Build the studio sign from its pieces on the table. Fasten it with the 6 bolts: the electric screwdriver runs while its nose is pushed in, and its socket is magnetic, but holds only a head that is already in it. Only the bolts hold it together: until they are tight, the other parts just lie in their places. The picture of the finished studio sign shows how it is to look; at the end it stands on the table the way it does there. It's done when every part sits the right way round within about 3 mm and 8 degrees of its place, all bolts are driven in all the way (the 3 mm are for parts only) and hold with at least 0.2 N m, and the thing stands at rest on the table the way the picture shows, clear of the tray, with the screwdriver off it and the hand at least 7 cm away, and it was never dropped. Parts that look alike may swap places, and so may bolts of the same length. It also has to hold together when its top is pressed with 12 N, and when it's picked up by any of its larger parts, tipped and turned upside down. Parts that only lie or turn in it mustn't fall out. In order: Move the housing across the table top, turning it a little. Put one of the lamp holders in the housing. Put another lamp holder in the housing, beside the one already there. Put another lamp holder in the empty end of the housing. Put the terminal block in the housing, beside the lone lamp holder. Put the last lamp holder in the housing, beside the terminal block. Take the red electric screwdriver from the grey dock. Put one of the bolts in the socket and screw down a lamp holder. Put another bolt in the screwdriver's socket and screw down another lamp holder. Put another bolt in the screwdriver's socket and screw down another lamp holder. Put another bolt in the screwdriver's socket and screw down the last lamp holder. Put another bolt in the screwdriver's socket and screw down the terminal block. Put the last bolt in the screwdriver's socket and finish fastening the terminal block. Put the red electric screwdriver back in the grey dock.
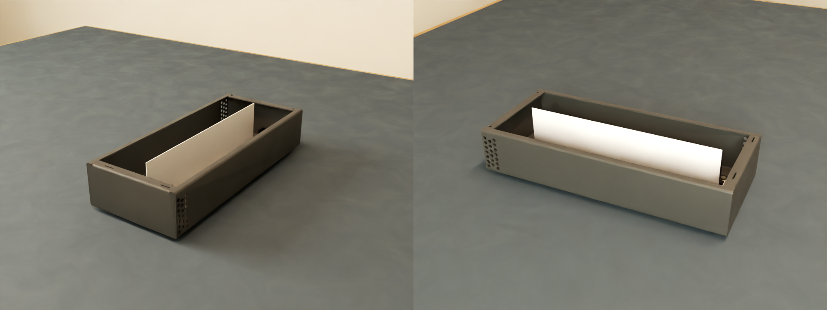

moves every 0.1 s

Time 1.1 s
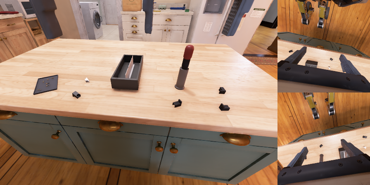C539 R518515304500600500401500513110e578493282 L457514296501600500401500513110e399479258 E507539

hold
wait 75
R500497500 L500497500
R500491500e500491500 L500491500e500491500
R500484500e501483500 L500484500e499483500
R500479500e501478500 L500479500e499477500
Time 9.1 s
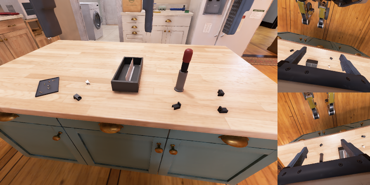C538 R518515304500600500401500513110e578494282 L457514296501600500401500513110e399480258 E507539

R500475500e501475500 L500475500e500474500
R500471500e500470500 L500471500e500470500
R500468500e501466501 L500468500e499466501
R500466500e502464503 L500466500e497462502
R500465500e503462505 L500466500e495458502
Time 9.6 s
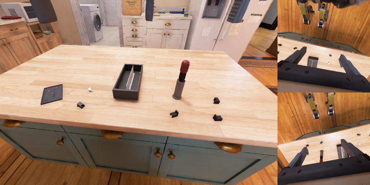C539 R518510304500600500401500513110e577492280 L457509296501600500401500513110e401479257 E507539

R499467500e505461507 L500467500e493456503
R499469500e506462510 L500469499e491455504
R500472500e508465513 L500472500e489455505
R500476500e509469514 L500477500e488458506
R500482500e509474516 L500483500e487462506
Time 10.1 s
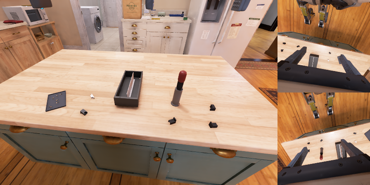C538 R518507304499600501401499513110e576489278 L457506296500600500401500513110e402478256 E507539

R500489500e509480516 L500489500e487469506
R500495500e508487514 Le489477505
Re506492510 Le491485504
hold
hold
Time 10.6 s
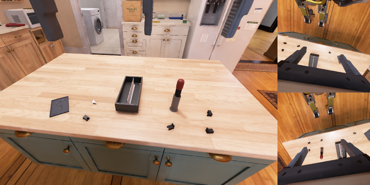C538 R518516304500600500401500513110e578493282 L457515296500600500401500513110e399479258 E507539

hold
hold
R500499500
B504500500
B517500500
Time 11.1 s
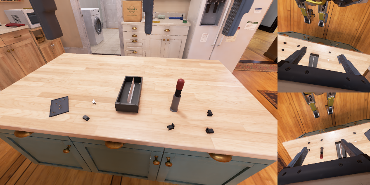C538 R518515304500600501401500513110e578493282 L457514296501600500401500513110e399479258 E507539

B532500500
B544500501
B547500501
B541500501
B528500500
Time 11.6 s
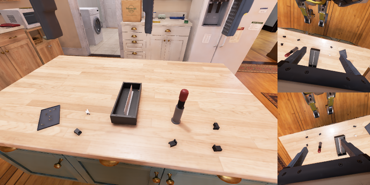C539 R518515304500600500401500513110e578493280 L457514296500600500401500513110e399479256 E507539

hold
hold
hold
hold
hold
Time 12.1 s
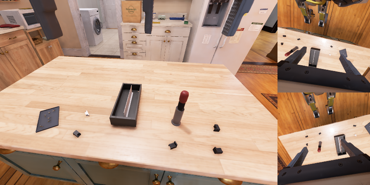C539 R518515304500600500401500513110e578493282 L457514296500600500401500513110e399479258 E507539

hold
hold
hold
hold
hold
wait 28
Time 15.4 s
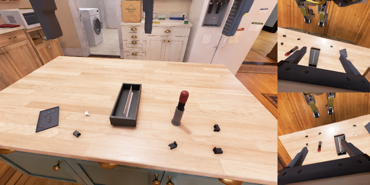C539 R518515304500600500401500513110e578493282 L457514296501600500401500513110e399479258 E507539

L499500501500498499500
L497499501500495498500
L496498502500493496500
L494497503500490494500
L492497504500487493500
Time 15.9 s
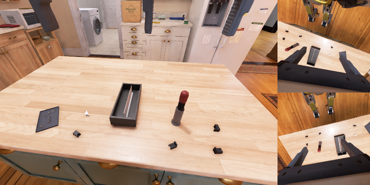C539 R518515304500600500401500513110e578493282 L455513297508600501400508500110e396481257 E507539

L491497504499484491500
L490497505498481489500
L488496506497479488500
L486496507496477487500
L485496507495475485500
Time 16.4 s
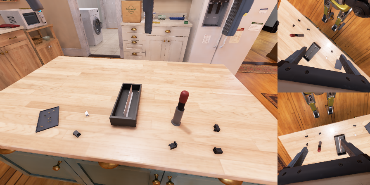C539 R518515304500600500401500513110e578493282 L448511300529596502412528461110e388488253 E507539

L484497508493473483500
L483498509490472482500
L482499510488472480500
L482501511485472478500
L482502512482472477500
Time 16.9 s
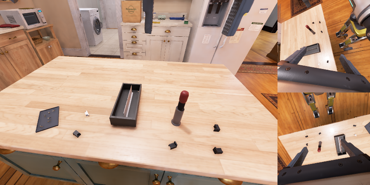C538 R518515304500600500401500513110e578493282 L439510306561579506459538417110e377504250 E507539

L482504515479472476500
L482507518476473475500
L481512521473475474500e489546505
L481518526470477474500
L484524531470480476500
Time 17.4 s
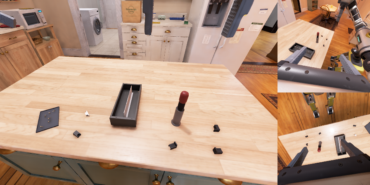C538 R518515304500600500401500513110e578493282 L429517318588546510513495401110e370529252 E507539

L489531534471484480500e502542517
L495536535473488484500e506536520
L503539536475492488500e509534525
L511542536476494491500
L520543535476496494500e515525530
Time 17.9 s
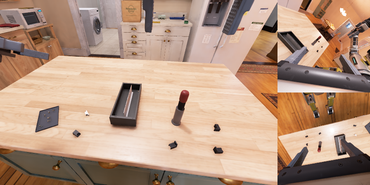C539 R518514304500600500401500513110e578493282 L430537337596527508523444420110e374549264 E507539

L528543533476498497500
L536543530477499500500e521516534
L543542527478501503500e522510534
L547539523479502506500
L549537519481502509500e527502535
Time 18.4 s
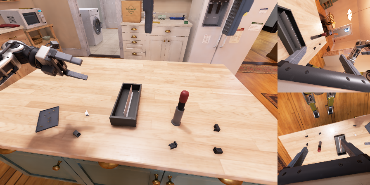C539 R518515304500600500401500513110e578493282 L452559352595532494525417450110e387558284 E507539

L550535516483502512500e528495533
L549532513485502515500e529491533
L547529510487502517500e531488531
L542526508489501518500e531485528
L537524507492500520500e531481525
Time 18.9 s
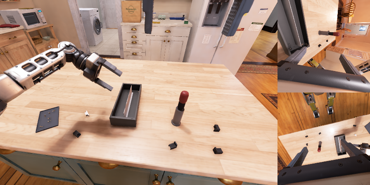C538 R518515304500600500401500513110e578493282 L478576358581555480549418470110e404553301 E507539

L530522508495499521500
L524518509497498522500e530477519
L518515510499497522500
L513510512502496522500e528474513
L508507513503496521500
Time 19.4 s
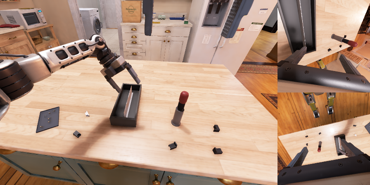C539 R518516304500600500401500513110e578494282 L489585363553583481579444475110e421542311 E507539

L503503515505495520500e525474508
Re498504499 L500500516506494519500
L498495517508494518500e522476503
L496494517508494516500
L494488518509494514500e518476500
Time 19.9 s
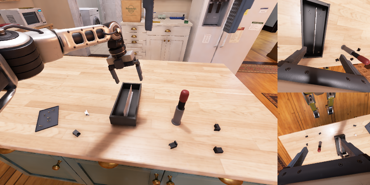C539 R518514304500600500401500513110e578493282 L488582372524597497595476480110e433528314 E507539

L494489515508495513500
L494488514507496511500
L494489512507496509500
L495490510506496508500e509487498
L496491508505497506500
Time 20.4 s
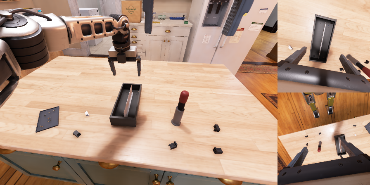C539 R518515304500600500401500513110e578494282 L485577379505599511599496486110e441521313 E507539

L497493506504498504500
L498496504
L499498502501499501500
hold
hold
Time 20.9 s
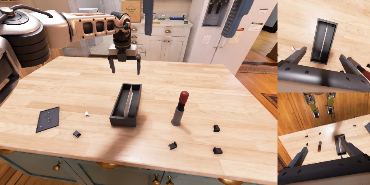C539 R518515304500600500401500513110e578494282 L484576380502599514599499488110e442519313 E507539

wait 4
R500501500500500500497 L500501500500500500492
R501506502500502502507e506500495 L500506500
R503512505500505505490e514500491 L500513500500500500480
R506522510500508509500e524503490 L500523500
R509531514500512512489 L500532500500501500474
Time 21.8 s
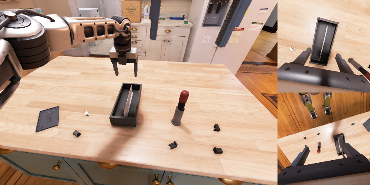C538 R519520306493600501402493520099e584494279 L484581380502599514599499488081e442522313 E507539

R511539517500514515500e536524495 L500541500
R511543519499516516489 L500546500500500500479
R511543519498516517500 L500544500
R511543518497516517490 L501538500500500500493
R511543519496516517500 L501526500
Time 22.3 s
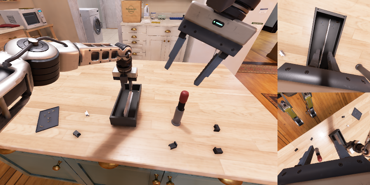C539 R525543316464593504418467547067e603511276 L484603380502599514599499488026e443533315 E507539

R511542520495515518489 L501515500
R511542519494514518500e522534487 L501507500
R511542519493514517491
R510538517493513516500
R510533515494511514497
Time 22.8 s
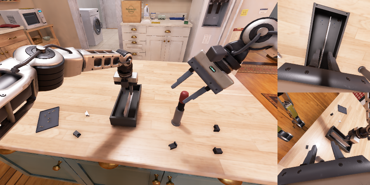C539 R531566326438578507448452570047e614530270 L485608380502599514599500488026e443536315 E507539

R508523511496507510500
R505515508497504506500
R502507504498502503500
hold
hold
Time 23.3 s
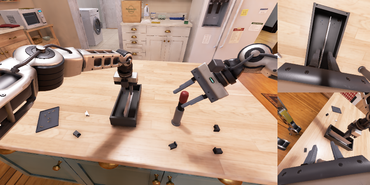C538 R533573329430571509459450576044e616536268 L485608380502599514599499488026e443536315 E507539

hold
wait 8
L499503500
L498507500
L498512501
L499517501500500500503
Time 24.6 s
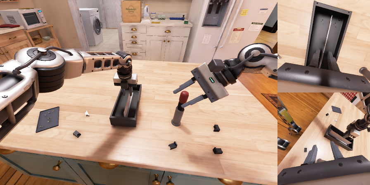C539 R533573329430571508459450576044e616536268 L484611380502599514599499488026e444537315 E507539

L500522500
L500525500500499500493
L500524501
L500521501
L500515501
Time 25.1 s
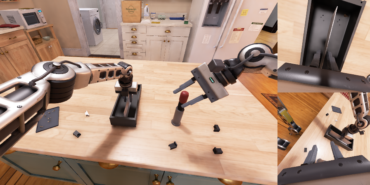C539 R533573329430571508459450576044e616536268 L484623380502599513599499488022e447546314 E507539

L500509500
L500504500
hold
hold
L500500500500500500478
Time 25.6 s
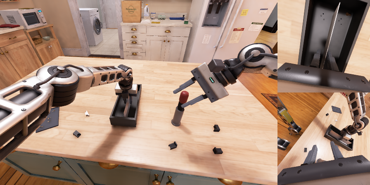C539 R533573329430571508459450576044e616536268 L484626380502599514599499488022e448547314 E507539

hold
hold
hold
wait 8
L498499500
L498496500
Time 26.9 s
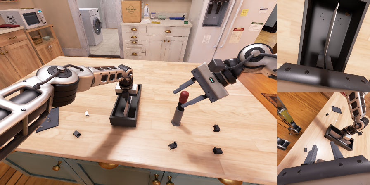C539 R533573329430571508459450576044e616536268 L484626380502599514599499488001e448547314 E507539

L498490499
L499483499
L499477496500498500500
L501471492500495499500
L501478484500489500500e484475501
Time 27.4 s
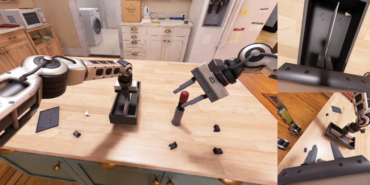C539 R533574329430571508459450576044e616536267 L484618377502599513600499494001e444542314 E507539

Re501498499 L502486476500483500500
L502493469500480500500e485479499
Re501503499 L501496464499477500500
L502494463500476499500e490479498
Re500503499 L502496461499476500500
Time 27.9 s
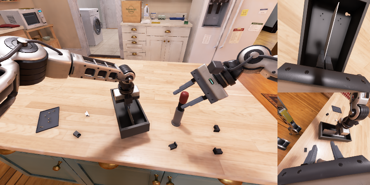C539 R533574329430571508459451577044e616536267 L484617359496599512594499535001e435530314 E507539

L503494466500477500500
L503498469500480500500e498493498
Re500502499 L502506476500485500500e496508499
L503507486500490500500
L502506493500495500500
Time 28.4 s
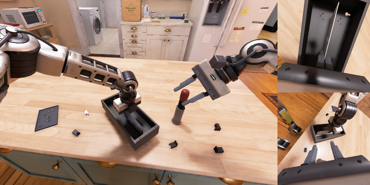C539 R533571329430571508459450576044e616534267 L486618347492599511579499561001e434526313 E507539

L501510495
L501510499
L501506500
L501502500
L501501499
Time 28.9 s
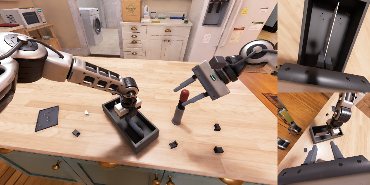C539 R533571329430571508459450576044e616534268 L486624346492599511579500561001e435530314 E507539

L500501500
hold
L500501500
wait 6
L500504500500500500514
L500504500500500500507
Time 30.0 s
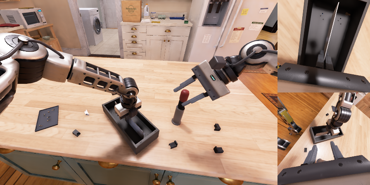C538 R533571329430571508459450576044e616534268 L486624347492599511579499561015e436530314 E507539

hold
L499496500500500500510
L499489499500500500516
L500479499
L500472499
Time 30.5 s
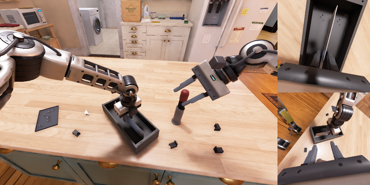C539 R533571329430571508459450576044e616534268 L486620346492599511579499561022e434527314 E507539

L500465500499500498500
L500462499498500496504
L501461496498501490500
L502461493497501484503
L503462490495501478500
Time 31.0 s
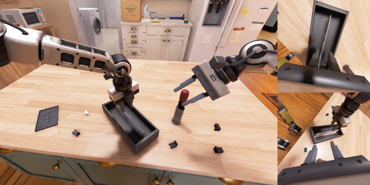C539 R533571329430571508459450576044e616534268 L486599345507599508579489561029e422519309 E507539

L504462487493502473504
L504461486493502470500
L503460486493501470500
L503463487493501473500
L504468489494502476503
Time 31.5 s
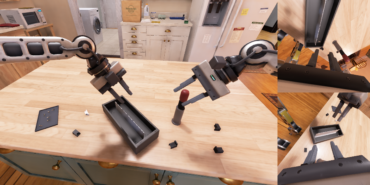C538 R533571329430571508459450576044e616534268 L488578338556583496566458562033e399525299 E507539

L503477492496501482500
L502485495497501488500
L502492498498501494500
hold
hold
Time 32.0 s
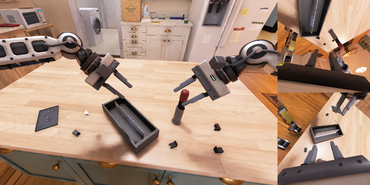C539 R533571329430571508459450576044e616534268 L489570335571570491558449563036e394529295 E507539

hold
hold
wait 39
R500501500498502500500
R500503499495506499500
R500506499489513498500
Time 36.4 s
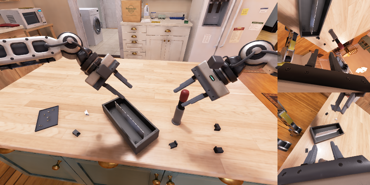C539 R533572329431572509463455582044e616533268 L489570335571570491559449563036e394529295 E507539

R501509498481521496500
R501513496476527495500
R501515495473532494500
R502516494471536493500
R503516494472538493500e493483506
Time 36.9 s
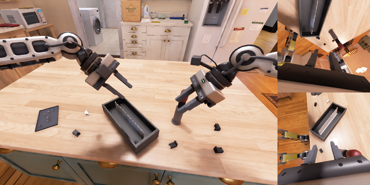C539 R534580327444583507516502599044e614529270 L489570335571570491559449563036e394529295 E507539

R503516495474539493500
R503515495475541493500
R502515495477541492500
R502515495479542492500
R502515494480543492500e487484509
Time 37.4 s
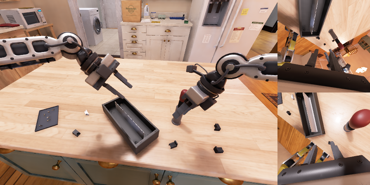C539 R535588324462592506580530552044e609521274 L489570335571570491559449563036e394529295 E507539

R502515494482543492500 Le500496499
R502515495484544492500
R503515495485545492500e483484511
R503515495487545492500
R503515494489545491500e485495511
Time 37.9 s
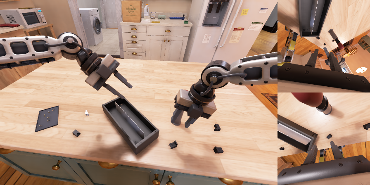C538 R537597321480598503592520467044e601512279 L489571335571570491559449563036e394527295 E507539

R502515494490546491500e487502511
R502514494492546491500e488503511
R503515495494544491500
R503517495496539492500e490508510
R502519497498530494500
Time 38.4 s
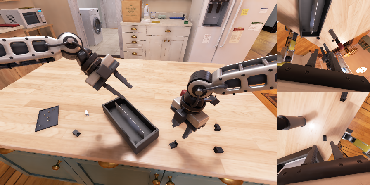C539 R538605318497600500543502410044e594514285 L489570335571570491559449563036e394527295 E507539

R501522498499519496500
R500523499499510498500e494515508
R500523498500504499500e500522506
R500520499
R500514499500500500500
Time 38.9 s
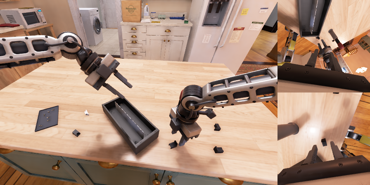C538 R538617317500600500530500405044e592522289 L489570335571570491559449563036e394527295 E507539

R499508500
hold
hold
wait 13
R500500500500500500503
R500502500
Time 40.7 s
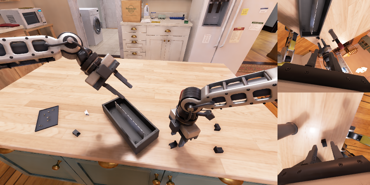C539 R538618318500600500530500405047e592524289 L489570335571570491559449563036e394527295 E507539

R501504500500499500490
R501508500
R501511500500499500496
R501514500500499500500e502515501
R501516501500499500500e504521500
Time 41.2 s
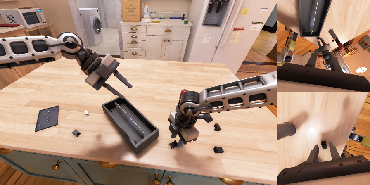C538 R539623318500600500532500405034e592528290 L489570335571570491559449563036e394527295 E507539

R501515501
R500512500
R499509499
R500507500501499500503
hold
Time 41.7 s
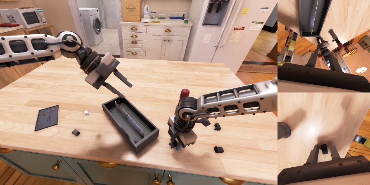C539 R539628318500600500533500406034e592532290 L489569335571570491559449563036e394527295 E507539

R500501500500500500500
R500500500500501500463
hold
hold
hold
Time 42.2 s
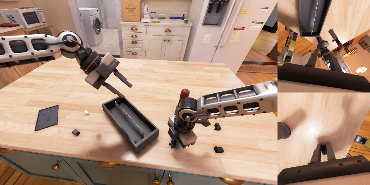C539 R539629318500600500532500405018e592532290 L489569335571570491559449563036e394527295 E507539

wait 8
R500498500
R500490500
R500480500
R501469500
R501465500499499500500
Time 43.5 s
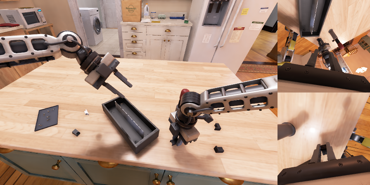C539 R539620318500600501532501405018e594528289 L489569335571570491559449563036e394527295 E507539

R500471500
R500482500
R500491500
hold
hold
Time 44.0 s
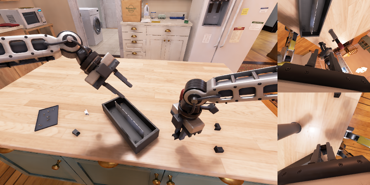C539 R539611318500600500533500406018e595523287 L489569335571570491559449563036e394527295 E507539

hold
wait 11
R499498500501501501500 L500500499502501500500
R496494502502502504500 L500500499505505499500
R492488505504503508500 L501500499511510499500
R488482507506505514500 L502501500519516498500
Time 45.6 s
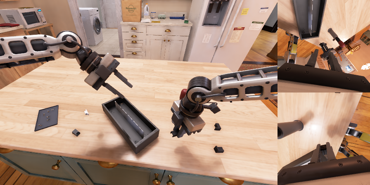C539 R537608319491600504529507405018e597523285 L489569335571570492564441550036e394528295 E507539

R485475509507508520500 L503502499526522497503
R481469512508509525500 L503502498530527497500
R479465514509510527500 L503502498533530497495
R478463514509510528500 L503502499534530498500
R479465513508509527500e517509482 L504502498535530498500
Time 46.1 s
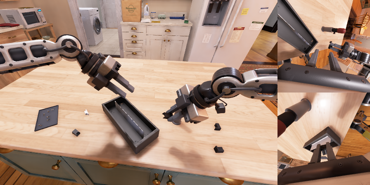C539 R526590326450583525503530405018e610526274 L491571334571570497567431473034e393532294 E507539

R480473512506507524500 L504502498535530498500
R480484511504504518500 L503502499534530499500
R480497510502503511500 L503503499534530500500e499504499
R481505510501502506500e491505512 L503503498535530500503
R484511508501500503500 L503501497535530500500
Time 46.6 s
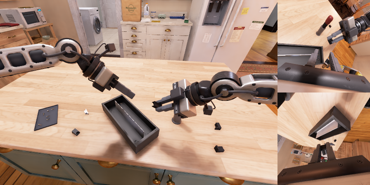C539 R516585332433567533489534407018e611530274 L493571333572569502530471409037e392535294 E507539

R487511506 L503501498535530500495
R491510504500500500500 L503503498534530501500
R495505503 L503502498535530502500
R498503501 L504501498535530502500
L504501498535529503500
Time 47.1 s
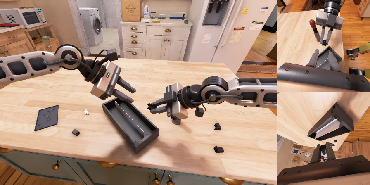C538 R512589334433566533489534407018e607532278 L495572332573568507476535409031e391539293 E507539

L504501498535529503500
L503502498535530503503
L502502498535529504500
L503502498535529505494e499501499
L503501498535529505500
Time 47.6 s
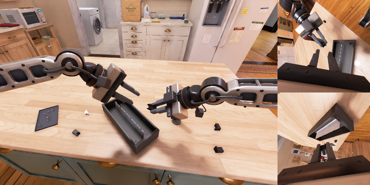C539 R512590334433566533489534407018e607533278 L496574331573567512437573473028e391542293 E507539

L504502498533528505500
L505504499530525505500
L508506500525520504500
L511509502517514503500
L513512503509508502500
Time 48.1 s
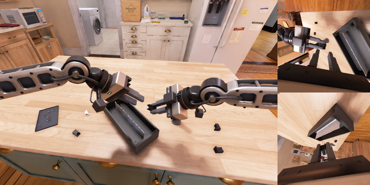C538 R512590334433566533489534407018e607532278 L501577331574566515433568531028e393544294 E507539

L514513503504503501500
L513511502
L509508502
L506505501
hold
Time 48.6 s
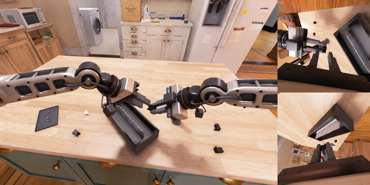C539 R512590334433566533489534407018e607532278 L506582332574566515433567534028e398547298 E507539

hold
hold
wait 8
L500501500500500500503
L502503500e501498501
L504505500500500499494
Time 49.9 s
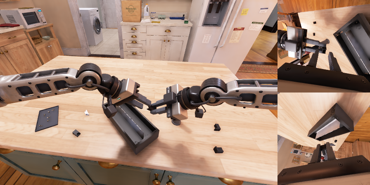C539 R512590334433566533489534407018e607533278 L506583332574566515433567533030e398547298 E507539

L506507501500499499500
L507509501
L508508502
L507507502500500500497
L505505501
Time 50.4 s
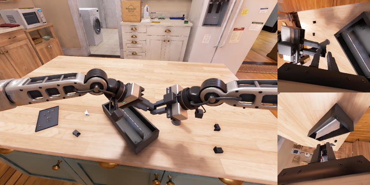C539 R512591334433566533489534407018e607533278 L510587333574565515434567533023e401549300 E507539

L503502501
hold
hold
L500500500500500500477
hold
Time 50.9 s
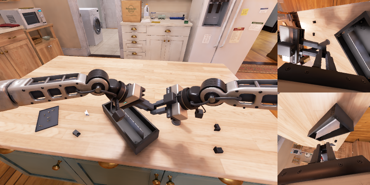C539 R512591334433566533489534407018e607533278 L511588333574565516434567533013e402550301 E507539

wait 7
R500500500500500500514
hold
hold
hold
hold
hold
R502498499
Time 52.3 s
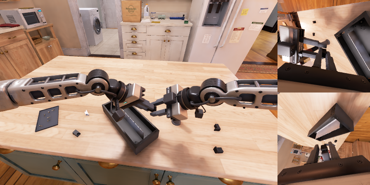C539 R512591333433566533489534407032e607532278 L511588333574565515434567533013e402550301 E507539

R506494497500500500505
R511489495500500500508
R515485492
R516484493
R513487494
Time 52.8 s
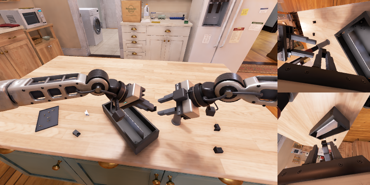C538 R519584330433566533489534407040e612531272 L511588333574565515434567533013e402550301 E507539

R508493496
hold
R500499500500500500505
hold
hold
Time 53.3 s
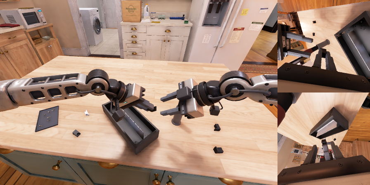C539 R520583330433566533489534407045e614530270 L511588333574565515434567533013e402550301 E507539

R500500500500500500497
hold
hold
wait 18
R501499500
R504496499
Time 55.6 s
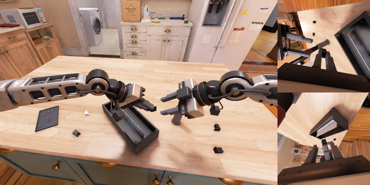C539 R521582330433567533489534407042e614530270 L511588333574565515434567533013e402550301 E507539

R508492497501499500500 L499500501499499500500
R514489494502497498500 L497502503496496501500
R518488494505494496500 L495503506491492502500
R521491496510488492500 L491505511484485504500
R523497498515481487504 L487507516479479505500
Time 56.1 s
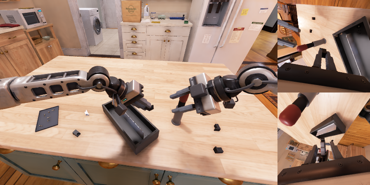C538 R530577327435569531505545411042e619530263 L508589337568571515427568508013e403549301 E507539

R523505501520475483500 L483510519475474506500
R521509502523470481500 L480512521473470507500
R521511504524467480500 L479511522474468508500e510490508
R521511504523465480500 L479509522475466509500
R521511504522464480500 L480509522477465509500
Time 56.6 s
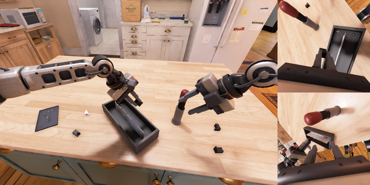C539 R541582328444579526567561457046e620532260 L497595348549587511436544437013e407545305 E507539

R521511504521464481503 L480510522479464509500
R521511504520463482500e500500501 L480509522481463509500
R522511504519462482496 L479509522483462510500
R522511503518461483500 L479510522485461511500
R521511502517461483500 L478511521487460511500
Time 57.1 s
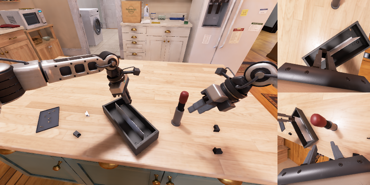C539 R553590330456587520587536534045e620535261 L486602360525597506493508401013e417543309 E507539

R521510503516460484500 L479508522489460511500
R520511503515459484500 L480508522491461512500
R520511503513459485500 L482507520493464511500
R522510503512459485505 L485506517495469510500
R522510503511458486500e498498503 L489504512497478507500
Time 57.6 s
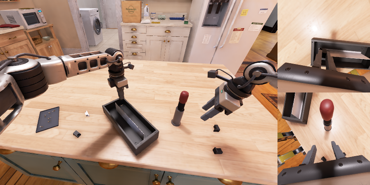C539 R565595332469594514541499591050e619537262 L476607371503600501555499416013e430542313 E507539

R522510504510457487500 L493502507499487504500e510502502
R521510504509457487500e497500505 L496502503500494502500
R521511503508456487500
R522509503507456488500
R522512502505456489503 L500501500
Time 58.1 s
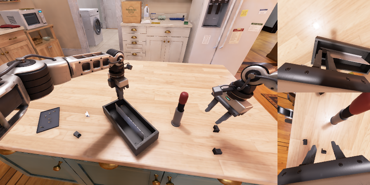C538 R577602334482598508459485590050e618538265 L475608372501600500562500421013e433543314 E507539

R521511504504455490500
R521510504502455490500
R521509504501456490496
R520510503500457491500
R517513503500462493500
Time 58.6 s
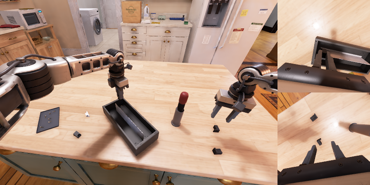C539 R588608335496600501405495531049e616540268 L475608372501600500561500421013e433543314 E507539

R513515503500470495500
R509519502499481496500
R505522501499489498500
R503523500500495499504
R502519500e499504502
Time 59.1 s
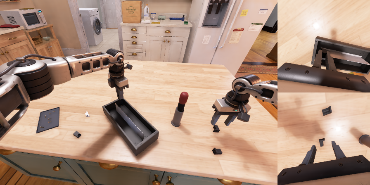C538 R591619336500600500400500504053e614544270 L475608372501600500561500421013e433542314 E507539

R500514499
R500507500500501500497
R500503500
R500502500500500500500
hold
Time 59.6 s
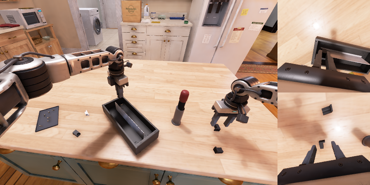C539 R592619336500600500400500505050e613542271 L475605372501600500561500421013e433541314 E507539

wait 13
L500501500
L500504500
L501508499
L501513499
L501518499
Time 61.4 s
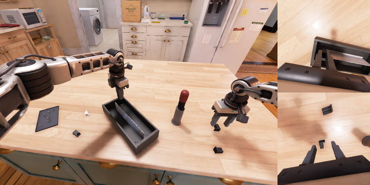C539 R592619336500600500400500505050e613542271 L475609372501600500561500421013e433543314 E507539

L500523499500499501500
L499524499
L500522500
L500518499
L500514499
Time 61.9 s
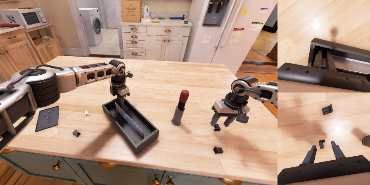C539 R592619336500600500400500505050e613542271 L475620371500600500562500422013e436549313 E507539

L500510500
L500507500
L500504500
hold
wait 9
L500501500
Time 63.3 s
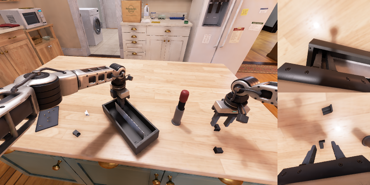C539 R592619336500600500400500505050e613542271 L475624371500600500562500422013e436551313 E507539

L500502500
L500503500
L501503500
L501502500
L500502500
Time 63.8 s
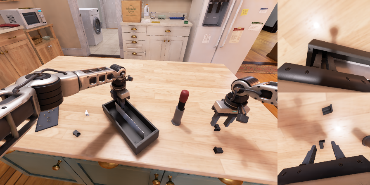C538 R592619336500600500400500505050e613542271 L475625372500600500562500422013e437551313 E507539

hold
L501503500
hold
hold
hold
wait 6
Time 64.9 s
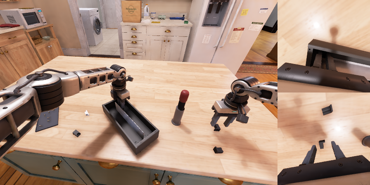C538 R592619336500600500400500505050e613542271 L475625372499600500562500422013e437551313 E507539

L501503499500501499514
L500502499500501499508
L500501499
L500497501
L500496501
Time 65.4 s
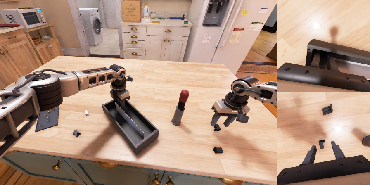C538 R592619336500600500400500505050e613542271 L475625371500600500562500421021e437551313 E507539

L500495500
L500492500
L499486500
L499480500
L500474501
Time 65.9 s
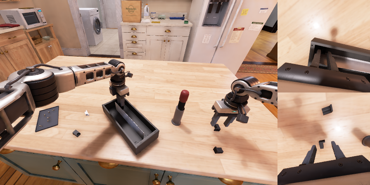C539 R592619336500600500400500505050e613542271 L475617371500600500562500421021e435548313 E507539

L501468500
L502465498500500499500
L504465494499500496505
L506467487499500492500e479483497
L509469479498500487500
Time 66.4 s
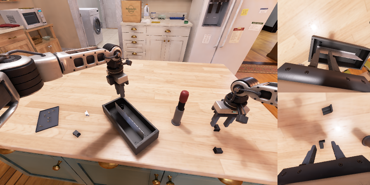C539 R592621336500600500400500505050e613543271 L477600367509600500561494421026e428540313 E507539

L512471471497500482500
L514472466497500479503
L515471464497500477500
L516471463497500477503
L515470463497500477500
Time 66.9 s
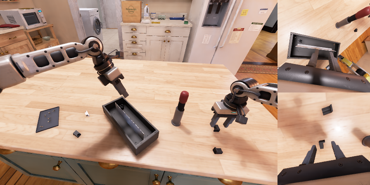C539 R592621336500600500400500505050e613543271 L485584349546588495553468422032e407540305 E507539

L514471465497500478503
L512474469497501480500
L510480477498501484500
L507486485498500489500
L504492491498500494500
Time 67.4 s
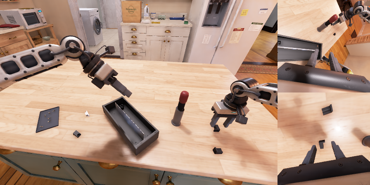C538 R592621336500600500400500505050e613543271 L489573336569572492541451423035e395544296 E507539

L501497496499500497500
hold
hold
hold
hold
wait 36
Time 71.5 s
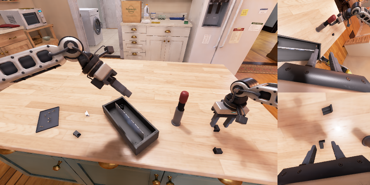C539 R592621336500600500400500505050e613543271 L490573335571570491541450424035e394544296 E507539

R500500500500500500503
R501502500
R502504500500501500491
R502508500500502500500
R502511500500502500488
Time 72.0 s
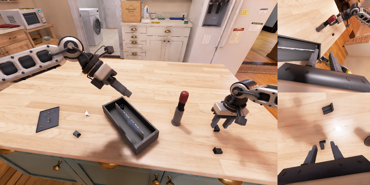C539 R592623336500600500400500507040e613544271 L490572335571570491541450424035e394544296 E507539

R502513500500502500500
R503515500500502500500
R502515500
R501513500
R501509500
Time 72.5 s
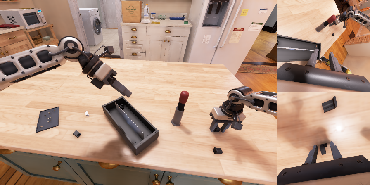C539 R593631336500600500400500509040e612547272 L490573335571570491541450424035e394544296 E507539

R501506500501500500503
hold
R500501500500501500496
R500500500500500500460
R500500500500500500460
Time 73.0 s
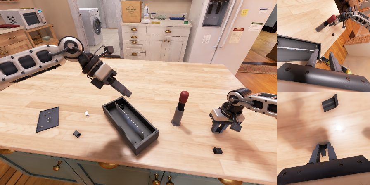C539 R593632336500600501400500509023e612548272 L490573335571570491541450424035e395544296 E507539

hold
hold
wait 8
R500497500
R500489500
R500479500
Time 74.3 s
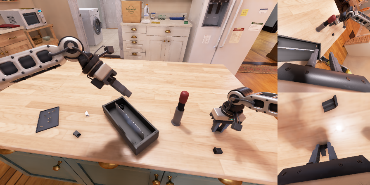C539 R593630336500600501400500509024e612547272 L490573335571570491541450424035e394544296 E507539

R499468499
R499463499
R499470499499500500500
R499481500
R500492500
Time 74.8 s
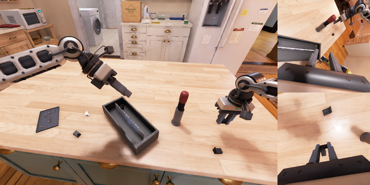C539 R593614336500600500400500509024e615541269 L490573335571570491541450424035e395544296 E507539

R500498500
hold
hold
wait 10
R500499500500501500500
R497498500501506501500 L501500500497496500500
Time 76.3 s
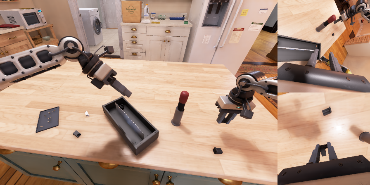C539 R593614336500600500401500511024e615541269 L490572335571570491541449424035e394544296 E507539

R493497499501512502500 L502500500492490501500
R488496498501523504500 L503501499486482501500
R483493498501533506500 L505502498480475501503
R479491497500540508500e503495496 L506502496475470500500
R476489498499544510500 L506502497473466500494
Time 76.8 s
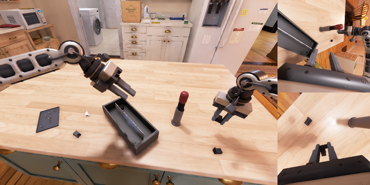C539 R584611335491599504422490562024e616540268 L492574334572569497565431469038e393543295 E507539

R475489498498545510500 L506503497471465499500
R475490497497545511500 L507503497470465498493
R475490498496546511500 L507502497470465497500
R475490499494546512500 L506502497471465497500
R475490498493545513500e502497497 L506502497470465496500
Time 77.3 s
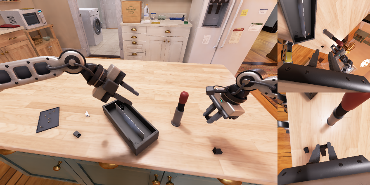C539 R571605334476596511499488599024e617540265 L496576332573568507555434551030e392541294 E507539

R475490497492545513500 L507502497470466495500
R476489498490544514500 L508503497473469495500
R475489498489543515500 L509506498477473495503
R475489498488543515500 L512508500483480496500
R475489498486543515500e500496500 L514511501489488497495
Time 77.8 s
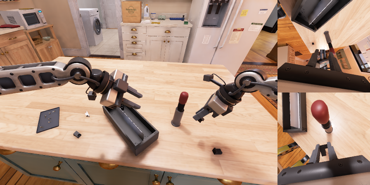C539 R557600333463591518572516568024e618540264 L501579331574566514516463591033e393540295 E507539

R475489498485542516500 L515514502495494499500
R475490497484541517500 L514514503
R476491496483541518500 L511511503
R476489497482540518500 L507506502
R475488498481539518500e499496502 L503503501500500500500
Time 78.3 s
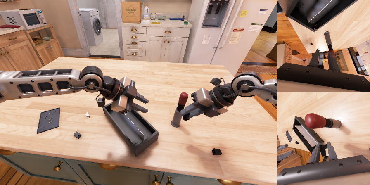C539 R544595331450583524584553492024e618540264 L507585332574566515512465593028e399542300 E507539

R474488498479538519500
R474488497478537520500
R475488497477536520500
R475488498476535520500e497495505
R475489499476534520500
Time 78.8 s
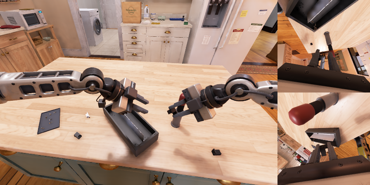C539 R530590330439573529532557424024e617540266 L507587333574566515512465593028e399544300 E507539

R475492499477531519500
R476496500479526518500
R477502502485519513500e492500512
R479509505490512508500
R481512507495506504500
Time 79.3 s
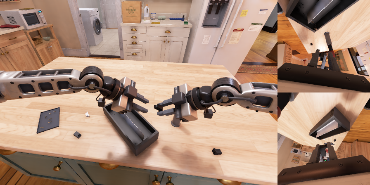C539 R517589332433566533489534407024e613538272 L507585332574566515512465593028e399543300 E507539

R484514507
R488512505
R493508504
R497504502
hold
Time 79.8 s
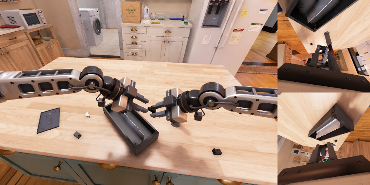C539 R512594334433566533488534407024e608541277 L507585333574566515512465593028e399543300 E507539

hold
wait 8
L500500500500500500503
L501501500
L503503501500500499496
L506506501
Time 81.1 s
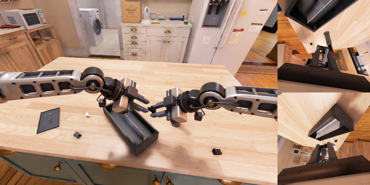C538 R513594334433566533488534407024e608541277 L508586333574565515512465593025e399543300 E507539

L508508500
L508508501500499500500
L508507502
L506505501
L504503500500500500503
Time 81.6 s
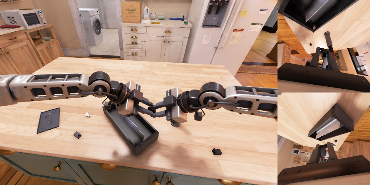C539 R513594334433566533488534407024e608541277 L512590333574565515511465593025e403545302 E507539

L502502501
L501501500500500500494
L500500500
hold
hold
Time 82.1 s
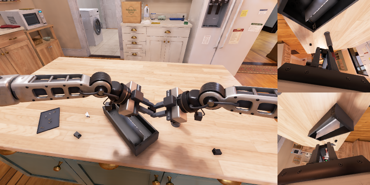C539 R513594334433566533488534407024e608541277 L512590333574565515511465593023e403545302 E507539

L500500500500500500477
hold
hold
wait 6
R500499501500500500514
hold
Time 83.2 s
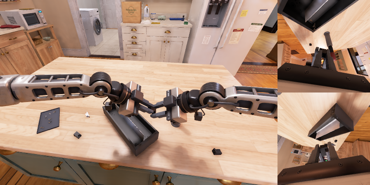C539 R513594334433566533488534407038e608541277 L512590333574565515511465593013e403545302 E507539

hold
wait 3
R502499498500500500505
R505495497
R511490495500500500507
R516486493
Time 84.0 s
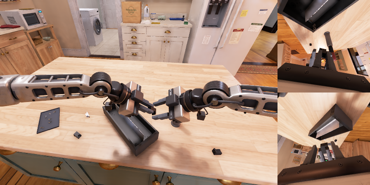C539 R515591332433566533488534407046e610540275 L512590333574565515511465593013e403545302 E507539

R516485492
R512488494
R507493496
R503497498
R501499500500500500505
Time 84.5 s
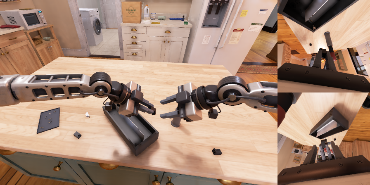C539 R520586330433566533488534407046e615538269 L512590333574565515511465593013e403545302 E507539

R500500500
R500500500500500500497
hold
hold
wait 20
R503498499
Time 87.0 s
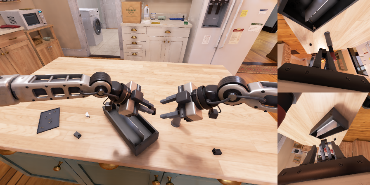C539 R521586330433566533488534407048e615538269 L512590333574565515511465593013e403545302 E507539

R506494497 L499500500
R512490494501499499500 L497501502503503502500
R517488491503496497500 L493503504506507505500
R521491491507490492500 L487506508511513510500
R524497491512484487503 L480509512516519514500
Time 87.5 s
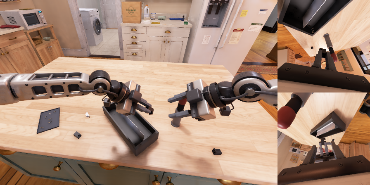C538 R528582326434569532497540408048e619536263 L509592335570570514524458587013e403544302 E507539

R524505492516477483500 L474511516519525517500
R523511492519471480496 L470512517520530520500
R523514493520468479500 L469512518520533520500
R524514493519466479500e503497495 L469512519519535520500
R524515493518465479500 L469513519517536520500
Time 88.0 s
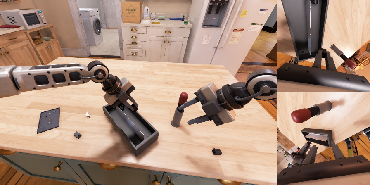C539 R541587322446581525557557441047e622536258 L493599345550586509578451540013e404541303 E507539

R524515494517464479500 L469513518514537519500
R524516494515463480500 L469513518512538518500
R523515494513462481503 L470511519510539518500
R523515494512461482500 L469511519508539518500
R523515493510461483495 L469511519505540517500
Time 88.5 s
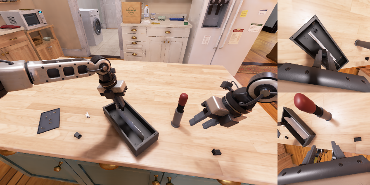C539 R554596318464592517593535511050e622537256 L476606355522598503592480467013e410540307 E507539

R524515493509460483500e500498499 L471510517503538515500
R524514493508459484497 L474508516502534513500
R524513493506459485500 L480506512501526510500
R524514493504458486500 L487505507500517507500
R524514494502458487500 L494501504500509504500
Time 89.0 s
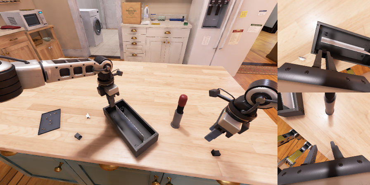C539 R567605314482598508563505578044e622539255 L464612362501600500563499423013e417541310 E507539

R524514493501458487500 L498500501
R521514493500461489500
R519516494499466491500e499499503
R514519497499475493500
R508522499499484495500
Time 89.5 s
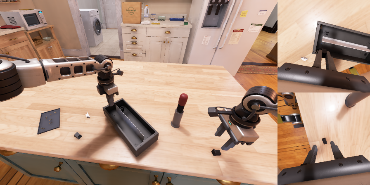C539 R578613311498600501502499600044e622538256 L464610363500600500561500421013e417540310 E507539

R503523499499492498500
R501522499
R500517499
R500511500
R500506500
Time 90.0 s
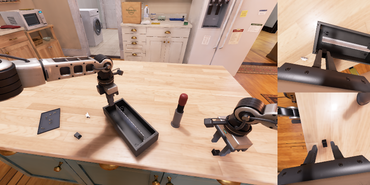C539 R578623311500600500495500600044e621542259 L464610363500600500561500421013e417540310 E507539

R500502500
hold
hold
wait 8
L500501500
L500504500
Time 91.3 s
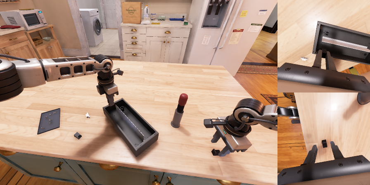C539 R578623311500600500495500600044e621542259 L464611363500600500561500421013e417540310 E507539

L499509500
L499515500
L499519500
L499523500
L500524500
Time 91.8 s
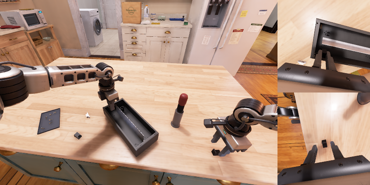C539 R578623311500600500495500600044e621542259 L463620363500600500561500421013e418544310 E507539

L500522499
L500518498
L500513499
L500509500
L500505500
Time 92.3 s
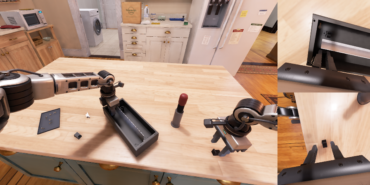C539 R578623311500600500495500600044e621542259 L463628362500600500561500421013e420549310 E507539

L500503500
hold
hold
L500500500
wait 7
L500501500
L500502500
L501502501
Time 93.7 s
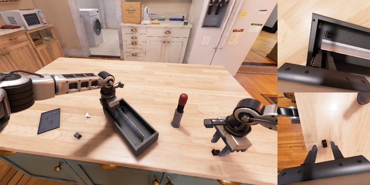C539 R578623311500600500495500600044e621542259 L463629362500600500561500421013e420550310 E507539

L501502501
L500502500
L500503499
L500503499
L500503500
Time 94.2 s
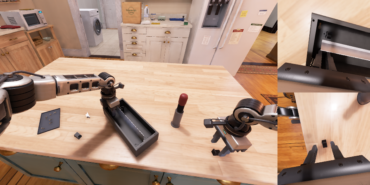C538 R578623311500600500495500600044e621542259 L464630363500600500561500421013e421550310 E507539

hold
hold
hold
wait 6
L500503500500500500514
L500501500500500500508
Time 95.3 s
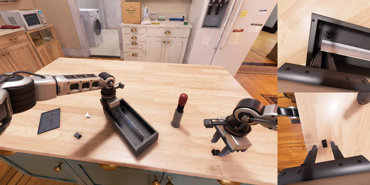C538 R578623311500600500495500600044e621542259 L464630363500600500561500421026e421550310 E507539

L500499500
hold
L500497500
L500496500
L500491501
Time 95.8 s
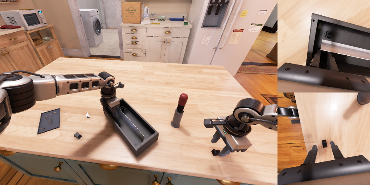C539 R578623311500600500495500600044e621542259 L464629362500600500561500421021e420550310 E507539

L500484501
L500476501
L499469500
L500465498499500499500
L505463495499500497500
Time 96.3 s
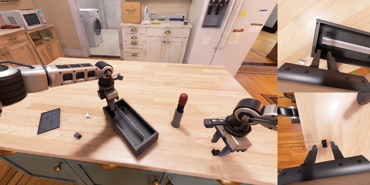C539 R578623311500600500495500600044e621542259 L463615362500600500561500421021e417543310 E507539

L510463491499500493503
L515464485498500487500
L520466479498500482504
L526467474497500477500
L530467470497500474504
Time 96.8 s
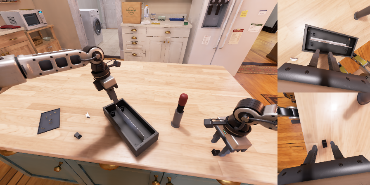C539 R578623311500600500495500600044e621542259 L473596353527596497559481421028e406539305 E507539

L532467468497500474500e475502483
L530468468497500475500
L527470472497500476500
L521475478497500480504
L515481485498501486500
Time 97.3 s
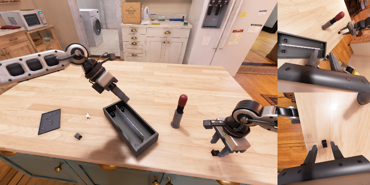C539 R578625311500600500495500600044e621543259 L487580338565575493544454423036e395542296 E507539

L509488491499501492500
hold
L501499499499500499500
hold
hold
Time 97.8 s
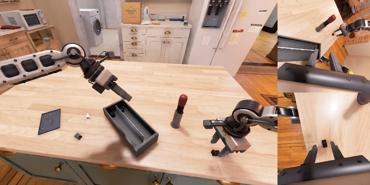C539 R578625311500600500495500600044e621543259 L489577335571570491540450423036e394543295 E507539

hold
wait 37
R500500500500500500497
R500502500500500500507
R500505500500501500496
R500510500
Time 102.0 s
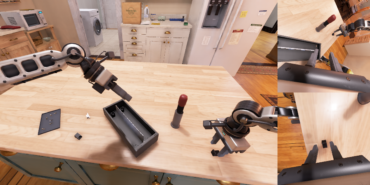C539 R578626311500600500496500600037e621543259 L489577335570570491540450423036e394543296 E507539

R501513501500501500496
R500515501500501500500
R500516500500501500500
R500515500
R500511500
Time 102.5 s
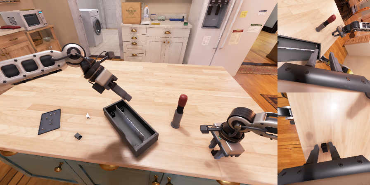C539 R578634311500600500498500600033e619546261 L489577335570570491540450423036e394543296 E507539

R500508500
R500505501500500500503
hold
hold
R500500499500500500464
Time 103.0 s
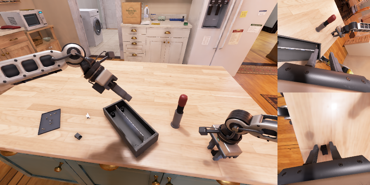C539 R578636311500600500498500600036e619547262 L489577335570570491540450423036e394543295 E507539

hold
hold
hold
hold
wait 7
R500494500
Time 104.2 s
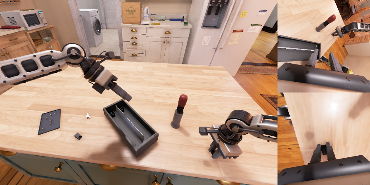C539 R579636311500600500498500600018e619547261 L489577335570570491540450423036e394543295 E507539

R500486500
R500475501
R501465501
R501467500
R501475500
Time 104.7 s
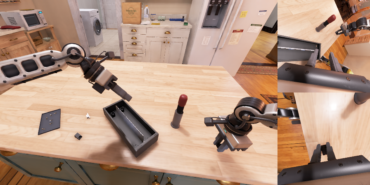C538 R579621311500600500498500600018e621542258 L489577335571570491540450423036e394543296 E507539

R500486500
hold
R500500500
hold
hold
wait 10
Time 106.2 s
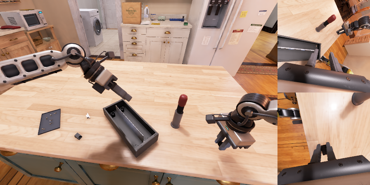C539 R579619311500600500498500600018e621541258 L489577335570570491540450423036e394543296 E507539

R499499500501502500500 L500501500500498500503
R496498501501507501500 L502502498498494500500
R491495503501514503500 L505503496495489499492
R484492504501525507500e499497502 L510506494492481498500
R478490505501534510500 L514509492490475497496
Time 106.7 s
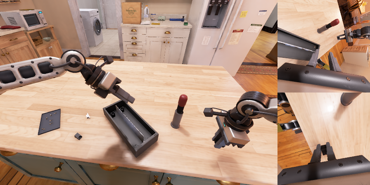C539 R574616313493600503527499596018e621541258 L493580333573569501555443439029e392543294 E507539

R473487507501540511500 L517510492490474496500
R472486509499543513500 L518511494490477496500
R471486510497544515500 L519512497493483497500
R471486510496544515500 L518513500496490498500
R471485509494543516500e498498504 L515513502498496499500
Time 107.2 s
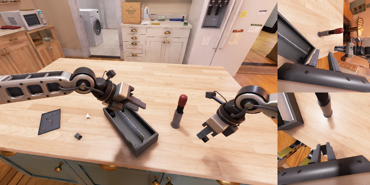C538 R558609318474596512586518547018e621542259 L502586331574566515566433466029e394544296 E507539

R471484509492543517500 L512512504499499500503
R471484509490542518500 L509509503
R471485508488541518500 L506505501500500500495
R471485508487540519500 L502502501
R471484508485540520500 L500501500
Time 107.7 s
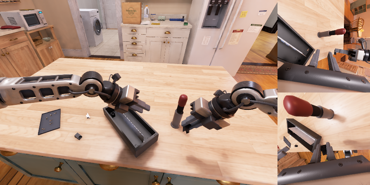C539 R542600322455587521581550470018e619542261 L506589332574566515566433467027e398546298 E507539

R471484508483539521500
R471484509482537522500e496500507
R472484509481536523500
R473485509480534522500
R474488509480530521500
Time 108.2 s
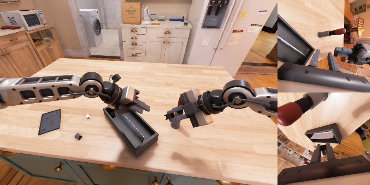C538 R527592327438573529519550415018e617544265 L506590332574566515566433467027e398546298 E507539

R475493509482526519500
R476501509487518514500
R478507510492511509500
R481513510
R484514508e487504515
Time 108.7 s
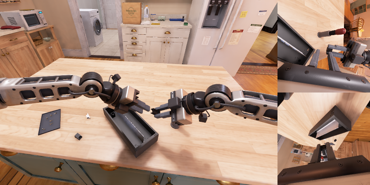C539 R515595332432566532489534407018e611548272 L506590332574566515566433467027e398546298 E507539

R489511506
R494506504
R497502501
hold
R500500500
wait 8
L501500500
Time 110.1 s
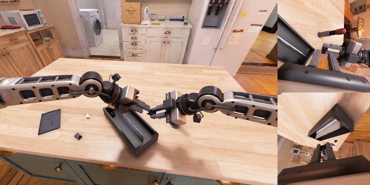C539 R513597334433566533489535407018e608549276 L506589332574566515566433467027e398546298 E507539

L503502501
L504504501500499500503
L507507500
L508508500500499500496
L508508501
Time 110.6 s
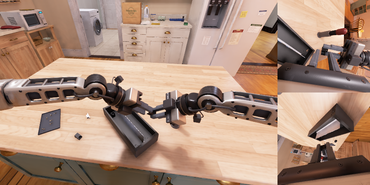C539 R513597334433566533489535407018e608549276 L509592332574566516567433468023e401548300 E507539

L507507501
L505505501
L504503501
hold
L500500500
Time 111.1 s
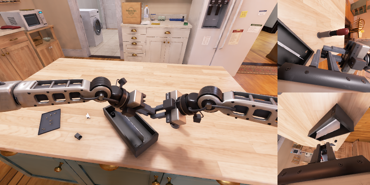C539 R513597334433566533489535407018e608549276 L511594333574566516567433468023e403549301 E507539

L499500500500499500476
hold
hold
hold
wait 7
R500500500500501500514
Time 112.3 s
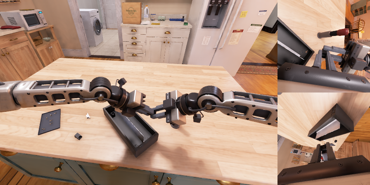C539 R513597334433566533489535407018e608549276 L511594333573566516567433468013e403549301 E507539

hold
hold
L500500500
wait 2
R502499499
R505495498500500500505
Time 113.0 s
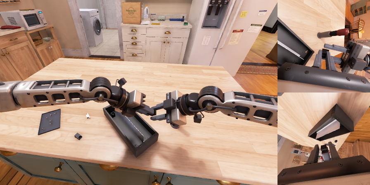C539 R513597333433566533488535407032e609549275 L511594333574566516567433468013e403549301 E507539

R510490496500500500508
R515485493
R516484492
R512487494
R508492496 L500500500
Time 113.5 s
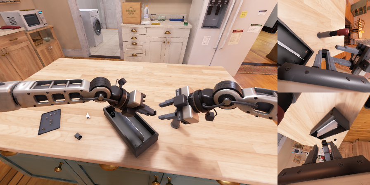C538 R520590330433566533488535407040e614545269 L511594333574566516567433468013e403549301 E507539

hold
R501499500500500500505
hold
R500499500500500500497
hold
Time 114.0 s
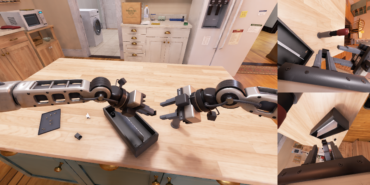C539 R521589330433566533488535407042e615545269 L511594333573566516567433468013e403549301 E507539

R500500500
hold
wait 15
R502498499
R505495498
R511491495500499499500 L499501499500502502500
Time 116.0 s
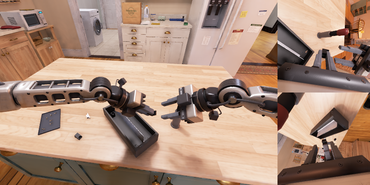C539 R522588329433566533488535407042e615544268 L511594333573566516567433468013e403549301 E507539

R517487492501497497503 L497504497501503506500
R525485490502494492500 L494509494503506512500e506489506
R533484488503490487497 L491514492505510518500
R538486487504485481500 L488517489505514523500
R542489487505480475500 L485520486504516526500
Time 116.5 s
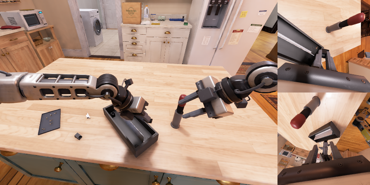C538 R539580323445580526515540409040e621538259 L506601328552585510577458451013e407544305 E507539

R544490487504476473500 L484520486504518528500
R545490486502474473497 L483520487502519529500
R544489486500472473507 L484517488500518527500
R544489487499471474500e498484502 L486514489499517523500
R541489488497473477500 L489511491499513518500
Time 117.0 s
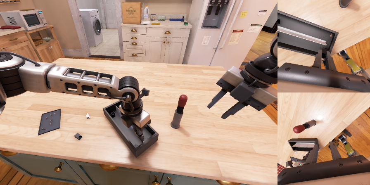C539 R562574315480598509572520433037e621531258 L498611322509600502566495425013e422538312 E507539

R538491489495476480500 L492508494499509512500
R529494492495481484500 L496504497499505506500
R520496495497487489500 L498501499499502502500
R512498497498493494500
hold
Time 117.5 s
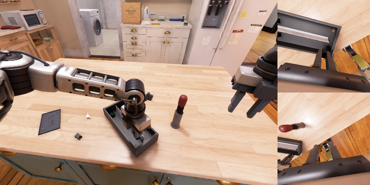C538 R574571312500600500588500453037e621528258 L496613320501600500562500421013e427538313 E507539

R501500500
hold
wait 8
L500501500
L500504500
L500509500
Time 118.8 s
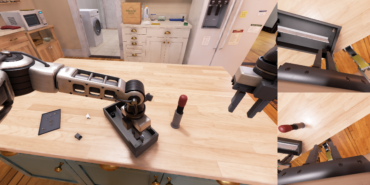C539 R574571312500600500588500453037e621528258 L496614320501600500562500421013e427538313 E507539

L499514500
L499518500
L500522500501500500500e504508501
Re500498500 L500523500
L500521500e503510500
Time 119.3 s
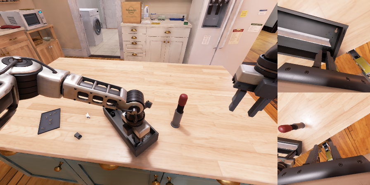C539 R574571312500600500588500453037e621528258 L496624320501600501562500421013e429542313 E507539

Re500496500 L500517500
L499515499
L501509501
L500508500
L500503501
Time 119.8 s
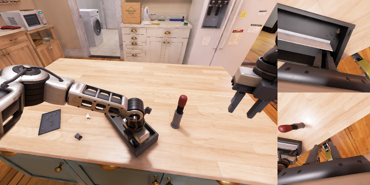C539 R574572312500600500588500453037e621528258 L496631321501600501562500421013e430546313 E507539

hold
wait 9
L500501500
L500502500
hold
L500502500
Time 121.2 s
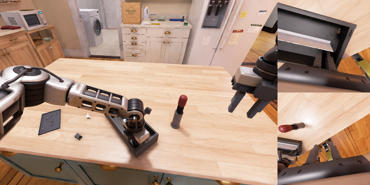C539 R574572312500600500588500453037e621528258 L496632321501600501562500421013e430547313 E507539

L500503500
L501503500
L500503500
L500503500
hold
L500504500
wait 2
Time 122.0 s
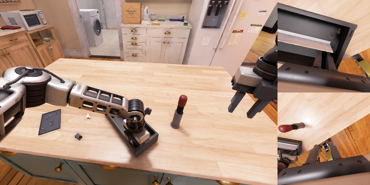C538 R574572312500600500588500453037e621528258 L496632321501600501562500421013e431547313 E507539

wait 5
L500504500500500500514
L500503500500500500508
L500501499
hold
L500497500
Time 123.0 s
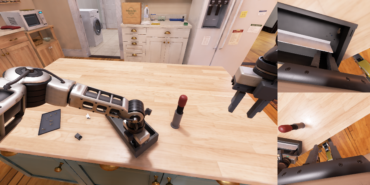C539 R574572312500600500588500453037e621528258 L496633320501600501562500421021e431547313 E507539

L501496501
L501493501
L500487500
L500481500
L500473500
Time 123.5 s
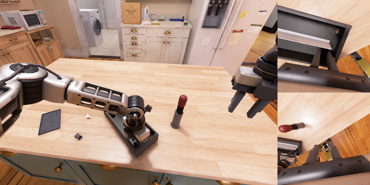C539 R574572312500600500588500453037e621528258 L496627321501600501562500421021e430544313 E507539

L500468499
L499465500
L494465501500500500505
L485465502499499500500
L477467503
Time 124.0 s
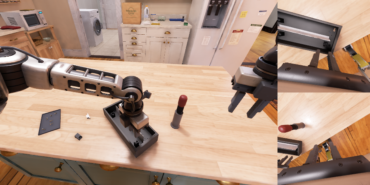C539 R574572312500600500588500453037e621528258 L493608321501600501562500422026e424534312 E507539

L469469504500499500500
L463470505500498500500
L459470505
L459470506499499500504
L459470506499498501500
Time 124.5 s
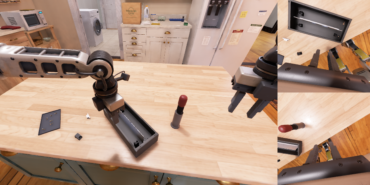C539 R574572312500600500588500453037e621528258 L473591324502600501564500423027e404527303 E507539

L459471505499498501506
L461471505
L462472505500498500500
L465474506
L470478506500499501500
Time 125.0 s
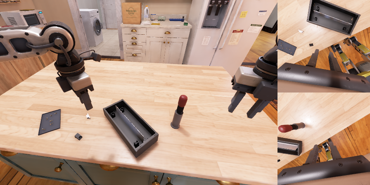C538 R574572312500600500588500453037e621528258 L452576327501600501567500425033e390524290 E507539

L478485504499499501500
L487491503499499501506
L494497502
L498499501500500500497
hold
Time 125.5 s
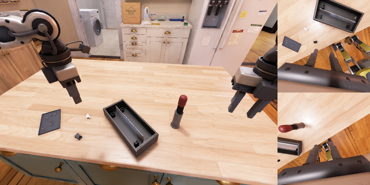C539 R574572312500600500588500453037e621528258 L446571328501600500567500426035e387524287 E507539

hold
hold
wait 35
B500500502
R498500502500499500500 L498500499500499500500 B500500507
R495500504500498500500 L494501497 B500500514
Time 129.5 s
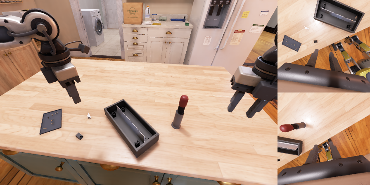C538 R574572313500600500589500454037e621528258 L445571328501600500568500427036e387524287 E507539

R492500506500497500500 L491501495500498500500 B500500521
R490499507500497500500 L489500494500497500500 B500500528
R490500508500497500500 L489499494500497500500 B500500534
R490500508500497500500 L489500495500497500500 B500500540
R490500507500497500500 L489500495500497500500 B500500547
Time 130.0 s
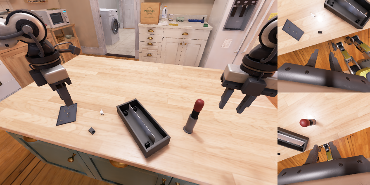C539 R569572317500600500591500459037e618527262 L439571325501600500572500430036e384525284 E507539

R490500507500497500500 L490500494500497500500 B500500553
R490500507 L490500494500497500500 B500500558
R491500506500498500500 L491500494500497500500 B500500562
R492500505500497500500 L492500495500498500500 B500500567
R493500505 L492500495500498500500 B500500571
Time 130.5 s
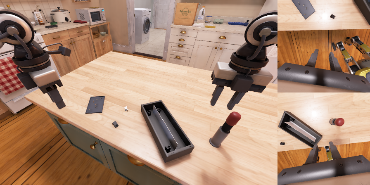C539 R564572320500600499593500464037e615527266 L434571322501600500575500434036e381527280 E507539

R493500505501498500500 L492500495500498500500 B500500575
R493500504 L494500496500498500500 B500500578
R494500503500498500500 L495500496 B500500580
R496500502 L496500497500499500500 B500500582
R497500502 L496500498 B500500583
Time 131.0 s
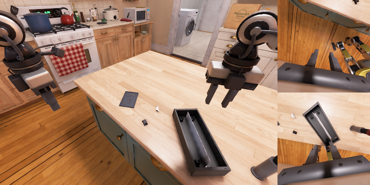C539 R561572322500600500594500466037e614526268 L431571320501600500577500436036e379528277 E507539

R497500502 L497500498500499500500 B500500584
R498500501500499500500 B500500584
L499499499 B500500584
B500500583
R501500499 L501500500 B500500581
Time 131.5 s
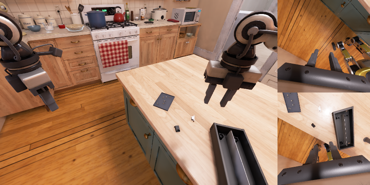C539 R560572322500600499594500467037e613526269 L430571320501600501577500437036e378528276 E507539

R502500499501501500500 L502501501 B500500578
R504500498 L503500502500501501500 B500500576
R504500497500501500500 L504500503 B500500573
R504500497500501500500 L505500503500501500500 B500500569
R505500497500502500500 L506500504500502500500 B500500564
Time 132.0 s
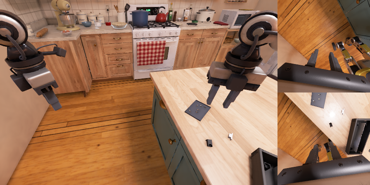C539 R562572321500600500594500465037e614527268 L432571321500600501576500435036e379528277 E507539

R507500496500502500500 L507500504500502500500 B500500559
R508500495500502500500 L507500505500502500500 B500500555
R508500495500502500500 L507500505500502500500e505494506 B500500549
R508500495500502500500e505498492 L508500505500502500500 B500500543
R509500494500503500500 L510499505500503500500 B500500537
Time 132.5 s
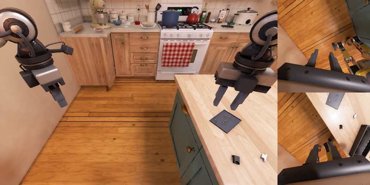C539 R566571318500600500592500462037e616527266 L437571324500600500574500432036e381525279 E507539

R509499493500503500500 L510499506500503500500 B500500531
R510500493500503500500 L510500506500503500500 B500500524
R510500493500503500500 L511500506500503500500 B500500516
R511500492500503500500 L512500506500503500500 B500500509
R510500492500503500500 L512500506500503500500 B501500504
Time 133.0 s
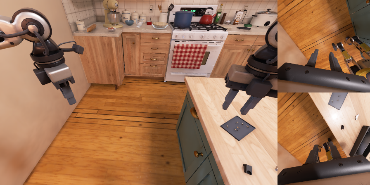C538 R572571314500600500590500456037e619527261 L443571327500600500569500428036e384523284 E507539

R509500493500503500500 L510500505500503500500 B508500501
R507500495500502500500 L508500504 B519500500
R504501498 L505501504500501500500 B531500500
R502501500 L503501503 B541500500
B550500500
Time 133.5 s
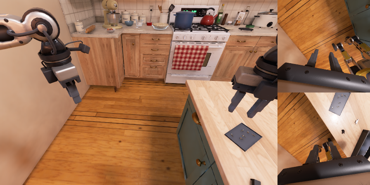C538 R574571312500600500589500454037e620527256 L446571328500600501568500426036e387522284 E507539

L500501501 B557500501
B562500501
L499501501 B564500500
L500500500 B565500500
B563500501
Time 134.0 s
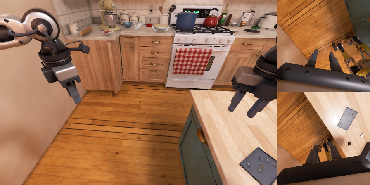C538 R574571312500600500589500454037e620527254 L446571328500600500568500426036e386522283 E507539

B560500501
B554500500
B546500500
B536500500
B525500500
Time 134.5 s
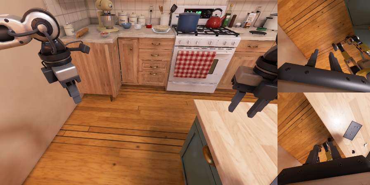C539 R574571312500600500589500454037e620527256 L446571328500600500568500426036e387522285 E507539

B514500500
B504500499
R501500498500501500500 L501499500 B499500495
R504500496500502500500 L504499501500501500500 B499500488
R507500494500502500500 L508500504500503500500 B500500481
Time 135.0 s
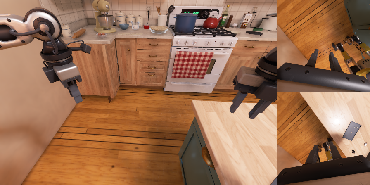C538 R575571311500600500588500452037e621528258 L447571329500600500567500425036e387522286 E507539

R509500493500503500500 L511500506500503500500 B501500474
R510500492500503500500 L512500505500503500500 B501500467
R510500492500503500500 L512500504500503500500 B501500461
R509500492500503500500 L511500505500503500500 B500500455
R508500492500503500500 L510500505500503500500 B500500450
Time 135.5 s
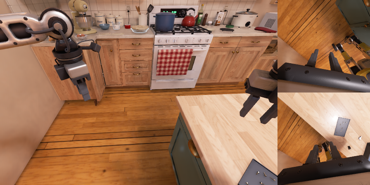C539 R580571307500600500585500448037e623529254 L453571332501600500562500422036e391521290 E507539

R508500492500503500500 L510500504500503500500 B500500444
R508500492500502500500 L510500503500502500500 B500500439
R507500493500502500500 L510500503500502500500 B500500435
R506500493500502500500 L509500503501502500500 B500500431
R506500494500502500500 L508500503501502500500 B500500427
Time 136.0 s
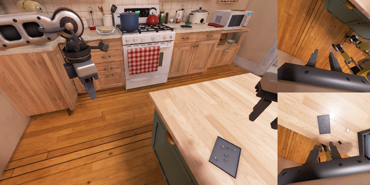C539 R584571303500600500583500444037e625530249 L458571333500600500559500419036e394521293 E507539

R506500494500502500500 L507500503500502500500 B500500423
R505500495500502500500 L507500502 B500500421
R504500496 L506500501500501500500 B500500419
R503500496500501500500 L504500501500502500500 B500500417
R502500497 L503500501 B500500416
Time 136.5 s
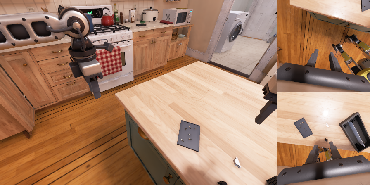C539 R586571300500600500581500442037e626530246 L461571334500600500556500417036e396520294 E507539

R502500498 L503500501 B500500416
B500500416
B500500416
B500500417
R499500500 L499500500 B500500420
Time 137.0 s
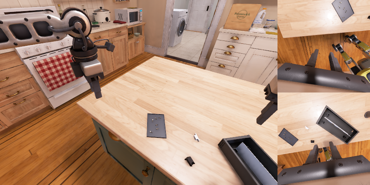C539 R587571300500600500581500442037e626531245 L462571335500600500556500417036e397520295 E507539

R498500502 L497500499 B500500422
R497500503 L496500499501499500500 B500500425
R497500503499499500500 L496499499 B500500428
R496500504 L495500498500498500500 B500500432
R496500505500498500500 L494500497 B500500436
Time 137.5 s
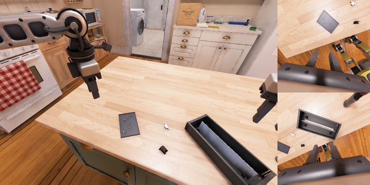C539 R585571302500600499582500443037e625530247 L459571334500600500558500418036e396520294 E507539

R495500505 L493500497500498499500 B500500440
R494500506500498500500 L492500497500498499500 B500500445
R493500507500498500500 L491500497500498500500 B500500451
R493500507500497500500 L490500497500498500500 B500500458
R492499508500497500500 L489500496500497500500 B500500464
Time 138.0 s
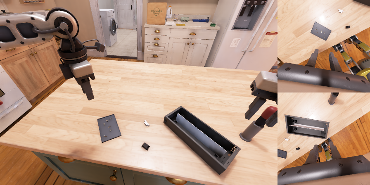C539 R582571305500600500585500447037e624530250 L455571332501600500561500421036e393521292 E507539

R492499508500498500500 L489500496500497500500 B500500469
R492500508500498500500 L490500496500497500500 B500500476
R491500508500497500500 L490500495500497500500 B500500483
R490500509500497499500 L488500495500497500500 B500500490
R490500508501497499500 L488500495500497500500
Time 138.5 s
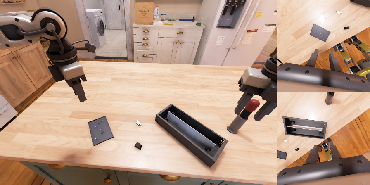C538 R577571310501600500587499451037e622529255 L449571330501600500565500424036e389522289 E507539

R491500507500497500500 L489500495500497500500
R493500506 L492500496
R497500504500499500500 L495500498
hold
R500500500
hold
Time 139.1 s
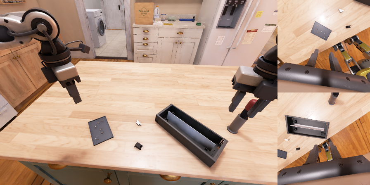C539 R574571312500600500588499453037e621528258 L446571328501600501567500426036e387523287 E507539

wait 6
E493505
E474517
E454530
E448534
E462525
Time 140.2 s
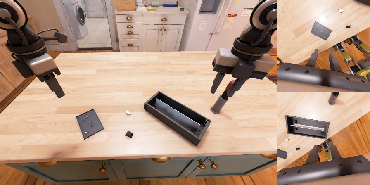C544 R562569323500600500594499467037e615526277 L432569320501600501577500436036e380521270 E498544

hold
hold
hold
hold
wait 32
R499500500 L501501500500500500504
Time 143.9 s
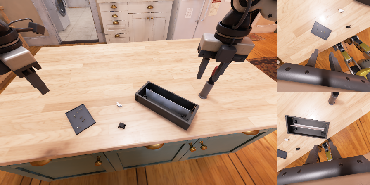C547 R555569328500600500596499474037e612526285 L426568316501600501582500442036e377521262 E494547

R494501501500502503500 L504504503
R487503503499504507500 L509508506
R477505505498506512500 L515514511500501500500
R467506507497509517500 L521519516500501500509
R458508508495511521500 L527524521500501500500
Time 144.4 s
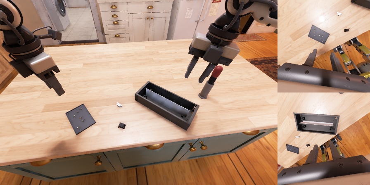C547 R543571330479598497591518462037e611528287 L434575321501600500581500441045e381521269 E494547

R452508509494513524500 L531528524500501500504
R450507510493513525500 L533529525500501500500
R451506510492513525500 L533529525500501500504
R455505508491511523500 L533528524501501500500
R461503507492509520500 L533527523501502500504
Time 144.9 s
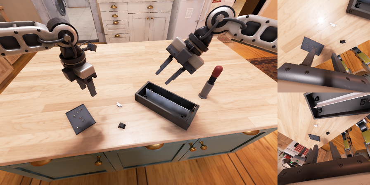C547 R518574335439579493566545440037e607536292 L452591334500600500580500440057e396527286 E494547

R473502505495506515500e495509504 L532526523e532510524
R483502502497504509500 L531527524500501500504
R492501501498502504500 L532527524501501500500
R498500500499501502500 L531528523
R500500500 L526527520501501499500
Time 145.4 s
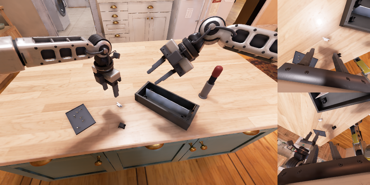C547 R511575336430571493556550434037e605539293 L469606347500600500578500438061e415534298 E494547

L520527516500501499503
L512526511500501500500
L507525506
L503523502
L500520500
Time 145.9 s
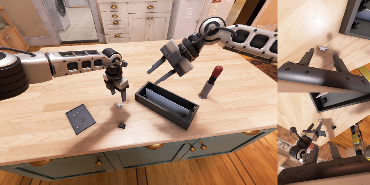C547 R511575336429571493556550434037e605539293 L474619351501600499578499437064e426543301 E494547

L499514501
L499509501
L500504500
hold
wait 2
L500500500
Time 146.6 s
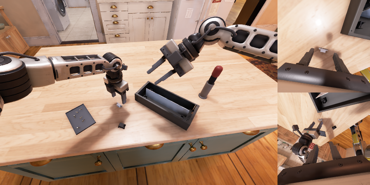C547 R511575336429571493556550434037e605539293 L474623351501600500578499437064e426546301 E494547

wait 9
L500502501500500500497
L500505501
L500510502500501500494
L500515502
L501518501501501500500
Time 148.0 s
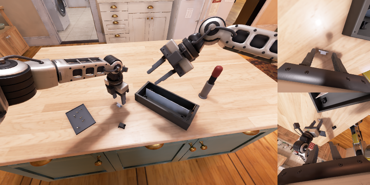C547 R511575336429571493556550434037e605539293 L474627351501600500577499436054e428548301 E494547

L500517501
L500513501500500500497
L501509501
L501506500
hold
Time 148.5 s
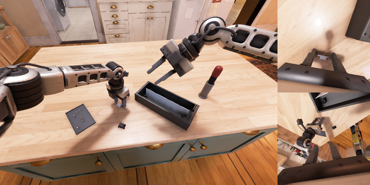C547 R511575336429571493556550434037e605539293 L474633352501600500577499436051e430552300 E494547

hold
L500499500500500500460
L500499500500500500460
L500500500500500500490
L500500500500500500490
L500500500500500500490
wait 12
L500496500
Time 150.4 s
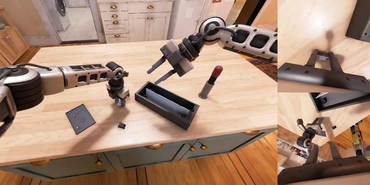C547 R511575336429571493556550434037e605539293 L474633352501600500577500436037e430552300 E494547

L500488499
L501477499
L501466499
L500465500
L499473500
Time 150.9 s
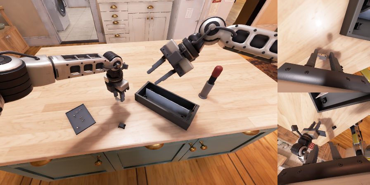C547 R511575336429571493556550434037e605539293 L474620351501600501577500436037e426544301 E494547

L500484500
hold
hold
hold
L500500500
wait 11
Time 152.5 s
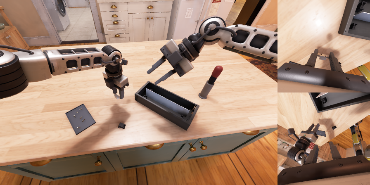C547 R511575336429571493556550434037e605539293 L474616351501600500577500436037e425542301 E494547

R498502498501498501503 L501497500500502499500
R494505494504493502500 L502491498499504496500
R487510487508487505494 L505480494498507492500
R480516479511480509500 L508468490496511488500
R476521472515474513500 L509459487496515484500
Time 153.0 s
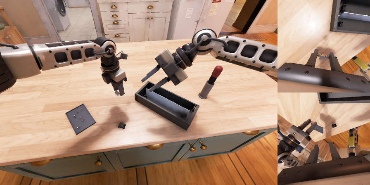C547 R504581329425565485564564456034e604544294 L477605348514599496566487426037e420540300 E494547

R472524469519471517500 L510453485496518480500
R477520475515477514500 L511451483496518479500
R489509488508489507500 L512452483497517479500
R492506492505493505496 L514460485499515481500
R482512484509487508500 L514474487499511485500
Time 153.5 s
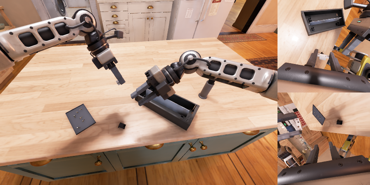C547 R495588319420554473558581492030e600555294 L483581340546587483532466412037e410537296 E494547

R475516480510486510500 L514492489499507490500
R475516483507490507500 L514509492500504495500e502506501
R479513488504495504500 L515518493
R482510491 L513520493
R486507494 L510518495
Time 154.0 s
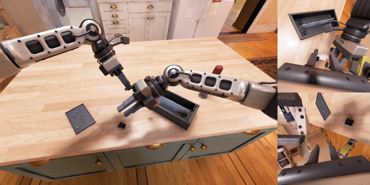C547 R483595311419549467550586507030e592563296 L490587335550584480525464410037e411540296 E494547

R491506496 L507513497
R495504498 L505507499
hold
hold
hold
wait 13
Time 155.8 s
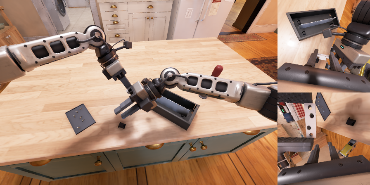C547 R481596311419549467550586507030e590564297 L492589335550584480525464410037e412542296 E494547

R503498501 L498497501
R507495503 L495493502
R513492506 L492488503502501498500
R519489507 L489484503504502496500
R523487509501499500500 L488485500509504492500
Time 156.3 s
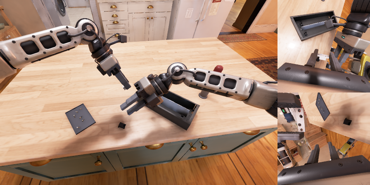C547 R488592313419549467550586507030e594562296 L488583336554583483522467408037e409541295 E494547

R524486510504498501500 L488489496515506488500
R519489512510495502500 L487495493522507484500
R512492513518492504500 L487499491527508481500
R504496515527488505500 L488501490530508481500
R499500516534484506500 L489501490531506483500
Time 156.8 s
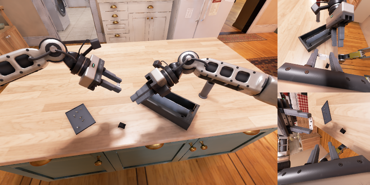C547 R495588320421555473541581543030e598559294 L481582332576564510505510401037e389549279 E494547

R496501516538481506500e494498505 L490501490531505485500
R496502516539480505500 L492501491530503487500
R496503516539479504500 L498503495524502490500
R496503516539478504500 L505505499518501494500
R496503517539477502500 L515508504510500497500
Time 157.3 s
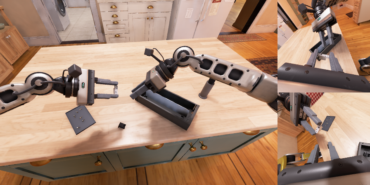C547 R493589329424564486506529596030e594559296 L480583329587539530507551414037e381559262 E494547

R495503517539476501500 L522510507504500498500
R495502517538475500500 L523510508
R496503516537475498500 L521509507
R496502515536474497500 L515507505e509501513
R496502516536474496500 L509505504
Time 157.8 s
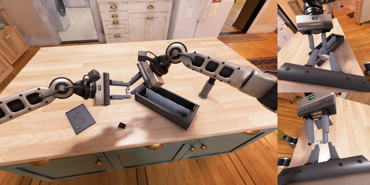C547 R490590338430572499460463584030e589559300 L491588333587538531507552415037e387563269 E494547

R496502517536473495500 L504503502
R495502516535472494500
R495502516534472493500e491491507
R496503517533473492500
R494505515528476492500
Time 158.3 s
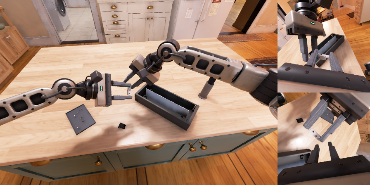C547 R488593347437577512425436518030e585556304 L491589333587538531507552415037e388564270 E494547

R492507513523480493500
R489510510515486495500
R488514507508492497500 L500499500
R488516504504497499500
R489516503
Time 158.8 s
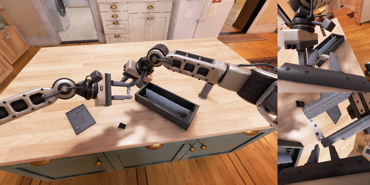C547 R482600351440578517420441491030e578557306 L491589333587538531507552415037e388564270 E494547

R492512502
R495508502
hold
hold
R500500500
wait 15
R501498499 L498499499
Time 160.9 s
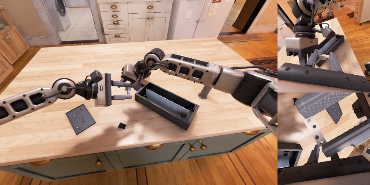C547 R480602352440578517420441491030e575559306 L491589333587538531507552415037e388564270 E494547

R504494498 L493497498
R508488498 L488495497498500500500
R513482496 L483492496495500499500
R516478495499501500500 L480491498488500497500
R518476493497502500500 L481492500478500495500
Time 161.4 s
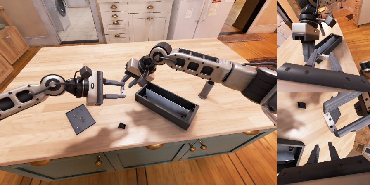C547 R485595350440578517420440492030e581556305 L484586332588539527508544411037e384561266 E494547

R517479492492506501500 L484493505469500495500
R514487489485513502500 L488494509462500495500
R510495486478521503500 L491496510458500496500
R506501484472527503500 L491497511458499498500
R503504483468531502500 L495498509464499500500
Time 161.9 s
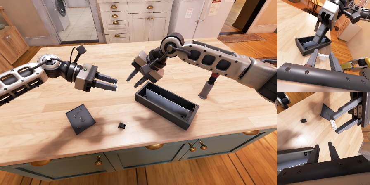C547 R492589344441580510427441535030e587553303 L477583336591541498510475404037e390559275 E494547

R502506483466532501500 L503500506472500502500
R502506483466533500500 L512504502481500502500
R502506483467533499500 L520508499490499501500
R502505483467533498500 L524512497
R503506483467533496500 L525512497
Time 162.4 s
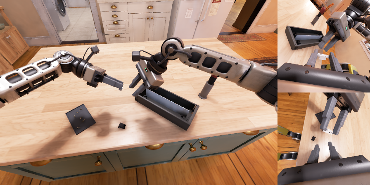C547 R493592334442581495470484594030e587555302 L485586337590540486511446416037e398559283 E494547

R504506483467533494500 L520510498
R503506482467534493500 L513507498
R502505482468534492500 L507504498
R502504483468533491500e501497501 L503501499
R501505483470530490500 Le500497502
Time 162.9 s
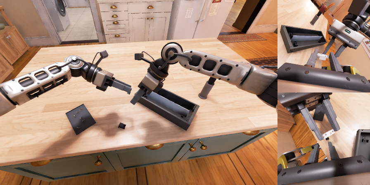C547 R494595325445581480532543585030e588555302 L491589336590540486511447416037e401561284 E494547

R500507485474527490500
R496511486481520492500
R492515488488513495500
R490517490494507498500
R490517493
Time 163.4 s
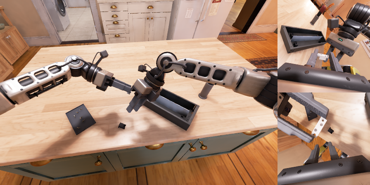C547 R492601318447580473561559552030e586558302 L491589336590540486511447416037e400560284 E494547

R491514495
R493510497
R496506498
hold
hold
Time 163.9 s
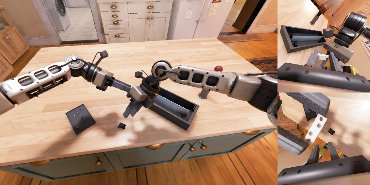C547 R488606316446580473561559552030e584560302 L491589336590540486511447416037e400560284 E494547

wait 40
R501498501 L497499500
R503494502 L493497500
R507488504 L488494502498500501500
R512482506 L483492503495498501500
R515477509499501500500 L482493503488495503500
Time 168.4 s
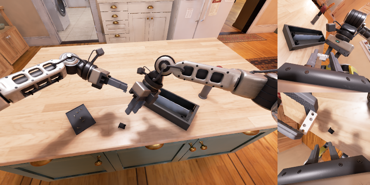C547 R492601318446580473561559552030e586558302 L486587336590541486513444418037e398559283 E494547

R516475510498502499500 L484494502480491505500
R515478510494508498500 L490496501472487508500
R512481510489515496504 L494498500466483510500
R508485511482523494500 L497499499463481510500
R504489512477530493500 L498500499462480510500
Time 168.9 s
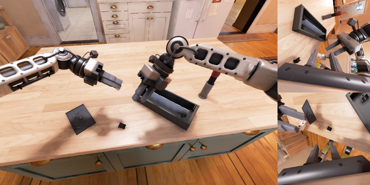C547 R499590323445578472574562527034e591552302 L481585337587546485539415464037e395552284 E494547

R503492513474534492500 L498500499462479511500
R503492513473534491500 L498500499462478511500
R502492512472534490500 L497500499462477511500e499481503
R502493512471534490500 L497500499463477511500
R502493512471534490500 L497500499464477511500
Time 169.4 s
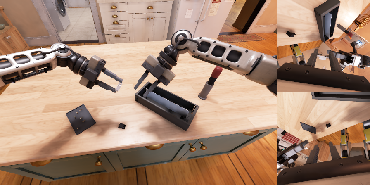C547 R500587330438573470574542448034e591549302 L480586336583553485554428544037e395544285 E494547

R503493513471533491500 L498500498463476511500
R502492513470533491500 L498499498464475511500
R502493512469532490500 L498500499465475511500
R500495510471529491500 L497500500465474511500
R499497508474525492500 L497500500465474511500
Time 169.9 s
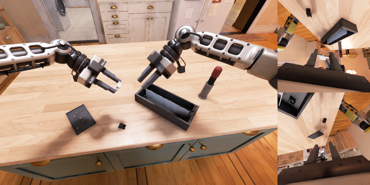C547 R501583337432567470530488405034e590546303 L478586336578560485528487595037e395535286 E494547

R495502504480519494500 L500501499469476510500
R490507500487512496500 L503504498473479509500e507484505
R487511497493506498500 L508508497480484507500
R487512495 L513512496488490505500
R489510495500501500500 L517515496494495502500
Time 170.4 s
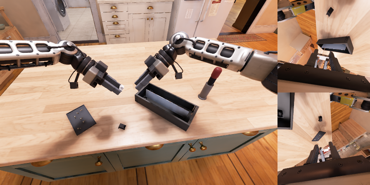C547 R496587337430565469509465407034e587548304 L481590334574565483493532595037e399530289 E494547

R492507496 L517515496
R496504498 L514512497
L509509498
L505504500
L502501500
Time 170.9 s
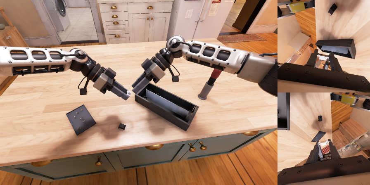C547 R494589335430565470509466406034e586549305 L488595333575564483492534594037e403533292 E494547

hold
hold
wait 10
R500501500
R499502500
R498503499500500500503
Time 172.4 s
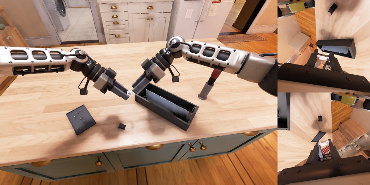C547 R494590336430565470509466406034e586549305 L488595333575564483492533594037e403533292 E494547

R496505498501500500500
R494507497501500500494
R493506497
R494505497
R495504498
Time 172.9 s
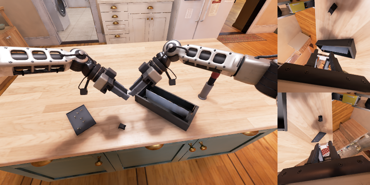C547 R491593334430565470509467406030e585550305 L488595333575564483492534594037e403533292 E494547

R497503499
hold
hold
R500500500500500500470
hold
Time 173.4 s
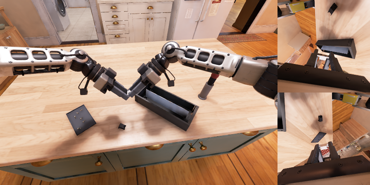C547 R490593334430565470509467406024e584551305 L488595333575564483492534594037e403533292 E494547

hold
hold
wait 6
L500500500500500500514
hold
hold
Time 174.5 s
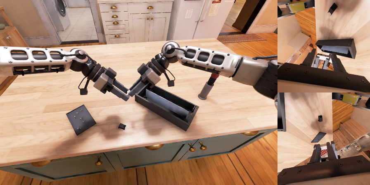C547 R490593334430565470509467406020e584551305 L488595333575564483492534594051e403533292 E494547

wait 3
L499500500
L496497501500500500505
L491493502500500500508
L485487503
L481483503
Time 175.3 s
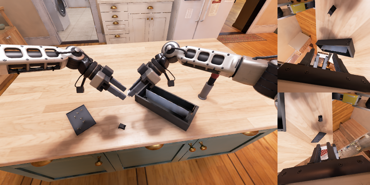C547 R490593334430565470509467406020e584551305 L484592334575565483492533594059e401531290 E494547

L484485503
L488489502
L493494501
L497498501500500500505
hold
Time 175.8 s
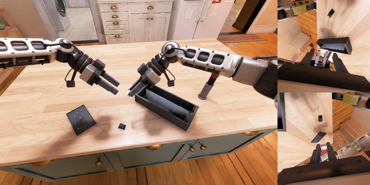C547 R490593334430565470509467406020e584551305 L478587335575564483492533594065e398529288 E494547

L500501500499500500497
hold
hold
L500500500
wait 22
L498497501
L494494501500500500503
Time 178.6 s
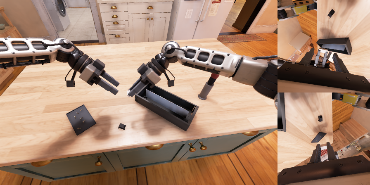C547 R490593334430565470509467406020e584551305 L478587335575564483492534594062e398529288 E494547

R504501500503497500500 L489492502501500502500
R509502499507494500500 L486492501503501504493
R516504499514488499500 L488499496506504508500
R523506498520481499500 L492510491509507514492
R531508498525475498500 L498522486512510520500
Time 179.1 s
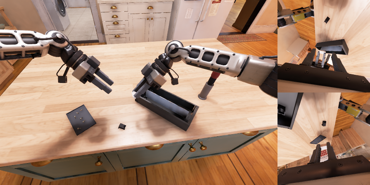C547 R497595333436572472526485405020e588550304 L472586333565575485493525597053e396523286 E494547

R536508498527470498500 L504531482514513524495
R539508498527467497500 L506536479514515527500
R539508498526466497500 L506537479513516528496e540477518
R539509497525464496500 L506535480511515526500e543486519
R539509497523463495500 L505534483508513523500e541498518
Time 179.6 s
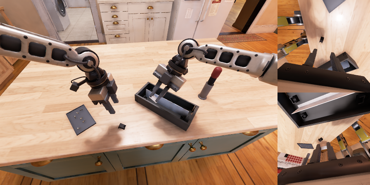C547 R517600332456587478577524440020e597546298 L475605323520598495515502599044e413512294 E494547

R540509497521462495500 L503532488506510517500e533508516
R540509497519461494500 L501531493504506511500e520519512
R539508497517460493500 L500527496502503506500e507525509
R539507498515460492500 L500523498e499527505
R539506498513460492500 L500517500
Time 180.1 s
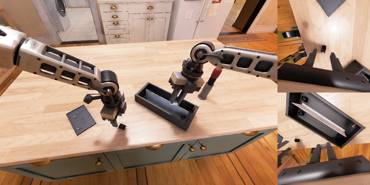C547 R539604331480597488596521516020e606543292 L476621319501600500525500597044e422521300 E494547

R538507497510459491500 L500512500
R535507498508461491500e510493490 L500505501
R532511499506466492500 L500502500
R524513500504474494500
R515514499502483495500
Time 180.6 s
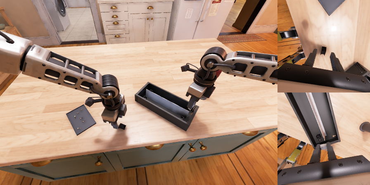C547 R557609330501600496567503574020e611542286 L476624319501600500525500597044e422524300 E494547

R507512499501491497500
R503509500501496499500
R501506500
hold
hold
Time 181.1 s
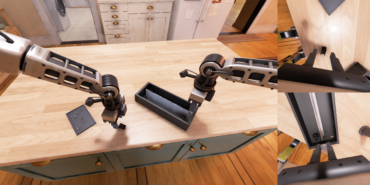C547 R559613329504600497560500580020e611543286 L476624319501600500525500597044e422524300 E494547

hold
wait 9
R500502500
R499504500
R499509500
R499513500499501500500
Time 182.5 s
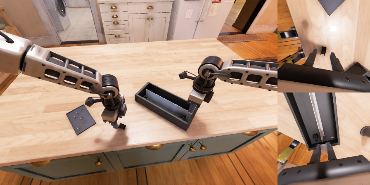C547 R558616329504600497561500580020e611544286 L476624319501600500525500597044e422524300 E494547

R499518500
R499521500
R501522499
R501520499
R501517500
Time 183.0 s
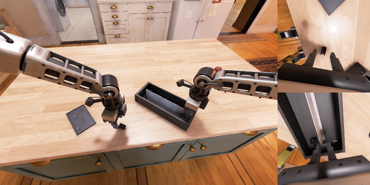C547 R558627329504600496561501579020e609548287 L476624319501600500525500597044e422524300 E494547

R501513500
R501509500
R500505500
R500502500
R500501500
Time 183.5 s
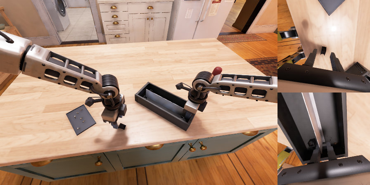C547 R559631329504600496561501579020e608550288 L476624319501600500525500597044e422524300 E494547

hold
hold
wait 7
R500502500
R501503500
R501504499
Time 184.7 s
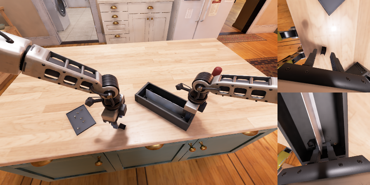C547 R559631329504600496561501579020e608550288 L476624319501600500525500597044e422524300 E494547

R500503500
R500502500
R500502500
R500502500
R499502500
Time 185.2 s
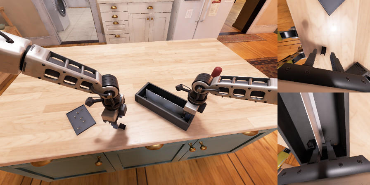C547 R559633329504600496561501579020e608551288 L476624319501600500525500597044e422524300 E494547

R500502500
R500502500
hold
hold
R500502500500500500500
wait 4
R500502500500500500514
R500501500500500500508
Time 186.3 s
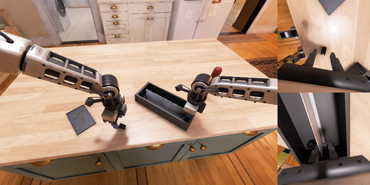C547 R559633329504600496561500579035e608551288 L476624319501600500525500597044e422524300 E494547

R500499500
hold
R500498500
R500497500
R499493501
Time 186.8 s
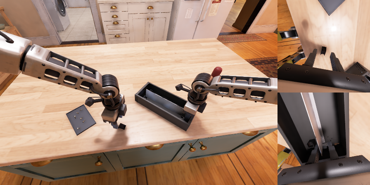C547 R559632329504600496561500579028e608551288 L476624319501600500525500597044e422524300 E494547

R499488500
R499482500
R500475501e504487500
R500469502
R497465501499500501500
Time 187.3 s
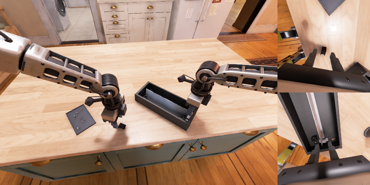C547 R558618329504600497561500579028e610545287 L476623319501600500525500597044e422523300 E494547

R492463501499500504504
R484465503499500508500
R474467504499501513500
R463468505499501518500
R457468506499501521500
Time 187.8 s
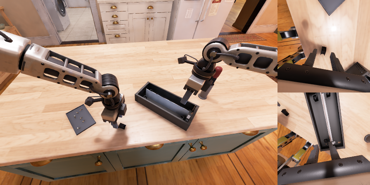C547 R545599331481598495560515579032e610540287 L476623319501600500525500597044e422523300 E494547

R454469507498502522500
R453469506498502523505
R453469506498501524500
R456469506499501523500e493502506
R460472505499502521500 Le499502500
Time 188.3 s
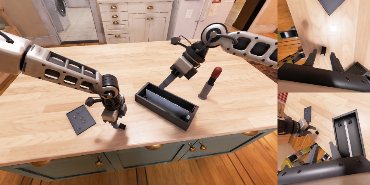C547 R520583335442581494550541576037e607543291 L476624319501600500525499597044e422524300 E494547

R466477505499501517500e493504506
R476485503499500512500
R486489502500501508503
hold
R499499500500500501497
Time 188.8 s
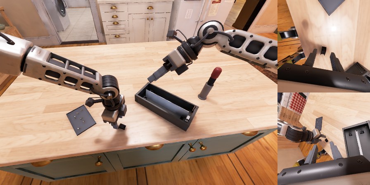C547 R511577336430571494543550575040e604544293 L476625319501600500525500597044e422525300 E494547

hold
hold
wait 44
L500500500500500500497
L500502500500500500507e498506500
L500505501500500500505
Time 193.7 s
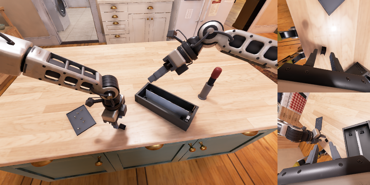C547 R511577336430571494543550575035e604545293 L476625319501600500525500597041e422525300 E494547

L499509501e497513500
L500512501500500500496
L500515501
L500516502e500518501
L500516501
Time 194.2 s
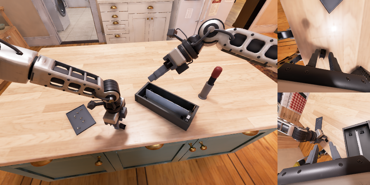C547 R511576336430571494543550575035e604544293 L476631319501600500525500597033e421532300 E494547

L499513501
L500508500e500509500
Re500498500 L500505500500500500503
Le498506499
L500500501500500500496
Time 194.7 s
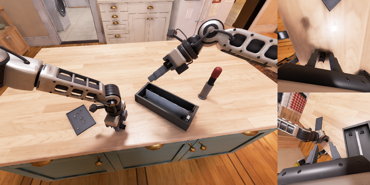C547 R511577336430571494543550575035e604544293 L476635320501600500525500597036e421537300 E494547

L500501500
hold
L500500500500500500468
hold
hold
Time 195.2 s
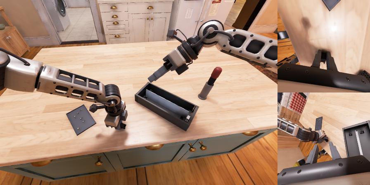C547 R511577336430571494543550575035e604544293 L476636320501600500525500597017e421538300 E494547

hold
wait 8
L500496499
L500489499
L500478499
L500466499
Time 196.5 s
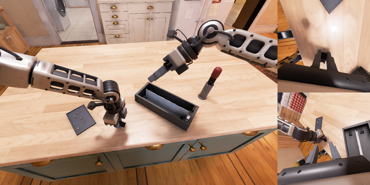C547 R511577336430571494543550575035e604544293 L476629319501600500525500597018e419535300 E494547

L501463499
L500471499
L500483499
hold
hold
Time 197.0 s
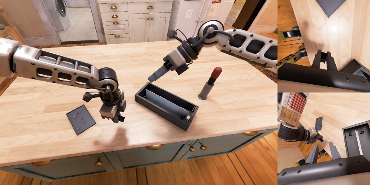C547 R511577336430571494543550575035e604544293 L476618319501600500525500597018e416527298 E494547

L501500501
hold
L500500500
hold
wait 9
R499501500497502500500 L500497501501499497500
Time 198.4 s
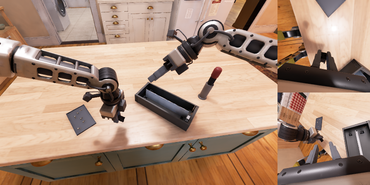C547 R511577336430571494543550575035e604544293 L476618319501600500525500597018e416527298 E494547

R497502499494506501503 L500493503501498493500
R494503499488511503500 L501487507501496486500
R492505499482516504492 L502482510500494479500
R489507499477519505500 L502475512500492473500
R487508499473521505500 L502470514500491470500
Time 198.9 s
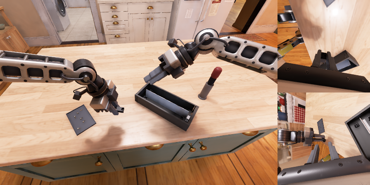C547 R507579336423563492555572542031e604546293 L477608324536593503512492599018e401529291 E494547

R486509498474520505500 L501468514499491469500
R486510498479517504500 L500468514497491468500
R484511498486511503500 L502471514497492470500
R483511499492506502503 L504476513497494474500
R485510499496503501500 L510486510498496481500
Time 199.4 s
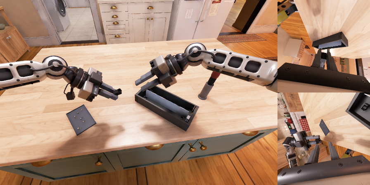C547 R498585335418556492556583505034e601550295 L478592331578563507494496600018e386541277 E494547

R487510498 L515497508499497487500
R490508498500500500495 L519505505499498493500
R493505499 L520511502
R497502500 L516510501
L510507501
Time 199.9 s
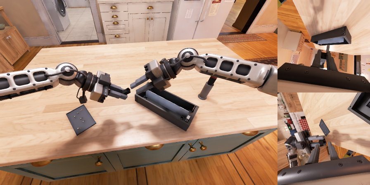C547 R494588334418556492556583505029e598552296 L487595333583556508492497600018e390548280 E494547

L504504500
hold
hold
L500500500
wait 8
R498500500500500500503
R496501499
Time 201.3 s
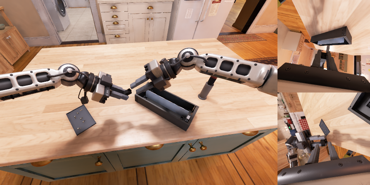C547 R494588334418556492556583505032e598552296 L488596333583556508492497600018e391548281 E494547

R493503499500499500494
R491504498
R490505498500500500496
R490506498
R492505498
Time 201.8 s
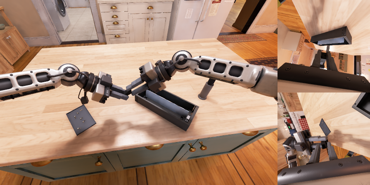C547 R489590333418556492556583505024e595554298 L488596333583556508492497600018e391548281 E494547

R495504499
R497502500
hold
R500500500500500501503
R500500500500500501476
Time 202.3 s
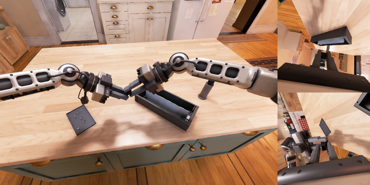C547 R488591333417556492555583505027e594554299 L488596333583556508492497600018e391548281 E494547

hold
hold
hold
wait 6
L500500500500500500514
hold
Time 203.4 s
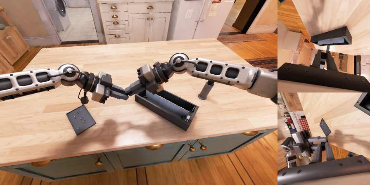C547 R488591333417555492555583505014e594555299 L488596333583556508492498600021e391548281 E494547

hold
hold
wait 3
L497498500500500500505
L493495499500500500508
L487491499
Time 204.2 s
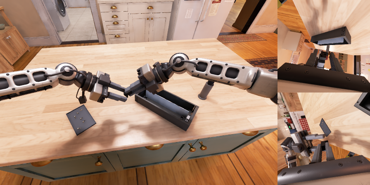C547 R488591333417555492555583505014e594555299 L485595333583556508491498600040e390547280 E494547

L481487498
L481487498
L486490499
L492494500
L497498500500501500505
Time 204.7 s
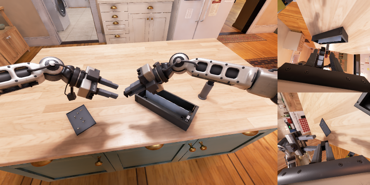C547 R488591333417555492555583505014e594555299 L478590333583556508492497600042e385545275 E494547

hold
L500500500500500500497
L500500500
hold
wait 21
L496498500
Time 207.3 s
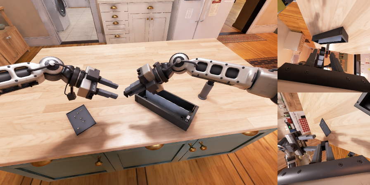C547 R488591333417555492555583505014e594555299 L478590333583556508492497600042e385545275 E494547

L492495499500500500503
R505501500499500498500 L484492498501501502500
R511503501498502495500 L477491496503503504494
R522507501496504490500 L472497494507507509500
R533512502493507485500 L468507491511512516491
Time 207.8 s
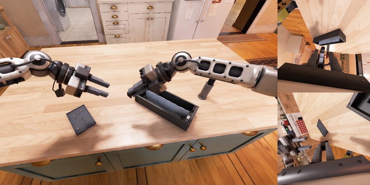C547 R493593333422562492562579501014e596552298 L468587331579561507497491600037e381542271 E494547

R543514503492509482500 L466516490515517521500
R549515503492511480500e515477494 L466523491516521525495
R552515503492512478500 L466527491515524527500e500488501
R553514503492513478500e511482493 L465528491514526527494
R552514503494514478500 L466527491511528527500e503491505
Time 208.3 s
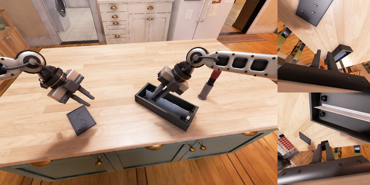C547 R519601335448585495583550475014e604541294 L449599326546588504545473585021e380537269 E494547

R552516502495514478500e509491493 L466527490508528527496
R552514503496515478500 L469523492506527525500e505494508
R553516503497515478500e506496494 L471524492503525522500
R549512504499514480500 L478520495501520517500
R544513502499514482500 L484522495500514512500
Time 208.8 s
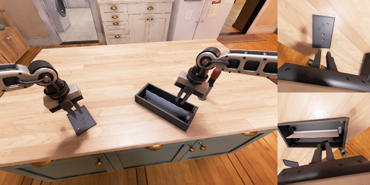C547 R547610336484599498585513449014e608538290 L433614322506600500586494551017e382536273 E494547

R534508503500511486500 L491517498500507506500
R523505502500507490500 L497512499500502502503
R513503501500503495500 L500506500
hold
L500500500500500500496
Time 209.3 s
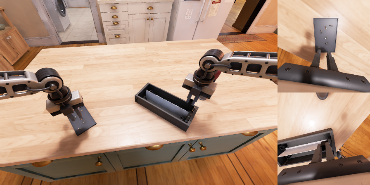C547 R559613337499600499579500439014e609537289 L431619321501600500589499545020e383538274 E494547

hold
hold
hold
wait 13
R500502500
R500505499501500499500
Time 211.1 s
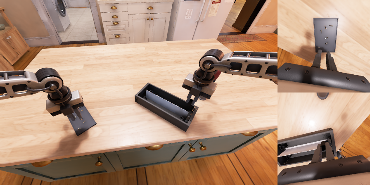C547 R558613337499600499579500439014e609538289 L431619321501600500589499545016e383538274 E494547

R500509499
R500514500
R501519501
R500523500
R500523499
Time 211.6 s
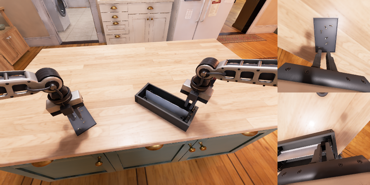C547 R558622337500600500579500439014e607541290 L431619321501600500589499545016e383538274 E494547

R501520499
R501516501
R500513501
R500510501
R500506500
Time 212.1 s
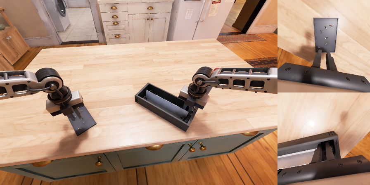C547 R559630337500600500579500439014e606545292 L431619321501600500589499545016e383538274 E494547

R500503500
hold
hold
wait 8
R500501500
R499502500
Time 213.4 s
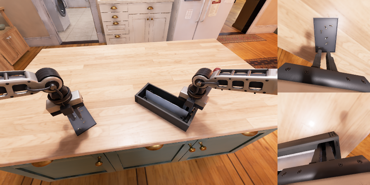C547 R559631337500600500579500439014e606545292 L431619321501600500589499545016e383538274 E494547

R499502500
R500502500
R500503500
R500503500
R500502500
R499503500
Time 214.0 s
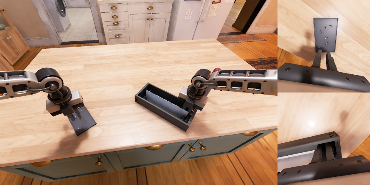C547 R558632337500600500579500439014e605546292 L431619321501600500589499545016e383538274 E494547

hold
hold
R500503500 L500500501
hold
hold
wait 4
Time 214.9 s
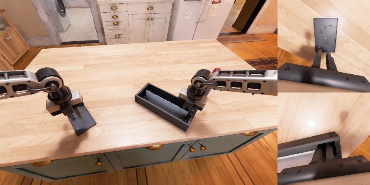C547 R558632337500600500579500439014e605546292 L431619322501600500589499545016e383538274 E494547

R499502500500500500514
R500501500500500500508
R500499500
hold
R500498500
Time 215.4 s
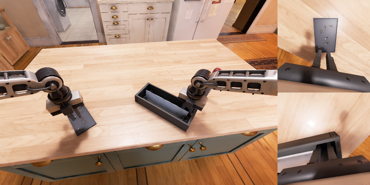C547 R558632337500600500579500439022e605546292 L431619322501600500589499545016e383538274 E494547

R500497500
R500493500
R500486500
R500479500
R500472500
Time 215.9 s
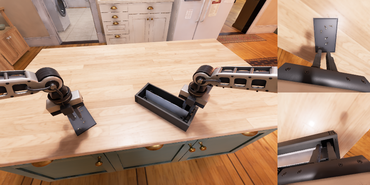C547 R558626337500600500579500439022e607543291 L431619322501600500589499545016e383538274 E494547

R501467501500500500504e506484496
R504464502
R508464505500499500503
R515467511
R521470516500499500507
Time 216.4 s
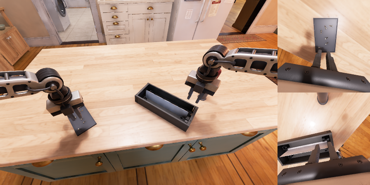C547 R562608339500600501580500440027e610536288 L431619322501600500589499545016e383538274 E494547

R528472522500498500500
R531473525500498500507
R532473526499498500500
R531473527500498500507
R531473528500498499500
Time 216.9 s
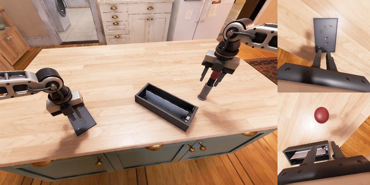C547 R579593352500600500582500442048e610532288 L431619322501600500589499545016e383538274 E494547

R530474527500498499506
R528477525500498500500
R524480522500498500500
R517486516
R510492509501499499500
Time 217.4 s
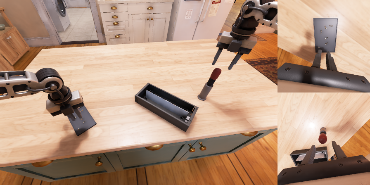C547 R592581365500600499584500445054e604529294 L431619322501600500589499545016e383538274 E494547

R504497504
R501499501500500500505
R500500500500500500500
hold
R500500500500500500497
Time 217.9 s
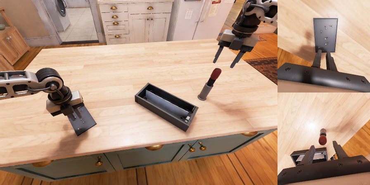C547 R593580365500600500584500446059e604528294 L431619322501600500589499545016e383538274 E494547

hold
hold
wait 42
R500501500
R499502500
R499505500
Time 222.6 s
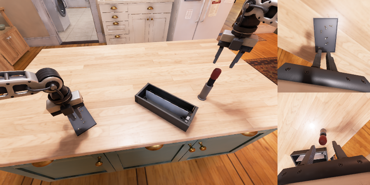C547 R593581366500600500584500446056e604528294 L431619322501600500589499545016e383538274 E494547

R499509501
R499514501500500499503
R498519500
R498524500500500500494
R499527500
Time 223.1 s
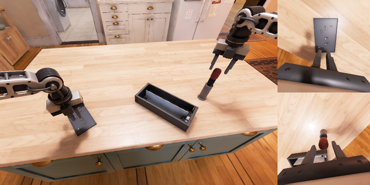C547 R592591366501600500584499446053e604532295 L431619322501600500589499545016e383538274 E494547

R500528500e499507501
R500525500
R500519500
R500514500
R500509500
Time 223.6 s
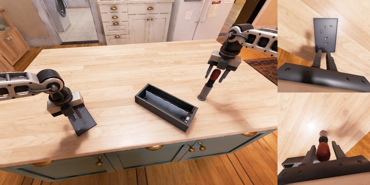C547 R592603366500600500584499446053e603537295 L431621321501600500589499545016e384538274 E494547

hold
hold
R500500500500500500460
R500500500500500500460
R500500500500500500460
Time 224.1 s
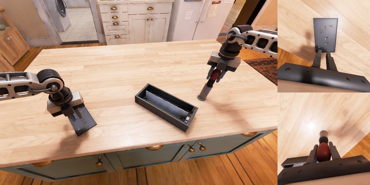C547 R592603366500600500584500446034e603537295 L431621322501600500589499545016e384538274 E494547

R500500500500500500490
R500500500500500500490
R500500500500500500490
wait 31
L499501500
R500497499 L495506503500498500500
R500493499 L490512507500497500500
R500487500 L483519512500495500500
R500480501 L478523516500494500500
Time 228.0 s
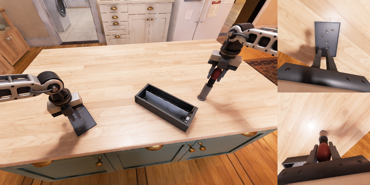C547 R592601366500600500584500446034e603536295 L427625325500600500587499549016e384540274 E494547

R501472501 L481521514500495500500
R502466500 L486515510501496500500
R501460499 L492507505
R499457499
R494458499500499500500 L500500501500500500500
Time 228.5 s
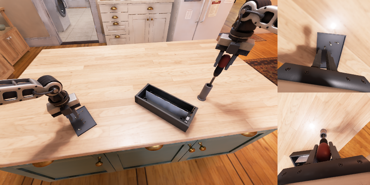C547 R593582366500600500584500446034e604529294 L420632329501600501584499554016e385544275 E494547

R489462498500497501500
R479470496499494502500 L500500500
R469479493499490503500
R459486491499487503500
R453490490499485504500
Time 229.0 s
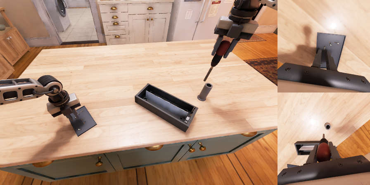C547 R579568363497600499591503458034e602524295 L420632329501600501584499554016e385544275 E494547

R450492489499484504500
R449493489499484505500e490496507
R450493489500485505500
R452493489500485505500
R452492489500484505500
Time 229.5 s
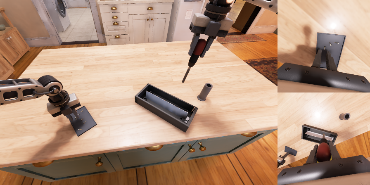C547 R552564357489599496599510487034e596523299 L420633329501600501584499554016e385544275 E494547

R452491489500484505500
R452491487501484505500
R451492487501484505500
R450493488501485506500
R451493490501485506500
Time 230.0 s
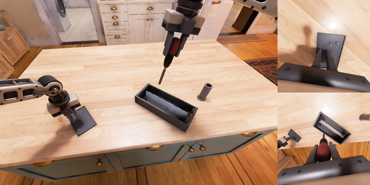C547 R525560351482598493597519517034e586522306 L420633329501600501584499554016e385544275 E494547

R456493491501486505500e477495509
R462494492501488504500
R472495493501492503500
R482497495501495503500
R492498498
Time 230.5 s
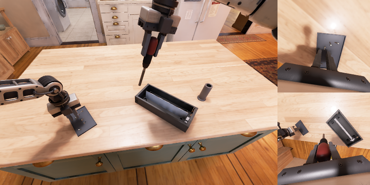C547 R507558347476597491590525535034e576521309 L420633329501600501584499554016e386544275 E494547

R498499500500499500500
hold
hold
hold
hold
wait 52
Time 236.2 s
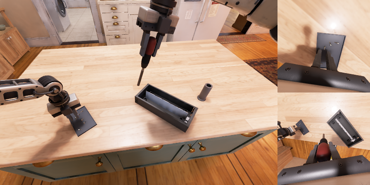C547 R507558347477597490590525536034e576521309 L420633329501600501584499554016e385544275 E494547

L500500500500500500493
L500501500
L500502500
L501505500
L501508500
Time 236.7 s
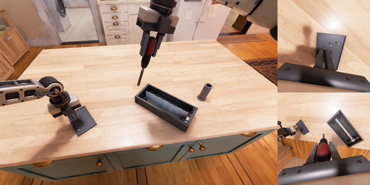C547 R507558347477597490590525536034e576521310 L421634329501600501584499554009e386545276 E494547

L500509499
L500508499
L500505500
L500503500
L500503500
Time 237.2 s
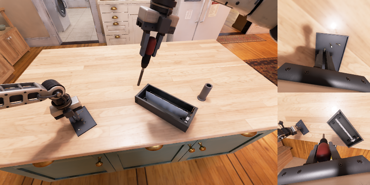C547 R507558347477597490590525536034e576521309 L421638329501600500584499554009e387546276 E494547

L500504500
L500504500
L500503500
L500502500
L500503500
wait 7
L499501500
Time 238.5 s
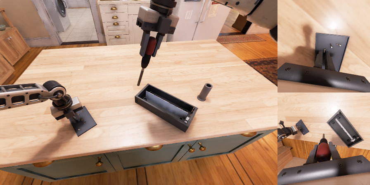C547 R507558347477597490590525536034e575521310 L421639330501600500584499554009e387547277 E494547

L499499500500500500503
L500499500500499500503
L501500500500499500494
hold
hold
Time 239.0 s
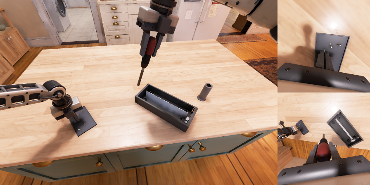C547 R507558347477597490590525536034e576521309 L421639329500600500584500555003e387547277 E494547

hold
hold
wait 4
L499500501
L499500502
L499500502
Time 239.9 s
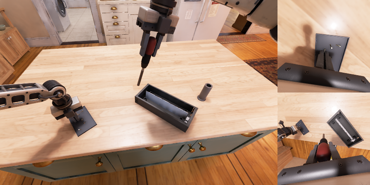C547 R507558347477597490590525536034e576521309 L420639330500600500584499555003e387547277 E494547

L499500501
L499501501
hold
hold
L500501501500500500495
hold
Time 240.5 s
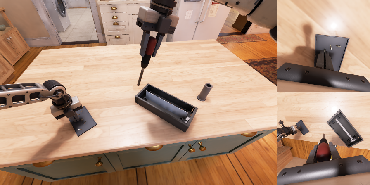C547 R507558347477597490590525536034e576521310 L420639330500600500584500555002e387547277 E494547

hold
hold
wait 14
L499499500
L499494500
L500487500
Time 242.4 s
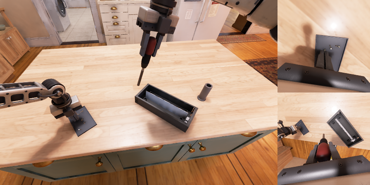C547 R507558347477597490590525536034e576521309 L420637331501600500584499555002e387547277 E494547

R500499499 L502480500501502499500
L503473501501504498500
L509471502502508495500
L519472503505515492500
L530477503508522488500
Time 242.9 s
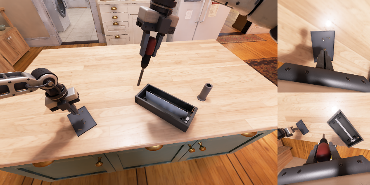C547 R507558347477597490590525536034e576521309 L426623332510599506591488539002e383542273 E494547

L539481504512528485500
L543485504515531484500e495501494
Re501500499 L544486504517531484500
L545485505520531485500
L545484506523530486500
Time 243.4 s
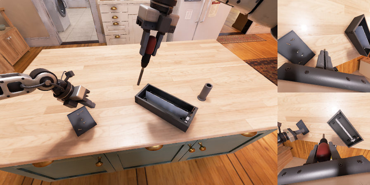C547 R507558347477597490590525536034e576520310 L450614334545587520588460476002e381542271 E494547

L545486505525529487500
L545484505527527487500
L544483506529525488500
L543483507531523489500
R500501499 L541484507531521491500
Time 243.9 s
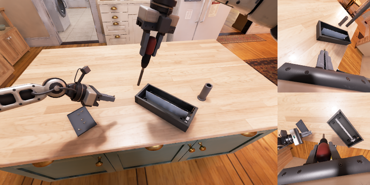C547 R507558347477597490590525536034e576521309 L474605337574560531555473421002e383551271 E494547

R500505495501500501500 L539486506530518492500
R499510493 L536491506525513493500
R498512493 L532497506518509495500
R498511495 L526502506512505497500
R499508497 L521506506
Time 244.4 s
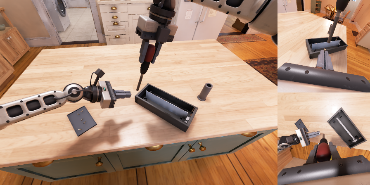C547 R506563344476597491590526536034e578523309 L491602340585540535538500408002e391564273 E494547

R500504499 L516506505
L510505504
L505503503
L502501501
hold
hold
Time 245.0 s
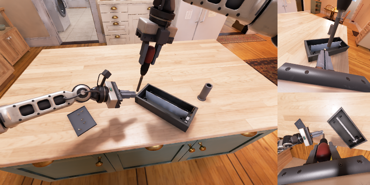C547 R506564344476597491590526536034e578524309 L495604342585540535538500408002e395566276 E494547

L500500500500501500500
hold
hold
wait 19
R499500501
R497502503
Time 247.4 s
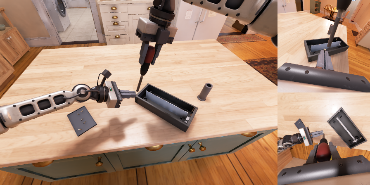C547 R506564344476597491590526536034e578524309 L495604342585540534537500407002e396567276 E494547

R496503504
R497503503
R498503501 L500499499
R498503500
R499503499
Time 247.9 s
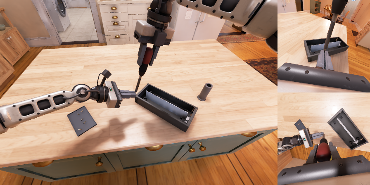C547 R504566345476597491590526536034e576525310 L495604342585540534537500407002e395566276 E494547

R499502499
R499502499
R499503499
hold
R499503500
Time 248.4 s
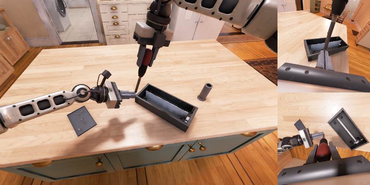C547 R504567345476597491590526536034e576525310 L495604342585541534537500407002e395566276 E494547

R499504500
R498505499
R498505499
hold
hold
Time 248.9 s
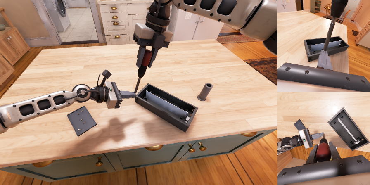C547 R503568345476597491590526536034e576526310 L495604342584541534538500407000e395566276 E494547

hold
R500501500
R501498500
R501498500
hold
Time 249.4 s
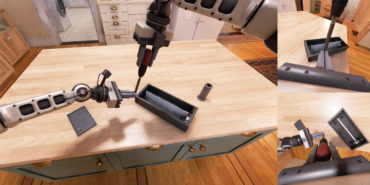C547 R504567345476597491590526536034e576525310 L495604342585541534537500407002e395566277 E494547

hold
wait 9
R499502499
R499504499
R499504499
R499504499
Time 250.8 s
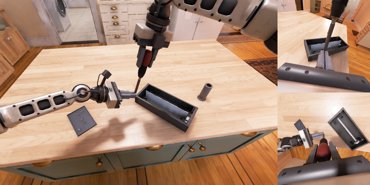C547 R504568345476597491590526536034e576526310 L495604342585541534537500407002e395566276 E494547

R499504499
hold
hold
R500501500
R501497500
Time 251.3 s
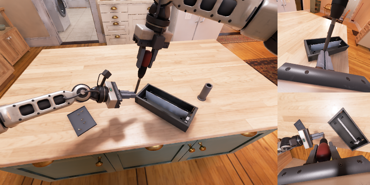C547 R504569345476597491590526536034e576526310 L495604342585541534537500407002e395566276 E494547

R501495500
L500499500
hold
hold
hold
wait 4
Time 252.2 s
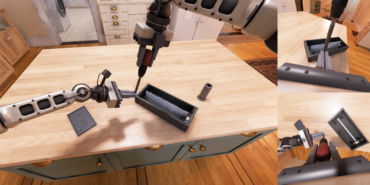C547 R504568345476597491590526536034e576525310 L495604342585540534537500407002e395566276 E494547

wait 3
L500501500500500500514
R501498500
hold
hold
L499499499
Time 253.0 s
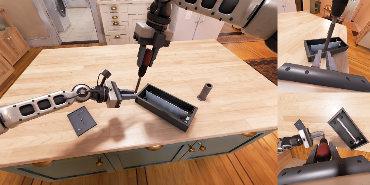C547 R504567345476597491590526536034e576525310 L495604342585540534537500407016e396567276 E494547

L497498498
L495497498
R500499500 L492496497
L491495496
L493496497
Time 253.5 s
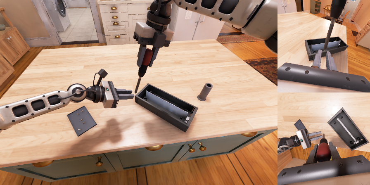C547 R504567345476597491590526536034e576525310 L492602341585540534538500407016e393565274 E494547

L496498498
L498499499
R500499500
hold
hold
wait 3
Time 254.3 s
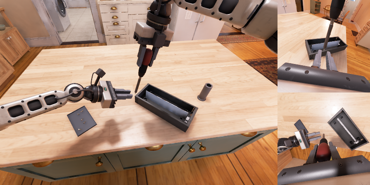C547 R504567345476597491590526536034e576525310 L491601340585540534537500407016e392565273 E494547

hold
hold
hold
hold
hold
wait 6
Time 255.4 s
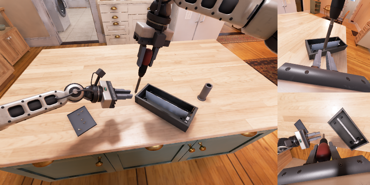C547 R504567345476597491590526536034e576525310 L491601340585540534537500407016e392565273 E494547

hold
hold
hold
hold
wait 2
L499500499
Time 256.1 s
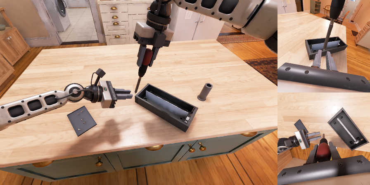C547 R504567345476597491590526536034e576525310 L491601340585540534537500407016e392565273 E494547

L495498498
L490496496
L481492492500500501500
R501499500 L473490490501500502500
R506500498500501499500 L465493490501502506500
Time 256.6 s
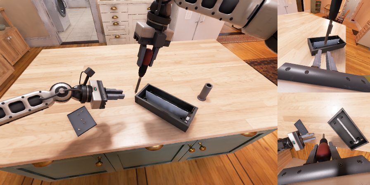C547 R504567345476597491590526536034e577525310 L481598337584542534537502407016e386562268 E494547

R513502496500503498500 L459499492501504511500
R525504495501506497500 L456506496502506518500
R535505493501507495500 L455515499503509525500
R543507492500509494500 L453521501502511529500
R547508492500510494500 L450524503501513530500e499482508
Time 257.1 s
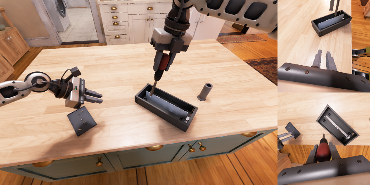C547 R522571341483598495595518524034e588525305 L456605336564572525518517403016e380553263 E494547

R550510491500511493500 L449524504500515530500
R550510491501511493500 L449522504499516530500
R549509491501510493500 L449522504497516530500
R549508492501510494500 L450521504496517529500
R546509493502510494500e526501475 L455522504495516526500
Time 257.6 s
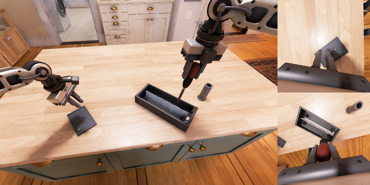C547 R549576337494600500600506505034e606527292 L428617338522597509479513403016e382547270 E494547

R541512492502509494500 L461523504495514522500
R531513493501507496500 L472523502495511516500
R521514495500505497500 L482522501496507511500
R511511498 L492521501499504506500
R504508500 L498519500
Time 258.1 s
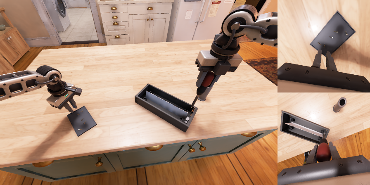C547 R561583334501600501600499495034e613530284 L417629339501600501463501407016e388549277 E494547

L500514499500500500500
L500508499
hold
L501501500
hold
hold
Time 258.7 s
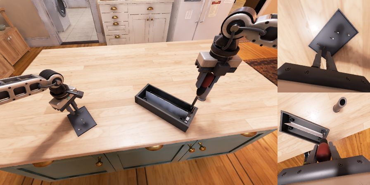C547 R561584334501600501600499495034e613530284 L417633339501600501463501407016e389551277 E494547

hold
hold
hold
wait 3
R500502500
R500505500
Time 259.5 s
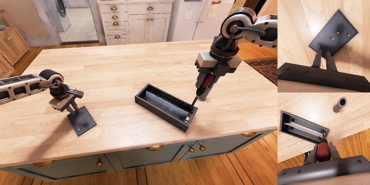C547 R561585334501600501600499495034e613530284 L418632339501600501463501407016e389551277 E494547

R500510499501501500500
R500514499
R501517499500500500500
R501519499
R501518499
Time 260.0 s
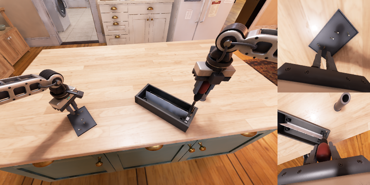C547 R561594334501600502600499495034e614533283 L418632339501600501463501407016e389551277 E494547

R501514499
R500509500
R500507500
R499504500
R499502500
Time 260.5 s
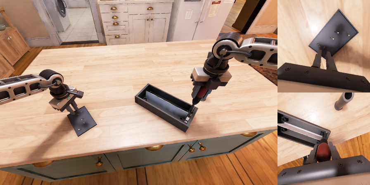C547 R561598334501600502600500495034e614535284 L418632339501600501463501407016e389551277 E494547

hold
R500500500
hold
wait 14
R499499501
R498500502
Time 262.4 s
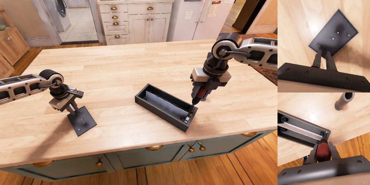C547 R561599334501600502600500495034e613535284 L418632339501600501463501407016e389551277 E494547

hold
R500501500
R500502500
R500502500
R500502500
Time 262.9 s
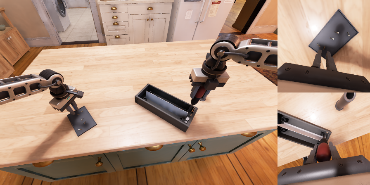C547 R561600334501600502600500495034e613535284 L418632339501600501463501407016e389551277 E494547

R500502500
R500501500
R500500500
hold
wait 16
R500500500 L500501500500499500494
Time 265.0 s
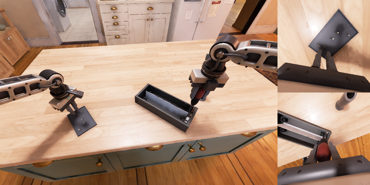C547 R561601334501600502600500495034e613536284 L418632339501600501463501407016e389551277 E494547

R500502500 L500502500500496500500
R500503500 L500505500500493500500
R500504500 L500507500500490500500
R500505500 L500508500500490500500
L500508500500492500500
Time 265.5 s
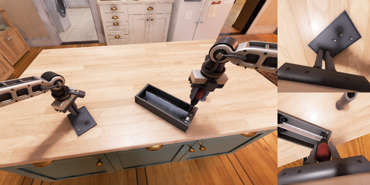C547 R561602334501600502600499495034e613536285 L418635339501600501476501403010e389553278 E494547

L500507500500495500500
L500505500
L499503501
L499503501
L500502500
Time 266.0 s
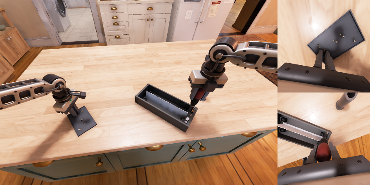C547 R561602334501600502600499495034e613536285 L417638339501600501481501402010e390554278 E494547

hold
hold
L500500500500500500497
R500504500
hold
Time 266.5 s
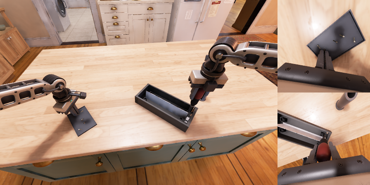C547 R561602335501600502600499495034e613536285 L418638339501600501481501402003e390554278 E494547

hold
L500501501
hold
R500504500
hold
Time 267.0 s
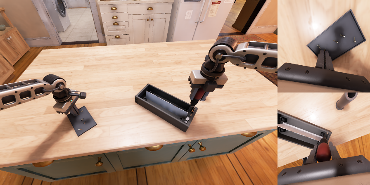C547 R561602335501600502600499495034e613536285 L417638339501600501481501402003e390554278 E494547

hold
L501500500
L501500499
L501501499
R500504500 L501502500
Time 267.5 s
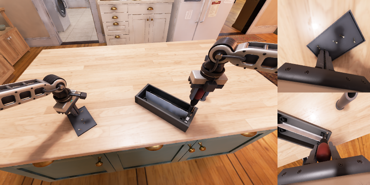C547 R561602335501600502600499495034e613536285 L418638339501600501480501402003e390554278 E494547

hold
hold
L501501501500500500495
R500504499
hold
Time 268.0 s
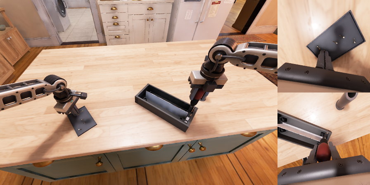C547 R561602335501600502600499495034e613536285 L418639339501600501481501402002e391555278 E494547

L500501500
hold
hold
hold
R500504500
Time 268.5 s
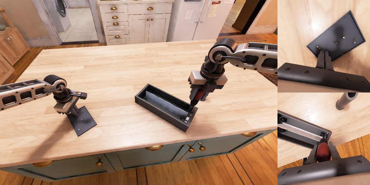C547 R561602334501600502600499495034e613536285 L418639339501600501481501402002e390555278 E494547

hold
hold
hold
R500504500
hold
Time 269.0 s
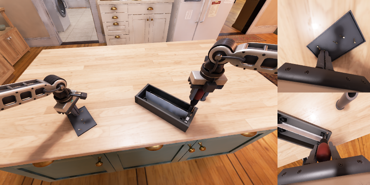C547 R561603335501600502600499495034e613537285 L418639339501600501481501402002e390555278 E494547

hold
hold
R500504499
hold
hold
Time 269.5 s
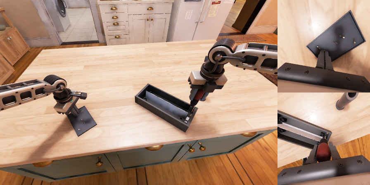C547 R561603335501600502600499495034e613537285 L418639339501600501481501402002e390555278 E494547

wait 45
R500503500
R500501500
R500498500
R501496499e501495499
R501491499 L500499500
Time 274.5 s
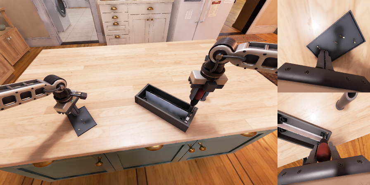C547 R561602334500600502600500495034e613536284 L418639339501600501481501402002e390555278 E494547

R501484499 L500496500
R500479499 L500489501
R500475499 L500481501
R501469499 L504475500501499498500
R499465500 L510472500501497496500
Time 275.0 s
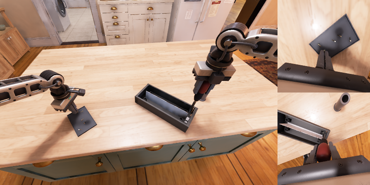C547 R561590334501600502600500495034e614532283 L419632338502600501481502402002e388551276 E494547

R493465501500498501500 L521471501503495491500
R485468503499496502500 L532474500504493486500
R473474505499494503500 L543479501506490481500
R463479507499492505500e481489521 L550482501506489477500
R456483509498490506500 L552484500505488475500
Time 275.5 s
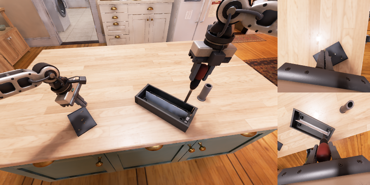C547 R550575336496600500600504504034e608528290 L437619339529595512498513401002e384550272 E494547

R452485510498489506500 L553483500505488474500
R450487509498489506500 L553484500504489473500
R450486509499489507500 L552483500503490473500
R451485508499489508500 L552482499502491473500e501515498
R453485507500490507500e468494517 L551482499502491474500
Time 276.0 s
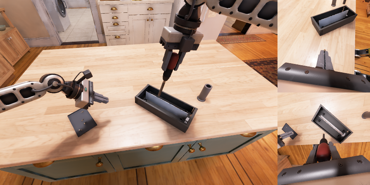C547 R524567341484599495596517524034e591525303 L466609338567570526525512404002e384556269 E494547

R457488506500491506500 L548482500501492475500
R462491505500492506500 L546483501501494477500
R472499503500494505500 L540492503500496483500
R482501502500497503500 L533498506500498489500
R491502501 L526503507500499494500
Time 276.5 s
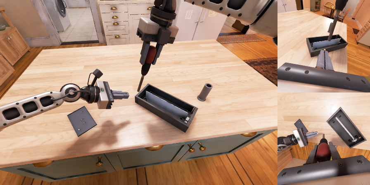C547 R506564343476597492590525536034e579524309 L489602340584542534537501407002e391566272 E494547

R497502500 L520507506
R500502500 L513507505
L508505503
L503502502
R500499499
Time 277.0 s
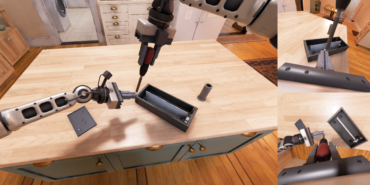C547 R505565344476597492590526536034e578524309 L496605342585541534538500407002e396569275 E494547

hold
hold
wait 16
R500501501
R499503503
R498504504
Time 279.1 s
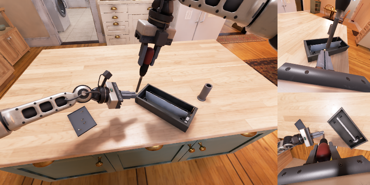C547 R505566344476597492590526536034e578525309 L495605342585541534538500407002e396569275 E494547

R498504503
R499503502
R500503501
R500503500
R499502500
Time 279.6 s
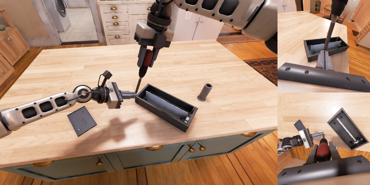C547 R504568345476597492590526536034e577526310 L495605342585541534538500407002e396569275 E494547

R499502500
R499502500
R499503500
R499503499
R499503499
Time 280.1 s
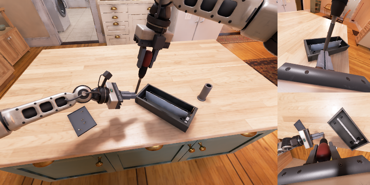C547 R504569345476597491590526536034e577526310 L495605342584541534538500407002e396569275 E494547

R499504499
R499505500 L501497500
hold
hold
R499503499
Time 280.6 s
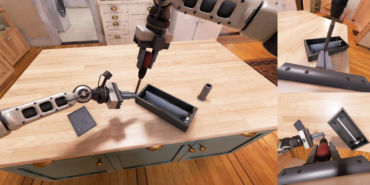C547 R504570345476597491590526536034e577527310 L495605342584541534538500407001e396569275 E494547

R500501499
R500498500
R501497500
hold
hold
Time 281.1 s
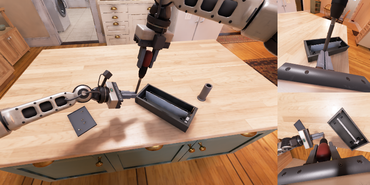C547 R504569345476597491590526536034e577526310 L496605342585541534538500407001e396569275 E494547

hold
hold
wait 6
L500500500500500500515
hold
R500499500
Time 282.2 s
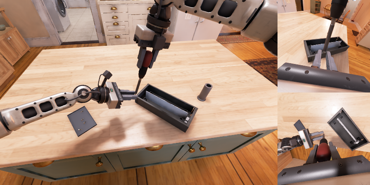C547 R504569345476597492590526536034e577526310 L495605342585541534538500407016e396569275 E494547

R500498500
hold
R500498500 L499499499
L496498498
L493497497
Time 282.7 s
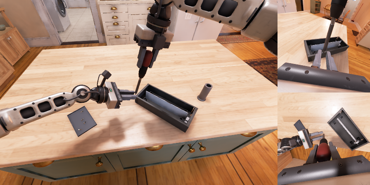C547 R504569345476597492590526536034e577526310 L494604342585541534538500407016e396569275 E494547

L490495496
L491495496
L494497497
L497499498
hold
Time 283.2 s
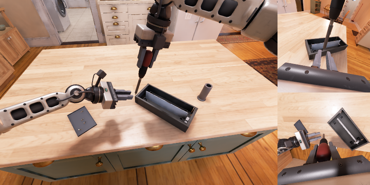C547 R504569345476597492590526536034e577526310 L491602340585541534538500407016e393568272 E494547

hold
hold
hold
hold
hold
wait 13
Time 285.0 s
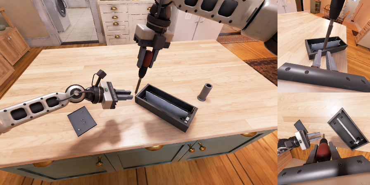C547 R504569345476597492590526536034e577526310 L491603340585541534538500407016e393568272 E494547

hold
hold
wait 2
L497499499
L492496497
L485493494
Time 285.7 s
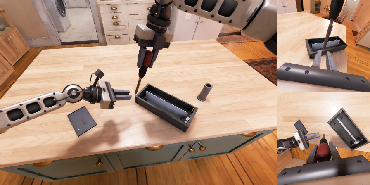C547 R504569345476597492590526536034e577526310 L489601339585541534538500407016e391567271 E494547

L477489491499499500500
R502500499 L471488488495497500500
R507501497501500499500 L469491488488494500500
R516502493501500498500 L471496489479490499500
R526504489501501496500 L475504491471485500500
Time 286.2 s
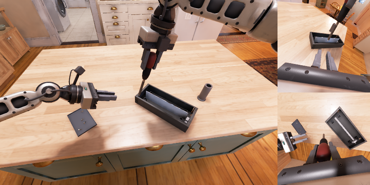C547 R509570343478597493591523536034e580526309 L473598333581549534548479415016e382559263 E494547

R534506485502502495500 L478510491465480500500
R541508481502502494500 L479513492463476501500
R545510479502502493500 L479514492463474501500
R546511480502502493500 L480514492465472502500
R545511481502502493500e533500475 L480514492466470502500
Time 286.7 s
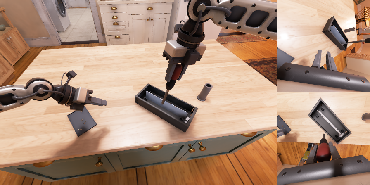C547 R532575333490599498594510533034e598527299 L462605329564571527576441475016e378550263 E494547

R545511479502502493500 L480513492468468503500e499489503
R543511479502502494500 L479513492469466504500
R537512482501502495500 L479513492471465505500
R527516487501501496500 L479514492473464505500
R516520492501501497500 L478512492476462506500
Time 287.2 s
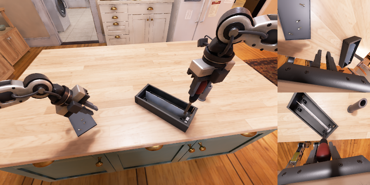C547 R551583323499600502595500530034e612529285 L450612325543588518570455556016e378546264 E494547

R508523495 L478511492478461507500
R504524498 L479511492479460508500
R502524500 L479512493481459509500e504496508
R500520501 L479512493484459510500
R499515500 L478511492487459510500
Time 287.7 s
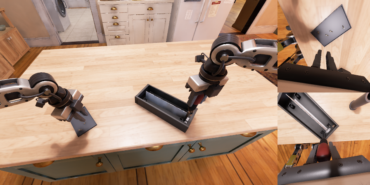C547 R553596323500600502596500529034e614534283 L439619321517598508512490599016e380545267 E494547

R499511500 L479512491489460510500
R500507500 L482514492491465510500
R500503501 L487517494494474508500
R500501500 L491520497497483505500e504505506
L496521498498492503500
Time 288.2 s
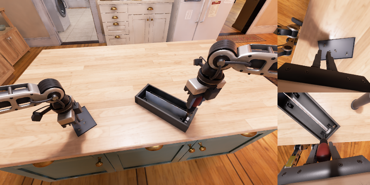C547 R552598323500600502596500529034e613535284 L431627318501600500463500593016e382547270 E494547

L499518500499497501500
L500513500
L499508500
R500500500 L500503500
L500501500
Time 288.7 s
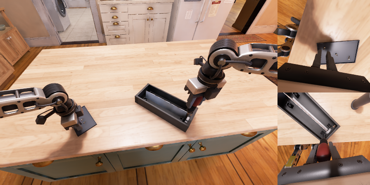C547 R553598323500600502596500529034e614535284 L431632318501600500462501592016e383549271 E494547

hold
hold
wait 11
R499500501
hold
R499501500
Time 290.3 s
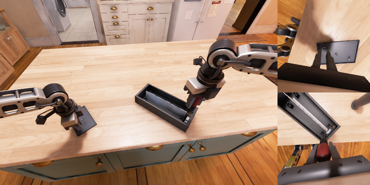C547 R552599323500600502596500529034e613535284 L431632318501600500462501592016e383549271 E494547

hold
R499501500
R500502500
R500502500
R500503500
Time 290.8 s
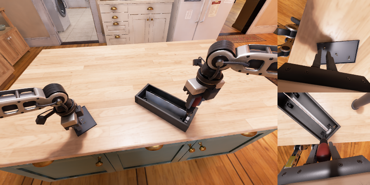C547 R552599323500600502596499529034e613535284 L431632318501600500462501592016e383549271 E494547

hold
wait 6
R501501500
R501499499
R501498499
hold
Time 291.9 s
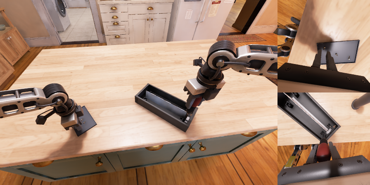C547 R552599323500600502596500529034e613535284 L431632318501600500462501592016e383549271 E494547

R500497500
R500498500
R500500500
R500501501
R500502501
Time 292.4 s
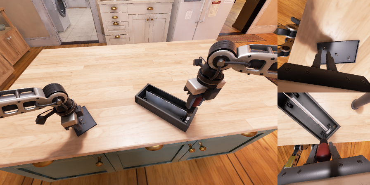C547 R552599323500600502596500529034e613535284 L431632318501600500462501592016e383549271 E494547

R500502500
R500503500
hold
hold
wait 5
R500500499
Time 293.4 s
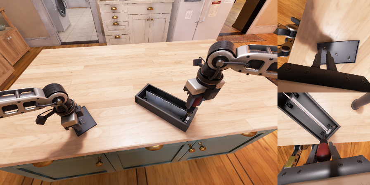C547 R552599323500600502596499529034e613535284 L431632318501600500462501592016e383549271 E494547

R500498499
R501498499500500500500
hold
hold
hold
R499501500
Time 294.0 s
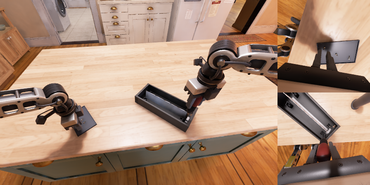C547 R553599323500600502596499529034e613535284 L431632318501600500462501592016e383549271 E494547

R499502500
R500502500
R501502500
hold
hold
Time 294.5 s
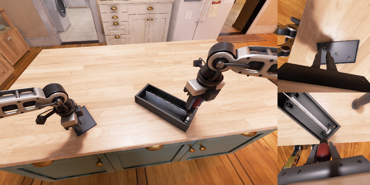C547 R553600323500600502596500529034e613536284 L431632318501600500462501592016e383549271 E494547

R500499500
hold
hold
hold
hold
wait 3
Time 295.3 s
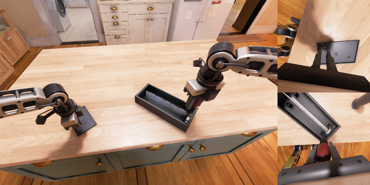C547 R552600323500600502596500529034e613536284 L431632318501600500462501592016e383549271 E494547

hold
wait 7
L500500500500500500493
R500501500 L500501500500502500500
R500503500 L501503500501505500500
R500504500 L501506499501507500500
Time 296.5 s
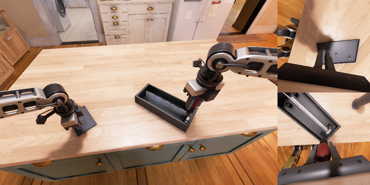C547 R552601323500600502596500529034e613536284 L431633318501600500465500594009e383550271 E494547

R501504500 L501508499500510500500
R501505500 L500509500500509500500
L500508501500506500500
R500504500 L500506501500503500500
L500504501
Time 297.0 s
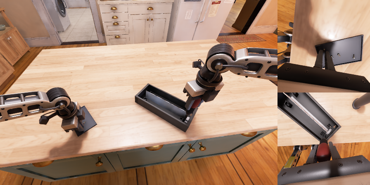C547 R552601323500600502596500529034e613536284 L431637318501600500477500597009e384551272 E494547

L500503500
L501503500
hold
hold
L500500500500500500503
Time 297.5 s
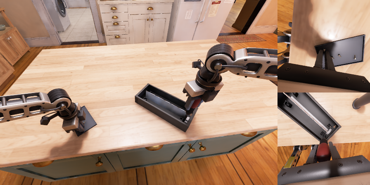C547 R552602323500600502596499530034e613536284 L432638318501600500477500597009e385552272 E494547

L500500500500500500503
L500500500500500500495
hold
hold
hold
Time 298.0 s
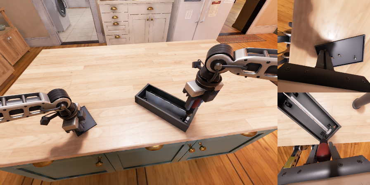C547 R552602323500600502596499530034e613536284 L432638318501600500477500597004e385552272 E494547

hold
R501504500
hold
hold
hold
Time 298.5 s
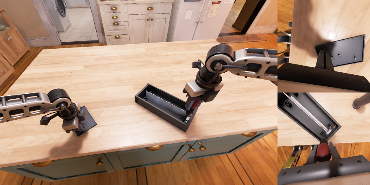C547 R552602323500600502596500530034e613536284 L432638318501600500477500597004e385552272 E494547

L499501500
R500504499 L498500500
L498500500
L499500500
L499501500
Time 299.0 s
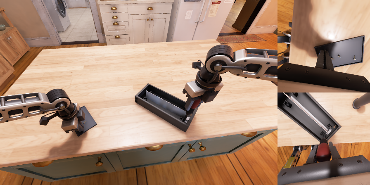C547 R552602323500600502596499529034e613536284 L431638318501600500477500597004e384552272 E494547

L498502500
R500503500
hold
L499501500500500501495
R500504500
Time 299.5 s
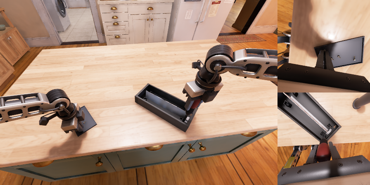C547 R552602323500600502596499530034e613536285 L430638317501600500477500597002e384552271 E494547

L500501500
hold
hold
R501503500500500500500
hold
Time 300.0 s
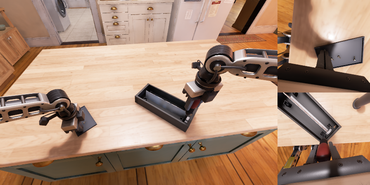C547 R552602323500600502595499530034e613537285 L430638317500600501477499597002e384552271 E494547

R501504500
hold
hold
hold
R500504500
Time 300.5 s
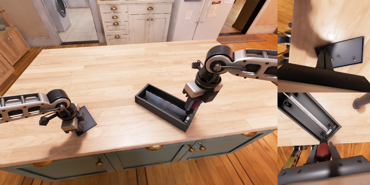C547 R552602323500600502595499530034e613537285 L430638317500600501477499597002e384552271 E494547

hold
hold
hold
hold
hold
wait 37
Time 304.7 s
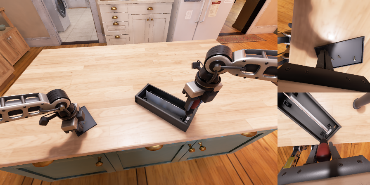C547 R552602323500600502595499530034e613537285 L430638317500600501477499597002e384552272 E494547

hold
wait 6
R501503500 L500499500
R501501500 L500496500
R501498500 L500489501
R501496500 L500482501500501499500
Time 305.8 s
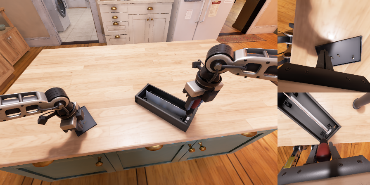C547 R552602323500600502596500530034e613536284 L431635317501600501478500597002e384551271 E494547

R501492500e501494500 L501475501500503499500
R500486499 L504472501501507498500e495486497
R501482499 L510473503503514495500
R502478499 L515477506505522493500
R501471499 L521484508507531491500
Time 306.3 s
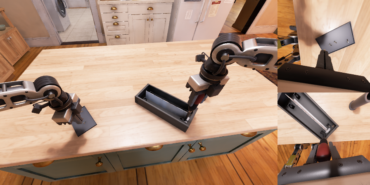C547 R553593323500600502596499530034e614533283 L435622319510599505505495600002e381545269 E494547

R499465499 L525489509510536489500
R495465501 L526492510513538489500
R489467504499499502500 L526492510515538490500
R480472509498499503500 L527491510517538491500e500500500
R471478513498499504500 L526490510519538492500
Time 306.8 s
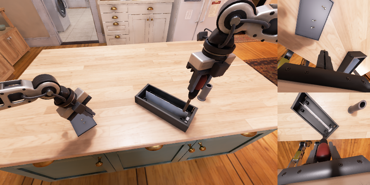C547 R547576325497600500595503530034e611528287 L450617325535592515564464568002e380546268 E494547

R462482517498498505500 L525489511521537493500
R457484518498497507500 L525490510523535493500
R456485519498498507500 L525489510525534493500
R457485520498498507500 L526489509526533495500
R457485521498498507500 L526488510528532496500
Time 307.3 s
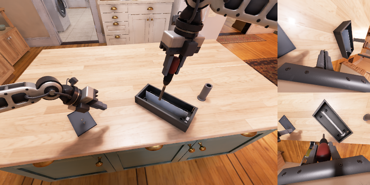C547 R524568336485599495593516534034e595525301 L464611330558578524581441496002e381549268 E494547

R458486521498498507500 L525488510530531496500
R462489518499498506500 L525488510532529497500
R468492514499498505500 L525487510534527497500
R477496509499499504500 L525488509535525498500
R485500505 L525489509535523499500
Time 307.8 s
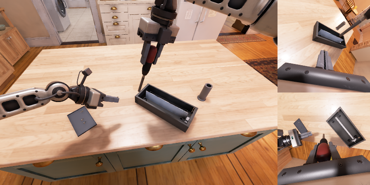C547 R507564343476597492590525536034e579524309 L478604335576556532558463427002e384556269 E494547

R493502502 L525490509533520499500
R498502500 L525492508530517499500
R500501500500500501500 L524497509523512500500
L523501510516507500500
L521505509508503500500e514509512
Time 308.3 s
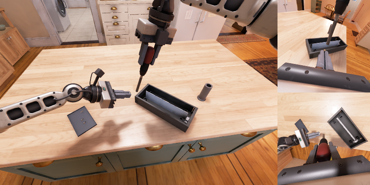C547 R505565344476597492590526536034e578524309 L491602340584541535538499408002e392567272 E494547

Re501496499 L517507506503501500500
R500499499 L512506504
L507504503
L503503501
hold
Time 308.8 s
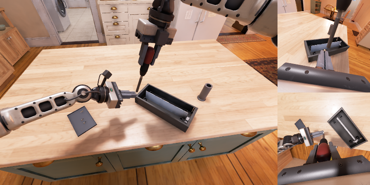C547 R505565344476597492590526536034e578524309 L495604342585541535538500407002e396569275 E494547

hold
hold
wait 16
R499501501
R498503503
R497504503
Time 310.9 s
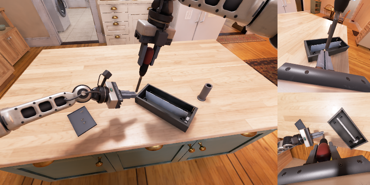C547 R505566344476597492590526536034e578524309 L495604342585541535538500407002e396569275 E494547

R497504502
R498504501 L500499500
R499503501
R499502500
R499502500
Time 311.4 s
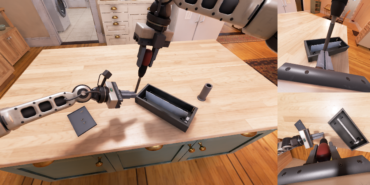C547 R504568345476597492590526536034e577525310 L495604342584541535538500407002e396569275 E494547

R500503499
R500503499
R500503499
hold
R499504500
R499505499
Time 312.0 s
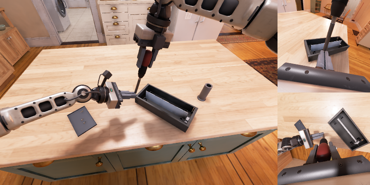C547 R504569345475597492590526536034e577525310 L495605342584541535538500407002e396568276 E494547

R499505499
R499505499
hold
R499503499
R500500499
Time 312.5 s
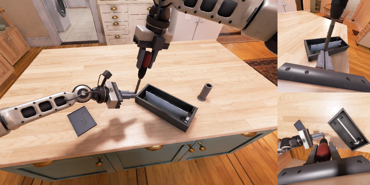C547 R504569345476597492590526536034e577526310 L495605342584541534538500407002e396568275 E494547

R500498499
R500498499
hold
hold
hold
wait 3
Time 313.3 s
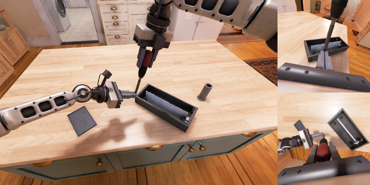C547 R504569345476597492590525536034e577525310 L495604342584541535538501407001e396568275 E494547

hold
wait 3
L500500500500500499515
R500500500
L500500500500500500500
R500498501
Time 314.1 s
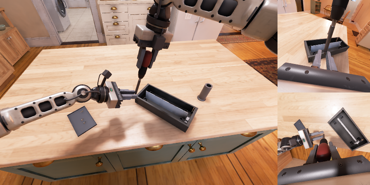C547 R504569345476597492590526536034e577526310 L495604342585540535538500407016e396569275 E494547

R500497501
L499500499
R500498500 L497499498
L493497497
L490496496
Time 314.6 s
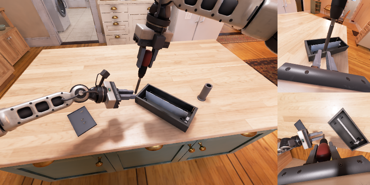C547 R504568345476597492590526536034e577525310 L493603341585540535538500407016e395568274 E494547

L490496497
L493497497
L496498498
hold
hold
hold
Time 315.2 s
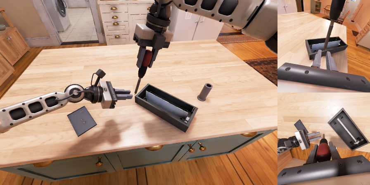C547 R504568345476597492590526536034e577525310 L490602340585540535538500407016e392567272 E494547

hold
hold
hold
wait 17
L495498498
L489495495
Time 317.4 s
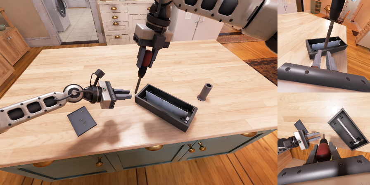C547 R504568345476597492590526536034e577525310 L489602340585541535538500407016e392567272 E494547

L480491490500501501500
L472488487502501502500
R502501504500504498500 L467491488506504507500
R504504510499511496500 L467496489510508513500
R507508520498520493500 L471504492515514519500
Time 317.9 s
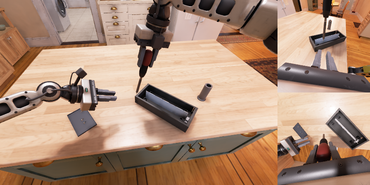C547 R505570348479597493594522525034e576525310 L473598334581549533529516406016e382561263 E494547

R510511529498529491500 L474511495519518525500
R512514535499536489500 L475515497520522528500
R514516538500539488500 L475516496520525529500
R512518535501536489500 L475517496518527528500
R510520530502531491500 L475516496516529527500
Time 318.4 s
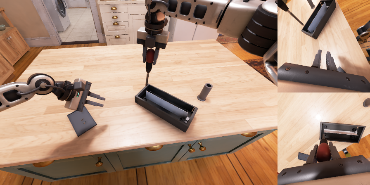C547 R512579366497600500592503462034e563525313 L460606332561576523469550419016e380555263 E494547

R507524520502522494500 L475516497514531526500
R505526511501513496500 L474516497513532526500
R503526505501506498500 L474516496510534525500e503491511
R500525502 L474516497508535524500
R500522501 L474515497506536523500
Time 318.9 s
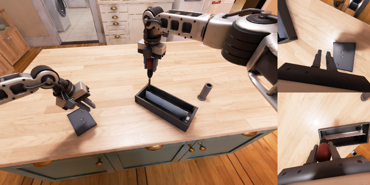C547 R513592371502600502584499446034e557531314 L446615330532594512411534470016e382551268 E494547

R500517500 L475514495503537521500
R500513500 L476514495500536520500
R500509500 L478515497499534518500
R500505500 L482517498498527514500
R500502499 L487520498498519510500
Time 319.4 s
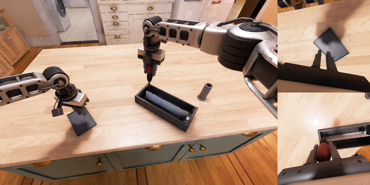C547 R513598371502600502584499446034e557535314 L434623328504600501404503527016e386550274 E494547

L493521498499510505500
R500500500 L497521499
L500516500500501500500
L501510499
L500505499
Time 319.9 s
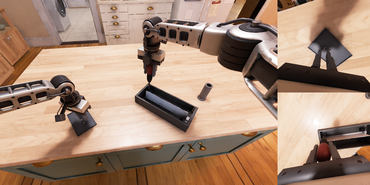C547 R513598371502600502584499446034e557535314 L433632328501600500406501534016e388554275 E494547

hold
hold
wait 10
R501499499
hold
hold
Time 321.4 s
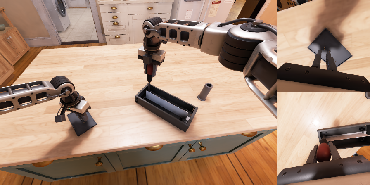C547 R513598371502600502584499446034e557535314 L433632328501600500406501533016e388554275 E494547

R500500500
R501501500
R501502499
R500503499
R499502500
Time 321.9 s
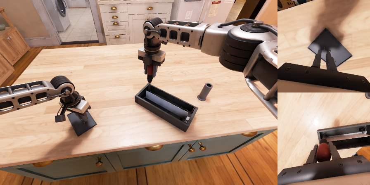C547 R514599371502600502584499446034e558535314 L433632328501600500406501533016e388554275 E494547

hold
R500502500
hold
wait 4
R500501500
R499499500
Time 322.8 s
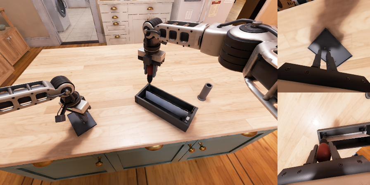C547 R514599371502600502584499446034e557535314 L433632328501600500406501533016e388554275 E494547

R499498500
R499497500
hold
R500499499
hold
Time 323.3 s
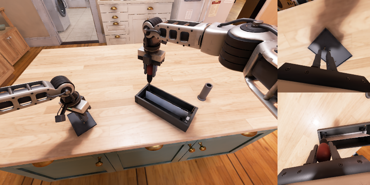C547 R513599371502600502584499446034e557535314 L433632328501600500406501533016e388554275 E494547

R501501499
R500502500
R500502500
R500502500
hold
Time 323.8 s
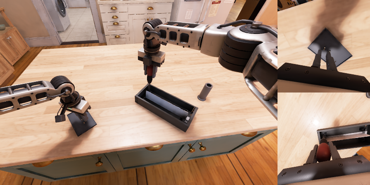C547 R514600371502600502584499446034e558535314 L433632328501600500406501533016e388554275 E494547

hold
hold
hold
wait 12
R500500500 L500500500500499500493
R500502500 L500502501
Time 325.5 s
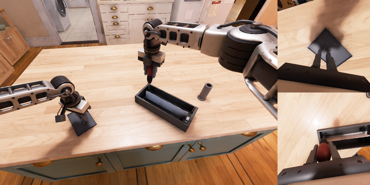C547 R514600371502600502584499446034e558536314 L433632328501600500405501532008e388554275 E494547

R500504500 L500505501500498500500
R500504500 L499508500500497500500
R500504500 L500509500500497500500
L500508502500498500500
R501504500 L500506502
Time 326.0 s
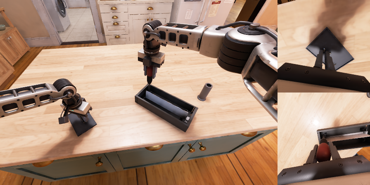C547 R513601371502600502584499446034e557536314 L433636329501600500404501528009e389556276 E494547

L500505501
R500504500 L500504500
R500504500 L500503500
L500502500
hold
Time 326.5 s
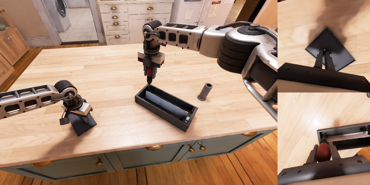C547 R513601371502600502584499446034e557536314 L433638329501600500404501529009e390557276 E494547

L500501500500499500503
L500501500500499500503
L500500500500500500495
hold
hold
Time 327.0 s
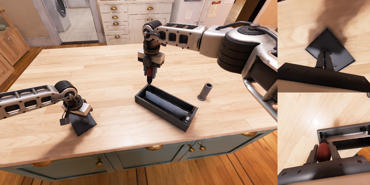C547 R513601371502600502584499446034e557536314 L433638328501600500404501528004e390557276 E494547

hold
hold
hold
R500504500
hold
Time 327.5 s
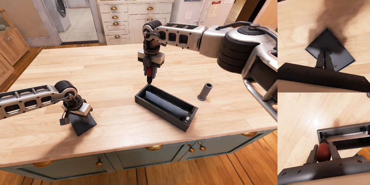C547 R513601371502600502584499446034e557536314 L433638328501600500404501528004e390557276 E494547

hold
hold
R500505500
hold
L499500499
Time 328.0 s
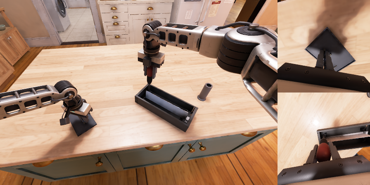C547 R513601371502600502584499446034e557536314 L433638328501600500404501528004e390557276 E494547

L499501498
L500501498
L500501498
R500505499 L500502499
hold
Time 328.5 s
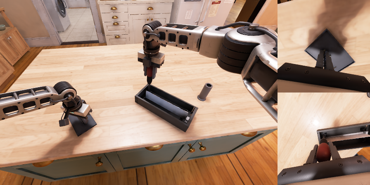C547 R513601371502600502584499446034e557536314 L432638328501600501404501528004e389557275 E494547

L500501500
hold
L500501500500500500495
R500505500
hold
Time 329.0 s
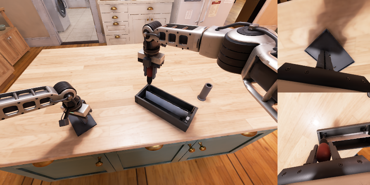C547 R513602371502600502584499446034e557536314 L432638327501600501404501528002e389557275 E494547

hold
hold
hold
R501505500
hold
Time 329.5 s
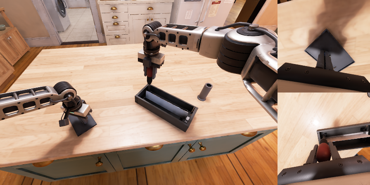C547 R514602371502600502584499446034e557537314 L432638327501600501404501528002e389557275 E494547

hold
R500505500
hold
hold
hold
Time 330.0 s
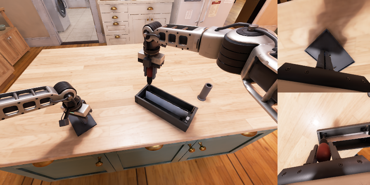C547 R513602371502600502584499446034e557537314 L432638327501600501404501528002e389557275 E494547

hold
hold
hold
hold
hold
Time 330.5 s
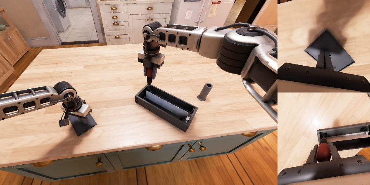C547 R513602371502600502584499446034e557537314 L432638327501600501404501528002e389557275 E494547

hold
hold
hold
hold
hold
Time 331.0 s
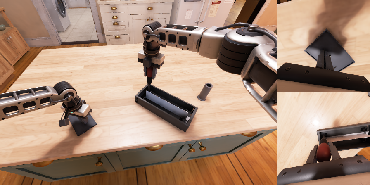C547 R513602371502600502584499446034e557537314 L432638327501600501404501528002e389557275 E494547

hold
hold
hold
hold
hold
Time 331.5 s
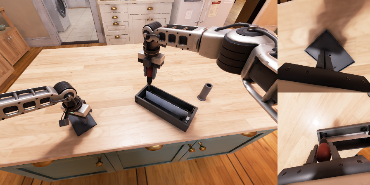C547 R513602371502600502584499446034e557537314 L432638327501600501404501528002e389557275 E494547

hold
hold
hold
hold
hold
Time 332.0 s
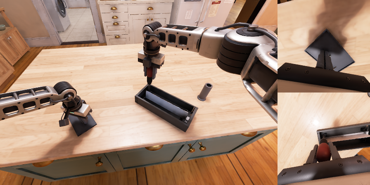C547 R513602371502600502584499446034e557537314 L432638327501600501404501528002e389557275 E494547

hold
hold
hold
hold
hold
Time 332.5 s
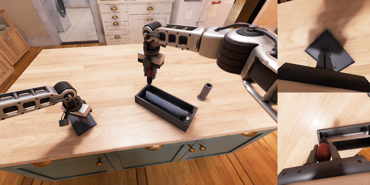C547 R513602371502600502584499446034e557537314 L432638327501600501404501528002e389557275 E494547

hold
hold
hold
hold
hold
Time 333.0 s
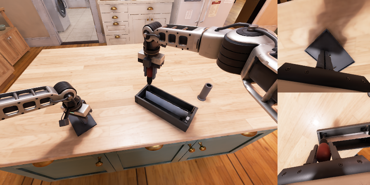C547 R513602371502600502584499446034e557537314 L432638327501600501404501528002e389557275 E494547

hold
hold
hold
hold
R500505499
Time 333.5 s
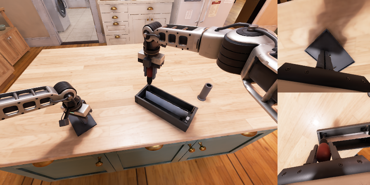C547 R513602371502600502584499446034e557537314 L432638327501600501404501528002e389557275 E494547

hold
hold
hold
hold
hold
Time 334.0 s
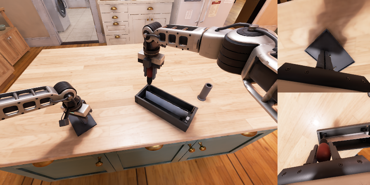C547 R513602371502600502584499446034e557537314 L432638327501600501404501528002e389557275 E494547

hold
hold
hold
hold
hold
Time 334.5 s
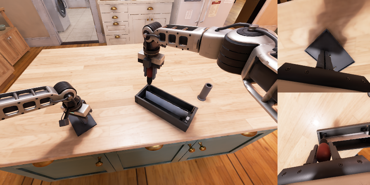C547 R513602371502600502584499446034e557537314 L432638327501600501404501528002e389557275 E494547

hold
hold
hold
hold
hold
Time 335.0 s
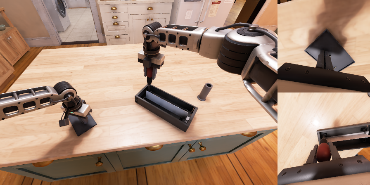C547 R513602371502600502584499446034e557537314 L432638327501600501404501528002e389557275 E494547

hold
hold
hold
hold
hold
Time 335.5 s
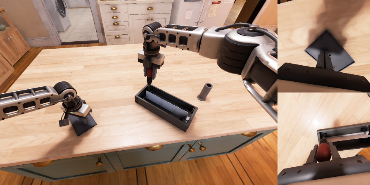C547 R513602371502600502584499446034e557537314 L432638327501600501404501528002e389557275 E494547

hold
hold
hold
hold
hold
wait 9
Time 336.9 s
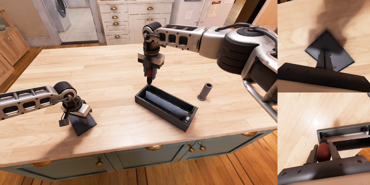C547 R513602371502600502584499446034e557537314 L432638327501600501404501528002e389557275 E494547

hold
hold
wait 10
R500504500
R500503500 L500499501
R500501500 L500494501
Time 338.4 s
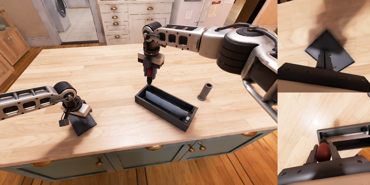C547 R513602371502600502584499446034e557537314 L432638327501600500404501528002e389557275 E494547

R500498500 L500487501
R500495500 L501480500500499500500
R500491500 L503474500500497499500
R500484500 L507471502501491496500
R500479500 L513474503502484492500
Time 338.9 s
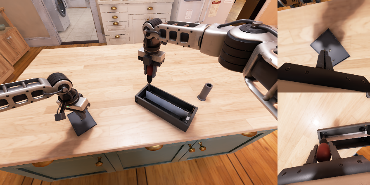C547 R513598371502600502584499446034e557535314 L434627328504600501402503522002e386552274 E494547

R499473500 L520479504502476488500
R499467500 L527483505501470483500e495498494
R499464498499498501500 L531485506500466480500
R498464494499494502500 L532486507498464479500
R496466487499487503500 L532488507495465478500
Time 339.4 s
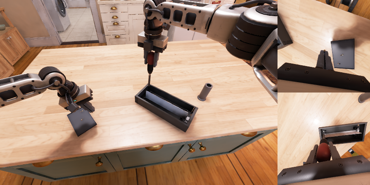C547 R513582370500600501586500449034e559527313 L448617330531594511411533467002e384552271 E494547

R494469478499478506500 L532488507493466477500
R493473470499470509500 L531487506492467476500
R491475464499464511500 L531486506490468475500
R490478463500462512500e527495493 L530485506487470475500
R490481465501464511500 L531485506485472474500
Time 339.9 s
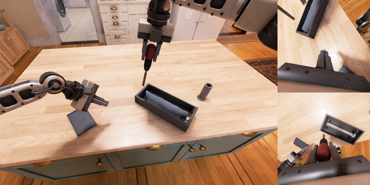C547 R508567354485599496599516504034e573522311 L465609334560577523468549419002e384558268 E494547

R491486471502471510500 L531485507483473473500
R492494479502480507500 L530486507481475472500
R494500487501488504500 L529487507481478472500
R497502494 L528489507481481474500
R499502498 L528492507484485478500
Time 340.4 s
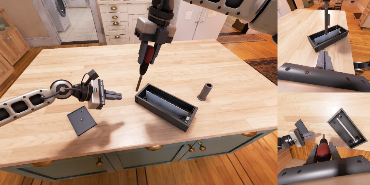C547 R505564344476597493590525536034e578523309 L481602338581550531526517405002e388566268 E494547

L527498507488490484500
L524502507493494490500e514508510
L520506507497497496500
L516507506
L511506504500500500500
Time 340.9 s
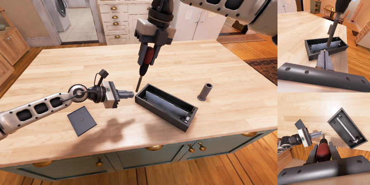C547 R505565343476597493590525536034e578523309 L493603341585540535538500407002e395571273 E494547

L506503503
hold
hold
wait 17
R499499501
R498501503
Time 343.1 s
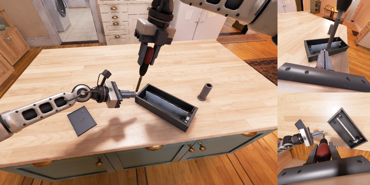C547 R505565344476597493590525536034e578523309 L495604342585540534538500407002e397572274 E494547

R497504504
R498504503
R499503502
R499503501
R499503500
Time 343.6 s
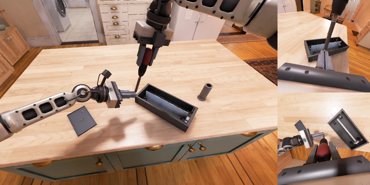C547 R504567345476597493590525536034e577524310 L495604342585540534538500407002e397572274 E494547

R499502500
R499502500
hold
R499502499
hold
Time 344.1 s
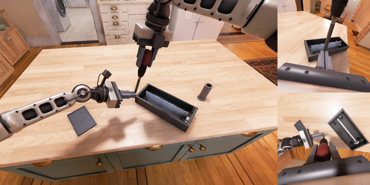C547 R503568345476597492590525536034e576525310 L495604342585541534538500407002e397572274 E494547

R500502500
R499504500 L501498500
R499505500
hold
R499503499
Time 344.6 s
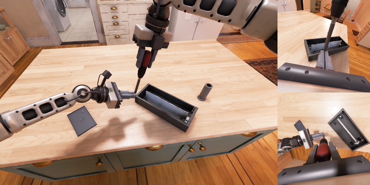C547 R503569345476597492590525536034e576525310 L495605342584541534538500407002e397571274 E494547

hold
hold
R500500500
R501497500
hold
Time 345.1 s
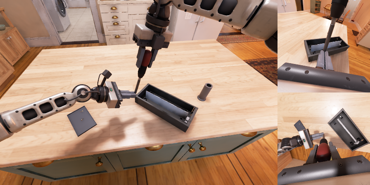C547 R503568345476597493590525536034e577525310 L495604342585541534538500407001e397571274 E494547

hold
hold
hold
hold
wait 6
L500500500500500500515
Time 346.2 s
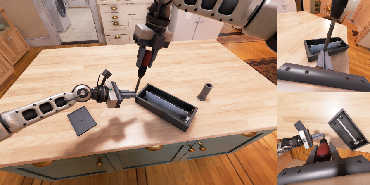C547 R503568345476597493590525536034e577525310 L495604342585541534538500407001e397572274 E494547

R500499500
R500498500
hold
hold
R500498500 L498499498
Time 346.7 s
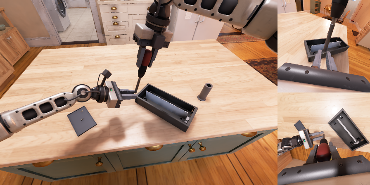C547 R504568345476597493590525536034e577525310 L495604342585541534538500407016e397572274 E494547

L495497497
L492496496
L491496496
L492496497
L495497498
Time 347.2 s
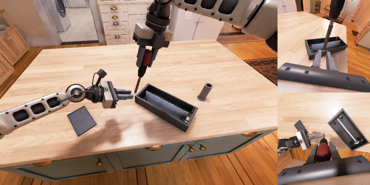C547 R504568345476597493590525536034e577525310 L491602340585541534538500407016e394570272 E494547

L497498499
hold
hold
hold
hold
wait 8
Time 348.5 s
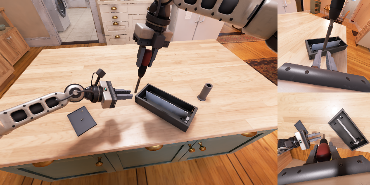C547 R504568345476597493590525536034e577525310 L491602340585541534538500407016e393570271 E494547

hold
hold
hold
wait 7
L499500500
L494498498
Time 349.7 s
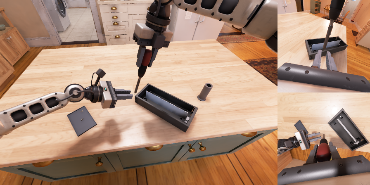C547 R504568345476597493590525536034e577525310 L491602340585541534538500407016e393570271 E494547

L488494495
L478490492
R500500500 L469489490499500502500
R500503504500502498500 L461495491496499507500
R501507511501505495500 L456503494492499512500
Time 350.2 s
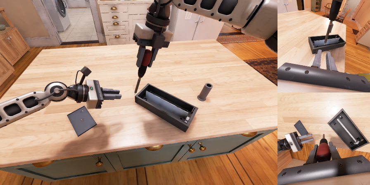C547 R504569346477597493591524535034e576525310 L477598336582545534538500408016e384564264 E494547

R501513519503509490500 L452513499489498518500
R501519525504512487500 L449521503486497524500
R502524526504513487500 L448525505485496527500
R502527523504512489500 L447526506484496527500
R501528515503508493500 L448525506485495528500
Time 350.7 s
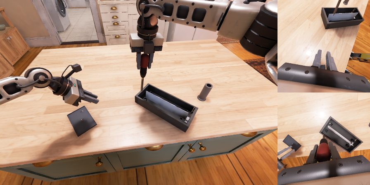C547 R504580358497600501599503516034e563526313 L450609338553582522545494411016e381554266 E494547

R500528507502504497500 L448524506486495529500
R501526503 L450525505487495528500
R501524501 L454525504488495525500
R500520500 L465525503491496520500
R500515500 L477525503494498514500
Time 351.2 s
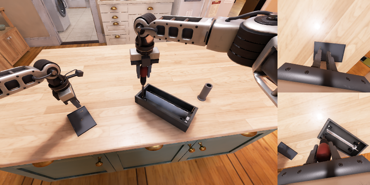C547 R505594360500600503599500513034e561532313 L424622340508600503555498417016e388552276 E494547

R500510500 L489524501497499508500
R500507499500500499500 L496522500
R500505499 L499516500500500501500
R500503499 L500510500
hold
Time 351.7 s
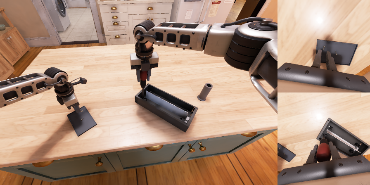C547 R505598360501600503599499513034e561534314 L421632341501600500556500417016e391555278 E494547

L500501500
R500499500
hold
hold
hold
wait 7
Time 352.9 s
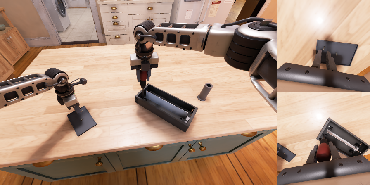C547 R505598360500600503599499513034e561534314 L421633341501600500556500417016e391555278 E494547

R501501499
hold
R501502499
hold
R500501500
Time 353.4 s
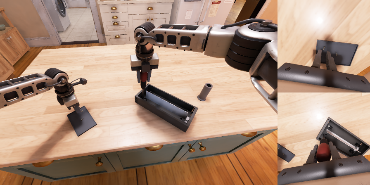C547 R505599359500600503599499513034e561535314 L421633341501600500556500417016e391555278 E494547

R500501500
R500502500
R500503500
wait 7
R500500499
R501498499
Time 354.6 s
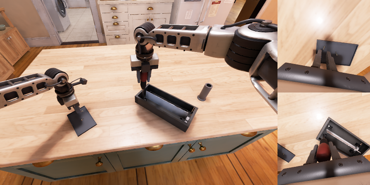C547 R505599359501600503599499513034e561535314 L421633341501600500556500417016e391555278 E494547

R500497499
hold
R500498500
hold
R501501500
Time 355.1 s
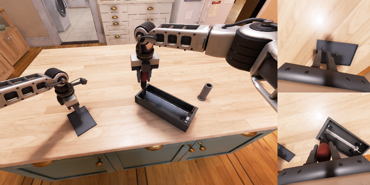C547 R505599359500600503599499513034e561534314 L421633341501600500556500417016e391555278 E494547

R500502500
R500502500
R499503500
hold
hold
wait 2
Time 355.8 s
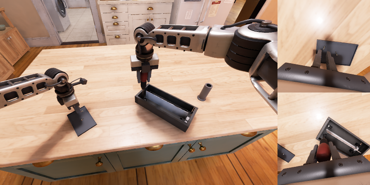C547 R505599359501600503599499513034e561535314 L421633341501600501556500417016e391555279 E494547

hold
hold
hold
R500502500
R500499500
R500498500
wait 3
R500500500
R500501500
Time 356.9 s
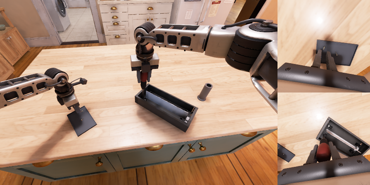C547 R505599359500600503599499513034e561535314 L421633341501600500556500417016e391555278 E494547

R500502500
hold
R499501500
hold
hold
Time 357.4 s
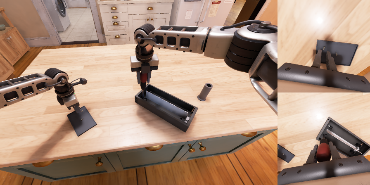C547 R505600359501600503599499513034e561535314 L421633341501600500556500417016e391555278 E494547

hold
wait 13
R500500500 L500500500500500500493
R500501500 L500502500500501500500
R500503499 L500504500500502500500
R500504499 L499506500500503500500
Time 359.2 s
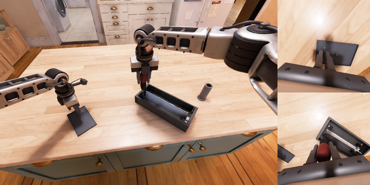C547 R505601359501600503599499513034e561536314 L421633341501600500555500416009e392556279 E494547

R500504499 L499508500500503500500
R500505500 L500509501500503500500
L500507501500502500500
L500505501
R500504500 L500503501
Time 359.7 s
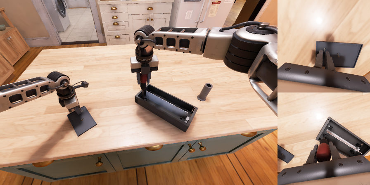C547 R505601359501600503599499513034e561536314 L421637341501600500551500414009e393557279 E494547

L500503501
L500503500
L500502500
hold
L500500500500500500503
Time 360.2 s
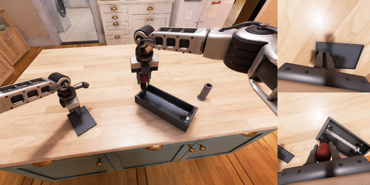C547 R505602359501600503599499513034e561536314 L421638341501600501551500414009e393558279 E494547

L500500500500500500503
R500504500 L500500501500500500495
hold
hold
hold
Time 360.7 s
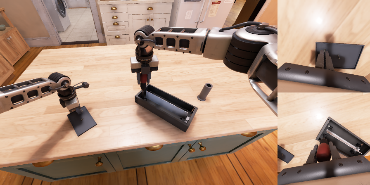C547 R505602359501600503599499513034e561536314 L421638342501600501551500414003e393558279 E494547

hold
hold
R500504500
hold
hold
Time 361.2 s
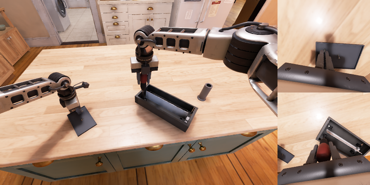C547 R505602359501600503599499513034e561536314 L421638342501600501551500414003e393558279 E494547

R500505499 L500501500
L501501501
hold
L501500501
L501501501
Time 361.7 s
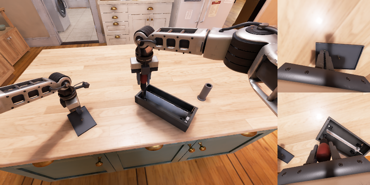C547 R505602359501600503599499513034e561536314 L421638342501600501551500414003e394558280 E494547

R500505500 L501502501
hold
hold
L501502500500500500495
hold
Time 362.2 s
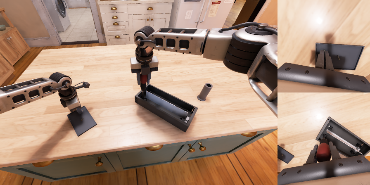C547 R505602359501600503599499513034e561536314 L422638342501600501551500414001e394558280 E494547

hold
hold
hold
hold
R500505500
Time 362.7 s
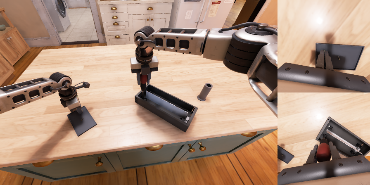C547 R505602359501600503599499513034e561536314 L422638342500600501551501414002e394558280 E494547

hold
hold
hold
R499505500
hold
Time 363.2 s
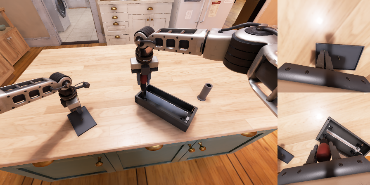C547 R505602359501600503599499513034e560536314 L422638342500600501551501414002e394558280 E494547

hold
R500505500500500501500
hold
R500504500
hold
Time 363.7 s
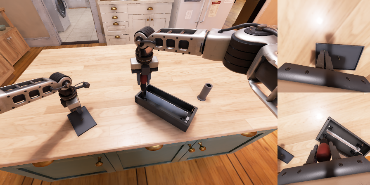C547 R505603359501600503599499513034e560537314 L422638342500600501551501414002e394558280 E494547

hold
hold
hold
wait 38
L500501500
R500502499 L500499500
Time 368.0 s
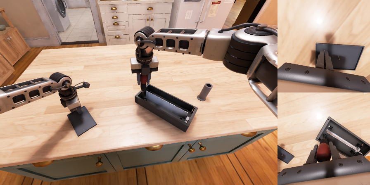C547 R505603359501600503599499512034e561537314 L422638342501600501551500414002e394558280 E494547

R500500499 L500494500
R499498499 L500487501
R499494500 L502480501500500499500
R499489500 L505474500501501498500e492486499
R499481499 L513471498502501494500
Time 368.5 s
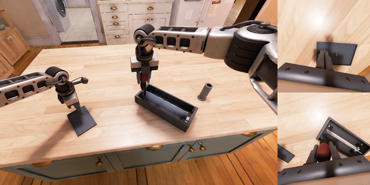C547 R505600359500600503599499513034e561535313 L423630342502600501551500414002e391554279 E494547

R500478499 L523472498504501490500
R499472501 L535476498507502484500
R499466502 L544479498509503480500
R500463498499499501500 L549482498510503477500
R501462493499497503500 L552483498511504476500
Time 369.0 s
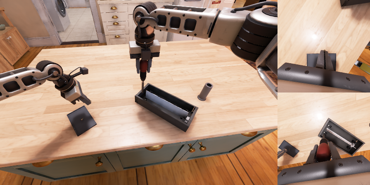C547 R504584359499600502599500513034e562527313 L442616341532594514547497412002e386553273 E494547

R502463487498493506500 L551482498511503476500
R502464479497490510500e525486494 L550480498512503476500
R503468475496488512500 L549479498512503476500
R503473474496487512500 L550479498512502476500
R502482478497490510500 L548481498512502478500
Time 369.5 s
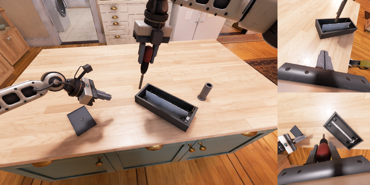C547 R506566348482598496593518531034e574522310 L470605340570566529540497408002e386560269 E494547

R500491484498493508500 L545485499511502480500
R498498491 L540491501509501484500
R498502497 L535497503506501489500
L528501505503501494500
L521505506501500497500
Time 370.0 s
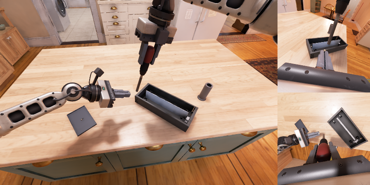C547 R505564343476597492590525536034e578523309 L490601341584541534537500407002e393571270 E494547

R500500500500499501500 L515507505e511502508
L510505504
R500499500500500500500 L505502502
L502501500
hold
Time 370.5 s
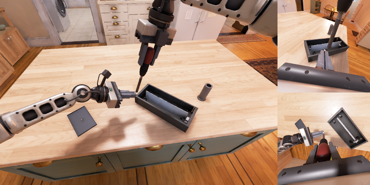C547 R505565343475597492589526537034e579524309 L495604342585540534538500407002e397573273 E494547

hold
hold
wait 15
R499501502
R498503504
R497504504
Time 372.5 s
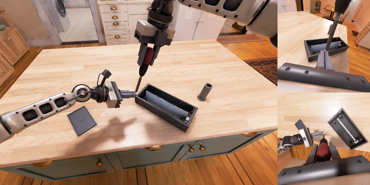C547 R504566345475597492589526537034e578524309 L495604342585540534538500407002e397573273 E494547

R497503503
R499502502
R499502500
R499502500
R499502499
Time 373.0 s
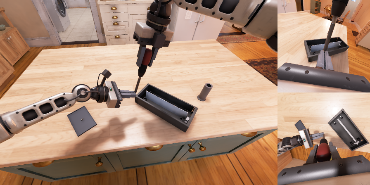C547 R504568345475597492589526537034e577525310 L495604342585540534538500407002e397573273 E494547

R499502500
R499503500
hold
R500502500
R499503499
R499505499
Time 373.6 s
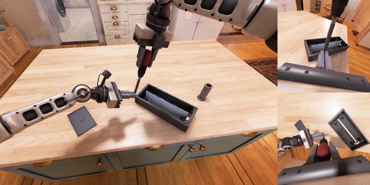C547 R503568345475597492589526537034e577525310 L495605342584541534538500407002e397573273 E494547

R499505499
hold
L501496500501500499500
hold
R500500500
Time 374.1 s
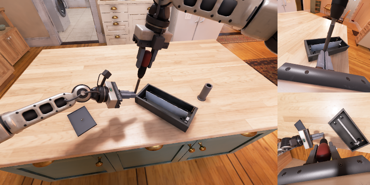C547 R503569345475597492589526537034e577525310 L495604342584541534538500407001e397572273 E494547

R500498500
R500498500
L500499500
hold
hold
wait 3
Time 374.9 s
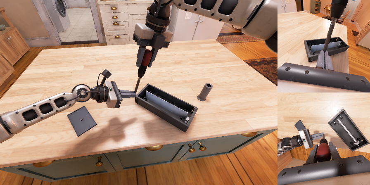C547 R503568345475597492589526537034e577525310 L495604342585541534538500407001e397573273 E494547

hold
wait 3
L500500500500500500515
R500499500
hold
R500497500
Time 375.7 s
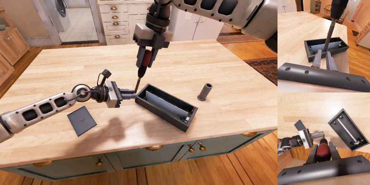C547 R503568345475597492589526537034e577525310 L495604342585540535538500407016e397572273 E494547

hold
L498500499
L495499498
L492497497
L490495495
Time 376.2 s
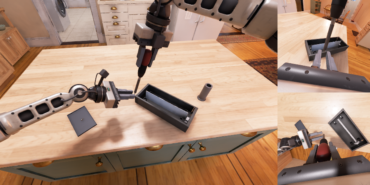C547 R503568345475597492589526537034e577525310 L492603341585540535538500407016e396572272 E494547

L491496496
L494497497
hold
hold
L500500500
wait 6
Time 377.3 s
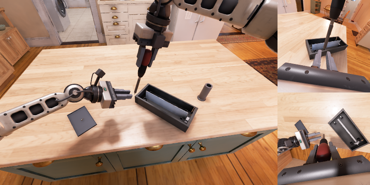C547 R503568345475597492589526537034e577525310 L490602340585541534538500407016e393571270 E494547

hold
hold
hold
hold
hold
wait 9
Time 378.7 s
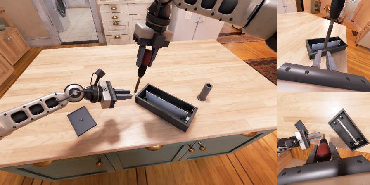C547 R503568345475597492589526537034e577525310 L490602340585541534538500407016e393571270 E494547

hold
L498499499
L493496497
L485493493
R500499500 L476490490501501501500
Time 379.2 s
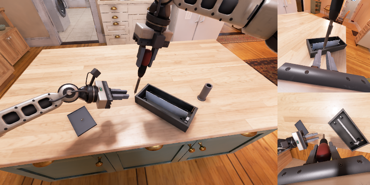C547 R503568345475597492589526537034e576525310 L485600338585541534538500407016e391570268 E494547

R503499499 L470490488504503504500
R509500497500501499500 L467493489507506509500
R519503493501503497500 L468499491512510516500
R530506489501504496500 L470507495517515523500
R539508485501505495500 L472514497520520527500
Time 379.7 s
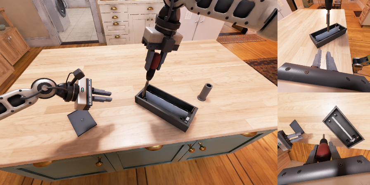C547 R513570342479598495592521533034e584525307 L468600334577557530516529406016e382562261 E494547

R545509483501506494500 L472517498520523528500
R547510482501507493500 L471517498519526528500
R548510482501507493500 L472516498517528528500
R548510481501507493500 L473516498515530527500
R548509481502507493500 L473516499514531526500
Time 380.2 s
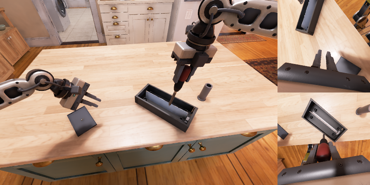C547 R539576331491600500597508521034e603527295 L453609333553582520449550430016e381558264 E494547

R546509483502506493500 L472516498512533525500
R540511486502505494500 L471515498509535525500
R531516489501504496500 L471515499506536524500
R519521492500503497500 L471515499504536522500
R510524496500502498500 L472514499502536521500
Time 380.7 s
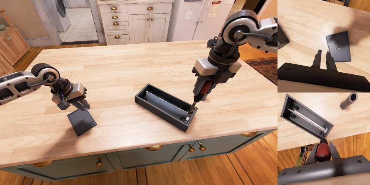C547 R556585325500600503599500513034e614530282 L438617332522597508403523488016e384555269 E494547

R504526499 L473515498500535519500
R501524500e501504499 L477516498498530516500
R500521500 L483519499498522511500
R500515500 L489520500498514507500
R500511500 L495522500499507504500
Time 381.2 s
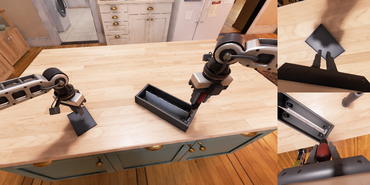C547 R557596325500600503599499512034e615533282 L428627332501600500405501530016e387555274 E494547

R501507500 L499519500
R500504500 L500514499
L500508500
R500500499 L500503500
hold
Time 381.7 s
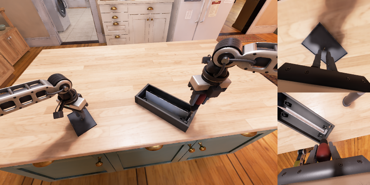C547 R557598325500600503599499512034e615534282 L428633332500600500405500531016e389558274 E494547

hold
hold
hold
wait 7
R501500500
R501501500
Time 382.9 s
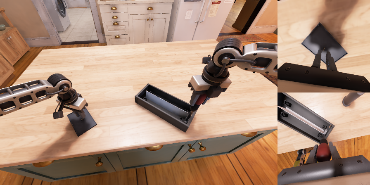C547 R557599325500600503599499512034e615534282 L428633332501600501405500530016e389558274 E494547

R501502499
R500502499
R500502500
R500501500
R500502500
R500503500
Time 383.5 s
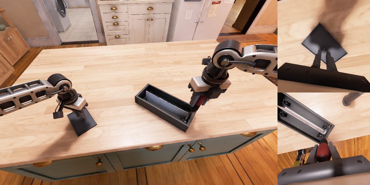C547 R557600325500600503599499512034e615535282 L428633332501600501405500530016e389558274 E494547

hold
R500503500
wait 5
R500501500
R500499501
R500498501
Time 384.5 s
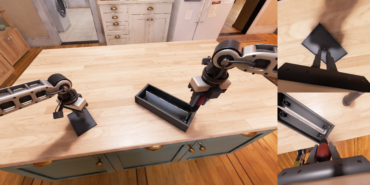C547 R557600325500600502599499512034e615535282 L428633332501600501405500530016e389558274 E494547

R500498501
hold
R499499500
hold
R500501500
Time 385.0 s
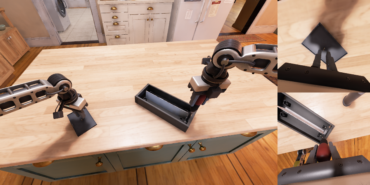C547 R557599325500600503599499512034e615535282 L428633332501600501405500530016e389558274 E494547

hold
R501502500
R500503500
hold
R500503500
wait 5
R501501500
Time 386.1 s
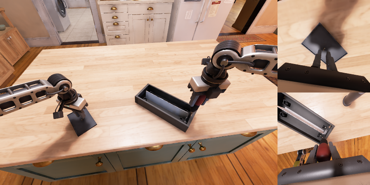C547 R557600325500600503599499512034e615535282 L428633332501600501405500530016e389558274 E494547

R501498499
R501498499
hold
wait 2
R500500500
R499501500
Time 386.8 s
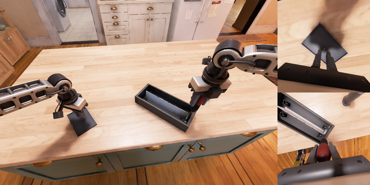C547 R557600325500600503599499512034e615535281 L428633332501600501405500530016e389558274 E494547

R499502500
R499503500
R500504500
hold
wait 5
R500502500
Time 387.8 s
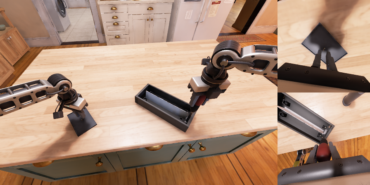C547 R557600325501600503599499512034e615535282 L428633332501600501405500530016e389558274 E494547

R499499500
R499497499
hold
R501498499
hold
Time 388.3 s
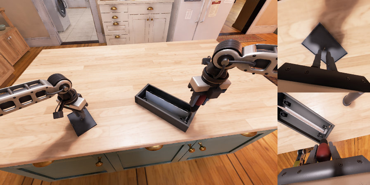C547 R557599325500600503599499512034e615535281 L428633332501600501405500530016e389558274 E494547

R500500500
R500501501
R500502500
R500502500
R500502500
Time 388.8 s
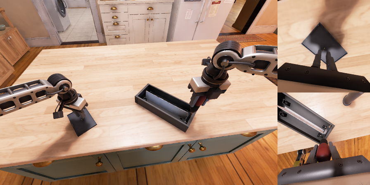C547 R557600325500600503599499512034e615535281 L428633332501600501405500530016e389558274 E494547

hold
hold
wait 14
R500500500 L500500500500500500493
R499502500 L500502501
R499504499 L500504501500499500500
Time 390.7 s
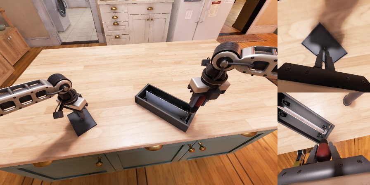C547 R557601325500600503599499512034e615535282 L428633332501600501405500530009e389558274 E494547

R500504499 L501507501500498500500
R500504500 L501509502500498500500
R500504500 L501509502
L500507501500499500500
R501503499 L500505500
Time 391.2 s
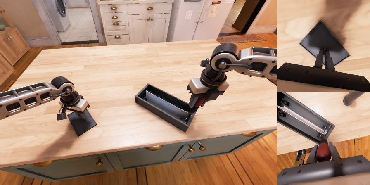C547 R557602325501600503599499512034e615536282 L428637333501600500404501528009e390560275 E494547

L501503500
L501502500
R500504500 L500502500
L500502500
R500503499
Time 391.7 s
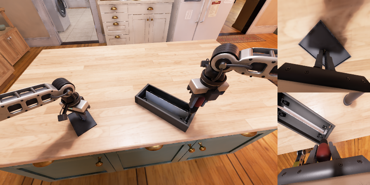C547 R557602325501600503599499512034e615536282 L429638333501600501404500528009e391560275 E494547

hold
L500500500500500500503
L500500500500500500503
L500500500500500500496
R500503500
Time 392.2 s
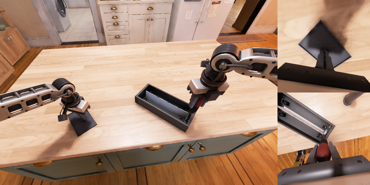C547 R557602325501600503599499512034e615536282 L429638333501600501404500528004e391560275 E494547

hold
hold
hold
R500504500
hold
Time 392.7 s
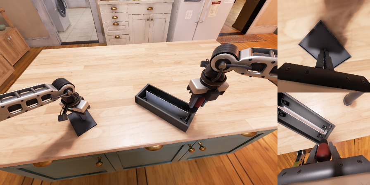C547 R557602325501600503599499512034e615536282 L429638333501600501404500528004e391560275 E494547

hold
hold
L500500500
L500500499
R500504500 L499501498
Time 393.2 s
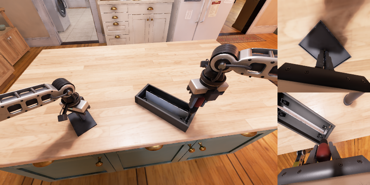C547 R557602325501600503599499512034e615536282 L429638332501600501404500528004e390560275 E494547

L499501498
R501504500 L499501498
L500501499
hold
L500501500500500500495
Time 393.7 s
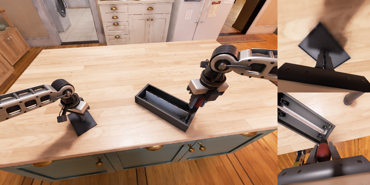C547 R557603325501600503599499513034e615536282 L428639332501600501404500527004e390560274 E494547

R500503499
hold
R500503500
hold
hold
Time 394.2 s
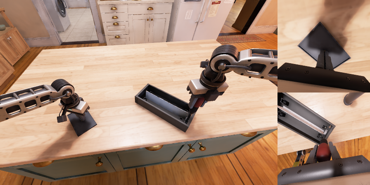C547 R557603325501600503599499512034e615536282 L428639332501600501404500527002e390560274 E494547

hold
R501504500
hold
hold
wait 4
R500504499
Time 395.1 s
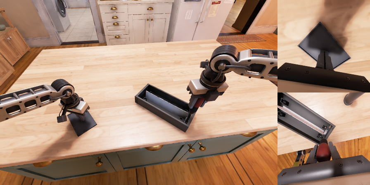C547 R557603325500600503599499513035e615536282 L428639332501600501404500528002e390560274 E494547

hold
hold
hold
hold
hold
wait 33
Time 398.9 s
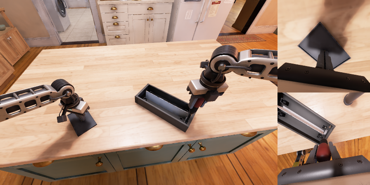C547 R557603325501600503599499512035e615536282 L428639332501600501404500528002e390560274 E494547

hold
hold
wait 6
R500503500 L501500501
R500502500 L501498501
R500499500 L500493501
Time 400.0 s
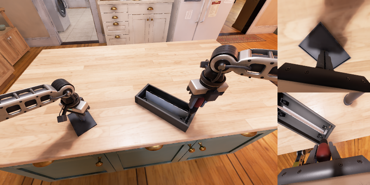C547 R557603325501600503599499512035e615536282 L428638332501600501404500528002e390560274 E494547

R500497500 L499486501
R500494499 L501479501500498499500
R500489500 L503472501500496498500e493486499
R499482500 L508471501501490495500
R499478501e500490500 L516474501502483491500
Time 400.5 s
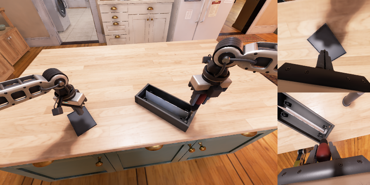C547 R557597325500600503599499512035e615535282 L431625332506600502402506517002e387555274 E494547

R499472501 L524480502502475487500e495498494
R500467500e501488498 L530485503501468483500
R497466500500499500500 L533488503499465480500
R491465503500499501500 L534486504498465479500
R481470506499498503500 L534487503496465478500
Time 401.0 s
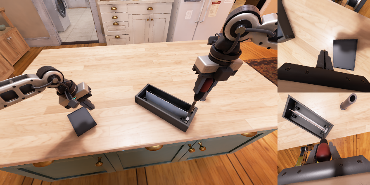C547 R554580326499600503599501513035e614529282 L448617334535593513417537458002e385556270 E494547

R472476510498496504500 L534487504493466476500
R464481513498494505500 L533487504490468475500
R457484515498493506500 L533487505489469475500
R454486516498493507500e470492527 L534486505487470475500
R454486517498494507500 L534486504485472474500
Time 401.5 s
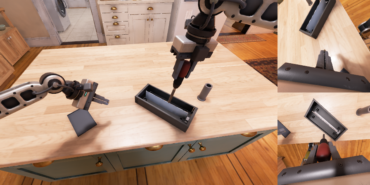C547 R532570334488599497596512525035e602525296 L466609336563573525477548415002e385562267 E494547

R454485518499494507500 L533486504483474473500
R453485518499493507500 L533486504481475472500
R456487516499494507500 L533486504481478472500
R461491515499495506500 L531488504482482474500
R470495511500496505500 L528493506485486479500
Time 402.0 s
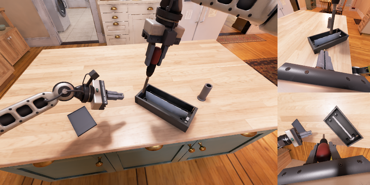C547 R509564342477597493591524534035e583523307 L483602338582547533531512406002e390571266 E494547

R479499507500497503500 L526498507488491485500
R489501504 L523502507493495492500
R496502501500500501500 L519506507498498497500
R500502500 L515506506
L511505503500500500500
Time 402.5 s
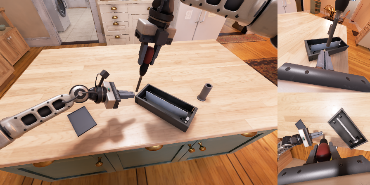C547 R505565344475597492590526536035e578524309 L494604342585540535538500407002e397576270 E494547

L506502502
hold
L500500500
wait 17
R499501501
R497502503
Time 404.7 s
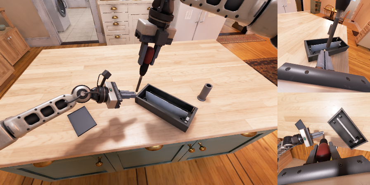C547 R505565344475597492590526536035e578524309 L495604342585540535538500407002e399577271 E494547

R497504503
R498504502
R499503501
R499502500
R499502500
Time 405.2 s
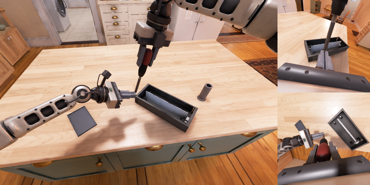C547 R504567345475597492590526536035e577525310 L495604342585540535538500407002e399577271 E494547

R499502499
R499502499
R499502500
R500501500
R499501500 L500499500
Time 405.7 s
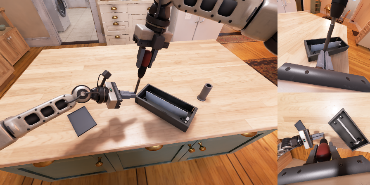C547 R503569345475597492590526536035e577526310 L495605342585541535538500407002e399577271 E494547

R499503499
R499504499
hold
R500503500
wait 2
R500501500
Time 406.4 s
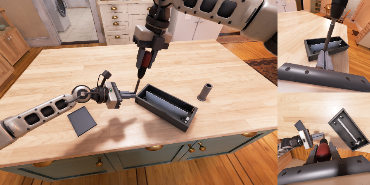C547 R503569345475597492590526536035e577526310 L495605342584541534538500407002e398576271 E494547

R501498500
R501498500
hold
hold
hold
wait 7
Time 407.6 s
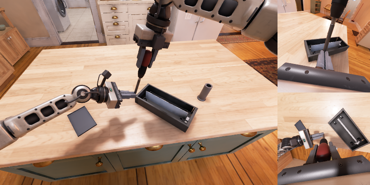C547 R504569345475597492590526536035e577526310 L495604342585541535538500407002e399577271 E494547

L500500500500500500514
hold
R500498500 L500500499
hold
R500497500
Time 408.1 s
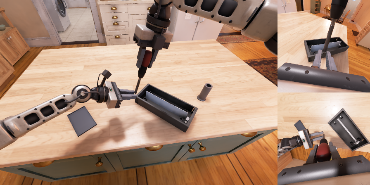C547 R504569345475597492590526536035e577526310 L495604342585541535538500407016e398576271 E494547

L498500499
R500498500 L495499498
L492496497
L490495496
L492496497
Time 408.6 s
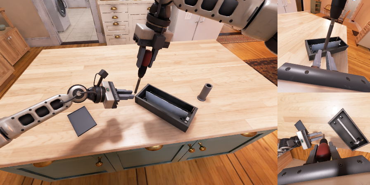C547 R504568345475597492590526536035e577526310 L492603341584541535538500407016e396575269 E494547

L495498498
L497499499
hold
hold
hold
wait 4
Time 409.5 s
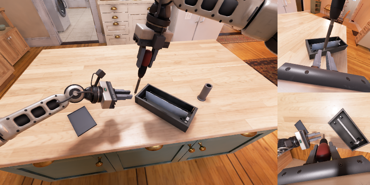C547 R504568345475597492590526536035e577526310 L490602340585541535538500407016e395575268 E494547

hold
hold
hold
hold
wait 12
L496498499
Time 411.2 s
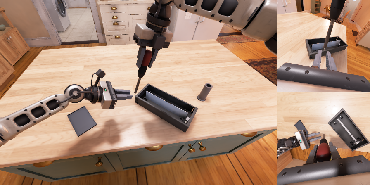C547 R504568345475597492590526536035e577526310 L490602340585541535538500407016e395575268 E494547

L491496497
L484492493
L476487490500500500503
R504500499 L469485488499500504500
R511501497501501499500 L464484485497501509505
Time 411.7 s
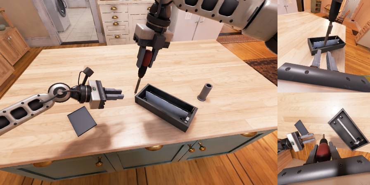C547 R504568345475597492590526536035e578526310 L480597336583543534538500407019e387570262 E494547

R521504495501503497500 L461483485495501514500
R530506492501504496500 L459483484493501520507
R539507491500505495500 L458483484492501524500
R545508490501505494500e532498483 L457482484491502526506
R547509489501506494500 L457481484490502527500e494470505
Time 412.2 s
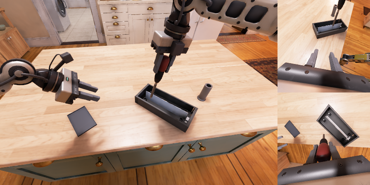C547 R522572341483598496594518529035e591526303 L458588328562574526535503406037e377552259 E494547

R547508488501506494500 L456481484489502528507
R548508488501506493500 L455481484489502528500
R549509489502506493500 L454482483489502527504
R548508489502506494500 L459482484490502525500
R545508488501506495500 L465483487491502522500
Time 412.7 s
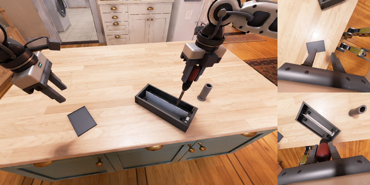C547 R548577334494600501598506518035e608527290 L434578319519598508531502405048e377541262 E494547

R538511490501505495500 L474487490493502517500
R529515493501503496500 L483491493495501512500
R517519495501502498500 L491495496
R508522498500501499500 L497498499499500502505
R503523499
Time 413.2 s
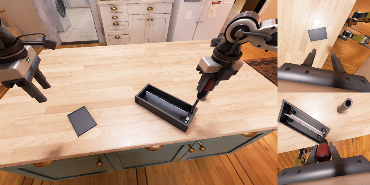C547 R561587331500600503599500513035e615531281 L425574316501600501529501404053e377538265 E494547

R500523500 L500500500500500500497
R500520500 L500500500
R499515501
R499511501
R500508500
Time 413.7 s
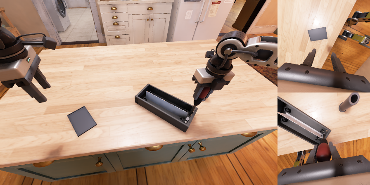C547 R561597331500600502599500513035e615534282 L425574316501600501529501404050e377538264 E494547

R500505499
R500502499
R501501500
hold
R500499500
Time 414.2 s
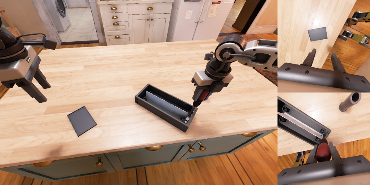C547 R562599331500600502599500513035e615535282 L426574316501600501529500404050e377538265 E494547

hold
hold
hold
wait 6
R500500500
R501501500
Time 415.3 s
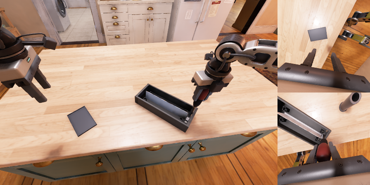C547 R562599331500600502599500513035e615535282 L426574316501600501529501404050e377538265 E494547

R501502500
hold
R500501500
R499502500
R499503500
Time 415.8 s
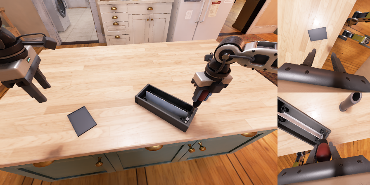C547 R562600331500600502599500513035e615536282 L426574316501600501529501404050e377538265 E494547

R500502500
hold
hold
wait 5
R500501500
R500503500
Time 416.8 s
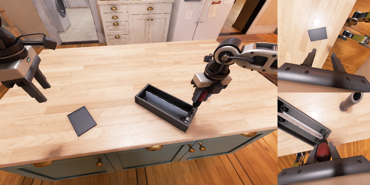C547 R562601331500600502599500513035e615536282 L426574316501600501529501404050e377538265 E494547

R500504500
R500504500
R500504500501500500500
R500504500e500497500
hold
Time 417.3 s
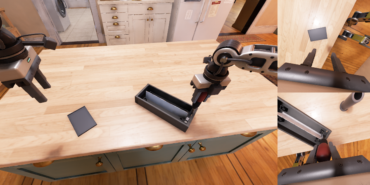C547 R562602331500600503599499513035e615536282 L426574316501600501529501404050e377538265 E494547

hold
hold
hold
R501504501
hold
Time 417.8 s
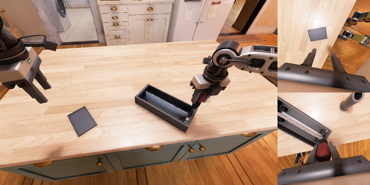C547 R562603331500600503599499513035e615536282 L426574316501600501529501404050e377538265 E494547

hold
R500504500
hold
hold
hold
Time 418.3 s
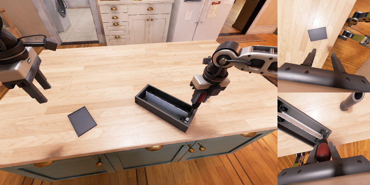C547 R562603331500600503599499513035e615536282 L426574316501600501529501404050e377538265 E494547

hold
hold
R500504501
hold
R500503500
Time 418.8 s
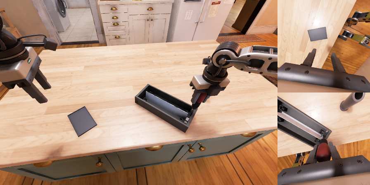C547 R562603331500600502599499513035e615536282 L426574316501600501529501404050e377538265 E494547

R500503500
hold
R501504501
hold
hold
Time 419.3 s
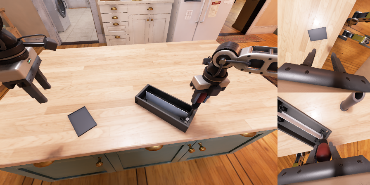C547 R562603331500600502599500513035e615536282 L426574316501600501529501404050e377538265 E494547

R500503500
hold
R500504500
hold
hold
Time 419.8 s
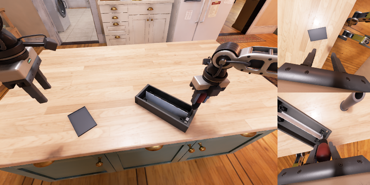C547 R562604331500600503599499513035e615536282 L426574316501600501529501404050e377538265 E494547

hold
R501504500
hold
hold
hold
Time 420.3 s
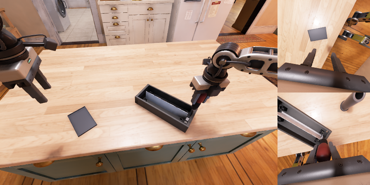C547 R562604331500600503599500513035e615536282 L426574316501600501529501404050e377538265 E494547

hold
hold
R500504500
hold
hold
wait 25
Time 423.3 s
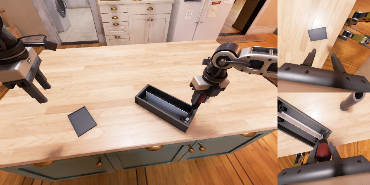C547 R562604331500600503599499513035e615536282 L426574316501600501529501404050e377538265 E494547

hold
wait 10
R500503500
R500502500
R500500500
R500497500
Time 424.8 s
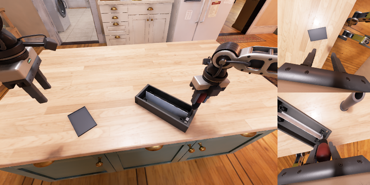C547 R562603331500600503599499513035e615536282 L426574316501600501529501404050e377538265 E494547

R500494500
R500488501
R500481501
R499478500
R499473500
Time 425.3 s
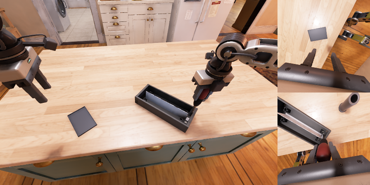C547 R562596331500600503599500513035e615534281 L425574316501600501529501404050e377538264 E494547

R500467500
R500463500
R500463500
R504468505
R510474512
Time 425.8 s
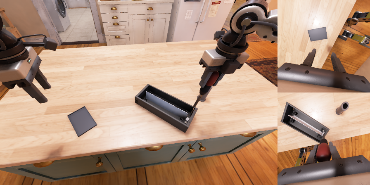C547 R562578332500600503599500513035e615529281 L426574316501600501529501404050e377538264 E494547

R518483520
R525491528
R530496533e496496506
R531498534 Le500500501
R531500535e491497511
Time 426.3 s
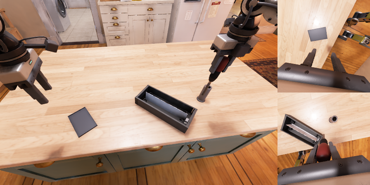C547 R576574347500600503599500513035e613529284 L426575316501600501529501404050e377538264 E494547

R531500536
R529498534
R527501530
R521500524
R514499517
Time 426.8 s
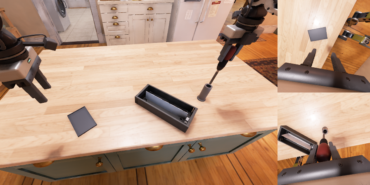C547 R591573363500600502599500513035e606527292 L426574316501600501529501404050e377538264 E494547

R507499509
hold
hold
hold
R500499500
hold
R500499500
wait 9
R500500500
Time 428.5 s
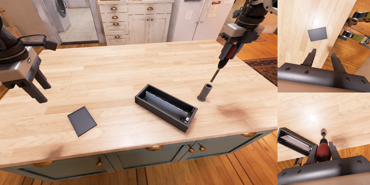C547 R593573366500600503599499513035e605527293 L426574316501600501529500404050e377538264 E494547

R499502500
R499506499
R499509499
R500514500
R500518500499501500500
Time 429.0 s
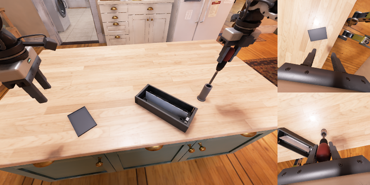C547 R592577366500600503599500513035e605528293 L426574316501600501529501404050e377538264 E494547

R500522499
R500526499500500500500
R501528499
R501528500
R500526501
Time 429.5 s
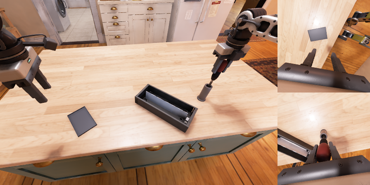C547 R592592365500600502599500512035e605534293 L426574316501600501529501404050e377538264 E494547

R499523502
R499519501
R499515500
R499511499
R500508499
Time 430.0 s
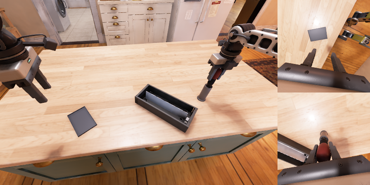C547 R592602366500600502599500512035e604538294 L425574316501600501529501404050e377538264 E494547

R500505500
R501504500
R500502500
hold
R499500500
hold
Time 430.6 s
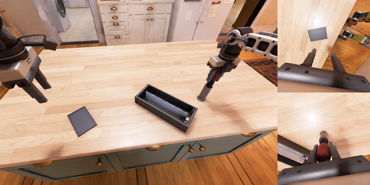C547 R592605366500600502599499512035e604539294 L426574316501600501529501404050e377538264 E494547

hold
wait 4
R500500499500500501524
hold
R500500500500500500500
hold
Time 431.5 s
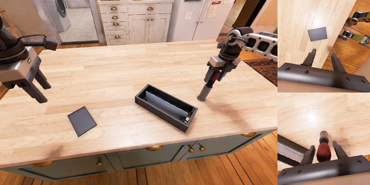C547 R592605366500600503599500512059e604539294 L426574316501600501529501404050e377538264 E494547

hold
hold
R500498500
R500494500
R501486500
R501477499
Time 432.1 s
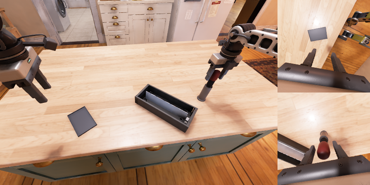C547 R592600366500600503599500512059e605538294 L426574316501600501529500404050e377538264 E494547

R500470499
R500464499
R500462499
R500465500
R500471501
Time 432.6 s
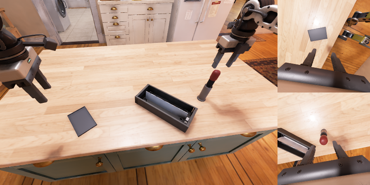C547 R592582366500600503599500512059e605531293 L426574316501600501529501404050e377538264 E494547

R500480500
R500489500e499492500
R500495500
hold
hold
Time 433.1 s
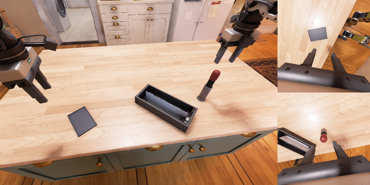C547 R592577366500600503599500512059e605528293 L426574316501600501529501404050e377538264 E494547

hold
hold
hold
hold
hold
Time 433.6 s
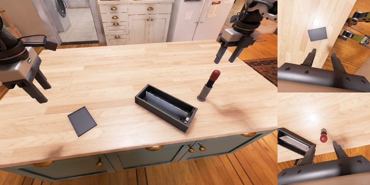C547 R592577366500600503599500512059e605528293 L426574316501600501529501404050e377538264 E494547

done
